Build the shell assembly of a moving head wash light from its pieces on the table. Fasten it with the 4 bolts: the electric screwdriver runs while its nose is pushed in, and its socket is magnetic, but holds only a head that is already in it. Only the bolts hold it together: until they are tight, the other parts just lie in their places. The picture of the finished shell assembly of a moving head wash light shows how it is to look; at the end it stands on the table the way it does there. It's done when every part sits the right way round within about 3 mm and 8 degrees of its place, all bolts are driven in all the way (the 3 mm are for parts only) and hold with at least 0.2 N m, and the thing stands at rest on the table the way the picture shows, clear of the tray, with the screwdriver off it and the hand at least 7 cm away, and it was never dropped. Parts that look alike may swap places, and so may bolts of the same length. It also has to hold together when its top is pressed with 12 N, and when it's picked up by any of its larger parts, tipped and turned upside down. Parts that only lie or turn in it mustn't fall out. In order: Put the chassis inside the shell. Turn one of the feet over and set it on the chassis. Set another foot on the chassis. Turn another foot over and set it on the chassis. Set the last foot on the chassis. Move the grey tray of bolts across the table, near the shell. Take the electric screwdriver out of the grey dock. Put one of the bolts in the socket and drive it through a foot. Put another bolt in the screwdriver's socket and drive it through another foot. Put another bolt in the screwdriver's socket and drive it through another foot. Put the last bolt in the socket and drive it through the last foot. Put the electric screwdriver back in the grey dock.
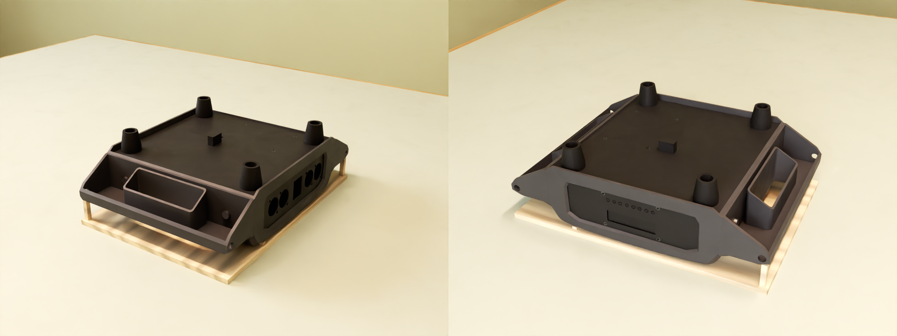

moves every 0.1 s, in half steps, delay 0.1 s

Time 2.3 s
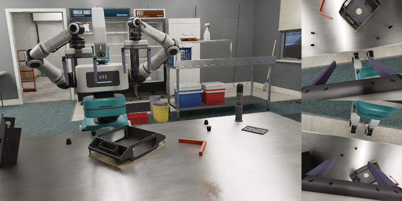C513 R413550562501600499598499522128e349517581 L481543604500600500403500477128e535510644

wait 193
R500496500 L500496500
R500486500e500486500 L500486500e500486500
R500472500e500472500 L500472500e500472500
R500460500e498460499 L500460500e502458501
R500452500e498450499 L500452500e502450501
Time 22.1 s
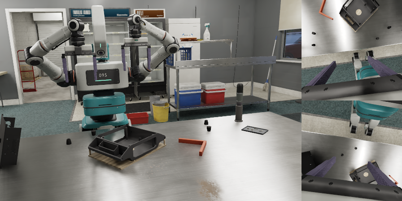C513 R413546562501600499598499522128e349514581 L481538604500600500403500477128e535507644

R500444500e498440499 L500444500e501442498
R500438500e497434497 L500438500e504434498
R500434500e497430495 L500434500e505428497
R500434500e496430489 L500434500e510426495
R500438500e495430485 L500438500e515426492
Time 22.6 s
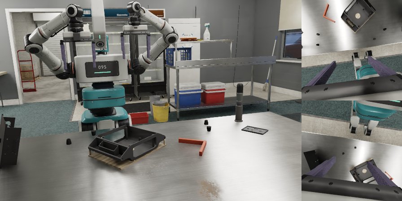C513 R413527562501600499598499522128e350495583 L481519604500600500403500477128e532488646

R500444500e491434482 L500444500e519430487
R501452498e490440478 L500452500e523438483
R501464498e488450477 L502464501e524448481
R500478500e488462477 L502476501e524462481
R500490500e488478480 Le521476484
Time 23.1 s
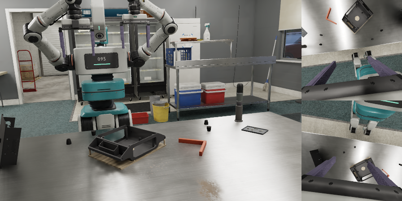C513 R413516562501600499598499522128e350484583 L481508604500600500403500477128e532478646

Le515486489
hold
hold
hold
hold
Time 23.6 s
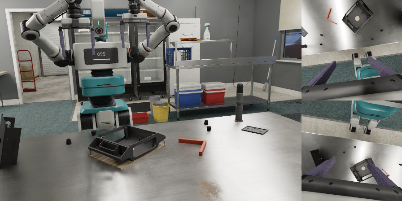C513 R413515562501600499598499522128e348481581 L481507604500600500403500477128e535475644

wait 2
B503500500
B514500500
B528500500
B538500501
R502504494 B537500501
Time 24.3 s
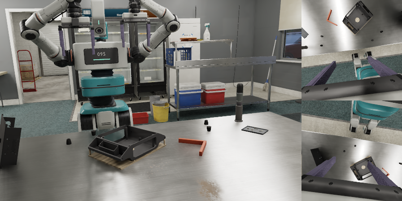C513 R414515557501600499598499522128e350481575 L482507599500600500403500477128e536475639

B526500500
hold
hold
hold
hold
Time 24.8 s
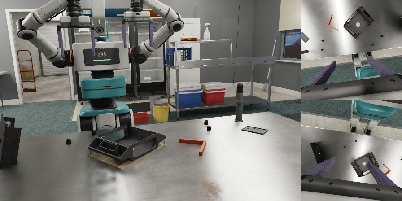C513 R417515545501600500598499522128e353481564 L485507588500600501403500477128e539475627

hold
hold
hold
hold
hold
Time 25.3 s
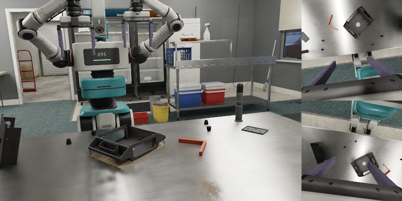C513 R417515546501600499598499522128e352481564 L485507588500600500403500477128e539475628

hold
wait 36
L500500497
L499504492497498500500
L501508483493496502500
L505512470492494504500
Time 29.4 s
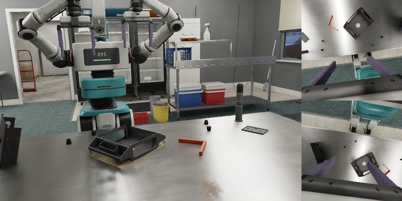C513 R417515545501600499598499522128e352481564 L485508586500600499403500476128e539475628

L506516455488490505500e507506504
L508518444483488504500
L512520434478488505500e510510506
L516524422475488505500
L524524413471488504500e513514509
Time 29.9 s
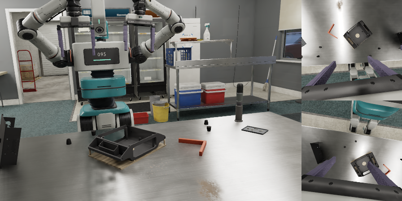C513 R417515546501600499598499522128e352481564 L488514569496598481406490466128e542478628

L532524404466486503500
L540520397463488500500e518518513
L548518394460490498500
L555514392456492497500e521524515
L559514393455496494500e520524520
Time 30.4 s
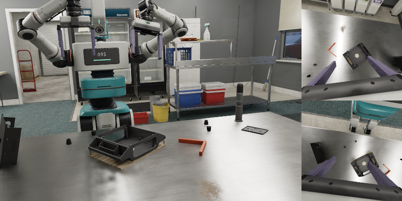C513 R417515545501600499598499522128e352481564 L498519544499588452410479462128e545482630

L560508399454502490500e520526520
L558504407454506487500e523530519
L551502418453510484500e523530522
L541504430455516482500e522532524
L527508444457524479500e522534524
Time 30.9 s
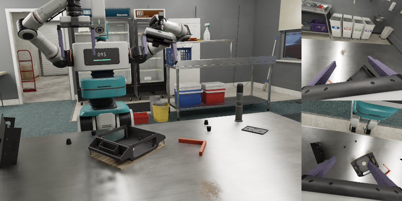C513 R417515545501600499598499522128e353481564 L513521518504560420406476477128e551490635

L510514461460530476500e521534525
L488518477461538475500e519534527
L467520493464546472500e516534527
L448520511468550467500
L435516527466554460500e513530524
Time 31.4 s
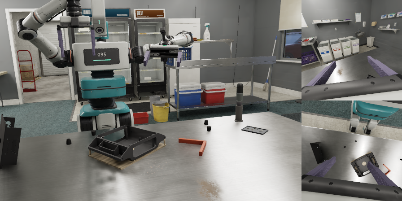C513 R417515545501600499598499522128e352481564 L510525511483530406402498518128e556498641

L437498533459556447500
L450474534447554429500
L468458531436548417500
L482466534435540413500
L490482539436536412500
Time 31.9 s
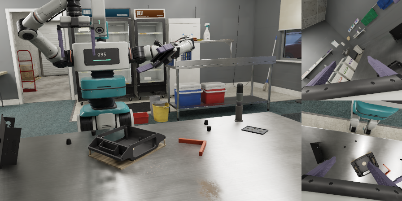C513 R417515545501600499598499522128e353481564 L497521522447509416450577540128e559508648

L499502541439532411500
L508520541444530411500e505526522
L520536538450528413500
L531550537456528416500
L538556535462526418500e502518523
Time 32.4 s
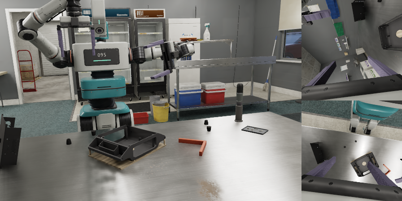C513 R417515545501600499598499522128e353481564 L500527532435518426527596499128e560514654

Re498498499 L548562533468524423500
L557564532474524425500e500514521
Re498496499 L562562532479522429500
L566562530486520436500e500512518
Re497494497 L565554529490518441500
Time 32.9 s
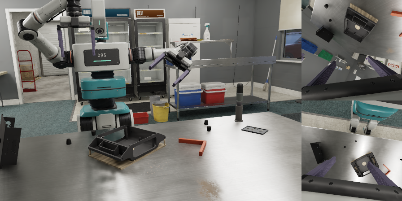C513 R417515545501600499598499522128e353482565 L515543541441545433579551465128e561517660

L566552527494516448500e501512514
Re498496499 L560540525496516455500
L557538525500512460500e499510510
Re498496499 L550526521499510467500
L540524518501508474500e499506507
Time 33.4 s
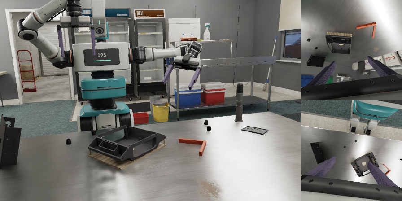C513 R417515545501600499598499522128e353482564 L534556549458566438586508450128e560518665

Re497496500 L531516513503506481500
L521512510502504488500e500504500
L509504502500502494500
L502502501
hold
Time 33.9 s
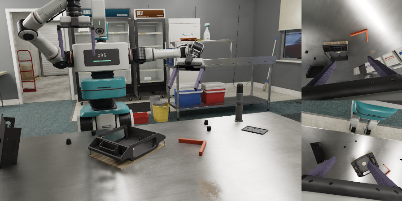C513 R417515545501600499598499522128e353482565 L539559551463570440585500447128e560519666

hold
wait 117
R497506497500502500460
R492516491497504500460e486494507
R484532481495508503460e474490512
R475550474492512504460
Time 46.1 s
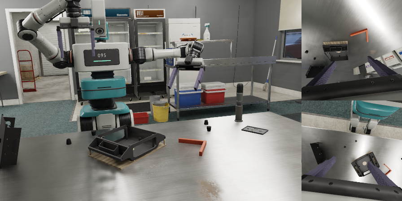C513 R416517544501600499598500520124e351481565 L539559551463570440585500447128e560519666

R466566463489520504460e460518500
R461578454485526505460
R459582452481530507471
R458584451478534507500
R457584448478538507500
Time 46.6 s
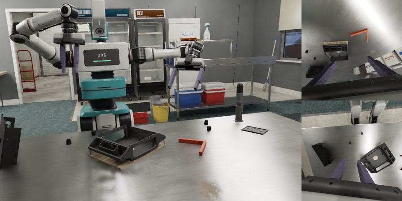C513 R405538533493599485600507496044e341487565 L538559551462570440585500447128e560519666

R456584450477538509500
R454584453477540509500e490520494
R452584454475540508500
R451584453474540509500
R451582453475540511500
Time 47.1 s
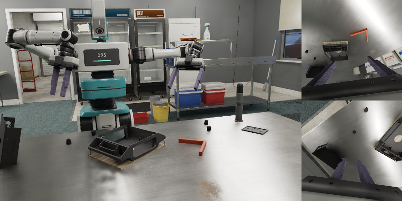C513 R394559521478593470592509461044e338493563 L539558551463570440585500447128e560519666

R454580453477538509500
R452578454478536507500
R449576454478534507500 L500500500
R449574454481530507500
R451564456485524505500
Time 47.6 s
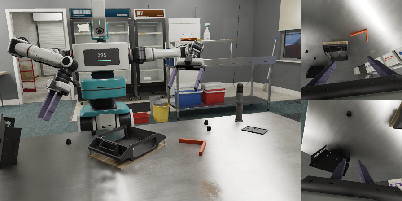C513 R380581508458583463571504429044e342504558 L538559551463570440585500447128e560519666

R454550461486518504500
R461534469490514502500
R470518480496508502500
R482506487497504500500
R492500494
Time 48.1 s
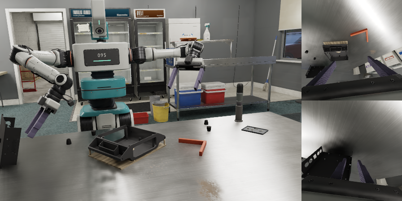C513 R368594499448577463557499418044e344511556 L539559551463570440585500447128e560519666

hold
hold
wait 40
R498498499500500500488
R493496496
R487496491
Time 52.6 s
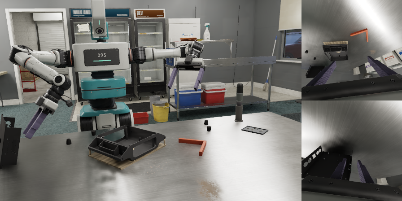C513 R367593498448577463557498418044e343512556 L539559551463570440585500447128e560519666

R483494486
R479492482
R474490478
R470490477
R471490481
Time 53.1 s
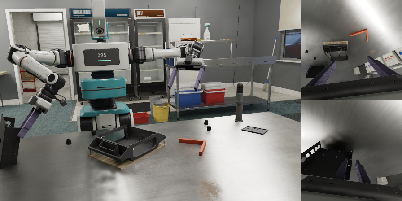C513 R361591493448577463557498418032e341511557 L539559551463570440585500447128e560519666

R475492484
R480494486e497492503
R483496489
R491494492
R493496496
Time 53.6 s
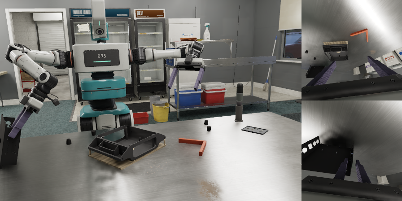C513 R355589489448577463557498418032e338510559 L539559551463570440585500447128e560520666

hold
hold
R501500498499500502468
hold
hold
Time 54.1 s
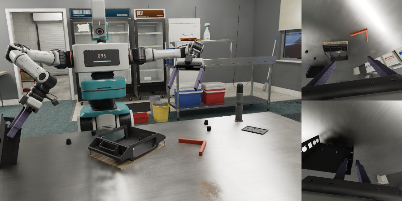C513 R355589489448576462557498418032e338509559 L539559551463570440585500447128e560520666

hold
hold
hold
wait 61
L500500500500500500460
R500492500 L493500496503498503460
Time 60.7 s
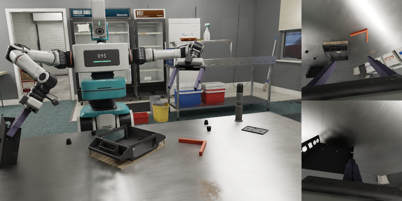C513 R355589489447576463557499418001e338510559 L539559551463570440585500447128e560520666

R501478498500500500500 L477502491508494506460
R503458497 L459504481515488513500
R503442500 L444504473522480521460
R503438503498504499500 L435504471529474527460
R505438504495510493500 L432504471534472531460e496470436
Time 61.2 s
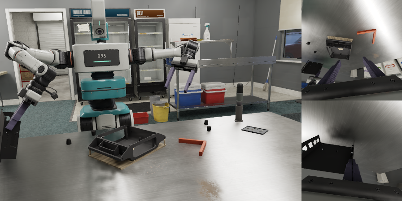C513 R355580488448577462556497417001e337506560 L528560546460574445589518459088e561517659

R505438507490518487500 L434504473535470533460
R506436508487524481500 L436502477535470533461
R511438509485530477500 L437502478537470534500
R518440513482532474500 L441498476537468534500
R521448515484534476500 L441500476535468533500
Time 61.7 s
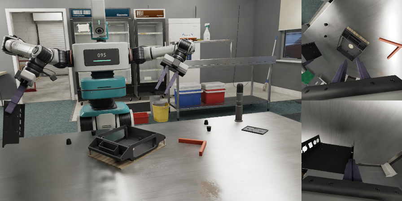C513 R357564490456582463534477409001e332500563 L510560539450576459584554498034e558511641

R525454516485534474500 L443500478535470533500
R527460518486534473500 L443500478536470535500
R529464519488534474500 L442500479534470534500e482494459
R530466520491534474500 L442498479535470533500
R530468520491536474500 L444496479535468533500
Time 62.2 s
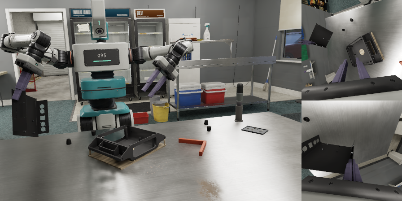C513 R365554495467587464494459409001e329497566 L493560533437571468558570541034e554509628

R531470519489536473500 L444498476535468533500
R534474521492536472500 L443498475537470534500
R534478521495536472500 L437496473537470534500
R534480521495538472500 L435498471535470533500
R533482523495538472500 L435498471532470533500
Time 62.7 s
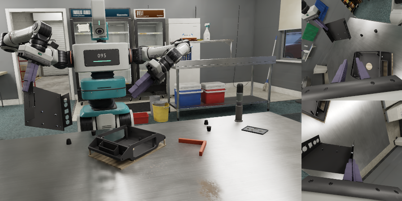C513 R375547501480592465447460425001e328495567 L474559525424558471514558580034e547511615

R533482523496538473500e496492505 L434496473532470533500
R535484524498538472500 L434496473531472529500
R537486524501538472500 L437498475526478525500
R536488523501538472500 L447500482519484518500
R537486524501538472500 L463500487511488512500
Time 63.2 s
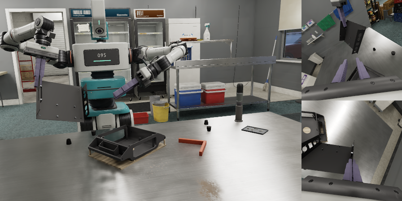C513 R384544507491594467418475449001e328494568 L458559518418547467484536592034e543513609

R536488525502540470500 L480500493506494505500
R536488525503540471500
R537492524506538471500e496496505 L500498500
R539492522506538471500
R536492523506540471500
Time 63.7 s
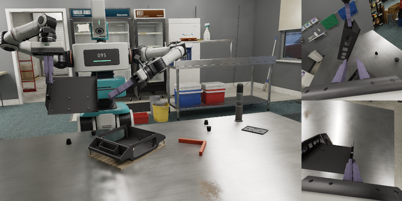C513 R395542513504596471401499484001e327494568 L454559517418545466479531593034e541514606

R537494524506540471500
R537496524508540472500
R539496525509538471500
R540496524510538469500
R537498524512538471500
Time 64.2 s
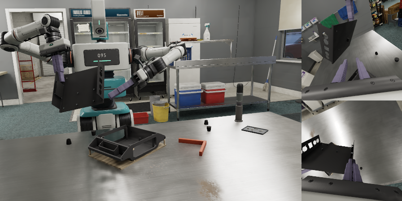C513 R405542519517595474406523524001e327495568 L454559517418545466479531593034e541514606

R539502525512538473500
R540504526512538473500
R542504525515538473500
R543504526515538473500e496502502
R546508526515536473500
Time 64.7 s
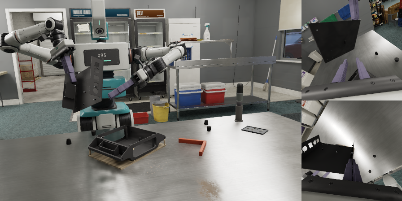C513 R416543526530593478429537560001e327496568 L454559517418545466479531593034e541514606

R548510527516536475500
R548514527518536476500
R546520526518534476500
R543524523517530477500
R537522518513526482500
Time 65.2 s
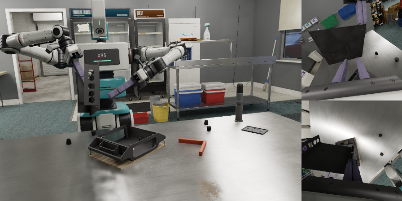C513 R429548533543589482463535586001e328498566 L454559517418545466479531593034e541514606

R528522513509518487500
R519518508506512490500
R509512505502506494500
hold
R500496500494500498500
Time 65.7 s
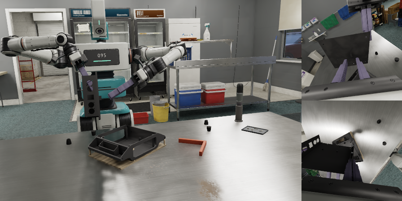C513 R435554535548587484479529593001e330501565 L454559517418545466479531593034e541514606

R500494500
hold
R498494499494500498500
hold
R500496500
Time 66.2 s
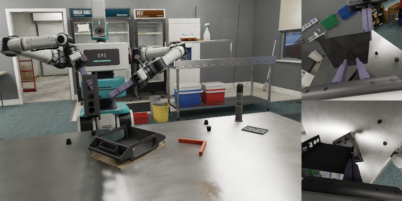C513 R435554535548586483479530593001e329501565 L454559517418545466479531593034e541514606

hold
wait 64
L499500502500500500490
L494500500
L490498499
L483498496500500503500
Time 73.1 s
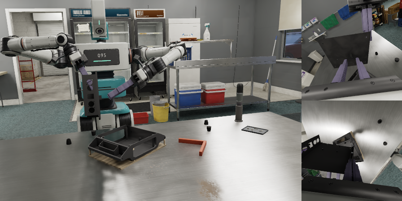C513 R435554535548586483479530593001e329501565 L454559517418545466479531593034e541514606

L478500492
L478502492
L478500492
L481498494
L483498496
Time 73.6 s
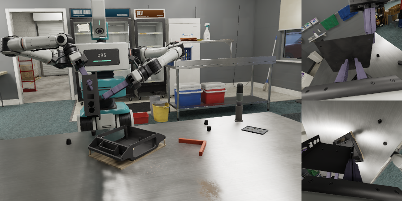C513 R435554535548586483479530593001e329501565 L447559514417544466478531593024e537514603

L487500497
L490500499
L494498500
L497498500
hold
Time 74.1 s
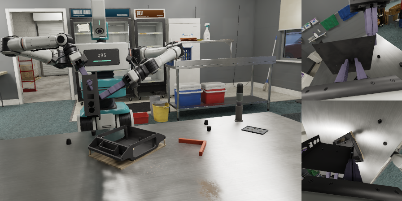C513 R435554535548586483479530593001e329501565 L445559514417544466478531593024e536514601

L500500500500500500476
hold
hold
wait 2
R500498500
hold
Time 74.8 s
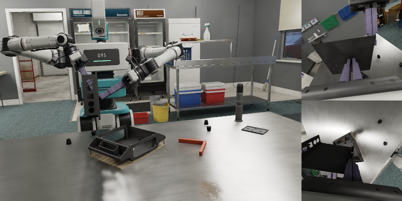C513 R435554535548586483479530593001e329501565 L445559514417544466479531593008e536514601

hold
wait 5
R500498500500500500525
hold
hold
R499498502
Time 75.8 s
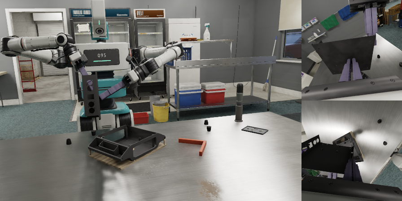C513 R436554535548586483479530593009e329501565 L445559514417545466478531593008e536514601

hold
hold
hold
R493500499e496494505 L509494502
R483500496 L517494504
R471498494 L522496505
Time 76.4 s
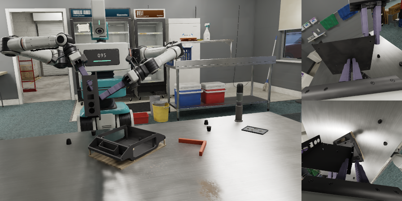C513 R435554535548586483479530593026e329500565 L446559514417545466479531593008e536514602

R461500493 L520496507
R458500491 L522496505
R458500491 L522496505
R465500491 L516496503
R475500495
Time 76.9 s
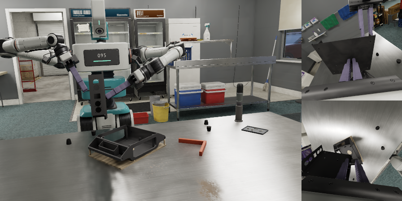C513 R425554533548586483479530593026e321503570 L452559515418545466479531593008e539514605

R487498497
hold
hold
hold
R499500502
hold
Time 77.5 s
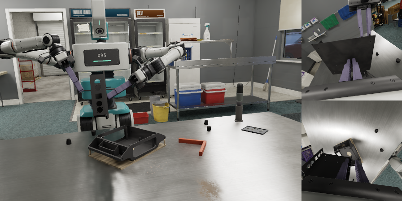C513 R421554532548586483479530593026e318504571 L452559515417545466479531593008e539514605

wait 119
R493500499 L506498502
R483502496 L516500503
R475510502499496504520 L523496504497504497500
R473522514496492507500 L522486505491512492500
R478540529494484513500 L521480510482518487500
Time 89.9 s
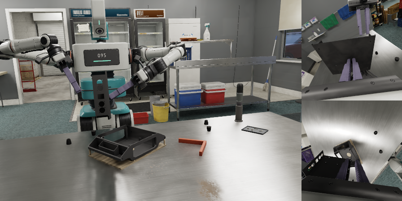C513 R418555532547586483477530593026e316505573 L455559516418546467480532593008e540514606

R487558546493476520500 L524482512477524483500
R496574560490470528500e521496484 L530482515474528481500
R501582564487464534500 L532484514473530480500e497484500
R504580564486460535500 L531488513473530480500
R506580560486460538500 L528492513473532480500
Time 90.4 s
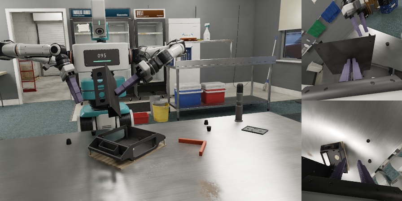C513 R415572545531594485449530581046e319505570 L463555519420555476510552585008e540511606

R507580556486460538500 L528498513473532480500
R510580556486458538500e605496450 L529498512473530480500
R513578556486460535500 L527500512473530480500
R514576554486464532500 L525504511473532480500
R512572547490470528500 L523510509473532480500
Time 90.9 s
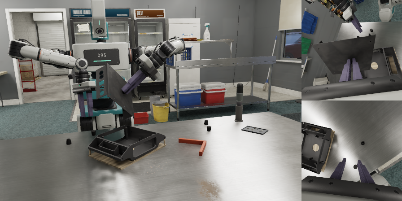C513 R418595561504598478415514550046e345505557 L471555523427567484546565560008e539507605

R511562536493478520500e595526487 L522510508473530480500
R508548525494484513500 L521512510473530480500
R505534515496490507500 L522516508473530480500
R502522507499494504500 L520518504474532478500
L517520504474532478500
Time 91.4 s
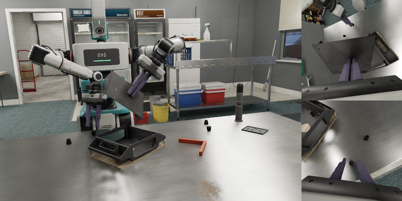C513 R421611570491595471405501532046e369512553 L478560525439578486574563524008e539506606

R499502502 L514520502473530480500
L516522500473530480500
L514524499474532478500
L511526499474532478500
L508528496473530480500
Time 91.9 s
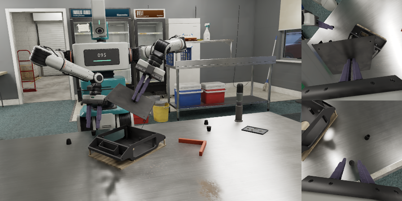C513 R421612570491595470405500531046e370513553 L482567524452586481588545484008e540506607

L505528497473530480500
L505528497476530479500
L504528495476530479500e502498504
L502528494477528481500
L501524493480524483500
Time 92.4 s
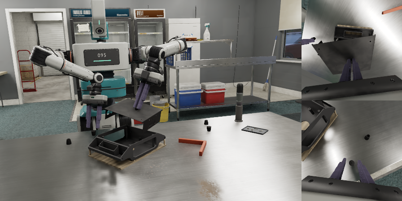C513 R421612570491595471405500531046e370513553 L484576523464589471584517449008e542507609

L500520494485518490500
L498516499490512494500
L498510499494506495500
hold
hold
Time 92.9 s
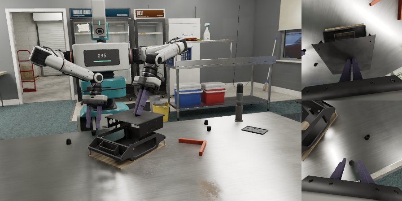C513 R421612570491595471405500531046e370514553 L484582521469588464576501435008e542508609

hold
hold
L500496500497500500500
hold
L502496501
hold
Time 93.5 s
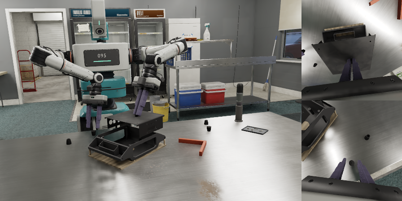C513 R421612570491595471405500531046e370514553 L484582521469588464576500435008e542508609

L500494500500500500500
hold
hold
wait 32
L497496497
L491496489
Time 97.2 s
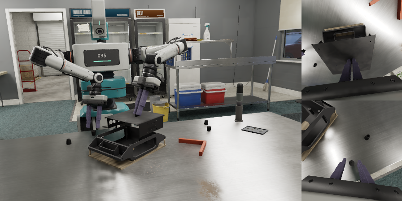C513 R421612570491595471405500531046e370514553 L484582521469588464576500435008e542508609

L483494483498500499500
L477492478498500496500
L474492475497500495500
L473494477495500496500
L479500482495500496500
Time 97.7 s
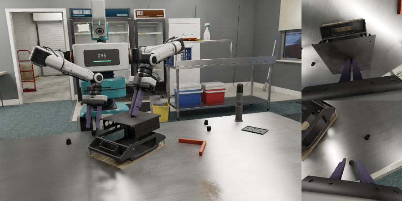C513 R421612570491595470405500531046e370514553 L479582516472589463576498435008e537507603

L488506490
L494508495
L498508499
L499508502
L499506502
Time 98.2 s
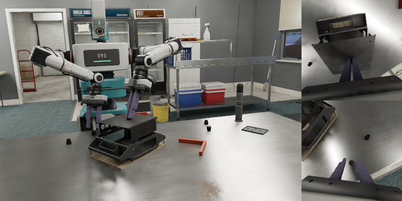C513 R421612570491595471405500531046e370514553 L476584513473588462576495435008e534508600

L497502503
L493502505
L493502505
L497502503
L500504503
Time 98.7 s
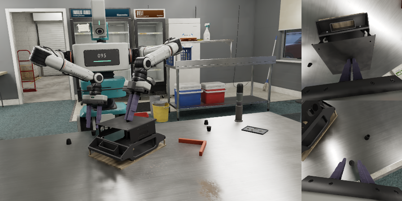C513 R421612570491595471405500531046e370514553 L474586514473588462576495435008e533509600

L500506503
L500506500500500503500
L501508498503500505500
L504512498503500505500
L504518498505500504500
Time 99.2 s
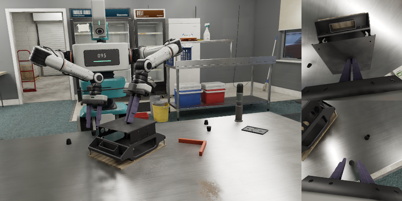C513 R421612570491595471405500531046e370514553 L475589514472588463576497435008e534511600

L503518500503500503500
L502520501503500500500
L502520501503500497500
L500518503503500497500
L502514501501500498500
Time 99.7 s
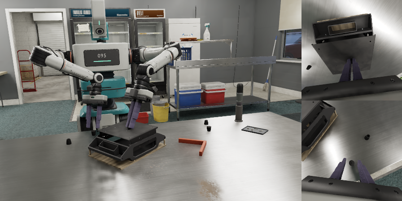C513 R421612570491595471405500531046e370514553 L475595513471590466576500435008e532515598

L502510501
L502508501500500500500
L502506501
L498504499
L495502496500500500500
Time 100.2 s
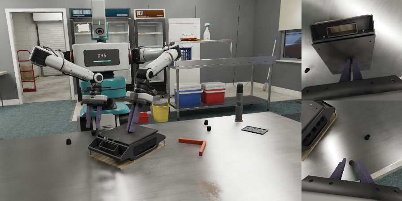C513 R421612570491595471405500531046e370514553 L476599514472590467576500435008e532516597

L494502495
L497502497
L498500499
L498502499497500503500
L500502500
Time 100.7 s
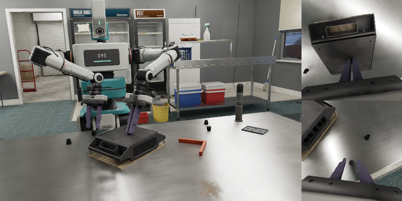C513 R421612570491595470405500531046e370514553 L475601513472590468576500435008e531517596

L502502501495500503500
L502502501
L502502501497500503500
hold
L500500500
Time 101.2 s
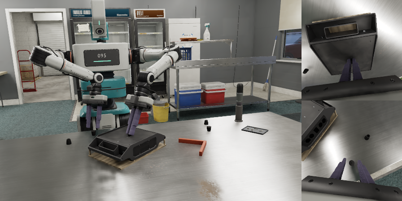C513 R421612570491595471405500531046e370514553 L475602513470589465576500435008e533519598

hold
hold
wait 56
R500502500500500500494
R499508502
R497514503
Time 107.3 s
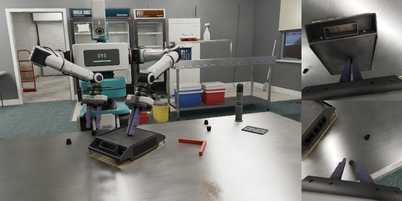C513 R421612570491595470405500531046e370514553 L475602513469588464576500435008e533519598

R497520503
R500520500
R501516498
R500512500
hold
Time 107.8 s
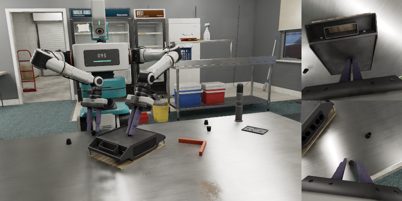C513 R420617570491595471405500531040e371517553 L475602513469588464576500435008e533519598

hold
R500500500500500500460
hold
hold
hold
hold
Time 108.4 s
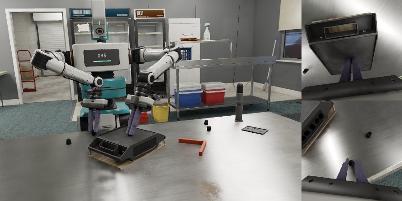C513 R420617570491595471405500531023e371518553 L475602513469588464576500435008e533519598

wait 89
L499502502500500500518
hold
hold
hold
hold
hold
R500496500 L503500500
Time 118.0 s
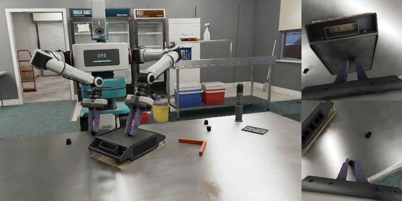C513 R420617570491595470405500531023e371518553 L475602513469588464576500435026e533519598

R500486500 L503486500e498486499
R501474498501500498500e492476501 L501470498500500500517
R505466491502502494500 L498464499502496504500
R511462478506502487500 L498468499508490509500
R519464456509504477500 L496474499514482517500
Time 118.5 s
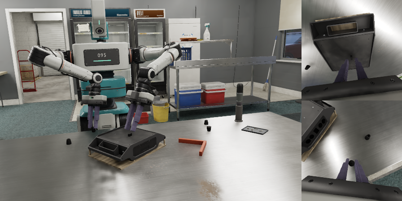C513 R421611569494596472405503531023e368513553 L476597513468588465578503437026e533515599

R527466437516506466500 L494476500518476526500
R534470426521508457500 L493480502522470532500
R539472423520510452500e391516526 L492480501524466536500
R541474424520510449500 L493480499526464538500
R540476429520508449500 L494478500526464538500
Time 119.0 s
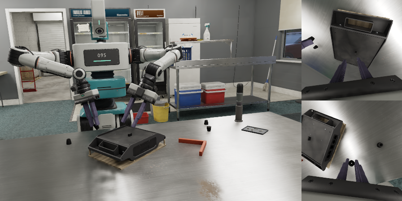C513 R430602551528595487414531541023e341513557 L474590513453583471586536464043e535518600

R537478432520508449500 L493478499526466538500
R537478432520510449500 L493480499526466538500
R538478430521510450500 L495482496524464536500
R541476427520510449500 L494482495526464535500
R543476424520510449500 L494482492526466538500
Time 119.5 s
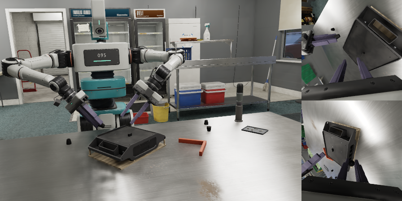C513 R440595531569573501440556556023e328526563 L472585513435570471572569505043e538523603

R545476423520510449500 L495484490526466538500
R548474422519510450500 L495490490526466538500
R549476426518508455500 L493494489524466536500
R547480438514506465500 L493502489524464536500
R543482455511506475500 L493506489526464538500
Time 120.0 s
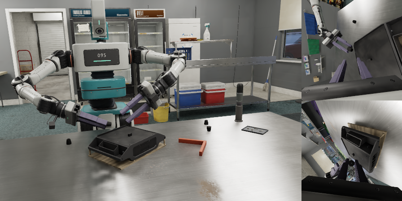C513 R453588508595532504475564573023e342552563 L470582510423551461531583547043e541531607

R535484474506504484500 L495510490524466536500
R525490489502504491500 L495510490522468532500
R514494496501502496500 L495512493521472528500
L497512495516478524500
L498510496511484518500
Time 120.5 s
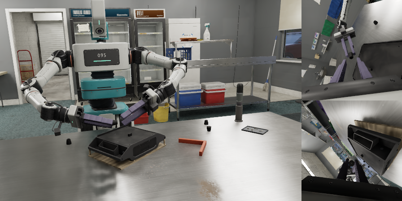C513 R459585504597524503482564575023e349555562 L468584508423539449494575566043e543537610

L498506499507490511500
L498502499
hold
L499500502500500500500
hold
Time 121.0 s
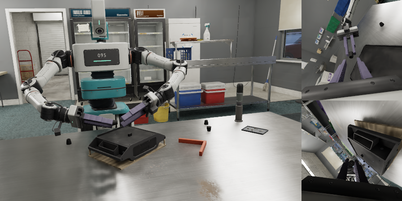C513 R459585504597524503482564575023e349555562 L468586508424535446484571568043e543540612

L500502500
hold
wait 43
L500500500500500500503
L496500499500502500500
L494500498499504502500
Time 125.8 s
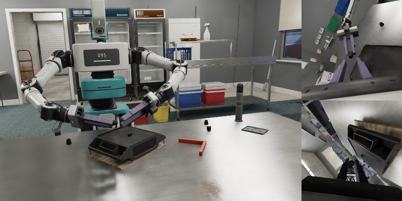C513 R459585504597524503482564575023e349555562 L468586508424535446484571569043e543540612

L493498496499508504500
L493500496499508504503
L493498496499508504494
L491500498500508503500
L491500498500506503500
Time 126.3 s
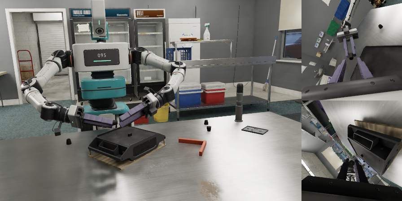C513 R459585504597524503482564575023e349555562 L466585507419532451487571569046e539542608

L490500497499504502504
L487500497
L484500497
L486500498
L488498498
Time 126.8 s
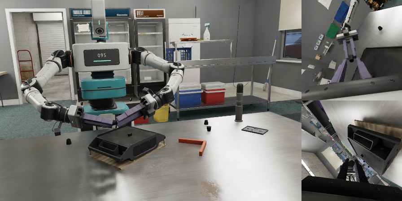C513 R459585504597524503482564575023e349555562 L462586506417531453488571569040e537543607

hold
L499500502
L500500500500500500461
L500500500
L500500500
hold
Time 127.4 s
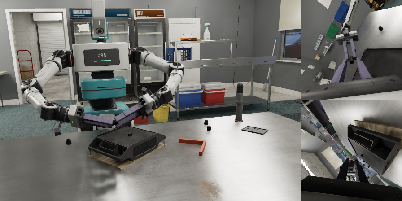C513 R459585504597524503482564575023e349555562 L461585506417532453488571569040e537543606

hold
hold
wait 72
R500500500500500500514
R500500500500500500513
hold
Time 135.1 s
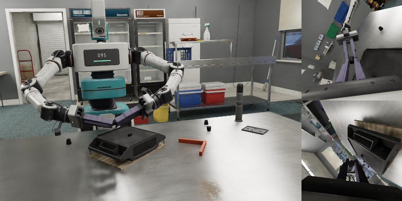C513 R459585504597524503482564575024e349555562 L461585506417531453488571569020e537543606

hold
R496500499 L503500500
R485502496 L513500503
R471504494499500502510 L523500507498500499500
R456506499495498509500 L525500505496504492500
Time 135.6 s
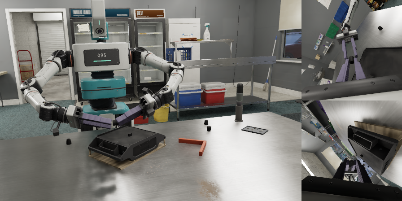C513 R456585504597524503482564575036e349554562 L463586507418532453488571569020e538543607

R443510512489496519500 L520502498494510482500
R433516527483496533500 L519504490490514468500
R428524541477494543500 L517508486485518459500
R430524545473492548500 L514510480484522455500
R433524542474492549500 L514512478483522449500
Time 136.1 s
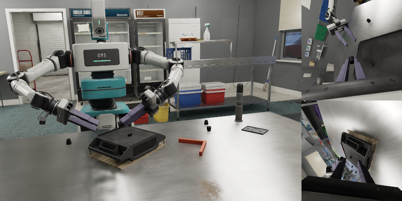C513 R439590510586551500461567563046e332545564 L469587505423549459516577561020e537536604

R437522541474492549500 L511510478482522448500
R440522543474492549500 L511508478483522449500e469446468
R443522543474492549500e483436504 L511510478483522449500
R444522541474492549500 L511510478482522450500
R445520540473492550500 L511508478482522450500
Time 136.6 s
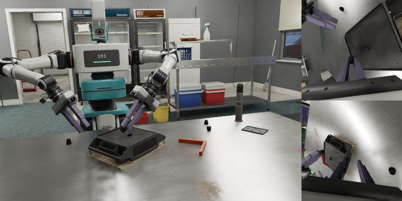C513 R423596522555582487428555543046e321526567 L472590498445575464564566539020e528523594

R441526542473492550500 L511514478483522449500
R441520539471492549500 L511510475480522449500
R439520540474494549500 L511510475480522449500
R438524542474494549500 L511510475482522450500
R441528542475494545500e542496475 L509512474485520453500
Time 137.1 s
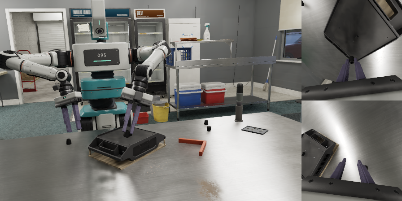C513 R407603534515593466407525527046e323518565 L475593492476587458594532512020e517512588

R449530538479494537500 L507512480487518460500e462488486
R460532532484496531500 L506510484487514468500
R475530521490498521500 L505514491491510477500e485506496
R489520509495498512500 L502508494495506485500
R496510505498500506500
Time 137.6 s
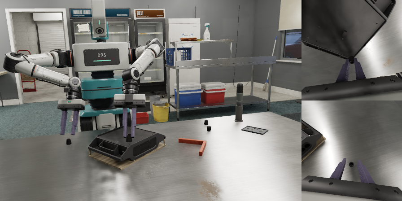C513 R396611542491587452402502521046e333520560 L477596487497587450600501497020e507510585

L500500500498502499500
hold
hold
hold
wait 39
L499506502
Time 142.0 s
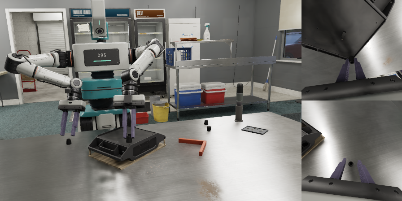C513 R396611542490587451402501521046e335521559 L477596487498586449600500496020e507510585

L500510503498500499500e506510500
L500512503497500497500
L500510500e506512500
L499510502
L502508501500500500515
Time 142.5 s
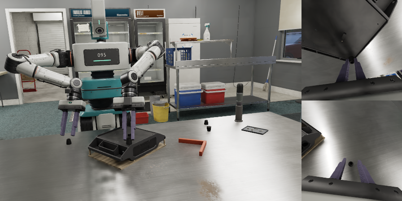C513 R395611542490587451402501521046e335521559 L477599488499586448600498496020e508512585

L500504500500500500511
L500502500
hold
hold
hold
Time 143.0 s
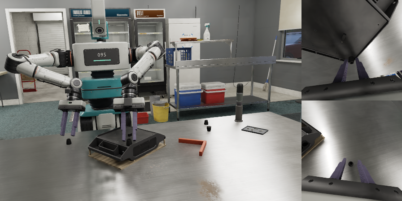C513 R396612542490587451402501521046e335521559 L477600488499585448600499496031e508513585

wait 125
L500502497
L498502496502500501500
L498502496503500503500
hold
L500500497
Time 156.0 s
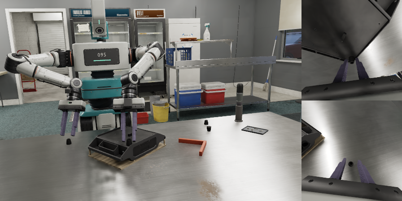C513 R396611542490587451402501521046e335521559 L477600487498586449600500496031e507514584

hold
L500500500501500498470
hold
hold
hold
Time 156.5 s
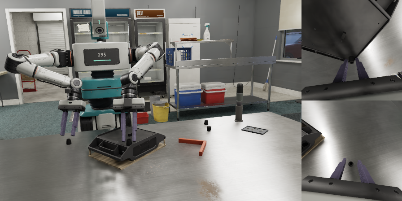C513 R396611542490587451402501521046e335521559 L477600487499586450600499496031e507514584

hold
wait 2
L502498501
L500498503
L502498504
hold
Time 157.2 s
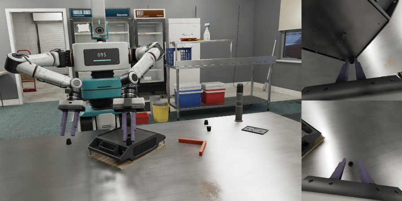C513 R396611542490587451402501521046e335521559 L477600487499586450600499496020e507514584

hold
L502502501
hold
L503502500500500500514
L501502498500500500511
hold
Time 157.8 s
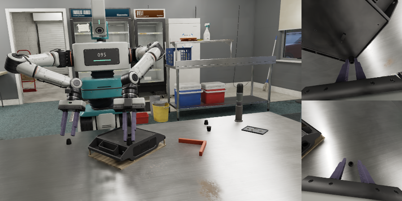C513 R396611542490587451402501521046e335521559 L477600487499586450600499496020e508514584

hold
hold
hold
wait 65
R500502500500500500494
R500506500
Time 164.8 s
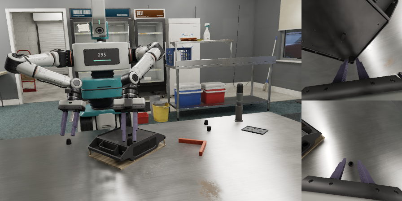C513 R396612542490587451402501521046e335521559 L477600487499586450600499496031e508514584

R502512501
R502516501
R500520503
R500522503
R500518500
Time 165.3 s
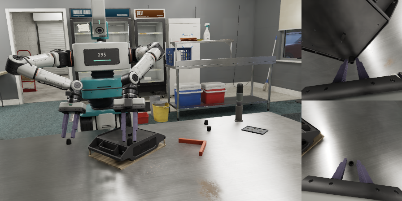C513 R396615543490587451402501521040e336524558 L477600487499586450600499496031e508514584

R500514500
R500510500
R501506498
hold
hold
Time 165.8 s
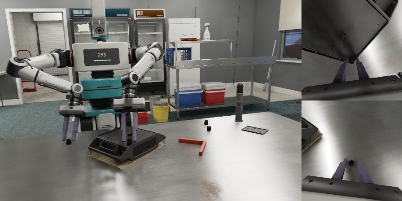C513 R396619543490587451402501521040e337526558 L477600487499586450600499496031e508514584

R500500500500500500460
hold
hold
hold
hold
hold
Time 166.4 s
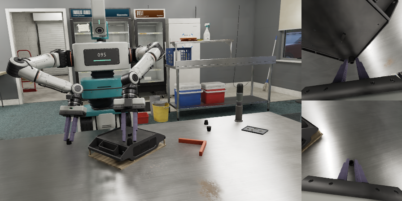C513 R396619543490587451402501521020e337526558 L477600487499586450600499496031e508514584

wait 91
R500488500e501488498 L500490500
R501472498 L502476501
R510458495500498500500 L506468505
R522450487500496500500 L509468508500502500515
R542448475500494500500 L524478521500504500500
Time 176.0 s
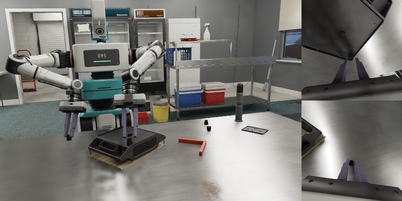C513 R397612542491587451402501520020e336522558 L478595488499586449600499496031e509512585

R564448462500490500500e543464487 L544484535500506500500
R580450455500488500500 L564490549500508500500
R587456453500486500500 L576494559502512501500
R590464453500484500500 L579502564502514501500
R592466450498482499500 L576500565500514500500
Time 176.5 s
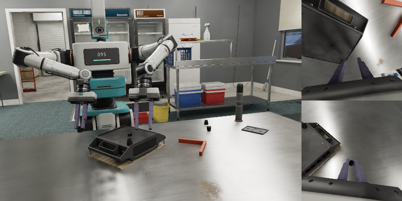C513 R417599531495587451400500510020e348514555 L494591500494586450599499487046e525505594

R591472449498482499500e560488494 L574502568503516500500
R588480449498484499500 L574504568502516501500e575524579
R579490454498488499500 L575508569502518501500
R566500462498492499500 L578512569501518498500
R543512474498494499500 L578512566500518500500
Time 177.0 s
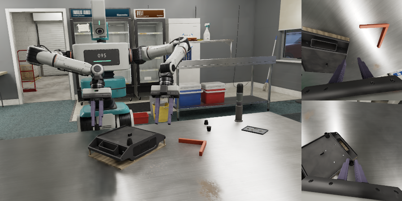C513 R440593518502587450400500496020e365512553 L515592519487586451596499472046e547508615

R522522487 L579514567502518501500
R508518496498498499500 L579514567503520500500
L576512568501520498500
R498502499 L575514566500518500500
L578516563500518500500
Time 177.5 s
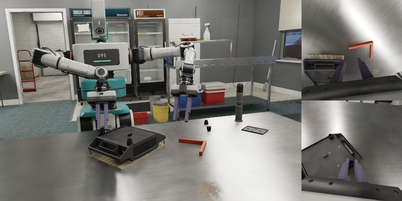C513 R445596515503586450400500494020e370515553 L537596538478586455590499455046e558515638

L578520563502518501500
L578520563502518501500
L578520563501518498500
L575522563501516498500e502504528
L573524562500514500500
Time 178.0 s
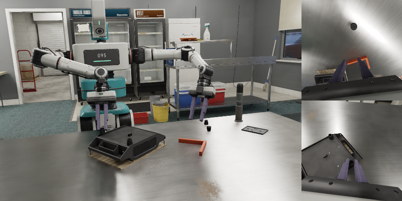C513 R445597515503586450400500494020e370516553 L558601555471586459581500441046e561521652

L572528564500512500500
L563528556501510498500
L549526544501508498500
L535526530500506500500
L521524518
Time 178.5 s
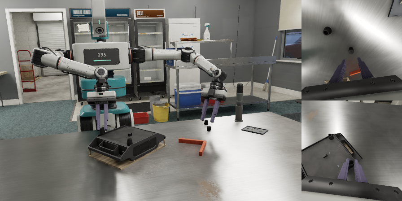C513 R445597515503586450400500494020e370515553 L575608570466586462575500434046e561523656

L509516508501502498500
hold
hold
hold
hold
hold
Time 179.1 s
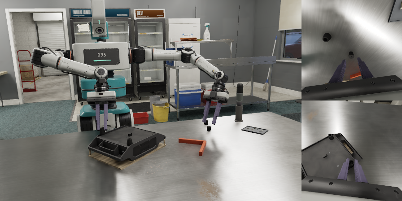C513 R445597515503586450400500494020e370515553 L577611572466587463574500433046e561524654

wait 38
R500504500
R500508500
R500512500
R500512500498500499500
R500510500
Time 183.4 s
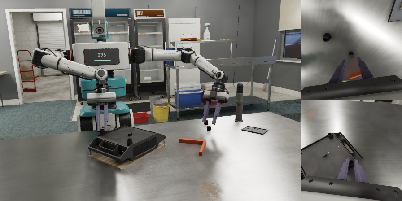C513 R445599515503586450400500494020e371516553 L577611572466587463574500433046e561524654

R499508502500500500514
R499506502500500500511
R500504500
hold
hold
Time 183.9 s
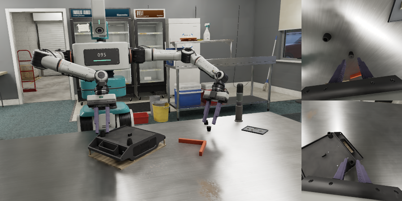C513 R445600515504586449400501494034e370517553 L577611572466587463574500433046e561524654

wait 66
L500502500500500500494
L500508500
L498514499
L498518499
L500520500
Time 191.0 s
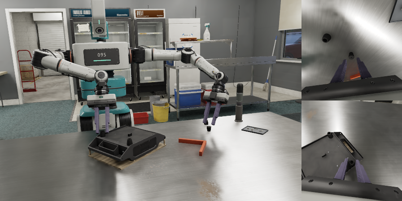C513 R445600515504586449400501494031e370517553 L576613571466587463574500433040e561524654

L500518500
L500512500
hold
hold
L500500500500500500460
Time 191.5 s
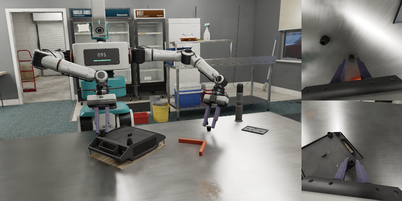C513 R445600515504586449400501494031e370517553 L576617571466587463574500433040e560525652

hold
hold
hold
L499500502500500500500
hold
hold
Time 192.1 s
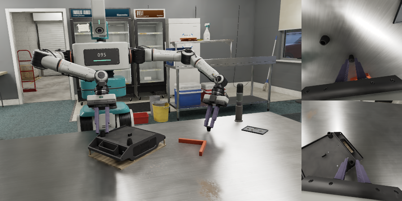C513 R445600515504586449400501494031e370517553 L576617572467587463574500433023e560525653

hold
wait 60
R500492500 L500492500
R500480500 L500478500
R500470500503502497511 L496468499502498501500
R502470501505504491500 L484466494503494505500
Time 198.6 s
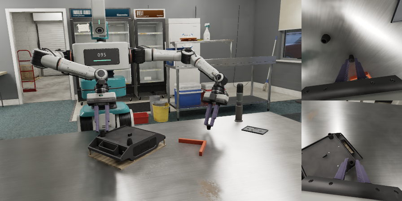C513 R445596515504586450400502494031e369515553 L576613571466587463575500433023e561524654

R506470500510506482500 L464466480509490511500
R508472499519510471500 L445468463514484517500
R510474498524512463500 L425470452519478524500e498486462
R514474496525514458500 L413472447524472528500
R517474496526516457500 L411476448525468532500
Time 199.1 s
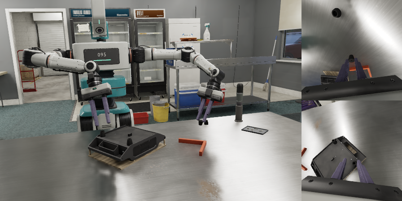C513 R447589515522590462404526505042e360516553 L562605563458585468582520446023e560522650

R516478493528516455500 L408480448527464533500
R518480489528516455500 L409482449528464535500e489494448
R516484487528516455500 L412482449527464536500
R519488484528514455500 L419484450527464536500
R520492483528514455500 L424484451528464535500
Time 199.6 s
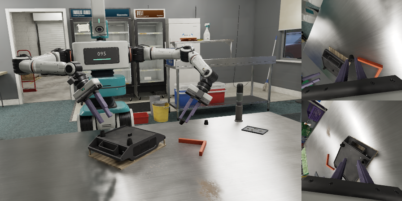C513 R452583512555581479425559530042e346523555 L537599549442577473581557485023e558521636

R520494483526516454500 L426482451528464535500
R520498483526516454500 L424482451528464535500
R520500486526516457500 L422482450528462535500e486504467
R520502486525516458500 L421482448527462536500
R518506489522514461500 L422480447527464536500
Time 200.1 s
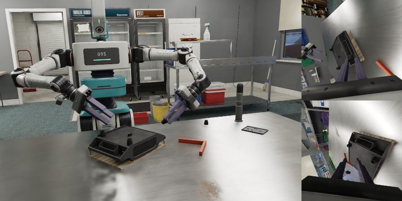C513 R457582507582556487460572556042e340539559 L515595535428563470555578530023e553523624

R516510493520510467500 L418482446528464535500
R514512496515508476500 L414484443528464535500
R511510499510506482500 L414486443528464535500e482506469
R507508501505504488500e500522506 L414486443525466532500
L415484446522468529500
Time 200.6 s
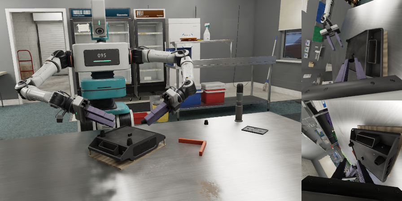C513 R461585506592536486483570569042e342554564 L491590520422547459512576563023e548526616

L422484452521474525500
L433488461516480519500
L448490472510486513500
L465494483506490508500
L481496492
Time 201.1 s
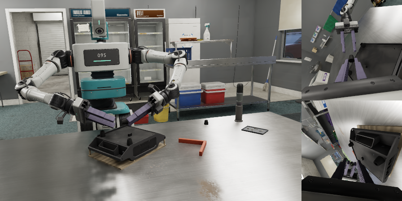C513 R461584505593535486484570569042e341555564 L473586509423539450485565574023e542527608

L491498495
L498500499499500502500
hold
hold
hold
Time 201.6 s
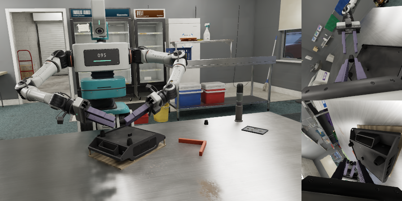C513 R461584505593535486484570569042e341555564 L471586508423538449483565574023e542528607

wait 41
R500500500500500500503
R504500501
R510500503
R517502504499500502496
R523502507499498502500
R523500507
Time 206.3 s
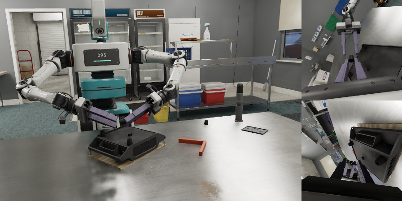C513 R464585506592535486483571569045e343554564 L471586508423538449483565574023e542528607

R520502507
R516500503
R512500502
R507500501
hold
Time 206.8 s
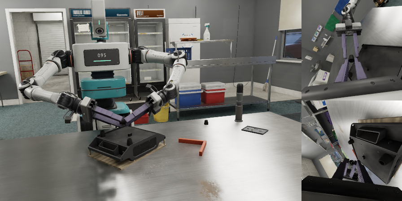C513 R468585507592536487483571569039e346554563 L471586508423538449483565574023e542528607

hold
R499500502502500501461
hold
hold
R500500500
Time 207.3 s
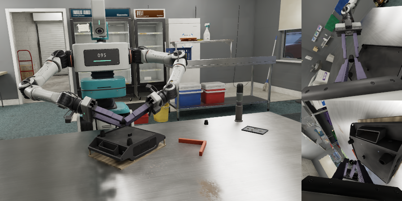C513 R468585508592536487483570569034e346554562 L471586508423538449483565574023e542528607

hold
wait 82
L500500500501500498514
L500500500501500498513
L500500500500500500500
hold
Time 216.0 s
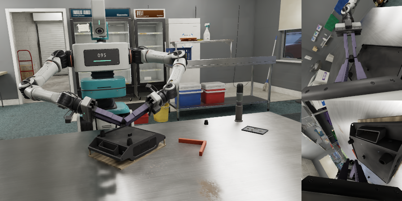C513 R468585508592536487483570569020e346554562 L471586508423539449483565575036e542527607

R498500499 L503500500
R487500497 L513500503
R473500495499498502500 L525500505
R469500505491492508500 L531496500
R474500518481488516500 L535494496501502496509
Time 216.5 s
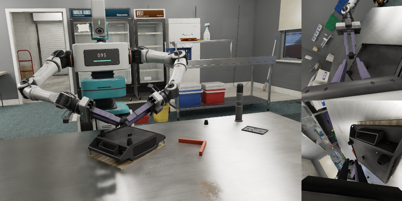C513 R465585507592537487482570569020e344554563 L474586509423539449483565574037e543527608

R486500532475482523500 L551488499501502490500
R495502546470476529500 L567486507502502486500
R501504548466474534500 L584488524501502480500
R504506545465472536500 L590490542501504474500
R506506542465472536500 L591494554502506473500
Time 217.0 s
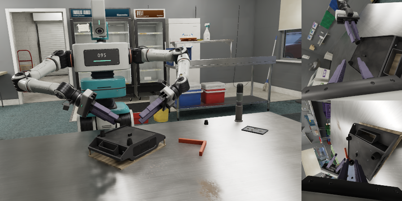C513 R462586518582557492450577540020e341540559 L493583512428549451493566575046e548518615

R509508539465472536500 L589496559505506470500
R510508537463472534500 L587502561504506467500e527470557
R507506538462472536500 L589506562503506466500e529488564
R507506538463472537500e544462485 L589510568503506463500e527496567
R507508535465472536500 L588510569503506463500e524496568
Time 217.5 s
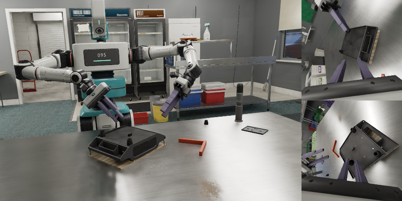C513 R464588528563576488423564501020e348529555 L515583527442568455514563576046e554512628

R508510533465472536500 L584512571504506461500e521502568
R513506534463472534500 L580510573504506461500
R512514539463472534500 L577514576504506461500e513510568
R511512536464474533500 L577512576505508460500
R511516530470478529500 L577512576505508460500
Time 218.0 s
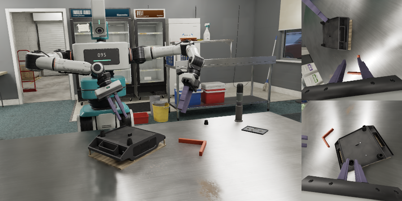C513 R467591538541587472412528461020e365519553 L538586547468585459539551576046e560513647

R511520525478482523500 L577512576504506461500
R505522515483486517500 L576518580504506461500
R501518508488492511500 L575520582504506461500
R500510506493496505500 L572522579504506464500
L570526578503506466500
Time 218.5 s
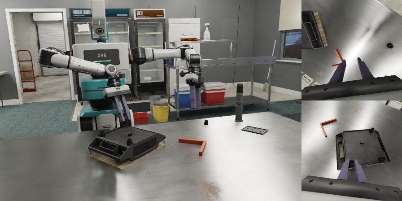C513 R469596543528587459417501445020e379516554 L560590569499593463560530574046e560520668

R500502500 L565532581503506469500e479532574
L559536582503504469500
L549544578503504471500
L539552572502502476500
L526552559503502481500
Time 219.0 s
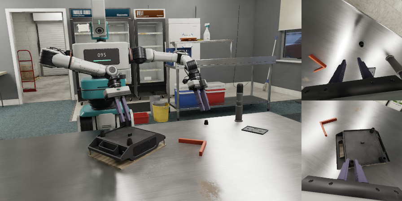C513 R469597544528586458417500444020e379516554 L577599591525590464569509572046e554530689

L513548543502502486500
L504538527
L500526516501500496500
L498514509
hold
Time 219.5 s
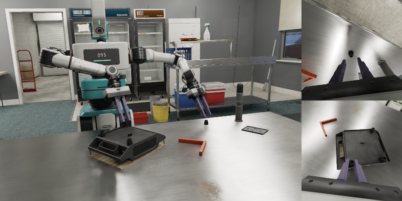C513 R469596544528586458417500444020e379516554 L581611602536587465571500571046e550531697

L500500500500500500500
hold
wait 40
R500506500
R500512500
R500512503
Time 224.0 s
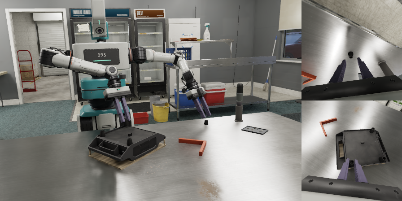C513 R469597544528586458417500444020e379516554 L581611602536587465571500571046e550531697

R499512502499500502500
R500510500
R500508500500500500514
R499506502500500500511
hold
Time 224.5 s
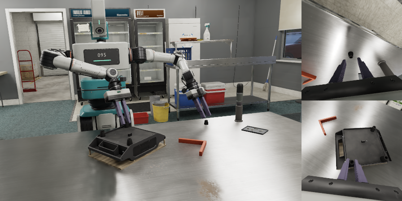C513 R469600544528586458417499444020e380518554 L581611602536587465571500571046e550531697

hold
hold
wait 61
L500502500500500500494
L500508500e504492495
L500514500
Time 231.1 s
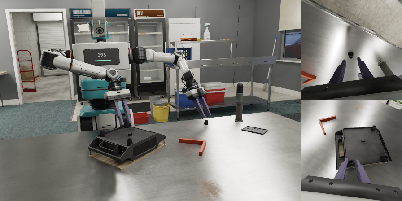C513 R469600544527586458417499444031e380518554 L581612602536587465571500571046e550531696

L500520500e508488491
L498522499
L498520499e508488488
L500516500
L501512498
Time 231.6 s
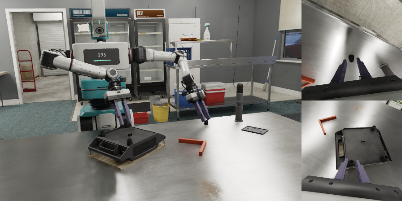C513 R469600544527586458417499444031e380518554 L581617602536586465571500571040e552528694

L500510500e506492492
hold
hold
hold
L500500500500500500460
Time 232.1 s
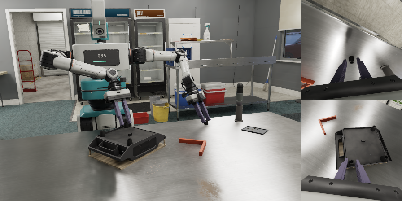C513 R469600544527586458417499444031e380518554 L580618602536587465571500571040e553527692

hold
hold
hold
hold
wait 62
R501496498 L500496500
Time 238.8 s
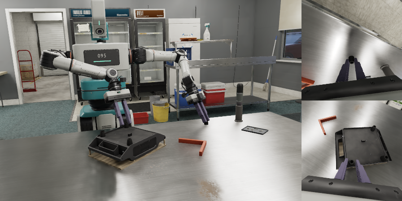C513 R469600544527586458417499444031e380518554 L580618602536587465571500571020e553527692

R501484498 L500482500
R500472500 L497470497
R493466499e490474499 L489464491
R480466493500502500515 L478462479e502500494
R456470484 L461462456500502500500
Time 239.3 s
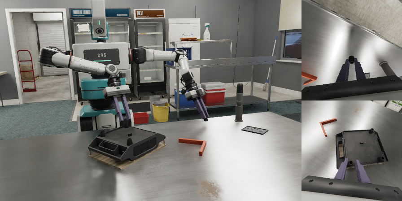C513 R468594543527586458417499444031e379515554 L579612600536587465571500571020e552526693

R434474476500502500500 L444466439
R418476470501504498500 L433470427500504500500
R410482470503506500500e410482505 L428474424
R405486469502506501500 L428476421500504500500
R402490470500508500500 L428476421500504500500
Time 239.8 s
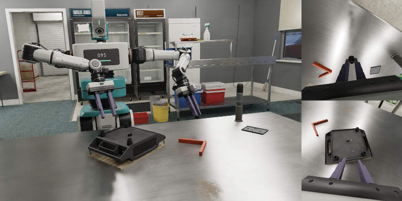C513 R447587536527586457415500447046e359510554 L562603582535586464573500569020e558524678

R402496467500508500500e408494522 L426478424500504500500
R404500465502508501500 L426480424500506500500
R405502467502506501500 L428482424
R407504468499508502500 L429484426499504502500
R405504469499508502500 L430482425499506502500e478480402
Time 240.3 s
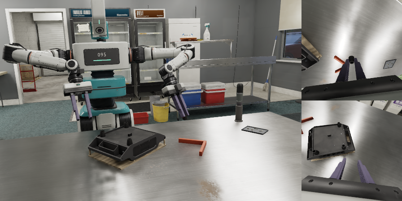C513 R420587527524586456412500453046e333509561 L542597560534586462575499566020e560518648

R402504467500508500500e423506550 L433486425500506500500
R402506467500506500500 L430486422500504500500
R404508468502506501500 L425488421499504502500
R407512468502506501500 L424490420499504502500e447488408
R414518472500506500500 L425492421498506499500
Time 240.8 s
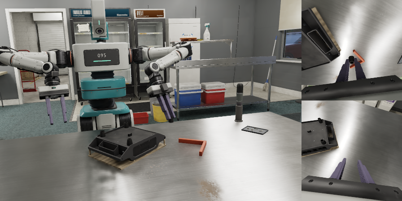C513 R391589518520587454409500459046e309513577 L520594537531587461578500562020e548513615

R427520478 L428494421
R445522482500502500500 L433502427499504502500
R468522488 L444506436
R484518494499502502500 L456512452
R494508498 L473516470
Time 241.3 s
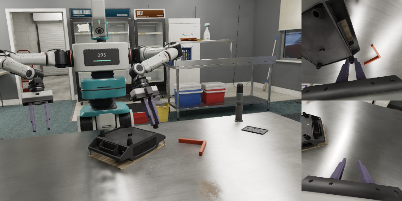C513 R378594514520587454408500461046e303517584 L504594519530587460580500560020e534515600

L487516484
R502500501 L495508493
L498502499
hold
hold
hold
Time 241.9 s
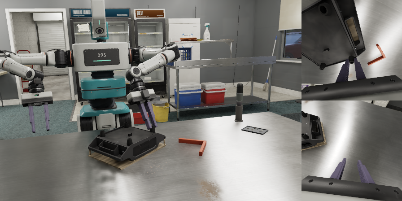C513 R377595513519586453408500462046e303517584 L501597516530586460580500560020e530517596

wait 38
L500502500
L500506500
L500510500500500497500
L498512499
L498510499
L500508500
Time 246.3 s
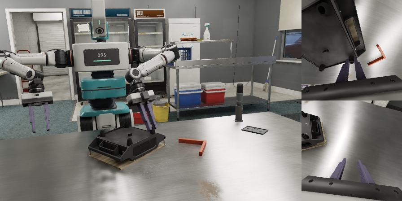C513 R377595513519586453408500462046e303517584 L501598516531586460580499560020e529518595

L503506500500500500514
L503504500500500500511
hold
L500500500
hold
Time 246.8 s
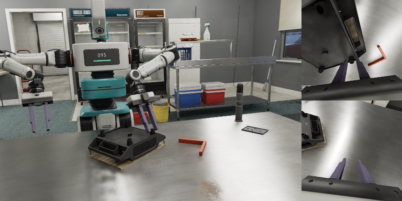C513 R377595513519586453408500462046e303517584 L501600516531586460580499560034e529519595

hold
hold
hold
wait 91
L500490500e500488500
L500476503
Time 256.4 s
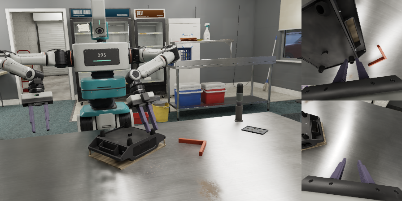C513 R377595513519586453408500462046e303517584 L501600516531586460580499560031e529519595

L505470504
L513472503500500500540
L531474510498500499540
L553480521498498499540
L573488531498498499540
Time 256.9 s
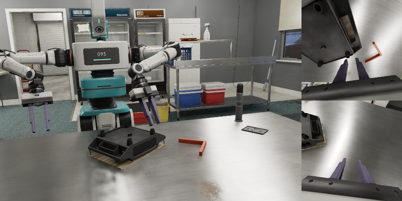C513 R377595513519586453408500462046e303516584 L506592518532585459580499560031e532514598

L588496535497498497540
L595500536497498497540e552496562
Re500504500 L599502534497498497532
L599502534498496496500
R500498500500500500500 L598502533497496495500
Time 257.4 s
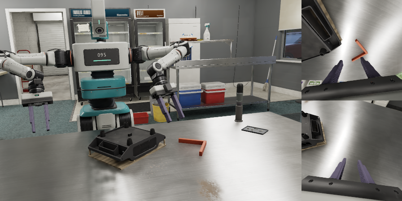C513 R377595513519586453408500462046e303517584 L532591527534583457579499562075e547513614

L596508535495496496500
L596506535495496496500
L597508538495496496500
L597508538495496496500
L600508537495496496500
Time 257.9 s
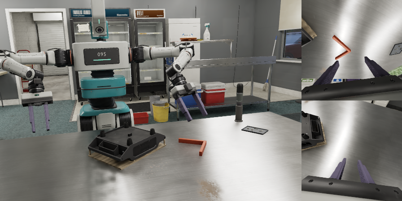C513 R377595514519587454408500462046e303516584 L558593538539580455576499565103e556516632

L601510536495496496500
L601510536495494493500
L599510534495496493500
L599512534495496496500
L601516533495496496500
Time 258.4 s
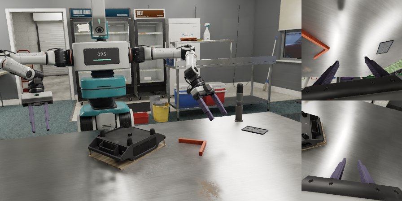C513 R377595514519586454408500462046e303516584 L586596547544577453574499567103e560519648

L599516534495496496500
L600516537495496496500
L600514537495496496500
L598516536495496496500
L596518535495498496500
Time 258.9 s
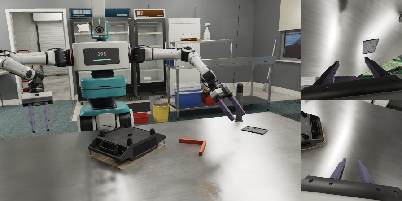C513 R377595514519586454408500462046e303516584 L614600557548573452571499570103e561522655

L592522534497498497500
L579524530497498497500e499506476
L564524523
L547524519500498497500
R500502500 L528522510
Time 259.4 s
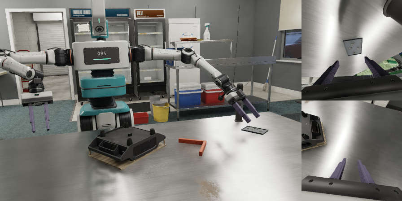C513 R377595513519586453408500462046e303516584 L637607566551571451570500571103e560525650

L515514504
hold
hold
hold
hold
hold
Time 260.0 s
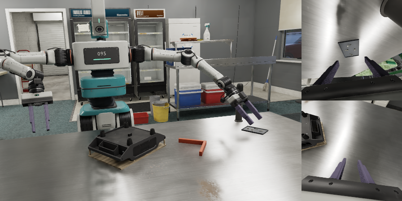C513 R377595513519586454408500462046e303516584 L639609566551571451570499572103e560526648

hold
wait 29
L500502500498500499488
L500506500
L500512500500500500500
L500520500
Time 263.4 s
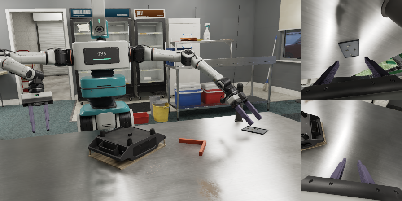C513 R377595513519586454408500462046e303516584 L639610566551570451570499572103e560526648

L499524502
L499526502
L499526502
L499522502
L500518500
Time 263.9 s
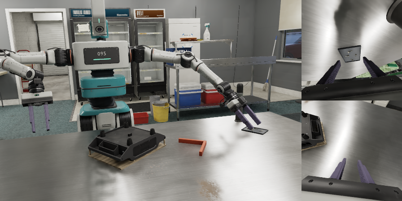C513 R377595513519586454408500462046e303516584 L638617567551570451570499572091e559530646

L502514501
L500512500
L498512499
L500510500
hold
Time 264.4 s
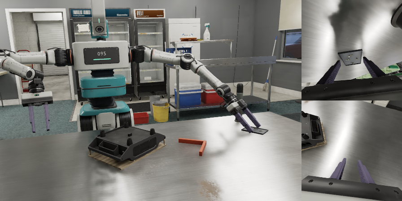C513 R377595513519586454408500462046e303516584 L638620567551570451570499572091e558532644

L502504501
hold
L502504501500498500460
L502504501500498500460
L502504501502500501460
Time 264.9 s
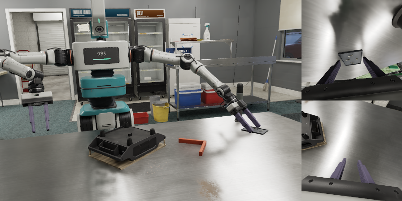C513 R377595513519586454408500462046e303516584 L638620567552570450570500572078e558532644

L500504497502500501460
L500504497500500500490
L500504497500500500490
L500504497500500500490
hold
hold
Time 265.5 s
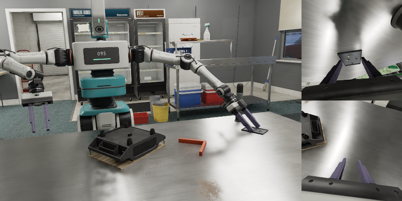C513 R377595514519586453408500462046e303516584 L638620567551570450570500572078e558533644

hold
hold
hold
hold
L500504497
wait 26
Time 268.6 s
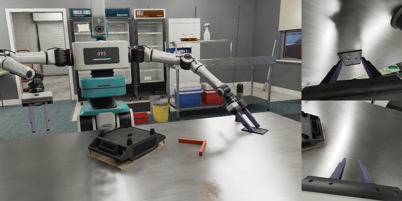C513 R377595514519586453408500462046e303516584 L638620567551570451570500572078e558533644

hold
hold
hold
hold
hold
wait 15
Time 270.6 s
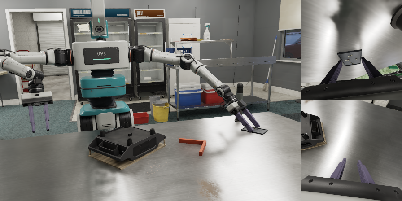C513 R377595514519586453408500462046e303516584 L638620567551570451570500572078e558533644

L501498498
L501484498
L500464500
L497440497497502497500
L488426498497506497500
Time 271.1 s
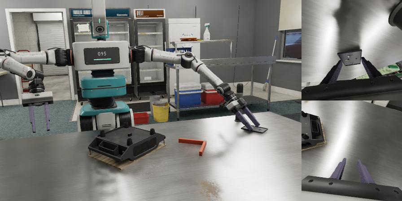C513 R378595513519587454408499462046e303516584 L638617567551571451570500572078e559530646

L475426495498510499500
L465430494498512499500
L454434492497512497500
L444440492496514499500
L435446490497516500500
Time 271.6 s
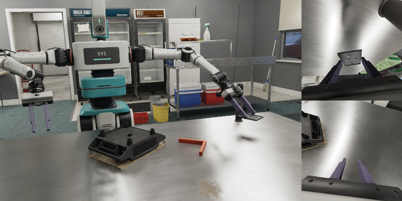C513 R378595513519587454408500462046e303516584 L627599566545571445577500563078e561521662

L431452491498516499500
L430456490498516499500
L428462489497516500500
L425466489497518500500
L425466489497520497500
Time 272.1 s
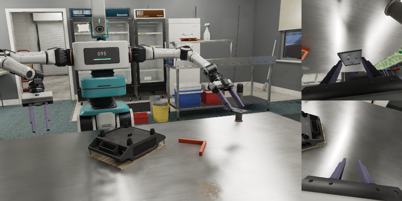C513 R378595513519587454408500462046e303516584 L610590564537571440585500553078e560520671

L424468488498520499500
L422470486497520500500
L421474485497520500500
L420476490498520499500
L421478494498520499500
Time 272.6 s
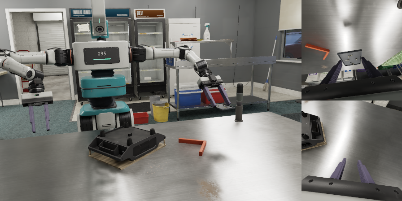C513 R378595513519587454408500462046e303516584 L589585561526571434593500536078e558520677

L423478495497522500500e496508515
L420480492497522500500
L420482492498522499500
L418482491498522499500
L420488492499522502500
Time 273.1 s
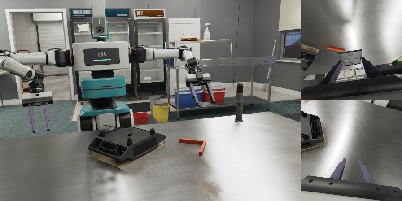C513 R378595513519587454408500462046e303516584 L567581559512571430599499517078e557521680

L418488491497522500500
L417490493497522500500
L417490495500524500500
L420490495500524500500
L421488494497524500500
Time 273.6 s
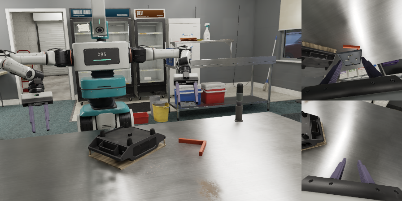C513 R377595513519587454408500462046e303516584 L545579557497571429600499495078e558520679

L419490494497524500500
L419492494500522500500
L419494494500522500500
L420492492497524500500e506494468
L421494494497524500500
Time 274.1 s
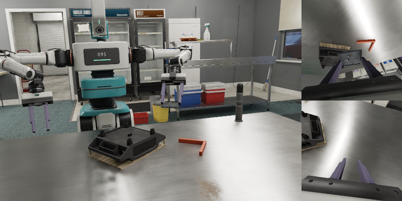C513 R377595513519587454408500462046e303516584 L523578555481571432596499473078e559520672

L422496496499524502500
L423498498499524502500e504494459
Re500500500 L423496495497522500500
L422498496497522500500e502494452
Re499506502 L422502499500524500500
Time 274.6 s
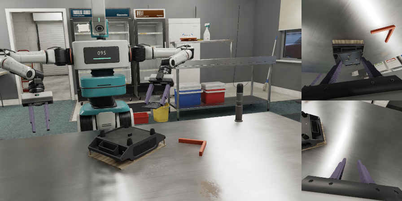C513 R378595513519587454408500462046e304515584 L501579553466570437588499452078e561519661

L424498496499524502500e498492446
L423506501500522500500
L423502498497522500500
L421506501499522502500e489498438
L423504498499522502500
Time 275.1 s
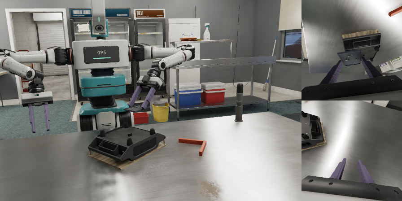C513 R377595513519587454408500462046e304515584 L479581552453570447575499434078e560519645

L423506498500520500500
L425510499500520500500
L423510501499520502500e475504437
L426510500499520502500
L426510500499520502500
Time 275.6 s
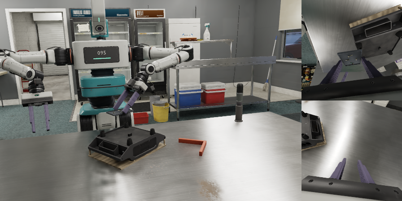C513 R377595513519587454408500462046e303515584 L458585551444571457560499420078e554519627

L428512499499520502500e465508439
Re500500500 L429516497499518502500
L430516496499518502500
L429518497499518502500
L432526500500516500500
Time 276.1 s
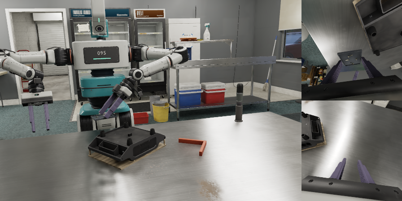C513 R377595513519587454408500462046e303515584 L437591550437571469544500410078e544521609

L433526498499516502500
L438530499499516502500
L439536501499514502500
L443540499499512502500
L449546501499512502500
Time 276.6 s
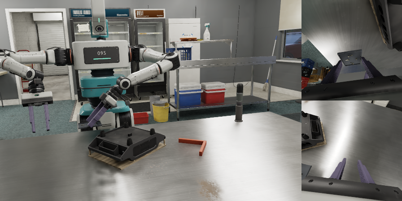C513 R377595513519587454408500462046e303515584 L417602550432571479529500404078e527530595

L457550501499512502500
L469554500500512500500
L479550497500508500500
L490540499499506502500
L499526502
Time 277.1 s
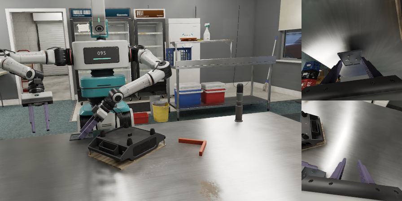C513 R377595513519587454408500462046e303515584 L409616550431571485520499402078e518539592

L503512500
L502506501
L502504501
L502502501
L501500498
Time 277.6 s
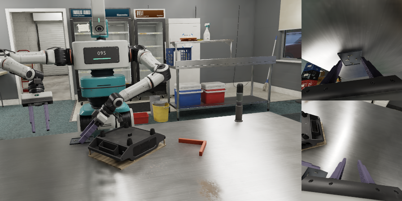C513 R377595513519587454408500462046e303515584 L409620550431571486519499402078e517543593

L498504499502500501515
hold
L500504500
hold
hold
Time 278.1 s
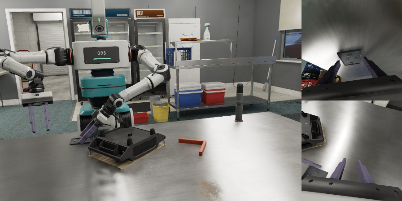C513 R377595513519587454408500462046e303515584 L409620549430570486519500402093e516544593

hold
hold
hold
L502504501
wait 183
R502502501500498500472 L502500501
R511506509502494501500 L502486501
R521512518503486505500 L500466500500500500500
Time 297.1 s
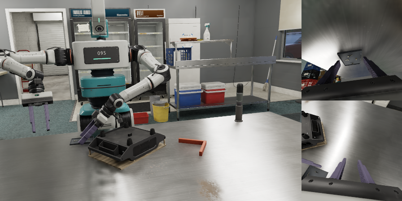C513 R378595514519587454408500461046e303516584 L409620550430570486519500402093e517544593

R535516530505476510500 L503452500e512462492
R543518539507466514500 L512444502501498498491
R545516543510458516500 L528434508502498494500
R545516543511452518500e535484464 L545428512505498491500
R543518542510450519500 L564434515506496490500
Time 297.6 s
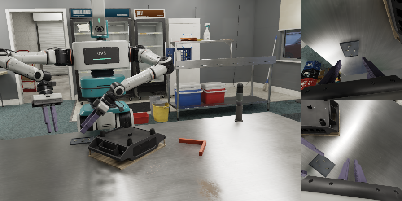C513 R388599524521592466425493435018e308515578 L413605550432572486521500402084e521533592

R540518542510450519500 L578440519506496490500
R538518542510450519500 L587448524508496488500
R536518538510452519500 L593456526509496487500
R536520538513452519500 L599462526507496485500
R536522538513452519500 L601466526507496485500e550460556
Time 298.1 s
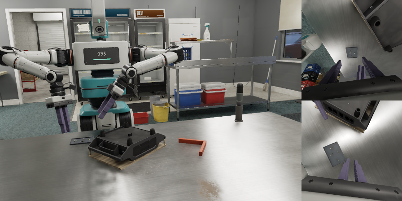C513 R398605535515598484465490407018e320512568 L436590556442580487526503403084e537520602

R536526538509452518500 L603472527510494485500
R531530537509456518500 L604478528510494485500
R527532533508462515500 L606480527510494482500
R522532524507470511500 L606480527510494482500
R512530513505480507500 L603482527511494481500
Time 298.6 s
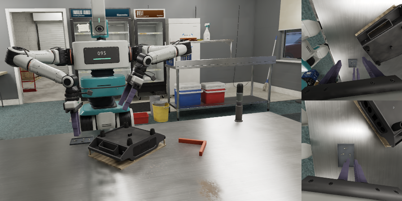C513 R408613545502600498509497400018e340514557 L468582564456590491533506406084e552511622

R505524507502488504500 L603486527511494481500e521482549
R500512503502494501500 L606488527511494481500
L609492527511494481500
L607494525511494481500
L607494525511494481500
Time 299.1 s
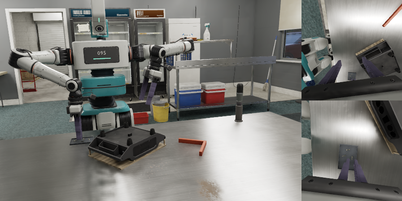C513 R408616545500600499515499401018e342516556 L494579571471596496540508409084e556508633

L606494527511492481500
L607494528511492478500
L609496529511494478500e505496531
L610496528511494481500
L609496529511492481500
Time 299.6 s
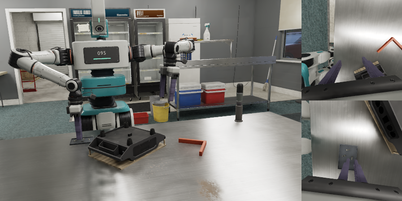C513 R408616545500600499515499401018e342516556 L523577578489599504548509412084e559509644

L608496531512492479500
L608496531511494478500
L606496530510494479500
L605498531510492482500
L606500530510492482500
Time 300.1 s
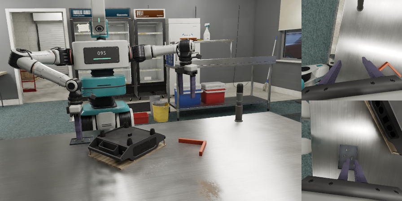C513 R408616545500600499515499401018e342516556 L553575587506599513555508417084e560511652

L607500528510494479500
L606498530508494481500e499498507
Re503496500 L606500532510494482500
L606500532509494484500
L608504534509496484500
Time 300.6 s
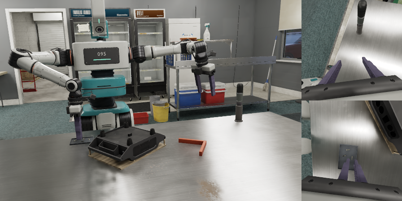C513 R408616545500600499515499401018e342516556 L582575595520595522562505421084e560512655

L609504532509496484500
L605506531507496485500
L602508529507496485500
L602510529506496487500e500494482
L597510525505496488500
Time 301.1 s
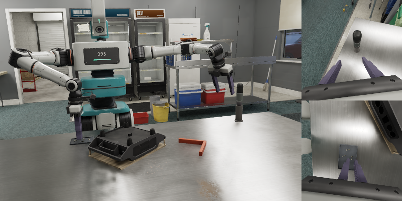C513 R408616546500600499515499401018e342515556 L613577605531590531566503425084e560512652

L581512522503498490500
L564514520502500491500
L545514515501500493500
L528514510501500496500
L513508506
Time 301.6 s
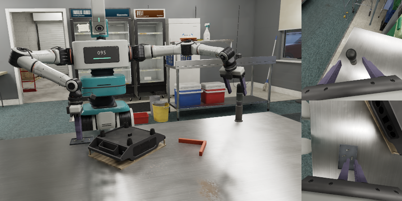C513 R408616545500600499515499401018e343514556 L629580610536587534568501427084e560513647

hold
hold
hold
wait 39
L500502500500500500472
L502506501
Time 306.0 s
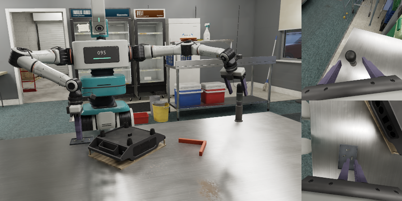C513 R408616545500600499515499401018e343514556 L629580610536587534568500426084e560513648

L505510504
L508516506
L509522508
L511526509
L512528510
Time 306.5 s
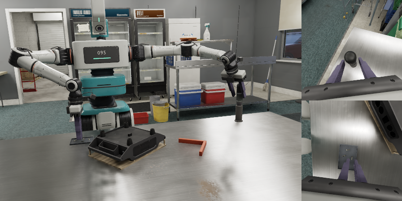C513 R408616545500600499515499401018e343514556 L631585612536587534568500426056e560514647

L513524509
L511522509
L508520509
L506516508
L506510505
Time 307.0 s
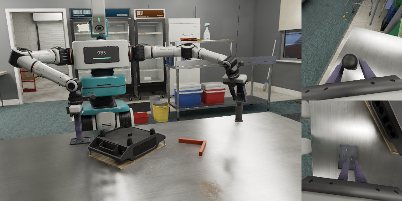C513 R408616545500600499515499401018e343514556 L634591614536587534568500426056e560516646

L503508503
L502504501
hold
L502498501500500500460
L500500500500500500460
L500500500500500500460
hold
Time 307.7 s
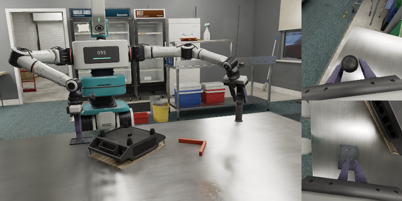C513 R408616545500600499515499401018e343514556 L635592615536587534568500426056e560517646

L500500500500500500460
L500500500500500500464
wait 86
R500504500500500500494
R499510502
R499514502
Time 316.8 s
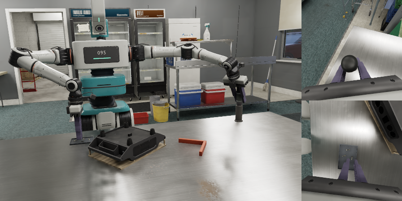C513 R408617545500600499515499401018e343515556 L635592615537587533567500426036e560517646

R497516503500500500504
R497516503
R499516502
R500514500
R500510500
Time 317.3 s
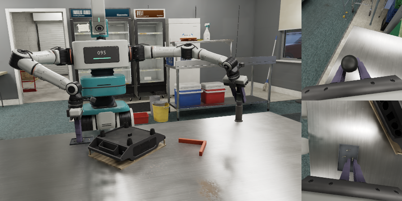C513 R408621546500600499515499401012e343517556 L635592615537587533567500426036e560517646

R500506500
R500506500500500500495
hold
hold
hold
hold
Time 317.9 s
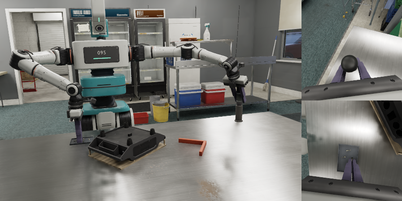C513 R408622546500600499515499401004e343517556 L635592615537587533567500426036e560517646

hold
R502506501
R507506501
R509506502
R509506502
R507506501
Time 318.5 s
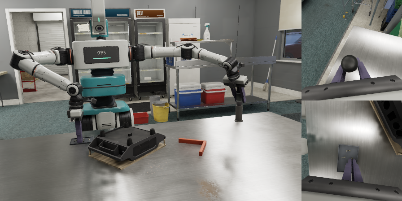C513 R408622546499600499515499401004e344518556 L635592615537587533567500426036e560517646

hold
R506506502498500499495
R504506501
hold
hold
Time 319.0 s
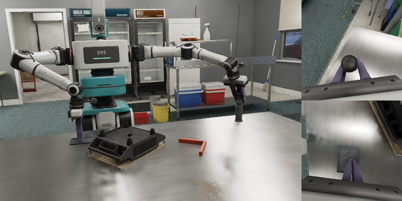C513 R409622546500600499515499401002e345518555 L635592615537587533567500426036e560517646

hold
hold
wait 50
R502500501 L499494502
R502484501 L499478502500500500500
R502470501501500496500 L499460502
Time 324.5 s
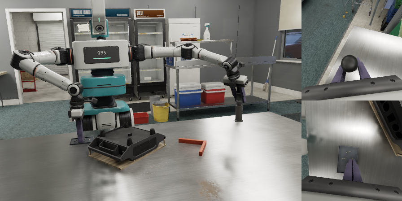C513 R409621546500600499515499401002e345518555 L635592615537587533567500426036e560517646

R504468501505498488500 L497446500
R513474500508496478500 L497440497
R523474501513496463500 L497440497
R527472502515494452500 L498442499
R531470500514494446500 L500442497
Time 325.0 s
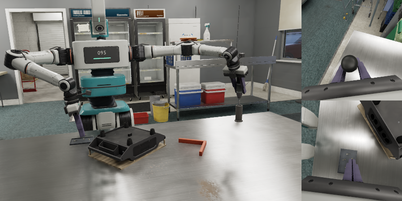C513 R414612547526596508519503402002e330518561 L634576615536587533567500426036e560513650

R533470499515494445500 L498444496
R533472499517494443500 L494454495500502500500
R534472500517492443500 L482462493500504500500
R533472502515492445500 L462468486500508500500
R531472500515494445500 L440474478500514500500
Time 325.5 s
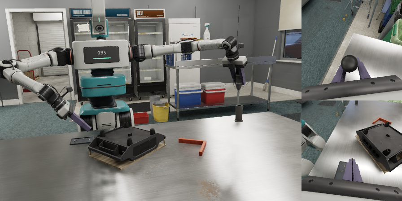C513 R422605546566572522527505404002e320529569 L632565614537587532566500425036e560510651

R531472500517494443500 L418478473500518500500
R533470502517492443500 L407480471500520500500
R533470502515494445500 L404484468502524501500
R531472503513494448500e540560502 L404486465500526503500
R529476506511496457500 L402484461500528503500
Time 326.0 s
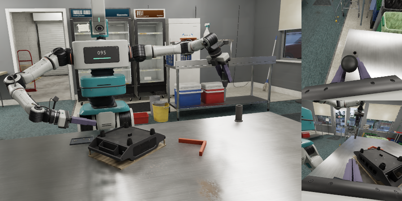C513 R431597547590526535535504407002e323548573 L608559605544587524549499413036e561512661

R525482508510496467500 L399484459500530503500
R519488508507496477500 L397486460502532501500e500488494
R513492506504498485500 L396490462502534501500
R506496502 L397490460500534503500
L400490460500534503500
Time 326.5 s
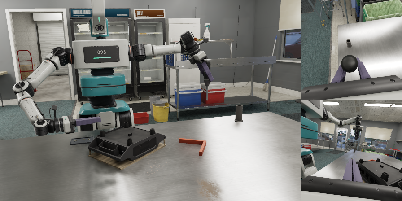C513 R436593548592500539539501408002e333558573 L578556594549587508517499402036e560511661

L400490460500536503500
L399490459502538501500e497474466
R500500500 L396490459502540501500
L393490459500540503500
L392492458500540503500
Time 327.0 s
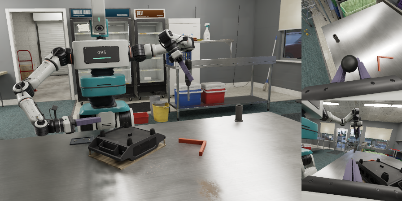C513 R436593548592501539539501408002e333558573 L550553582549587490481500402036e559505651

L392492458502540501500e484464442
L390492459502540501500
L392490461500540503500
L395492460500540503500
L394496458502540501500e468468433
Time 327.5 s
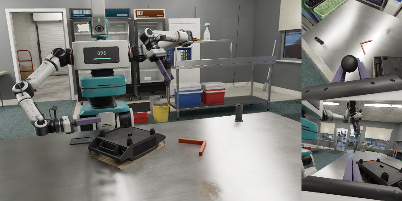C513 R436593548592501539539501408002e332559573 L521551571542587473446500416036e554496634

L392498458502538501500
L390498459500538503500
L393498462499538502500e457478437
L394500465499536502500
L390500462500534503500
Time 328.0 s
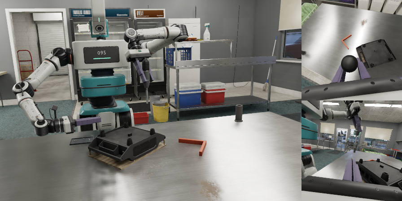C513 R437593548592501539539501408002e333558573 L495550562532587461422501437036e544490619

L390500462502534501500e441486440
L389500464500534500500
L391500465499532502500
L394502465500528503500
L398504466499526502500
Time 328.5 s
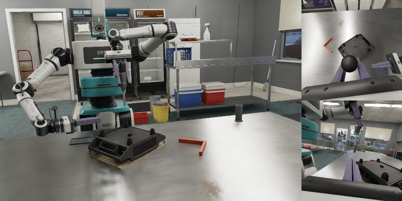C513 R436594548592501539539501408002e333558573 L465551552519587454407501464036e527487602

L398504466499526502500e433498461
L407504468499522502500
L423506474499516502500
L439510482499512502500
L461514488499508502500
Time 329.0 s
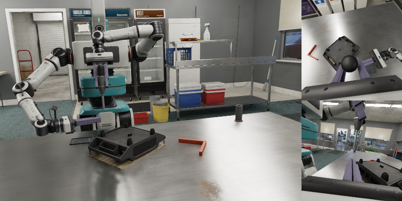C513 R436594548592501539539501408002e333559573 L439554543509587451401501483036e507488590

L478512492500506500500
L491506498
hold
hold
hold
hold
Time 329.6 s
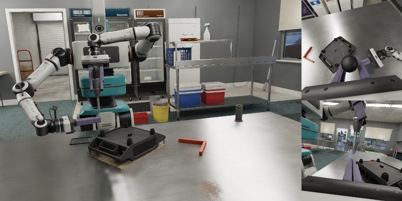C513 R436594548592501539539501408002e333558573 L436556542507587451401501486036e505489589

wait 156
L502502501
L502508501
R500500500499500502500 L502512501
L502514501
L502512501
R500498500 L500508503
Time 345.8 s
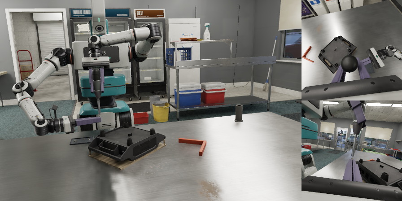C513 R436594548592501539539501408002e332558573 L436559543508587451401501486036e505491588

L499504502
L496502502
R500500500 L494502500
L496504499
L498504499
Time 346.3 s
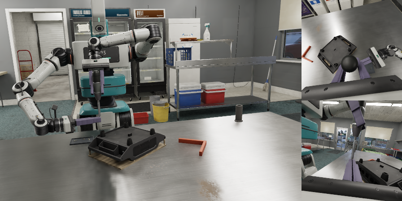C513 R436594548592502539539501408002e332558573 L436560543508587451401501486036e504491588

L500504500
L502504501500500503500
L502506501
R500494500500500500500 L500508503
R500494500499500502500 L497508503
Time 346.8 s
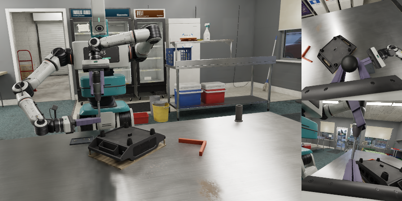C513 R436594548592502539539501408002e332558573 L436561542507587451401500486036e505492588

R500494500498500506500 L497508503
R501496498496500507500 L497508500
R501494498496500507500 L497508500
R501496498496500507500 L498506499
R500496500496500507500
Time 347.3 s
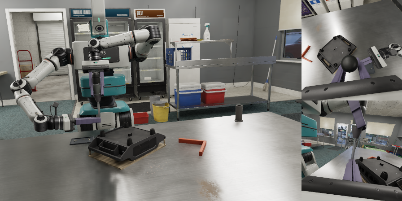C513 R436594548592510538539501408001e330555572 L436562542508587451401501486036e504492588

R500494500496500507500
L500504503
hold
R500496500501500498500 L502500501
L500496503
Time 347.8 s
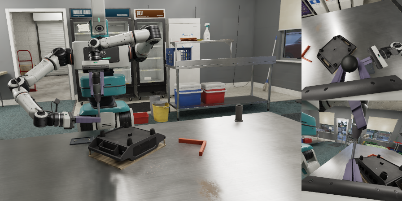C513 R436594548591516538538500408002e328553572 L436562542507587451401500486036e505492588

L500496503
L500496503
hold
R498500499
hold
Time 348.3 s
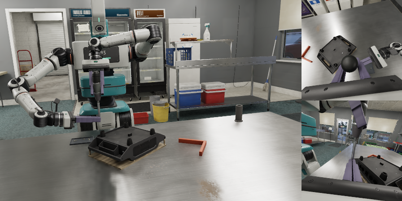C513 R436594548591516538539501408002e328553572 L436561542507587450401500486036e505491588

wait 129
R500500500500500500514
R500500500500500500510
hold
hold
hold
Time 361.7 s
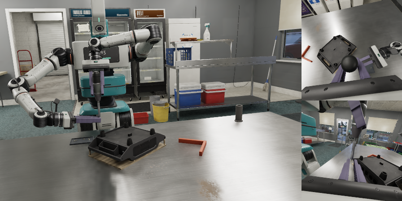C513 R436594548591516538539501408012e328553572 L436561543507587451401500486036e505492588

R491502498 L500486500
R479504490 L500472500499500502500
R473504488499498502500 L501460498
R474504491496496502506 L504456498
R477508496489492504500 L521460497
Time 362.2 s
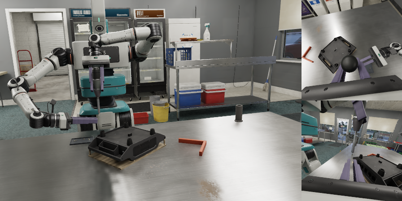C513 R431594546591516539539500408012e328552572 L436555542506587451401500486036e506490589

R482512500481484507500 L544470495
R485516505473474511500 L567488492
R487518510466468513500 L584504490
R487522515463466516500 L589520491498502499500
R487522515460464516500 L585530493
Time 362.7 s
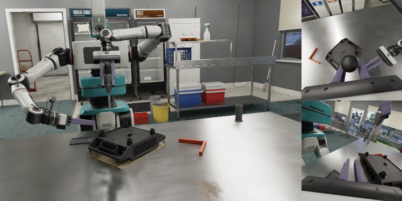C513 R426599547579535551558484421018e331548568 L452552540506587450401499486036e519489595

R490522512460464516500 L572536496501500498500
R489522509460464516500e519464477 L555538497
R489522509460464516500 L534534500
R491520508461464515500 L516526500
R491520508461464515500 L504514501
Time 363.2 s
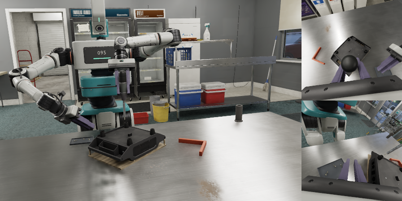C513 R423605549550568554586470459018e337538561 L468563539506587451401500487036e533497602

R490520505460464516500 L500504500
R492520504459464515500
R492518504459464515500
R490516502460466516500
R492516501461466515500
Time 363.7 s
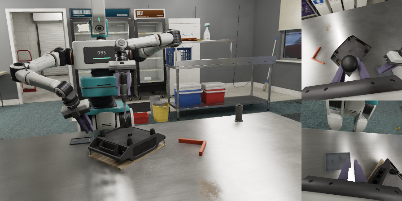C513 R421610550525590537597474498018e340532559 L468563539507587451401500487036e533498602

R493518499461466515500
R493518499463466516500e525474489
R496516499468470513500
R497514497473476511500
R497512497479482509500
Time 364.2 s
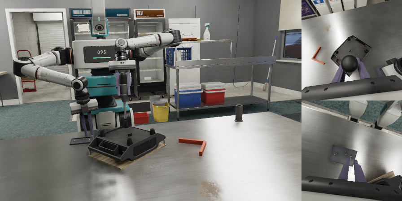C513 R420615549505600509594493534018e345526556 L468563539507587451401500487036e533497602

R498508499486488504500
R500506500493492502500
hold
hold
hold
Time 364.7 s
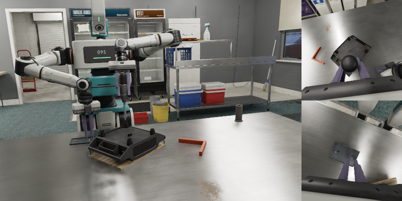C513 R420616549501600500591499542018e348525555 L468563539507587451401500487036e533497602

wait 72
L502502501
L502506501
L502510501
L502510501
L500508500
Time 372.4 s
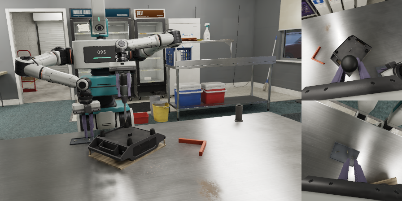C513 R420616549501600500591499542018e348525555 L468565539507587451401500487036e533498602

L500506500
L500506500
L500508500
L500508500
L500506500
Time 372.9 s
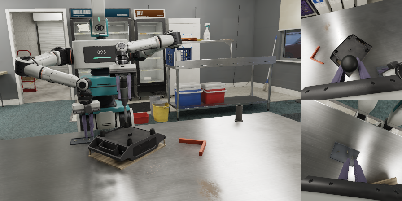C513 R420616549501600500591499542018e348525555 L468568539507587451401500487036e533500601

L499502502
L496502505
L499502502
L501502498
L503504500
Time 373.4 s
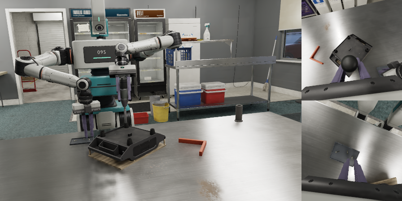C513 R420616549501600500591499542018e348525555 L468569539507586450401500487036e533500601

L504504501
L503504503
L500506503
L499506502
L499506502
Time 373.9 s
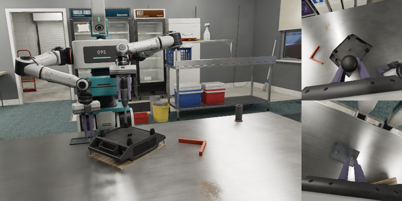C513 R420616549501600500591499542018e348525555 L468569539506586450401500487036e534500601

L502506501
L504508501
L502508504
L496502502
L494502500
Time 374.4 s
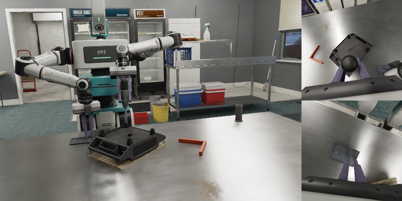C513 R420616549501600500591499542018e348525555 L469570539507587451401500487036e534501601

L497504497
L500504494
L500506497
L500506503
L498506506
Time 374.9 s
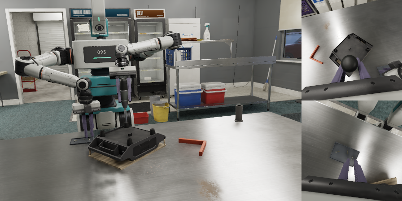C513 R420616549501600500591499542018e348525555 L468571539507587451401501487036e533501601

L496506502
L495500493
L495500490
L501500493
L507500495
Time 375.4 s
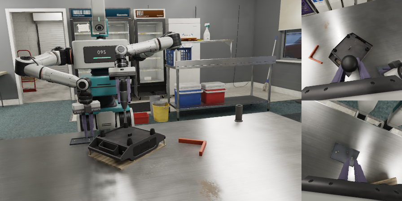C513 R419616549501600500591499542018e348525555 L468571539507587451401501487036e532501600

L510502498
L505502504
L498498509
L496498507
L494498500
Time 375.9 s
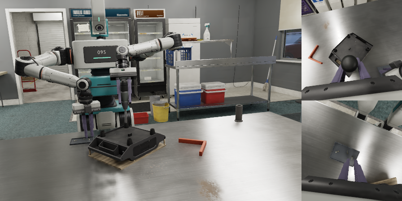C513 R420616549501600500591499542018e348525555 L469572539506587450401500487036e534502601

L493498496
L495498496e496494499
L501498496
L505498497
L506498502
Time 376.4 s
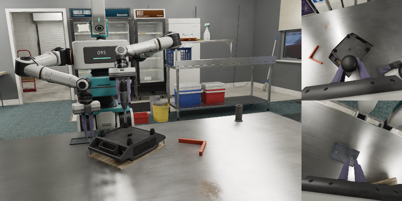C513 R419616549501600500591499542018e348526555 L468572539507587451401501487036e532501600

L501500508
L495500503
L493500499
L497500495
L502500494
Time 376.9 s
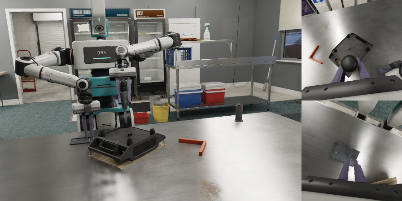C513 R420616549501600500591499542018e348526555 L468572539507587451401501487036e533501600

L503500497
L502500501
hold
L499500502
hold
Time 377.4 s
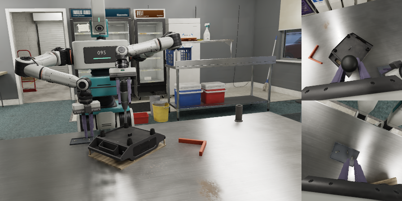C513 R420616549501600500591499542018e348526555 L468572539507587451401500487036e533501600

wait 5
L500502500
L500508500
L500510500
hold
L498508499
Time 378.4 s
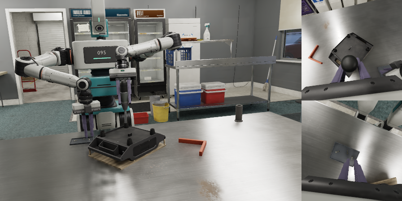C513 R420616549501600500591499542018e348526555 L468573539507587451401501487036e533502600

hold
L500508500
L500508500
hold
L500508500
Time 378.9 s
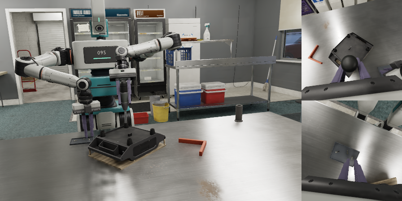C513 R420616549501600500591499542018e348526555 L468573539507587451401501487036e533502600

L500510500
hold
hold
hold
hold
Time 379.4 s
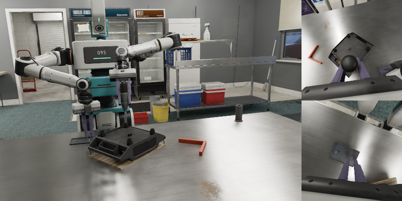C513 R420616549501600500591499542018e348526555 L468573539507587451401501487036e533502600

L498510499
hold
hold
L500508500
hold
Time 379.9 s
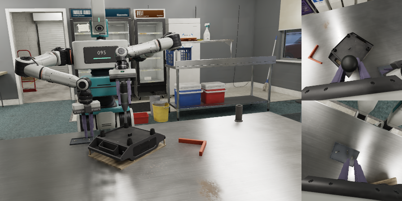C513 R419616549501600500591499542018e348526555 L468574539507587451401501487036e533502600

hold
hold
L500510500
hold
hold
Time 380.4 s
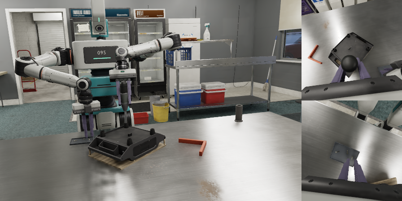C513 R419616549501600500591499542018e348526555 L468574539507587451401501487036e533502600

hold
hold
hold
L500510500
hold
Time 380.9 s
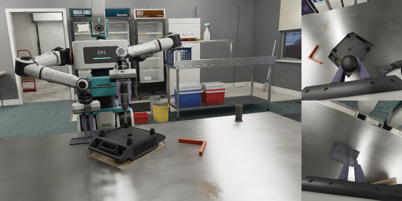C513 R419616549501600500591499542018e348526555 L468574539507587451401501487036e533502600

hold
hold
hold
L498510499
hold
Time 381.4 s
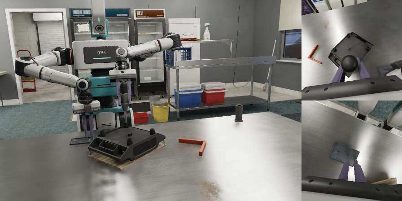C513 R419616549501600500591499542018e348526555 L468574539507587451401501487036e533503600

L500508500
hold
L500508500
hold
L498510499
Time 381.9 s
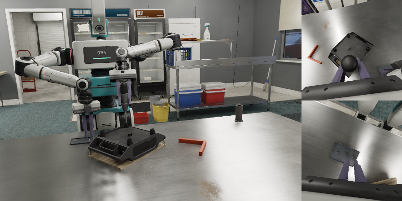C513 R420616549501600500591499542018e348526555 L468574539507587451401500487036e533503600

hold
hold
hold
hold
L500510500
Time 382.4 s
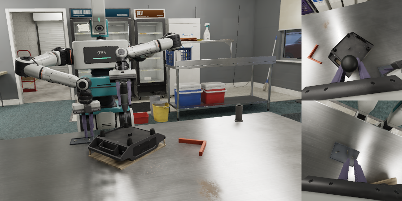C513 R420616549501600500591499542018e348526555 L468575539507587451401501487036e533503600

hold
hold
hold
hold
Le514594499
Re501494498
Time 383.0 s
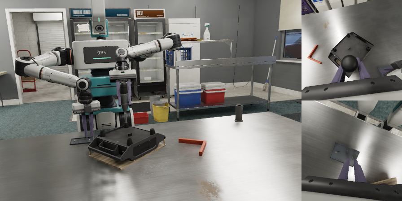C513 R419616549501600500591499542018e348526555 L468575539507587451401501487036e533503600

hold
hold
hold
hold
hold
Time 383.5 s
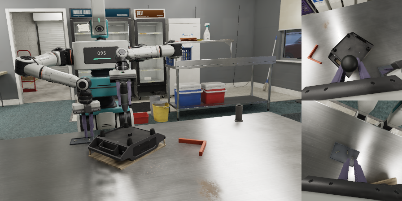C513 R419616549501600500591499542018e348525555 L468575539507587450401501487036e534513600

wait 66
R500502500500502500494
R501508498
R501512498500502500500
R500514500500504500504
R500514500500504500515
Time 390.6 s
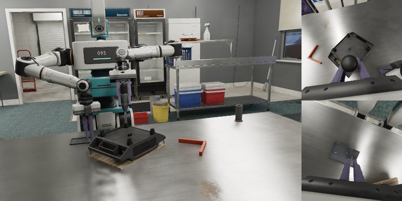C513 R420618549501600500592499540012e349526555 L468575539507587450401501487036e534513600

R501512498
R500510497
R498510499500500500485
hold
hold
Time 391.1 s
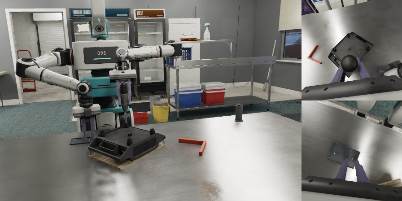C513 R419621549501600500592499539027e349527555 L468575539507587450401501487036e534513600

hold
hold
R500502500500500500495
hold
hold
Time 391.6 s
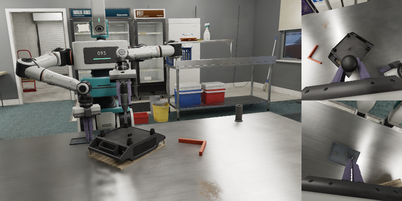C513 R419621549501600499592499539005e349527555 L468575539507587450401501487036e534513600

R498500506
R495500512
R496504507
R500506500
R498506499
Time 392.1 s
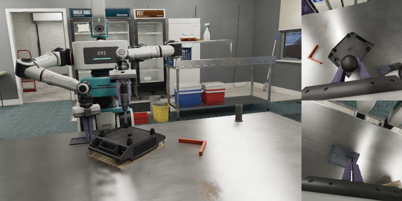C513 R419621550501600499592499539005e348528555 L468575539507587450401501487036e534513600

hold
hold
R500502500500500500495
hold
hold
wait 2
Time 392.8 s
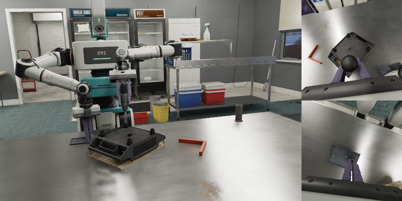C513 R419622550501600499592499539002e348528555 L468575539507587450401501487036e534513600

hold
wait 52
R500496500 L500502500
R500484500 L500484500
R501476498503502500500 L500466500
R502478501507506498500 L499450502500500500500
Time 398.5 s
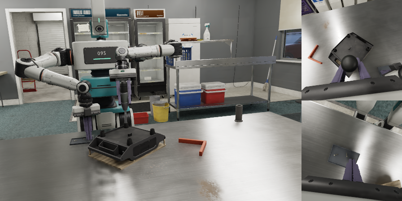C513 R419620550501600500592499539002e348527555 L468573539507587451401500487036e534513600

R502480504515512495500 L499442502
R506482505525518489500 L497446500
R507482504532524487500 L489450501
R510480503537528484500 L469450503
R513480503541530482500 L445452506
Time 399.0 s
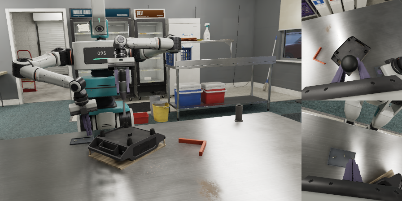C513 R420614551511597520597485521002e344527556 L466559539507587451401500487036e533506600

R513480500543532484500 L425458508
R513480500541532485500 L417470508
R510480501540532484500 L413482510
R511480499541532482500 L418494510
R515480497541532482500 L433508508499498502500
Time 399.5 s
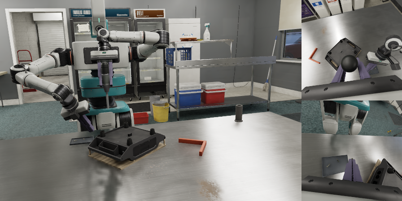C513 R423609552536579549593469482002e340535559 L445551541507587451401501487036e516499590

R517480496541532482500 L452520507
R517478496541532482500 L475522505
R516478493543532484500 L490516502
R516478493541532485500 L497506500
R519478493540532484500 L499500502
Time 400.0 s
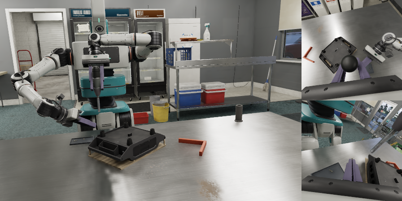C513 R428602551566545560574472439002e337546564 L436555542507587450401500486036e506500586

R519476490541532482500
R519476490541532482500e492530522
R518478491540530484500
R516480493536528486500
R518484494532524487500
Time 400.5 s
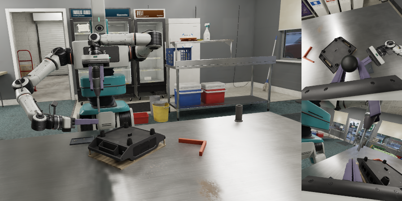C513 R433596549585515550551488415002e335553568 L436555543507587451401500486036e506499586

R515486495525518489500 L500498500
R511492499516512493500
R507496501511508496500
R504498501504504498500
hold
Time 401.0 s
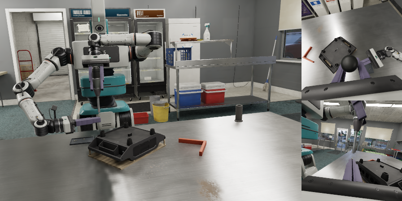C513 R436594548592500539539501408002e333558573 L436555542507587451401500486036e506499586

R500500500
hold
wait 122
L500502500
L500508500
L500512500
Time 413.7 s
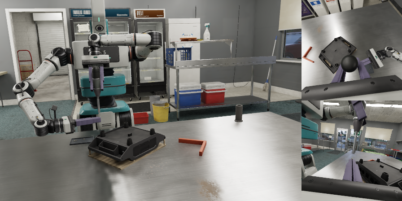C513 R436594548592500539539501408002e333559573 L436556542507587451401500486036e506500586

R500500500499500502500 L500512500
L500510500
L500508503
L500508503
L499506502
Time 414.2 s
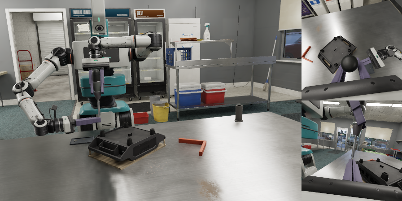C513 R436594548592501539539500408002e333558573 L436560542507587450401500486036e506501585

L497502500
L497502500
L498502499
L500504497
L501504498
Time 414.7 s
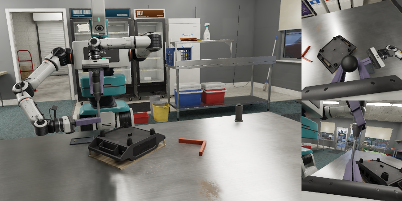C513 R436594548592502539539501408002e333558573 L435561542507587451401500486036e506502585

L502506501
R500494500500500500500 L502506501
L500508503
R499494502499500502500 L499508504
R499494502498500506500 L497510503
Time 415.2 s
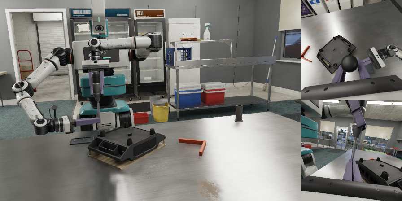C513 R436594548592504539539501408001e332557573 L435562542507587450401500486036e506503585

R500492500496500507500
R500492500496500507500 L498506499
R498492499496500507500 L501506498
R498494499496500507500
R498494499498500506500
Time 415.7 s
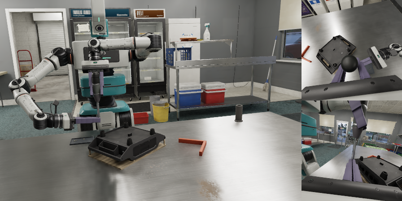C513 R436594548592514538538501408002e329554573 L435562542507587450401500486036e506503585

L500506503
R499494502 L503502503
R502496501 L499498502
R502496501 L499496502
L499496502
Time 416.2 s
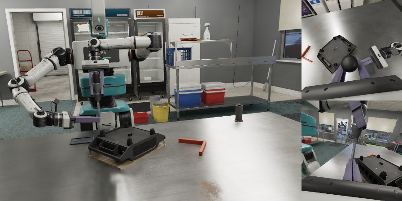C513 R435594548591516538538501408001e328553572 L436561542508587451401501486036e506502585

L499496502
hold
hold
hold
hold
hold
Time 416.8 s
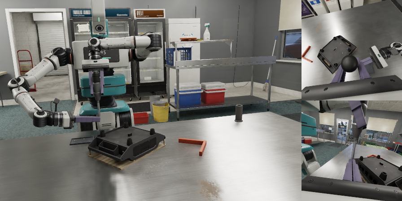C513 R436593548591515538538501408001e328553572 L436561542508587451401501486036e506502585

hold
hold
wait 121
R500500500500500500514
R500500500500500500510
hold
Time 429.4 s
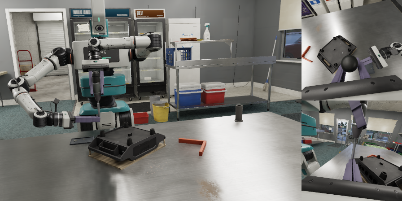C513 R435593548591515538538501408002e328553572 L435561542508587450401500486036e506502585

hold
hold
hold
R497500500 L500496500
R488502495 L500482500
R475504489500500500506 L500468500
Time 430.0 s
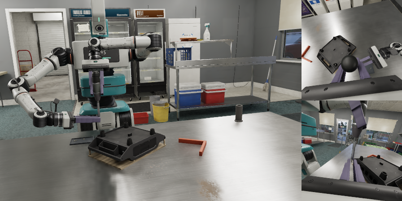C513 R435594548591515538538501408012e328553572 L435561542507587451401500486036e506502585

R471504488500502503500 L501458498
R472506487502506507500 L505456491500502500500
R474510491504512517500 L509464471500504500500
R474516496506520526500e451460514 L514478449498506499500
R476520503510526535500 L518496429500508500500
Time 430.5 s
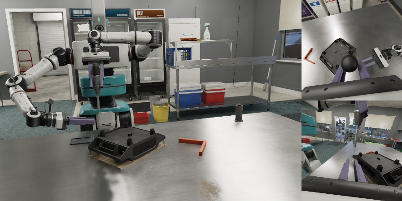C513 R428595545592521534533505406018e323550574 L436551539507587451401500487036e507498586

R478520505512530542500 L524510416500510500500
R479522509512532544500 L524520413499512502500
R480522512512532544500 L521528423497512500500
R481520513512532542500 L515532439498510499500
R482518511510532540500 L509532455
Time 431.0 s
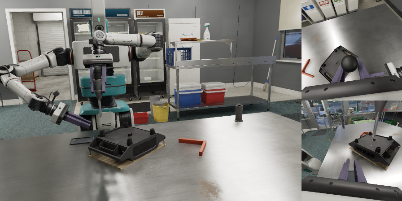C513 R422601547584553512500522402018e310534578 L442555518502587451400500497036e508503586

R484518510512530539500 L505528473499504502500
R485516511511526536500 L501522490
R484516513511526536500e537430463 L503514497
R483518514512528539500e540448466 L500506500e498510499
R481518513510530540500e536484470
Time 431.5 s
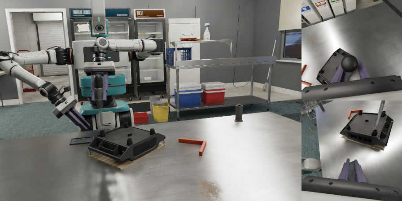C513 R418606550562579498466525410018e314516572 L444562511500587450400500500036e508507585

R478520513511532543500
R480516512511534543500 L497494500
R480522517512534544500
R480520517512532542500
R481520516510528535500
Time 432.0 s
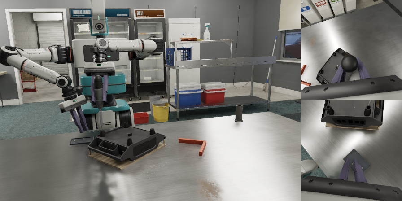C513 R413611554525597495433513427018e328512562 L444563511500587450400500500036e508507585

R486520514508522528500
R491518511506516521500
R496514505504510514500
R499508502502504507500
hold
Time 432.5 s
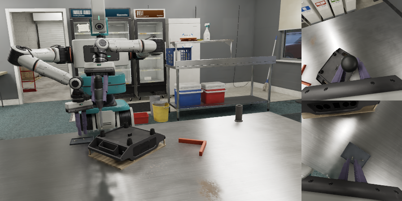C513 R410616557500600499418500442018e343512556 L444563511500587450400500500036e508507585

R499500502500500500500
hold
hold
hold
hold
hold
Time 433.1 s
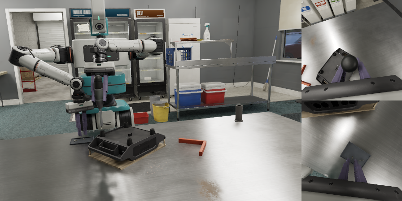C513 R410616557500600499418499443018e343513556 L444563511500587450400500500036e508507585

hold
hold
hold
hold
hold
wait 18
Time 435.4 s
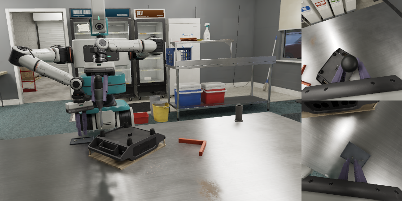C513 R410616557500600499418499442018e343513556 L444563511500587450400500500036e508507585

hold
hold
hold
hold
hold
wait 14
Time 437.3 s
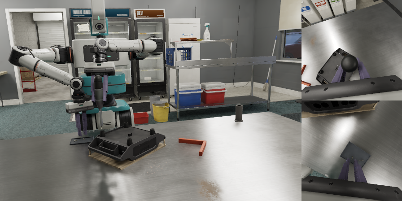C513 R410616557500600499418499442018e343513556 L444563511500587450400500500036e508507585

hold
hold
hold
hold
hold
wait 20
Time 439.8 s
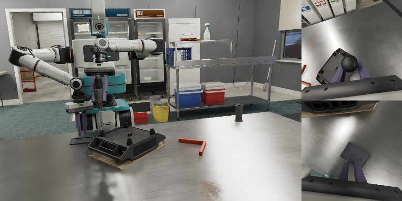C513 R410616557500600499418499442018e343513556 L444563511500587450400500500036e508507585

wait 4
L500502500
L501508498
L501510498
L501510498
L500510500
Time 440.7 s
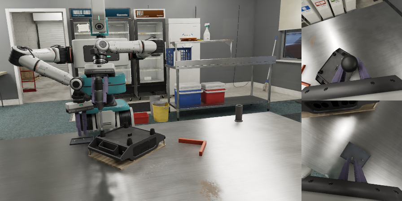C513 R410616557500600499418499442018e343513556 L444565510500587450400500500036e508508585

L499508502
L499508502
L499508502
L500506500
L500506500
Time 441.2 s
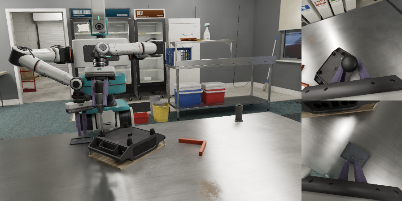C513 R410616557500600499418499442018e343513556 L444568510500587450400500500036e508510584

L499504502
L497502503
L497502500
L500504497
hold
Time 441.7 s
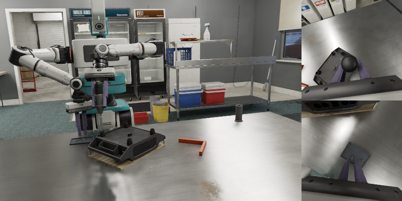C513 R410616557500600499418499442018e343513556 L443569510500587450400500500036e508510584

L504504501
L503504503
L502506501
L500508500
hold
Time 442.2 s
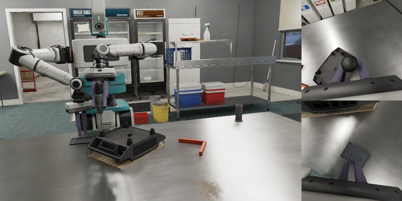C513 R410616557500600499418499442018e343513556 L444569510499587450400500500036e508511584

L503508500
hold
L502508501
L497504503
L496498502
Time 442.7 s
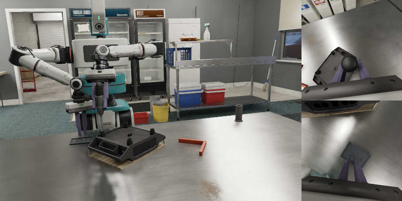C513 R410616557500600499418499442018e343513556 L444571510500587451400500500036e508511584

hold
L500498497
L503500497
L502502501
L499502507
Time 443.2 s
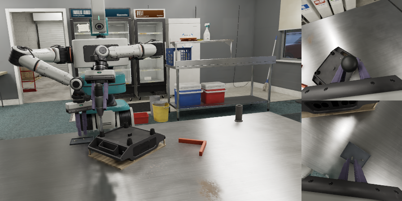C513 R410616557500600499418499442018e343513556 L444571510500587450400500500036e508511584

L498502506
L496502499
L495502493
R500500500 L498502493
L507502495
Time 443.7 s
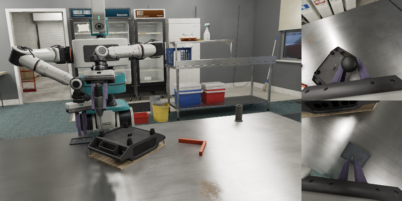C513 R410616557500600499418499443018e343513556 L443572510500587451400500500036e507511584

L511504499
L507504504
L502504507
L499504507
L497504503
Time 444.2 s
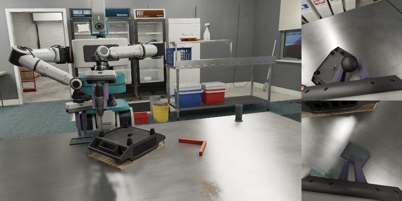C513 R410616557500600499418499442018e343513556 L444572510499586450400499500036e509512585

L494504498
L495504496
L501504496
L508504496
L509502502
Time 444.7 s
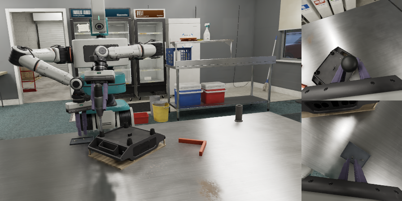C513 R410616558500600499418499442018e343513556 L443572510500587451400500500036e508512584

L505504507
L500504506
L496506502
L497506497
L502506494
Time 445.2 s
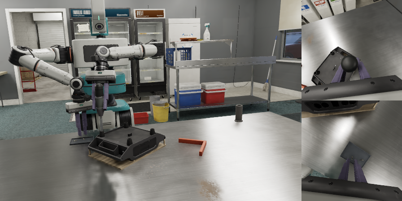C513 R410616557500600499418499442018e343513556 L443572510499586450400499500036e509512584

hold
L503504500
L502504501
hold
hold
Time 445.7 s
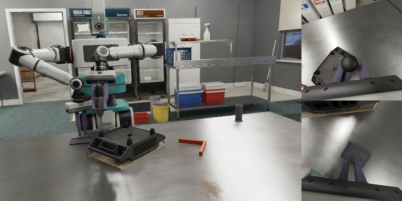C513 R410616558500600499418499442018e343513556 L444572510499587450400499500036e508512584

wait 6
L502500501
L500492500
L500492500
hold
hold
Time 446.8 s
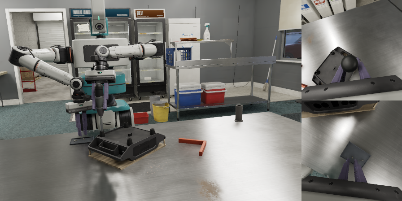C513 R410616557500600499418499442018e343513556 L444571510500587451400500500036e508511584

hold
hold
hold
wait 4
L499500502
L500502500
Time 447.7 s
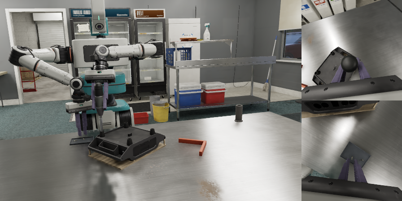C513 R410616557500600499418499442018e343513556 L444571510500587450400500500036e508511584

L503502497
L504500495
L503500503
L502500510
L499500510
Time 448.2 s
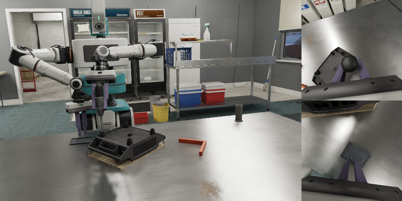C513 R410616557500600499418499442018e343513556 L444571510500587450400500500036e508511584

L495500503
L490498499
L493498496
L498498493
L504498493
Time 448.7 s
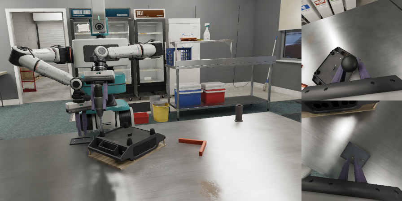C513 R410616557500600499418499442018e343513556 L443572510501587451400501500036e507511584

L505498497
L505498504
L504498508
L498498506
L493498502
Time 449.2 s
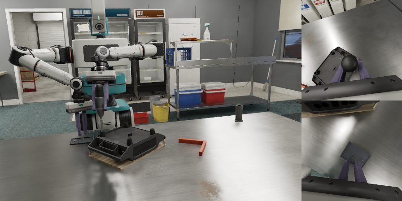C513 R410616557500600499418499442018e343513556 L444572510500587450400500500036e508512584

L493498496
L498500493
L504500495
L506500502
L503500505499500502500
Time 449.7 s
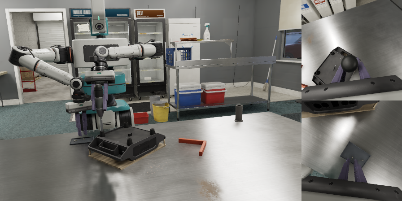C513 R410616557500600499418499443018e343513556 L444572510500587451400500500036e507512584

L496498505
L493498502
L496498499
L500500497
hold
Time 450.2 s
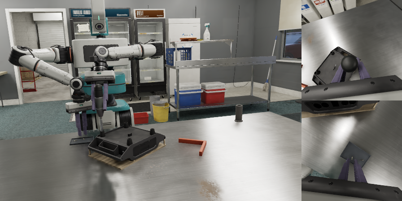C513 R410616557500600499418499442018e343513556 L443572510501587451400501500036e507512584

hold
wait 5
L500504500
L500510500
L500512500
hold
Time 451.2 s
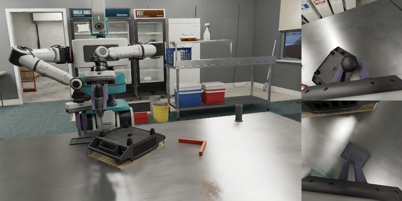C513 R410616558500600499418499442018e343513556 L444573510500587450400500500036e508512584

hold
L498510499
hold
hold
hold
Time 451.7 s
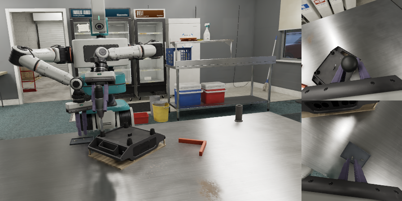C513 R410616558500600499418499442018e343513556 L444573510501587451400501500036e507512584

L498510499
hold
hold
hold
L498510499
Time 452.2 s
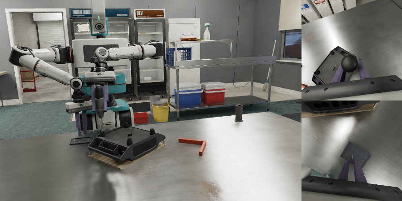C513 R410616558500600499418499442018e343513556 L444573510501587451400501500036e507512584

hold
L498510499
hold
L498510499
hold
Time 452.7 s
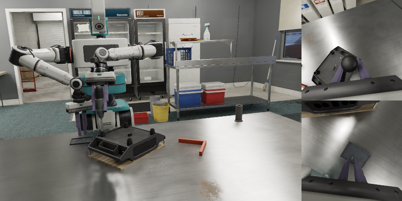C513 R410616558500600499418499442018e343513556 L444574510501587451400501500036e507512584

L498510499
hold
L498510499
hold
L498510499
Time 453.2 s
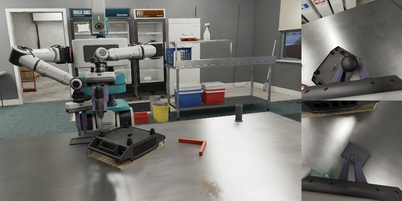C513 R410616558500600499418499442018e343513556 L444574510501587451400501500036e507512584

hold
hold
hold
L498510499
hold
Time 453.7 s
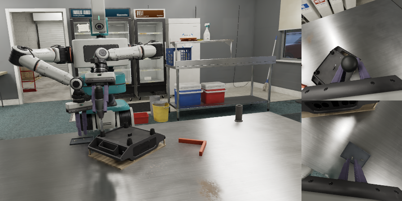C513 R410616558500600499418499442018e343513556 L444574510501587451400501500036e507513584

hold
L498510499
hold
hold
L498510499
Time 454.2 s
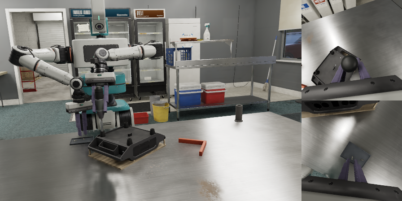C513 R410616558500600499418499442018e343513556 L444574510501587451400501500036e507513584

hold
L498510499
hold
L498510499
hold
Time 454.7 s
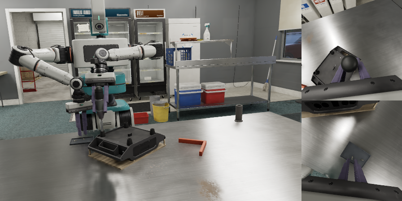C513 R410616558500600499418499442018e343513556 L444574510501587451400501500036e507513584

hold
hold
hold
L496510499
hold
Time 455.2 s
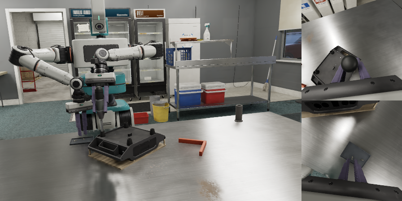C513 R410616558500600499418499442018e343513556 L444575510501587451400501499036e507513584

hold
L498510499
hold
hold
Le499476502
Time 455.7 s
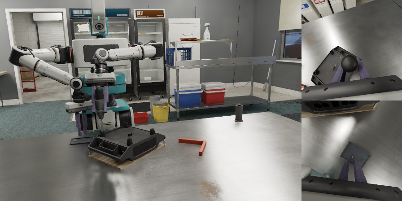C513 R410616558500600499418499442018e343513556 L444575510501587451400501500036e507513584

hold
hold
hold
hold
hold
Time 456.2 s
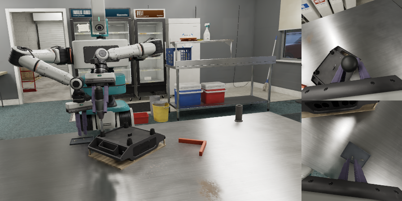C513 R410616558500600499418499442018e343513556 L444575510501587451400501500036e507509584

hold
hold
hold
hold
hold
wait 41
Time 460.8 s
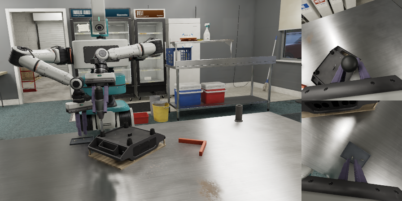C513 R410616558500600499418499442018e343513556 L444575510501587451400501500036e507509584

hold
hold
hold
hold
hold
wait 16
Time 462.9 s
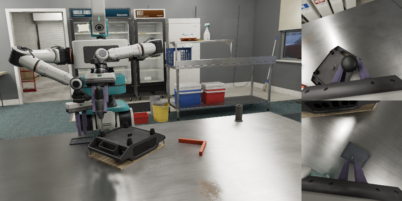C513 R410616558500600499418499442018e343513556 L444575510501587451400501500036e507509584

hold
R500502500500500500494
R500508500
R500512500
R500512500500500500504
R500514500
R500514500
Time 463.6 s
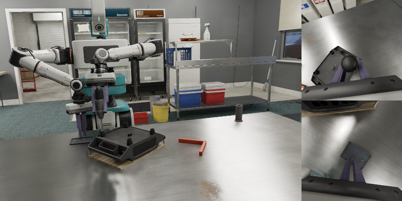C513 R410618558499600499418499442012e343514556 L444575510501587451400501500036e507509584

R500512500
R501510498
R501506498
hold
R500502500501500498495
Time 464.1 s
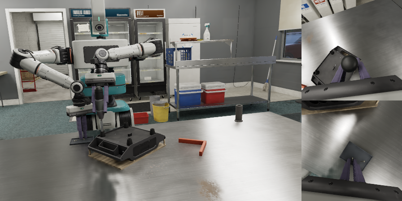C513 R410621558500600499418499442012e344516556 L444575510501587451400501500036e507509584

hold
hold
hold
R498502499
R501502496
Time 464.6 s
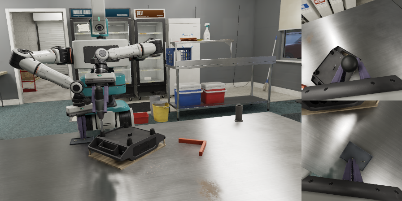C513 R410621558500600500418500442003e343516556 L444575510501587451400501500036e507509584

R505502491
R508502488
R508502488
R506504490
R503508497
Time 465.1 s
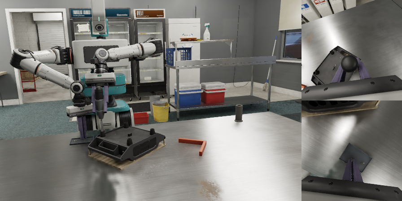C513 R411621556500600500418500442003e345516555 L444575510501587451400501500036e507509584

R500508500
hold
R498504499
R500504497500500500495
hold
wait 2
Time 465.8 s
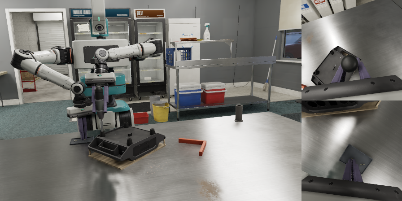C513 R411622556500600500418500442003e345517555 L444575510501587451400501500036e507509584

hold
hold
hold
hold
hold
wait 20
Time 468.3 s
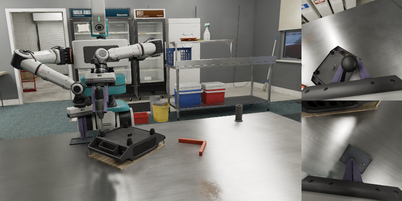C513 R411622555500600500418500442002e345517555 L444575510501587451400501500036e507509584

hold
hold
hold
hold
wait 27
R500494500 L498496499
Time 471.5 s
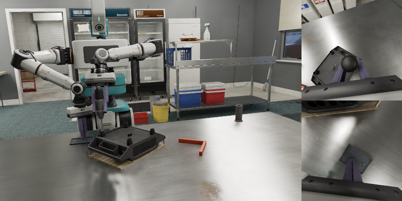C513 R411622555500600500418500442002e345517555 L444575510501587451400501500036e507509584

R502480501 L500478497500500500500
R503470500497498495500 L501460498
R504470495492494488500 L500438500
R508472488487490476500 L497438503500502500500
R511474481483484467500 L495448506500504500500
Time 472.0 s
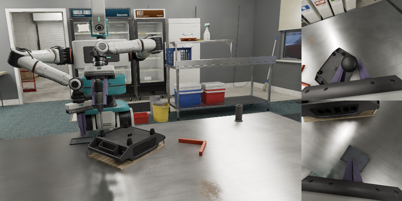C513 R412616555507600495420503440002e341514557 L444565510500587451400501501036e507505585

R514474475478482461500e418500538 L479450519500512500500
R515474473474480457500 L463450537498522499500
R515474473472480455500 L448458553498530499500
R516476475474480454500 L438470563500534500500
R518476473474480454500 L444484560502532501500
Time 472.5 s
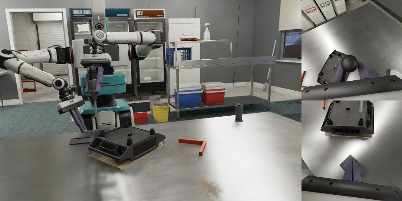C513 R416608547546586478436515424002e319516568 L434553519491587451402501520036e508498586

R518476473474480454500 L454500551502526501500
R516476475475478455500 L469512534500516500500
R515476476472478455500 L482518519500510500500
R517474477474480454500 L491514508
R517472477474480454500 L497506503
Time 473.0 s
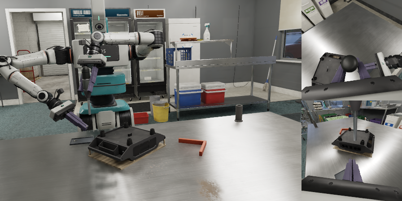C513 R420602540581552474461516409002e307524580 L425555530482587454407501537036e508498586

R518472479475480455500
R520474480475482458500
R521474484477484462500
R522478490480486468500
R519484493487490476500
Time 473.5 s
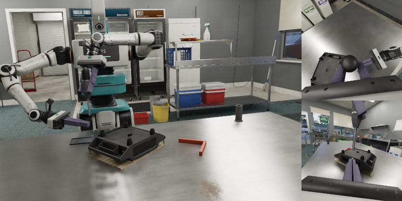C513 R426595535598512483483505402002e312535578 L424555530482587454407501537036e508499586

R515488497493494484500
R508492499495496490500
R503498500
hold
hold
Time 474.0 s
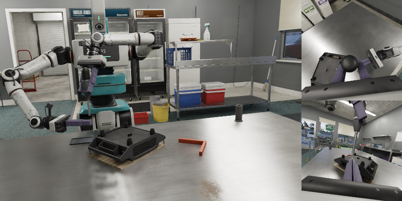C513 R428593534599500488488501401002e318541575 L425555530482587454407501537036e508499586

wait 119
L500502500
L501510498
L501514498
L502514501
R500500500 L502510501
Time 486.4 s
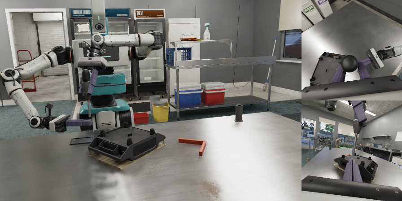C513 R428593534599500488488501401002e318541575 L425558529482587454407501537036e508500586

L502508501
R500500500500500503500 L500506503
hold
R500498500500500500500 L499500502
L497502500
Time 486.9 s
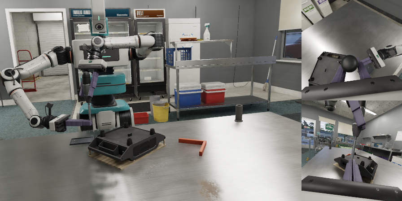C513 R428593534599501488488501401002e317540575 L425560530482587454407501537036e509501586

L496504499
L498504499
R502496501 L500504500
L501506498
L502508501
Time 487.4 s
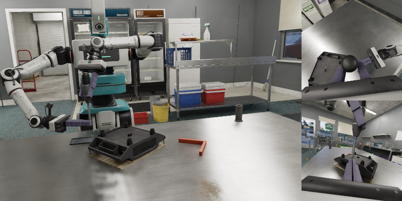C513 R428594534599502487487501401002e318541575 L424561529483587454407501537036e508502585

R502494501500500500500 L502508501
R502494501500500506500 L499508502
R500494500501500508500 L499508502
R500494500501500508500 L497508500
R497494500501500508500
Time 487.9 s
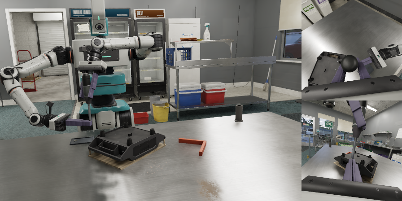C513 R428594534599508487487501401001e316537575 L425562529483587454407501537036e508502585

R499496502501498508500
R499496502501498508500 L500504500
hold
L499504502
L500500503
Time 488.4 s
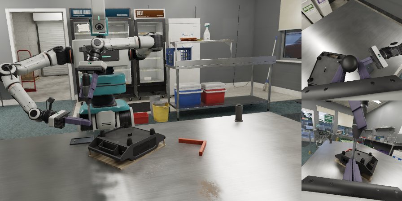C513 R427594534598516488487500401002e315534575 L425562529483587454407501537036e508502585

L499496502
L499494502
L499494502
hold
hold
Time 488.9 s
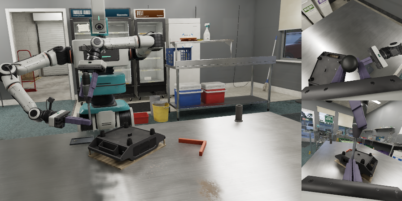C513 R428593534598515488488500401002e315534575 L425561530483587454407501537036e508501586

L500498500
hold
hold
hold
hold
hold
hold
R500500500
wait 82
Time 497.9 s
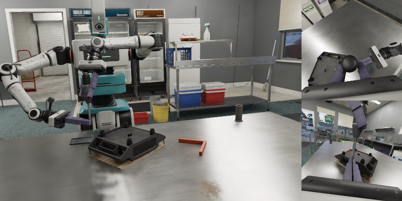C513 R427593534598514488488500401002e315534575 L424561529483587454407501537036e508502586

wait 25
R500500500500500500515
R500502500500500500510
hold
hold
hold
hold
hold
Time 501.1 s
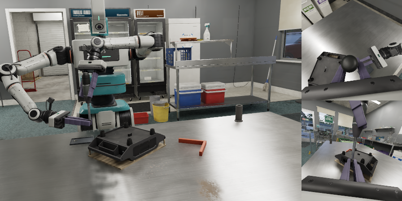C513 R427594534598514488488501401012e315534575 L424561530482587454407501537036e508502586

R492500501 L500488500
R478502505500500500506 L501472498
R469504505502502501500 L504460498
R469504505503504503500 L508458496500498500500
R473506504510510506500 L528462492500496500500
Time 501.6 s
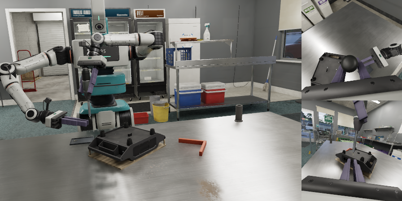C513 R422595535598515487486501401012e313533577 L425555529482587454407501537036e508499586

R476510503519518511500 L554468486500492500500
R478512505525528516500 L578478482500488500500
R479516506530534520500 L593486480500484500500
R484514507529530519500 L584494485500484500500
R489510507520520514500 L559498490498488499500
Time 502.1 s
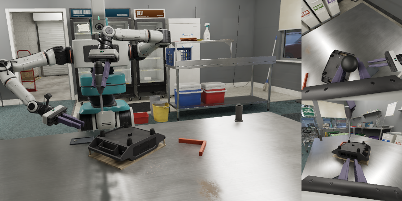C513 R416598536589533470463519409018e304529585 L444549524487587452404500527036e518497591

R493508505513514509500 L541500492498492499500
R493506505512512508500 L535500493500492500500
R495506506512512508500 L534502494500492500500
R496506507512512508500 L535500493500492500500
R494508508513514509500 L543502492500490500500
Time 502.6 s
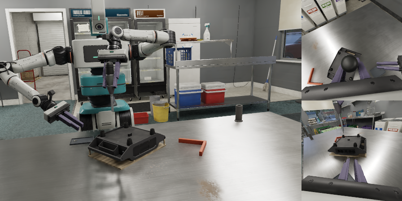C513 R414600538581545464449527419018e301532591 L455550522491587451402501519036e525498595

R489510507517518511500 L557506488500488500500
R490510505520522514500 L566508488500488500500
R490510505521526515500 L573510486500486500500
R487514510529532519500 L585514480500482500500
R484518513534536521500 L596518477500478500500
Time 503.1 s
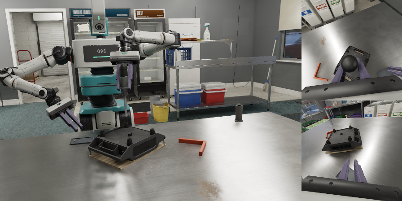C513 R411603540566562458430533437018e300541598 L473552518497587450400500507036e532500599

R483518514535538524500 L599524476500480500500
R483518517535538524500 L589526479500484500500
R483518520536538525500e549534455 L574526484500486500500
R483520523537538524500e554524446 L557526488500490497500
R483522523537538524500 L538526493500494497500
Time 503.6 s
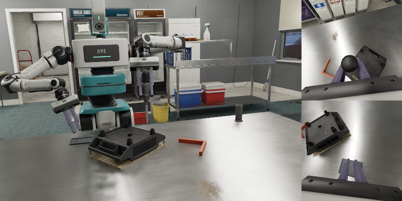C513 R407607544536587465407530479018e309551591 L497560512505587451400500490036e539505605

R483522523536536525500 L518518497500496500500
R485520524535536524500 L506506500
R486520522533534523500
R489520519529528519500 L499498502
R494518516521522515500
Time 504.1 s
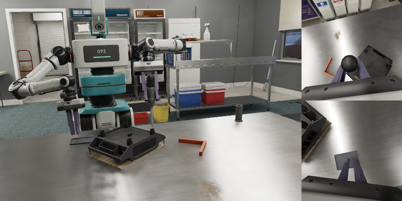C513 R404613550508599490402510519018e325557579 L500564511507587451401501488036e541507606

R497514510517516511500
R496510505510510506500
R499506502503506503500
hold
hold
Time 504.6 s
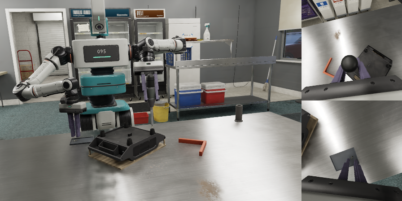C513 R403616552500600500405500531018e332560576 L500564512507587451401501488036e541508606

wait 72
L498500499
L498504499
L498508499
L500510497
L500508500
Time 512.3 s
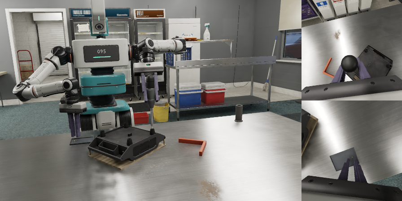C513 R403616552500600500405500531018e332560576 L500565511507587451401501488036e540508606

L499508502
L499508502
L499506502
L502506501
L502506501
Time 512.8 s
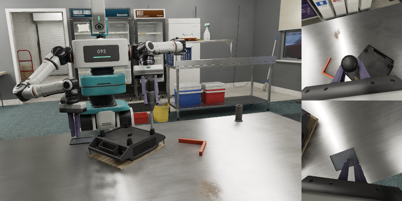C513 R403616552500600500405500531018e332560576 L500568511507587451401501488036e540509606

L499504502
L495502503
L497502500
L498502496
L503504497
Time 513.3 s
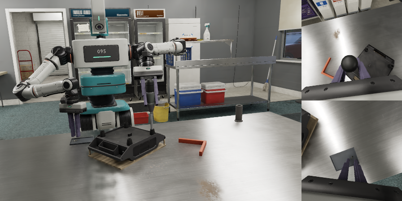C513 R403616552500600500405500531018e332560576 L500569511507587451401501488036e540510606

L506504502
L503504503
R500500500 L499504502e500494500
L497506500
L499506502
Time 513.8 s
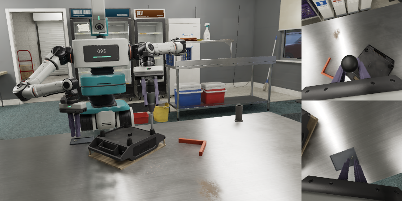C513 R403616552500600500405500531018e332559576 L500569511507587450401501488036e540509606

L503508500
L504506501
L503506503
L498508506
L497508503
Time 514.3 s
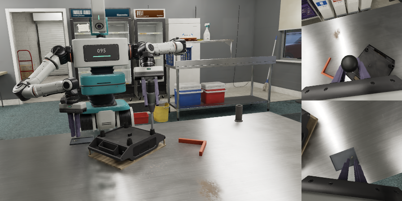C513 R403616552500600500405500531018e332559576 L501569511507587450401501488036e541509606

L501502498
L501504496
L501506498
L500506503
L499506504
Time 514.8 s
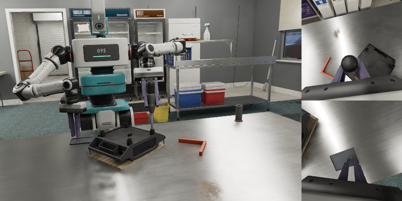C513 R403616552500600500405500531018e332559576 L500570511507587451401501488036e540510606

L499506502
L495508496
L495506493
L500506494
L505498497
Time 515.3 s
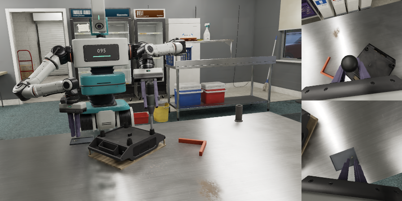C513 R403616552500600500405500531018e332559576 L500572511507587451401501488036e540510605

L510500498
L506500502
L499502507
L495502509
L493502502
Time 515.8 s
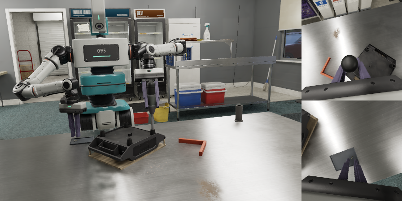C513 R403616552500600500405500531018e332559576 L501572511507586450401501488036e541510606

L492496494
L495496493
L501498496
L505498497
L506498502
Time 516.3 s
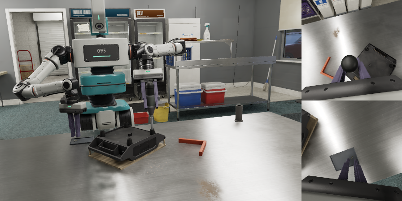C513 R403616552500600500405500531018e332559576 L500572511507587452401502488036e540510605

L502498507
L496498505
L493500499
L495500496
L501500496
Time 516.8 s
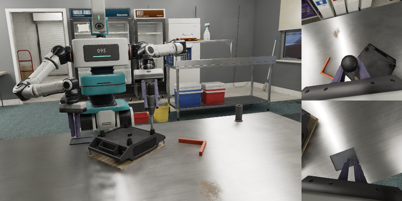C513 R403616552500600500405500531018e332559576 L500572511507587451401501488036e540511606

hold
L500500503
hold
hold
hold
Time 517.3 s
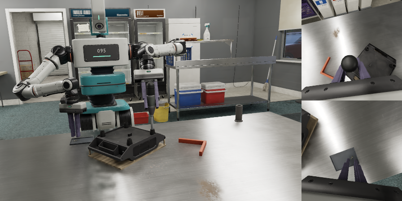C513 R403616552500600500405500531018e332559576 L500572511507587451401501488036e540511606

hold
hold
hold
hold
hold
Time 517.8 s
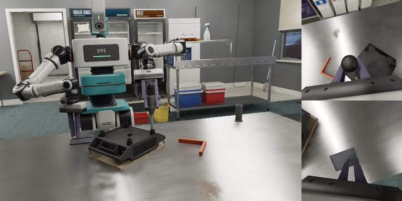C513 R403616552500600500405500531018e332559576 L500572511507587451401501488036e540511606

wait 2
L498504499
L498510499
L500512500
L500510500
L500510500
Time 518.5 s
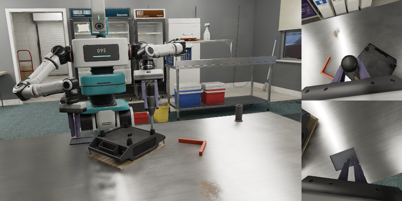C513 R403616552500600500405500531018e332559576 L500573511507587451401501488036e540511605

L498510499
L498510499
L498510499
L500510500
L500510500
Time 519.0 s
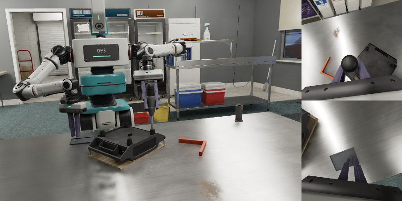C513 R403616552500600500405500531018e332559576 L500573511508587451401502488036e540511605

hold
L498512499
hold
hold
hold
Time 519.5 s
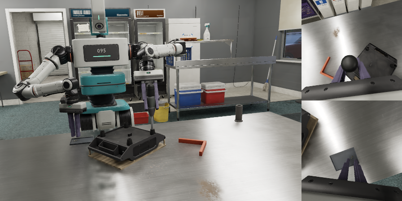C513 R403616552500600500405500531018e332559576 L500574511507587451401502488036e540511605

hold
hold
L500512500
hold
hold
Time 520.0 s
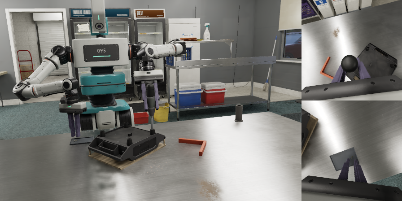C513 R403616552500600500405500531018e332559576 L500574511507587451401502488036e540511605

L498510499
hold
hold
L498510499
hold
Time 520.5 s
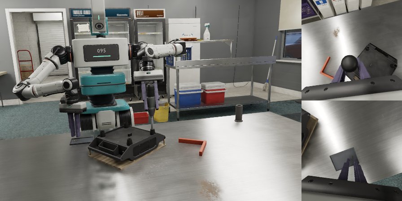C513 R403616552500600500405500531018e332559576 L500574511508587451401502488036e540511605

L500512500
hold
hold
hold
hold
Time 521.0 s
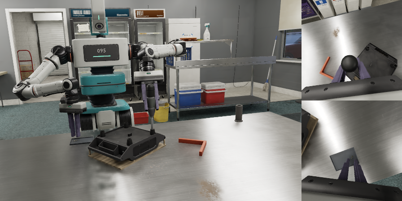C513 R403616552500600500405500531018e332559576 L500574511507587451401501488036e540512605

L498512499
hold
L498510499
hold
hold
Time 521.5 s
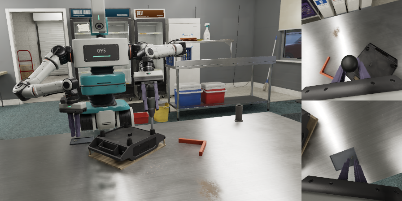C513 R403616552500600500405500531018e332559576 L500574511508587451401502488036e540512605

hold
hold
L498510499
L498512499
hold
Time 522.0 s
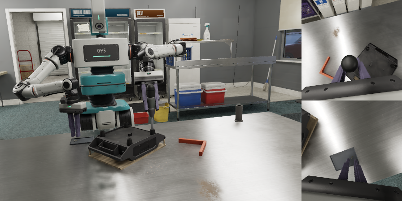C513 R403616552500600500405500531018e332559576 L500575511507587451401501487036e540512605

hold
hold
L497512500
hold
hold
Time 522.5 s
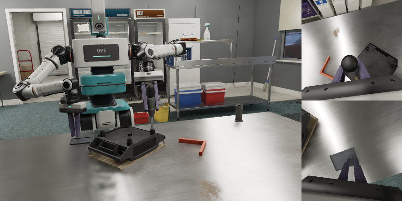C513 R403616552500600499405500531018e332559576 L500575511508587451401502488036e540512605

hold
hold
hold
hold
Le503562503
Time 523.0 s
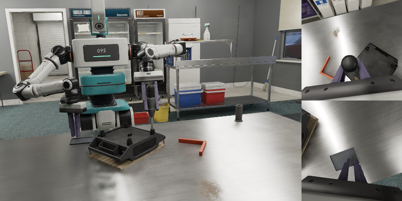C513 R403616552500600500405500531018e332559576 L500575511508587451401502488036e540512605

Re501502496
hold
hold
hold
hold
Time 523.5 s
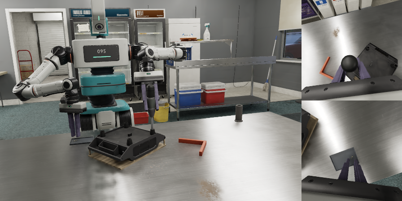C513 R403616552500600500405500531018e332559576 L500575511508587451401502488036e540518606

hold
hold
hold
hold
hold
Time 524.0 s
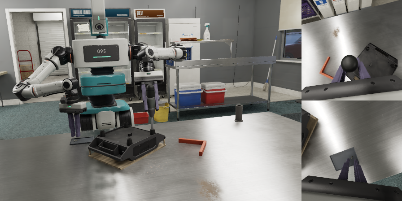C513 R403616552500600500405500531018e332559576 L500575511508587451401502488036e540518605

hold
hold
hold
hold
hold
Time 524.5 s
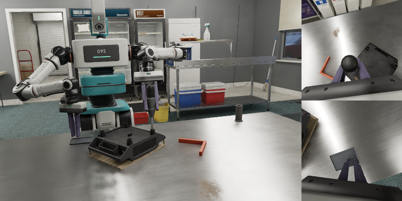C513 R403616552500600500405500531018e332559576 L500575511508587451401502488036e540518605

hold
hold
hold
hold
hold
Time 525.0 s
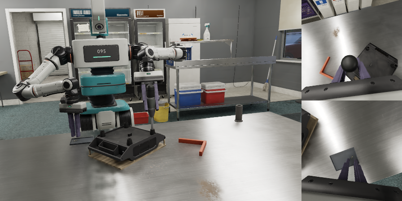C513 R403616552500600500405500531018e332559576 L500575511508587451401502488036e540518605

hold
hold
hold
hold
hold
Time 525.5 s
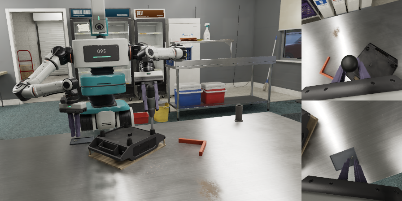C513 R403616552500600500405500531018e332559576 L500575511508587451401502488036e540518605

hold
hold
hold
hold
hold
hold
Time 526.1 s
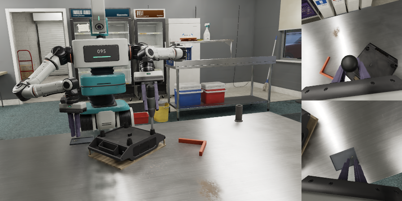C513 R403616552500600500405500531018e332559576 L500575511508587451401502488036e540518605

hold
hold
hold
hold
hold
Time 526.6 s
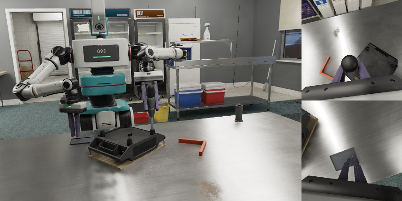C513 R403616552500600500405500531018e332559576 L500575511508587451401502488036e540518605

hold
hold
hold
hold
hold
hold
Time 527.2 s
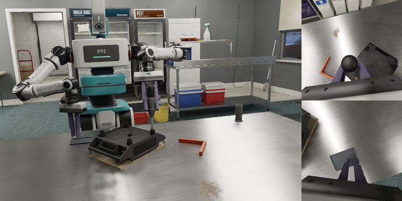C513 R403616552500600500405500531018e332559576 L500575511507587451401502488036e540518605

hold
hold
hold
hold
hold
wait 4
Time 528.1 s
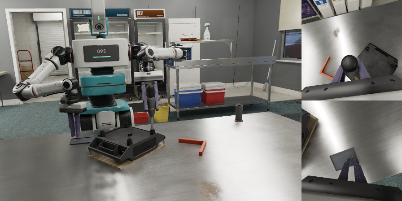C513 R403616552500600500405500531018e332559576 L500575511507587451401502488036e540518605

hold
hold
hold
hold
hold
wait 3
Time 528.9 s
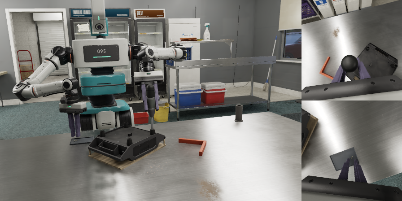C513 R403616552500600500405500531018e332559576 L500575511507587451401502488036e540518605

hold
hold
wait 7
R498502499502500501494
R498502499500502500500
R500504500500504500500
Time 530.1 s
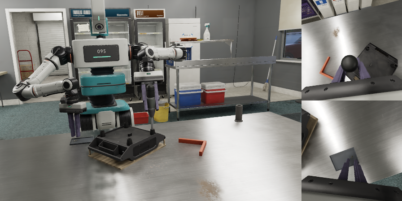C513 R403616552499600500405500531018e332559576 L500575511507587451401502488036e540518605

R501504498500506500504
R504506498500510500500
R504506498500512500500
R501504498500512500500
R501504498500516500500
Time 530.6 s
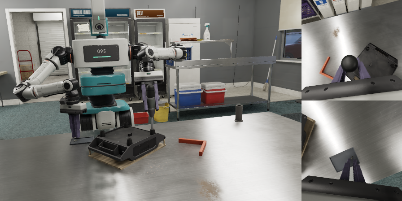C513 R403617552500600500407500537012e332560576 L500575511507587451401502488036e540518606

R501504498500518500500
R503504497500518500500
R504506498502516501500
R503506500502514501500
R501504498500514500500
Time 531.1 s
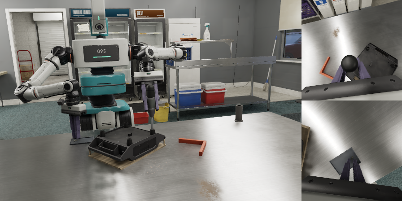C513 R404618552499600500414499552012e333562577 L500575511508587451401502488036e540518606

R501504498500512500500
R501504498500510500500
R501504498500508500500
R500506497500506500500
R500508497500504500500
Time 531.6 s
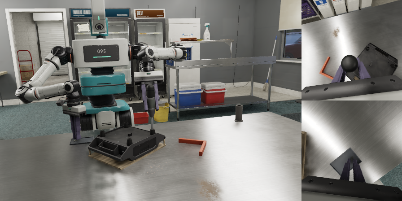C513 R404619552499600500420499561012e334563577 L500575511507587451401502488036e540518606

R501512498
R500512500
R500510500
R501506498
hold
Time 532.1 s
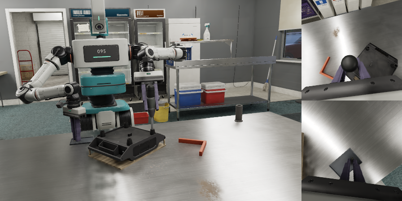C513 R404622551499600500421499562012e334563578 L500575511508587451401502488036e540518605

R501504498501500498495
hold
hold
hold
hold
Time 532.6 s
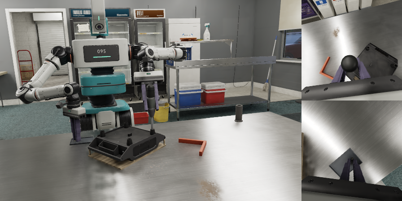C513 R404622551500600501421500562006e334563578 L500575511507587451401502488036e540518606

hold
R498504499
R497502495
R494502492
R494502492
R497504495
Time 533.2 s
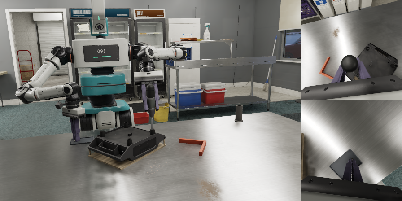C513 R404622551500600501421500562003e334563578 L500575511507587451401502488036e540518606

hold
R498502496499500502495
L498512499
hold
hold
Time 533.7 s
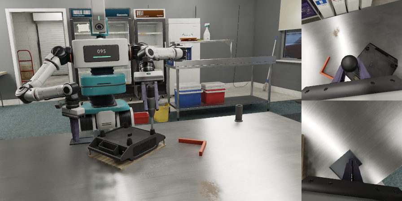C513 R403622550500600500422500562002e334563578 L500575511507587451401502488036e540518605

hold
hold
hold
hold
hold
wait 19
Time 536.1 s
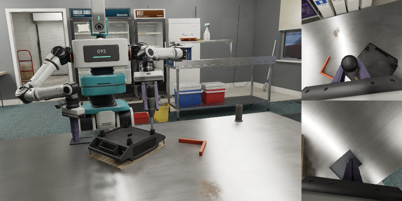C513 R403622550500600500421500562002e334563578 L500575511507587451401502488036e540518605

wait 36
R500494500 L499498502
R500480500 L499476502
R499470492497496497500 L499458502500500500500
R497470479491488492500 L497440500
R497468463485480487500 L496440502
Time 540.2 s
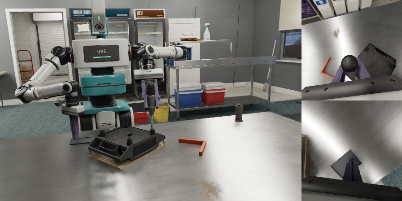C513 R403618549500600499421501561002e333562577 L500570511507587451401501488036e541516606

R499466449479472482500 L493448502500500500500
R500464445471466478500 L477454512
R503464447468464476500 L455460525
R506466450470462474500 L435462537
R510466451470462474500 L421468541
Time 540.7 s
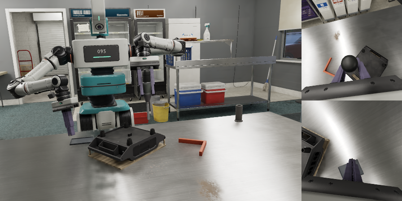C513 R403608537520596480410526534002e321555581 L495557514507587451401501488036e539510604

R512468452468462476500 L413474541
R515470455467462474500 L408482543502498501500
R517470459468462473500 L408484543
R515468463470462474500 L409486546
R518470466468460476500 L409490546
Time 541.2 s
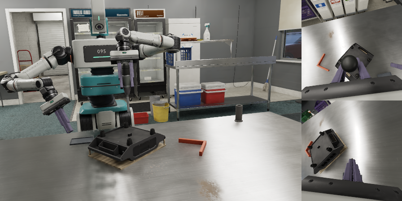C513 R406599524551579467415551489002e309549589 L471551526508587451401501487036e530505597

R524472468468460476500 L407496542
R530474473467462474500 L408502540
R538476483467462474500 L411506540
R544480498467462474500 L423512535499500502500
R546488513468462476500 L440518528
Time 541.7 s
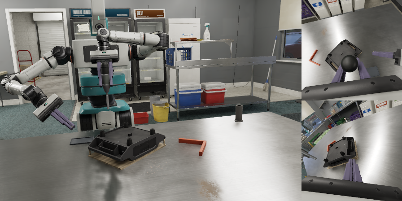C513 R414592516579554471441558444002e310552591 L446550538508587451401501487036e514501588

R545494525468462476500 L460522519
R540496534468462476500 L477520512502500501500
R537500540468462476500 L489514507
R533502544467460474500
R532504548465460476500
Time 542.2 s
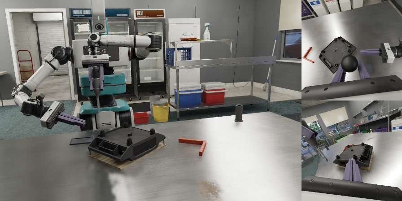C513 R426591525597524494484544411002e325569592 L435556542507587451401500486036e506503585

R530504551467462477500
R528504553470462477500
R527504557470464477500
R525504558473468480500
R518508552479474485500
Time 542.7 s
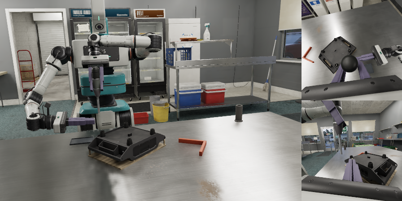C513 R433592538597506522521517404002e337575589 L435556542507587451401500486036e506503585

R513506543483480489500
R511506533488486492500
R506504521494492498500
hold
R499500502500498500500
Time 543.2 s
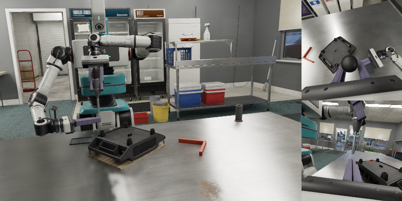C513 R437593548592500538538501408002e343576588 L436556542507587451401500486036e506503585

hold
hold
hold
hold
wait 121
L502502501
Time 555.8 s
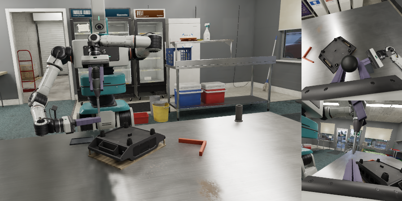C513 R436593548592500539539501408002e343576587 L436556542507587451401500486036e506503585

R503500500 L503506503
L502510501
L502512501
R499500502 L502510501
L502508501
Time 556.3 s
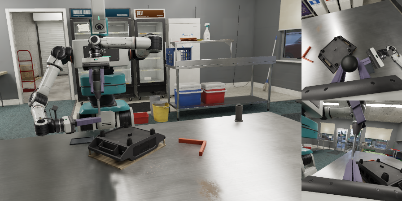C513 R437594548592500539539501408002e344576587 L436559542507587451401501486036e506504585

L499506502
L497504503
L496502502
L496502502
L498502499e497510497
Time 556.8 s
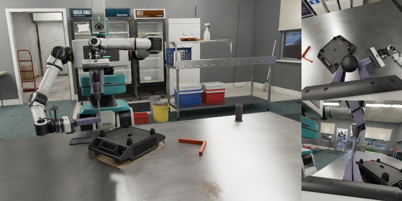C513 R437594548592501539539501408002e343576587 L435561543507587451401500486036e506505584

L500504497
R500496500500500500500 L501504498
R500496500 L502506501
L502508504
R500494500499500502500 L502508504
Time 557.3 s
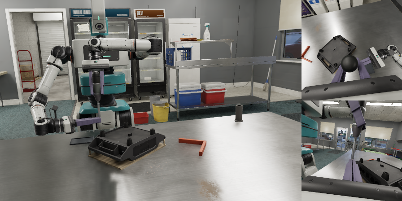C513 R436594548592502539539501408002e343576587 L435561542507587451401500486036e506507584

R498494499497500503500 L500508503
R498494499496500505500 L499508502
R498496499496500507500
R500494500495500509500 L500508500
R498494499496500507500
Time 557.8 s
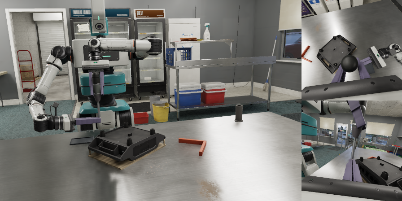C513 R436594548592511538538501408002e340574587 L435562542507587451401500486036e506507584

R497494500498500506500 L503506500
R498492499497500503500
L500504503
L499500502
L497496503
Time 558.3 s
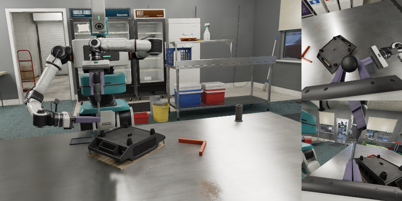C513 R436594548591516538538500408001e338573586 L436562542507587451401500486036e506507584

L497496503
L497496503
R500500500 L499496502
hold
hold
hold
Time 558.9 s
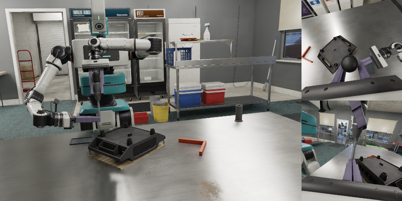C513 R436593548591515538539500408002e339573586 L436561542508587451401501486036e506506584

hold
hold
hold
hold
hold
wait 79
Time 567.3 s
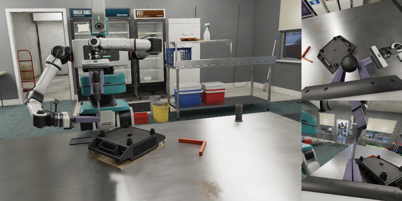C513 R436593548591514538538500408002e339573587 L436561542507587451401501486036e506506584

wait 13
R500502500502500501515
R500502500502500501510
hold
hold
hold
hold
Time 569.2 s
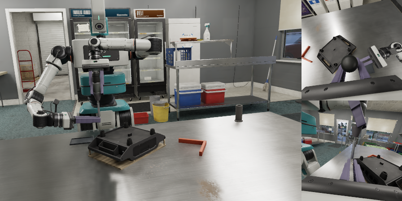C513 R436594548591515538538501408012e339573586 L435561542507587451401500486036e506506584

hold
R490500497498500499500 L500486500
R478502492498500499534 L500472500498500499500
R465504483499504502500 L503462497
R454504477500508506500 L506458492
R442500469501516514500 L516462475500502500500
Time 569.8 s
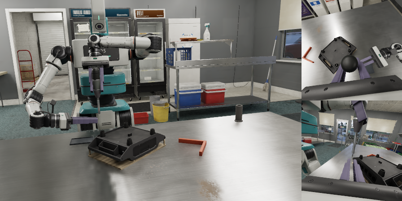C513 R431594546592515537537500407012e337572586 L436556542507587451401501486036e506504584

R433496459500528521500 L529470454500504500500
R429492453502538525500 L543480437500504500500
R429490453504542529500 L552488423499506502500
R431490455503542531500 L558498416499508502500
R433490456501542530500 L561504416498508499500
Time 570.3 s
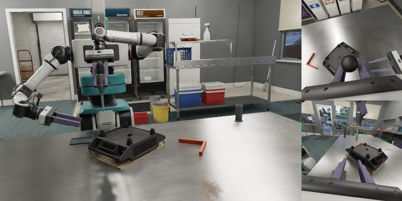C513 R411593533593537507504508400046e313561596 L446549526505587451400500491036e514503587

R431492457503542531500 L560508417498508499500
R431490457503542531500 L556510416497508500500
R430492456502542528500 L556514416497508500500
R427496456502540525500 L556516416500508500500
R433502461502532523500 L554520418500506500500
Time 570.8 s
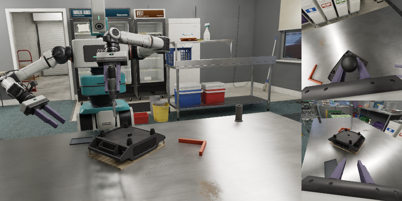C513 R394591523576560476467505406046e301545600 L461553505502587450400501498036e516506588

R443510468501524517500 L552522423497506500500
R463516476501518511500 L544526435
R479520488501512508500 L536528449497504500500
R493514496 L520528467
L509522484
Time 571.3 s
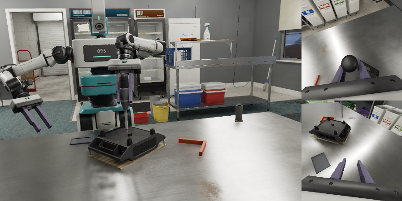C513 R381594515560571462446500416046e298538601 L475560485499587450400500503036e511511585

L500512494
hold
hold
hold
hold
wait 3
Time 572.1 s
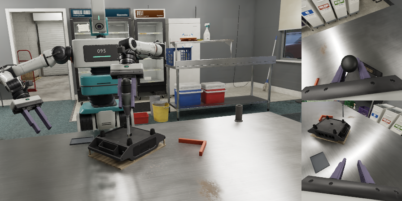C513 R381594515559571462446500416046e298538601 L476563483499586450400500504036e510513585

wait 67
L499498502
L500502503
L500506503
L502508501
L500508503
L500508503
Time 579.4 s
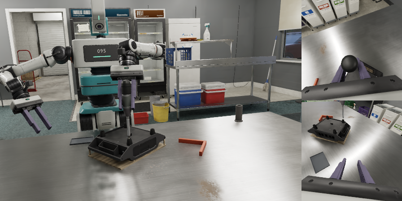C513 R381594515559571462446500416046e298538601 L476566483499586450400500504036e510514585

L499510502
L499510502
L499508502
L499506502
L499504502
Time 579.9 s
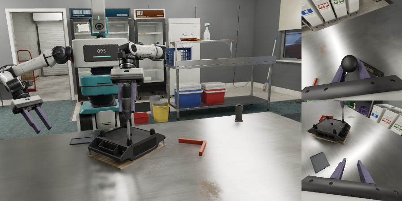C513 R381594515559571462446500416046e298538601 L476568483499587450400500504036e510515585

L499502502
L497502503
L497502500
L501504496
L504504495
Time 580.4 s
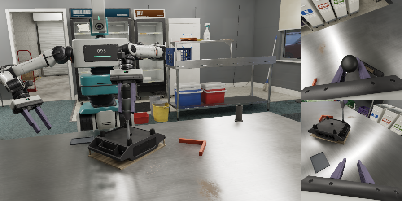C513 R381594515559571462446500416046e298538601 L476569483499586450400501504036e510515585

L506504500
L505506504
L502506501
L500508500
hold
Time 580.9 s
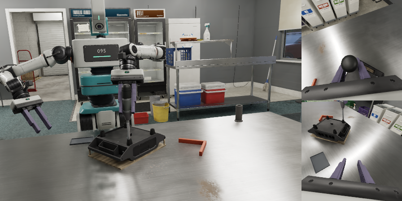C513 R381594515559571462446500416046e298538601 L476569483498586449400500504036e511516585

L503508500
hold
L502508501
L498508506
L496502502
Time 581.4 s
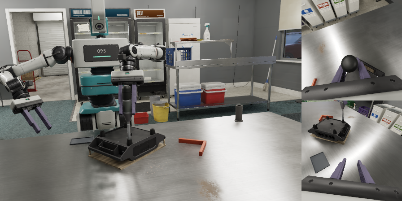C513 R381594515559571462446500416046e298538601 L476571484499587450400500504036e511516585

L498498499
L500498497
hold
L499500504
L499500507
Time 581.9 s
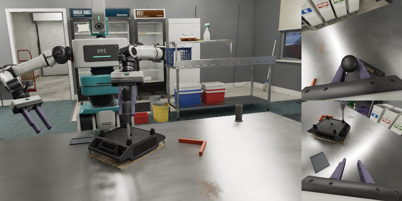C513 R381594515559571462446500416046e298538601 L476571483499587450400500504036e510516585

L497500503
L497500497
L495502493
L501502493
L507502495
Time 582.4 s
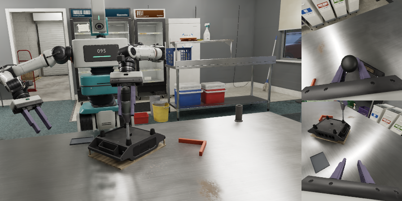C513 R381594515559571462446500416046e298538601 L475571483499587450400501504036e510516585

L510502498
L506504505
L502504510
L495500506
L494500500
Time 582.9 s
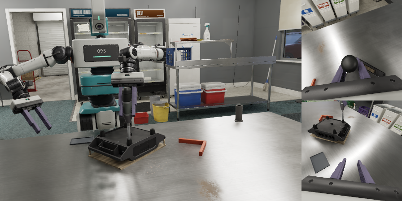C513 R381594515559571462446500416046e298538601 L476572484499586449400500504036e511517585

L491500495
L494500495
L500498494
L505498497
L505500504
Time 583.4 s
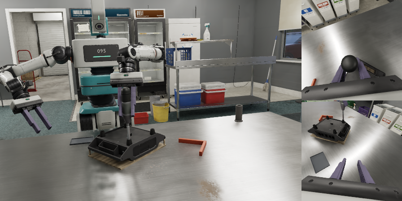C513 R381594515559571462446500416046e298538601 L476572483499587450400501504036e509517585

L501500508
L496500505
L494500498
L497500495
L502500494
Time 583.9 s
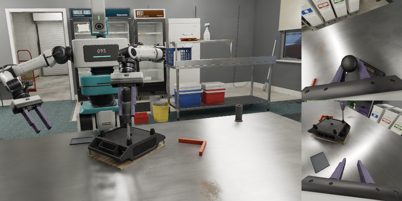C513 R381594515559571462446500416046e298538601 L476572483499587450400501503036e510517585

L503500497
L500502503
hold
hold
hold
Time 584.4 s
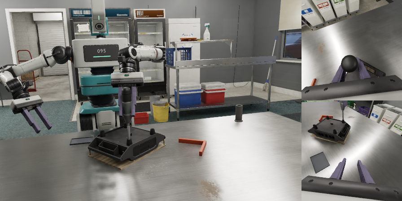C513 R381594515559571462446500416046e298538601 L476572483499586450400501504036e510517585

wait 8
L498508499
L498512499
hold
hold
L500508500
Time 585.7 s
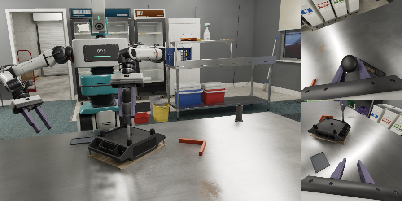C513 R381594515559571462446500416046e298538601 L476573483499586450400501504036e510517585

L500510500
hold
hold
hold
L498508499
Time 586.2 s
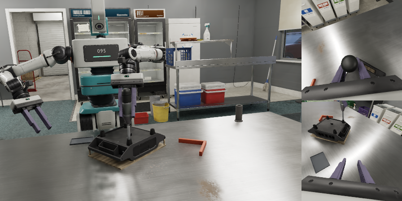C513 R381594515559571462446500416046e298538601 L476573483499586450400501504036e510517585

hold
L498510499
hold
hold
hold
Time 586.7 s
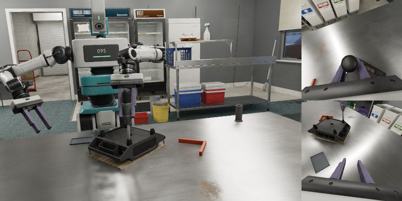C513 R381594515559571462446500416046e298538601 L476573483499586450400501504036e510517585

hold
L500510500
hold
L498510499
L498510499
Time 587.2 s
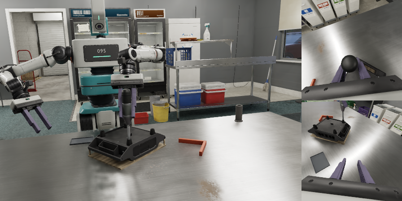C513 R381594515559571462446500416046e298538601 L476574483499586450400501503036e510518585

hold
hold
hold
L500510500
hold
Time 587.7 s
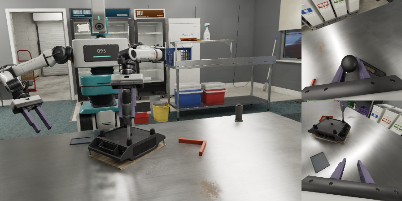C513 R381594515559571462446500416046e298538601 L476574483499586450400501504036e510518585

hold
L498510499
hold
L498510499
hold
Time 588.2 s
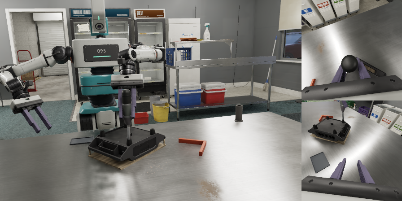C513 R381594515559571462446500416046e298538601 L476574483499586450400501503036e510518585

hold
hold
L500510500
hold
hold
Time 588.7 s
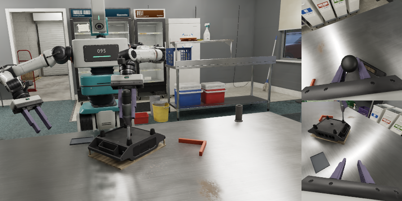C513 R381594515559571462446500416046e298538601 L476574483499586450400501504036e510518585

L498510499
hold
L498510499
hold
hold
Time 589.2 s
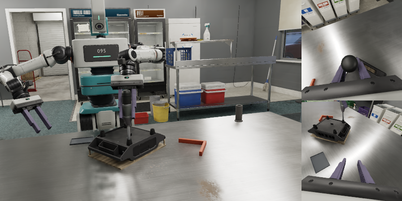C513 R381594515559571462446500416046e298538601 L476575483499586450400501503036e510518585

L498510499
hold
hold
hold
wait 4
Le503486500
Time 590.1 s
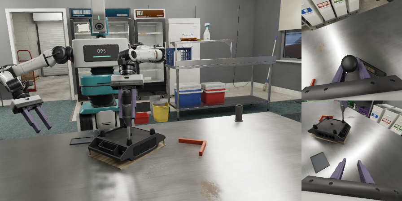C513 R381594515559571462446500416046e298538601 L476575483499586450400501504036e510518585

hold
hold
hold
hold
hold
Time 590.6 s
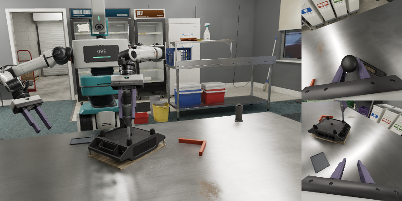C513 R381594515559571462446500416046e298539601 L476575483499586450400501504036e510516585

hold
hold
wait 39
L500500500
L499480502500500500500
L499462502
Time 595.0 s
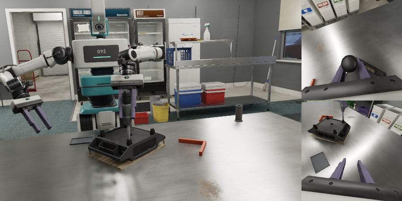C513 R381594515559571462446500416046e298539601 L476574483499586450400501504036e510515585

L499440502
L502436501
L505452504500498500500
L518466513500494500500
L535472527500492500500
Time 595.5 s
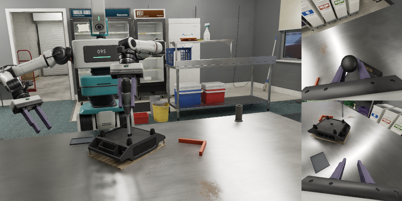C513 R381594515559571462446500416046e298539601 L476562484499587450400501503036e510509585

L555476544500486500500
L570482557500480500500
L580484563500476500500
L583488566502474501500
L586492565503470500500
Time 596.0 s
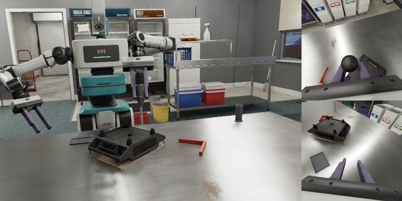C513 R381594515560571462446500416046e298539601 L492557496507586450401501487036e527506594

L586494565503468500500
L585494567501466498500
L585494570501464498500
L584496568500464500500
L585496567500462500500
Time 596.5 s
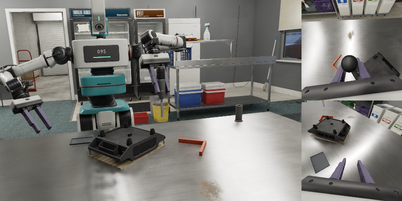C513 R381594515560571462446500416046e298539601 L516555514522586455409501458036e542504608

L585498567502460501500
L585498567503458500500
L585498567501458498500
L585498570500458500500
L584498571500458500500
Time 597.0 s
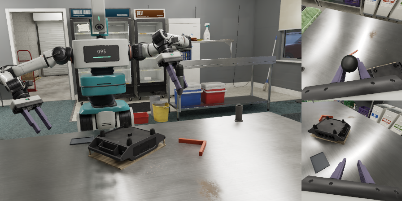C513 R381594515560571462446500416046e298539601 L539555532537586466431501427036e551505621

L582500570500458500500
L581502569501458498500
L580502570503456500500e515500539
L580500573502456501500
L580500573500458500500
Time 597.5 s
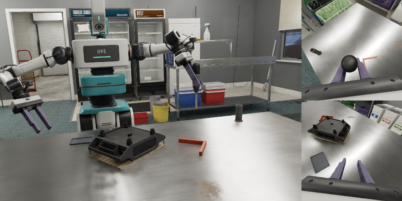C513 R381594515560571462446500416046e298539601 L563556552547587484466501406036e556507634

L580502573501458498500
L580502570501458498500
L580502570500460500500
L580502573500462500500
L578502572500462500500
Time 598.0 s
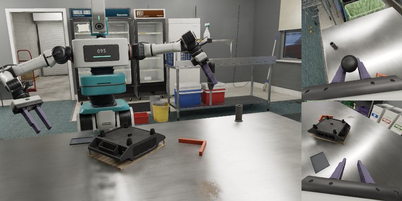C513 R381594515559571462446500416046e298538601 L585557572550587504506501400036e559509644

L578504569500462497500
L578506569500464497500
L575508569500466500500
L575508566500468500500
L576508562501470498500
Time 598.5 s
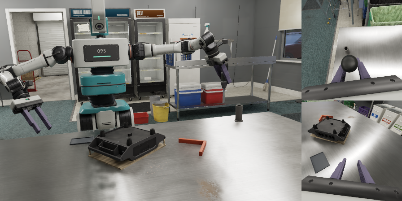C513 R381594515559571462446500416046e298538601 L608559592545587521540501408036e560511651

L576508559500474497500
L574508561500476497500
L567510557500480500500
L555510547500486500500
L538512532500490497500
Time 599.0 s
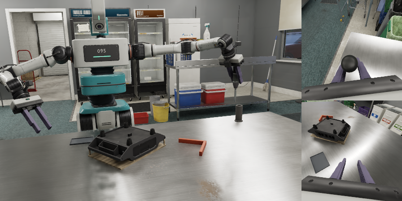C513 R381594515559571462446500416046e298538601 L628563609538587532562501422036e560511650

L523514519500494497500
L512510508501496498500
L504502501
hold
hold
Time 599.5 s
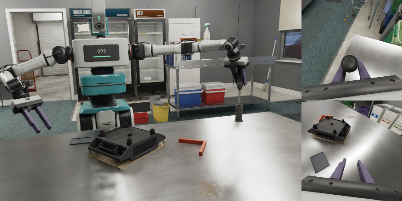C513 R381594515559571462446500416046e298538601 L635566615537586534567501426036e560512648

hold
hold
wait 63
L498498499
L498504499
L498510499
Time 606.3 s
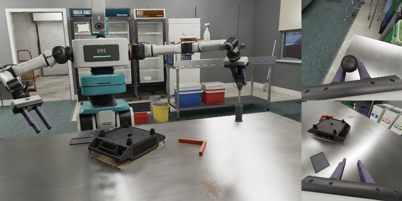C513 R381594515559571462446500416046e298538601 L635566615537586534567501426036e560512648

L499516502
L500522503
L500528500
L500536500497500500500
L498542499
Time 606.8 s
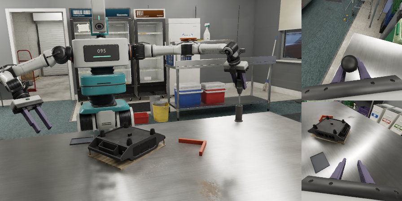C513 R381594515559571462446500416046e298538601 L635573615537586534567501426036e560514649

L499544502500500500500e500504500
Re500506500 L499542502
L498538499e500508497
L500534500
L500526497
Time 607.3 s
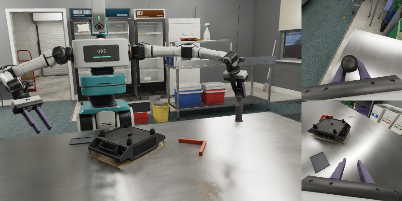C513 R381594515559571462446500416046e298539601 L635585615537586534567501426036e560517648

L497524500
L498516499
L500510500
L498506499
L498504499
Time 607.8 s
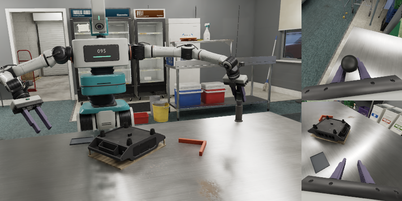C513 R381594515559571462446500416046e298539601 L635591615537587534567501426036e560518647

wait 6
L500498500500500500534
hold
hold
hold
hold
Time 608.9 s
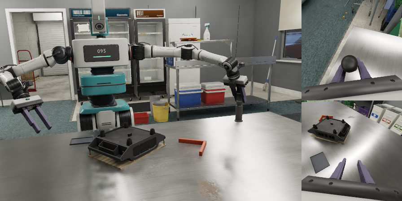C513 R381594515559571462446500416046e298539601 L635592615537587534567501426049e560519646

hold
L497496497
L492484494
L491474489
L486466488
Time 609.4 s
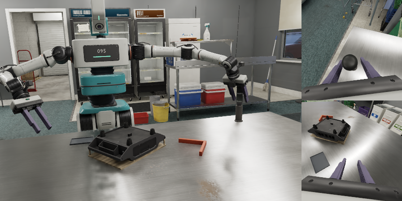C513 R381594515559571462446500416046e298539601 L634590614537587534567500426070e560518647

L483458486
L483456483
L483452483
L482444484
L487442491
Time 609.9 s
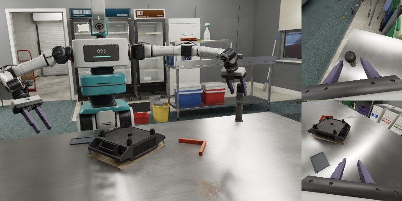C513 R381594515559571462446500416046e298539601 L630579610537587534567500426070e560515648

L491446495
L495456496
L497468497
L498482499
L500492500
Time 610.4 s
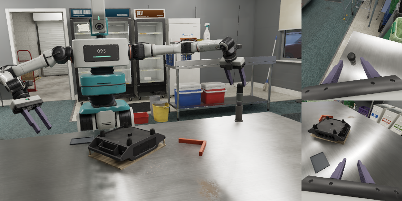C513 R381594515559571462446500416046e298539601 L627565608537587534567500426070e560512648

hold
hold
hold
hold
hold
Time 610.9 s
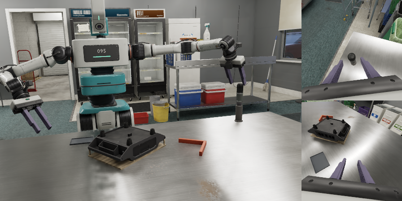C513 R381594515559571462446500416046e298539601 L627564608537587534567501426070e560511647

hold
hold
hold
hold
hold
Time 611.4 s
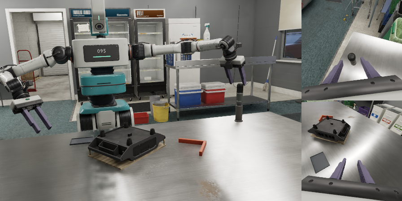C513 R381594515559571462446500416046e298539601 L627564608537587534567501426070e560511647

done
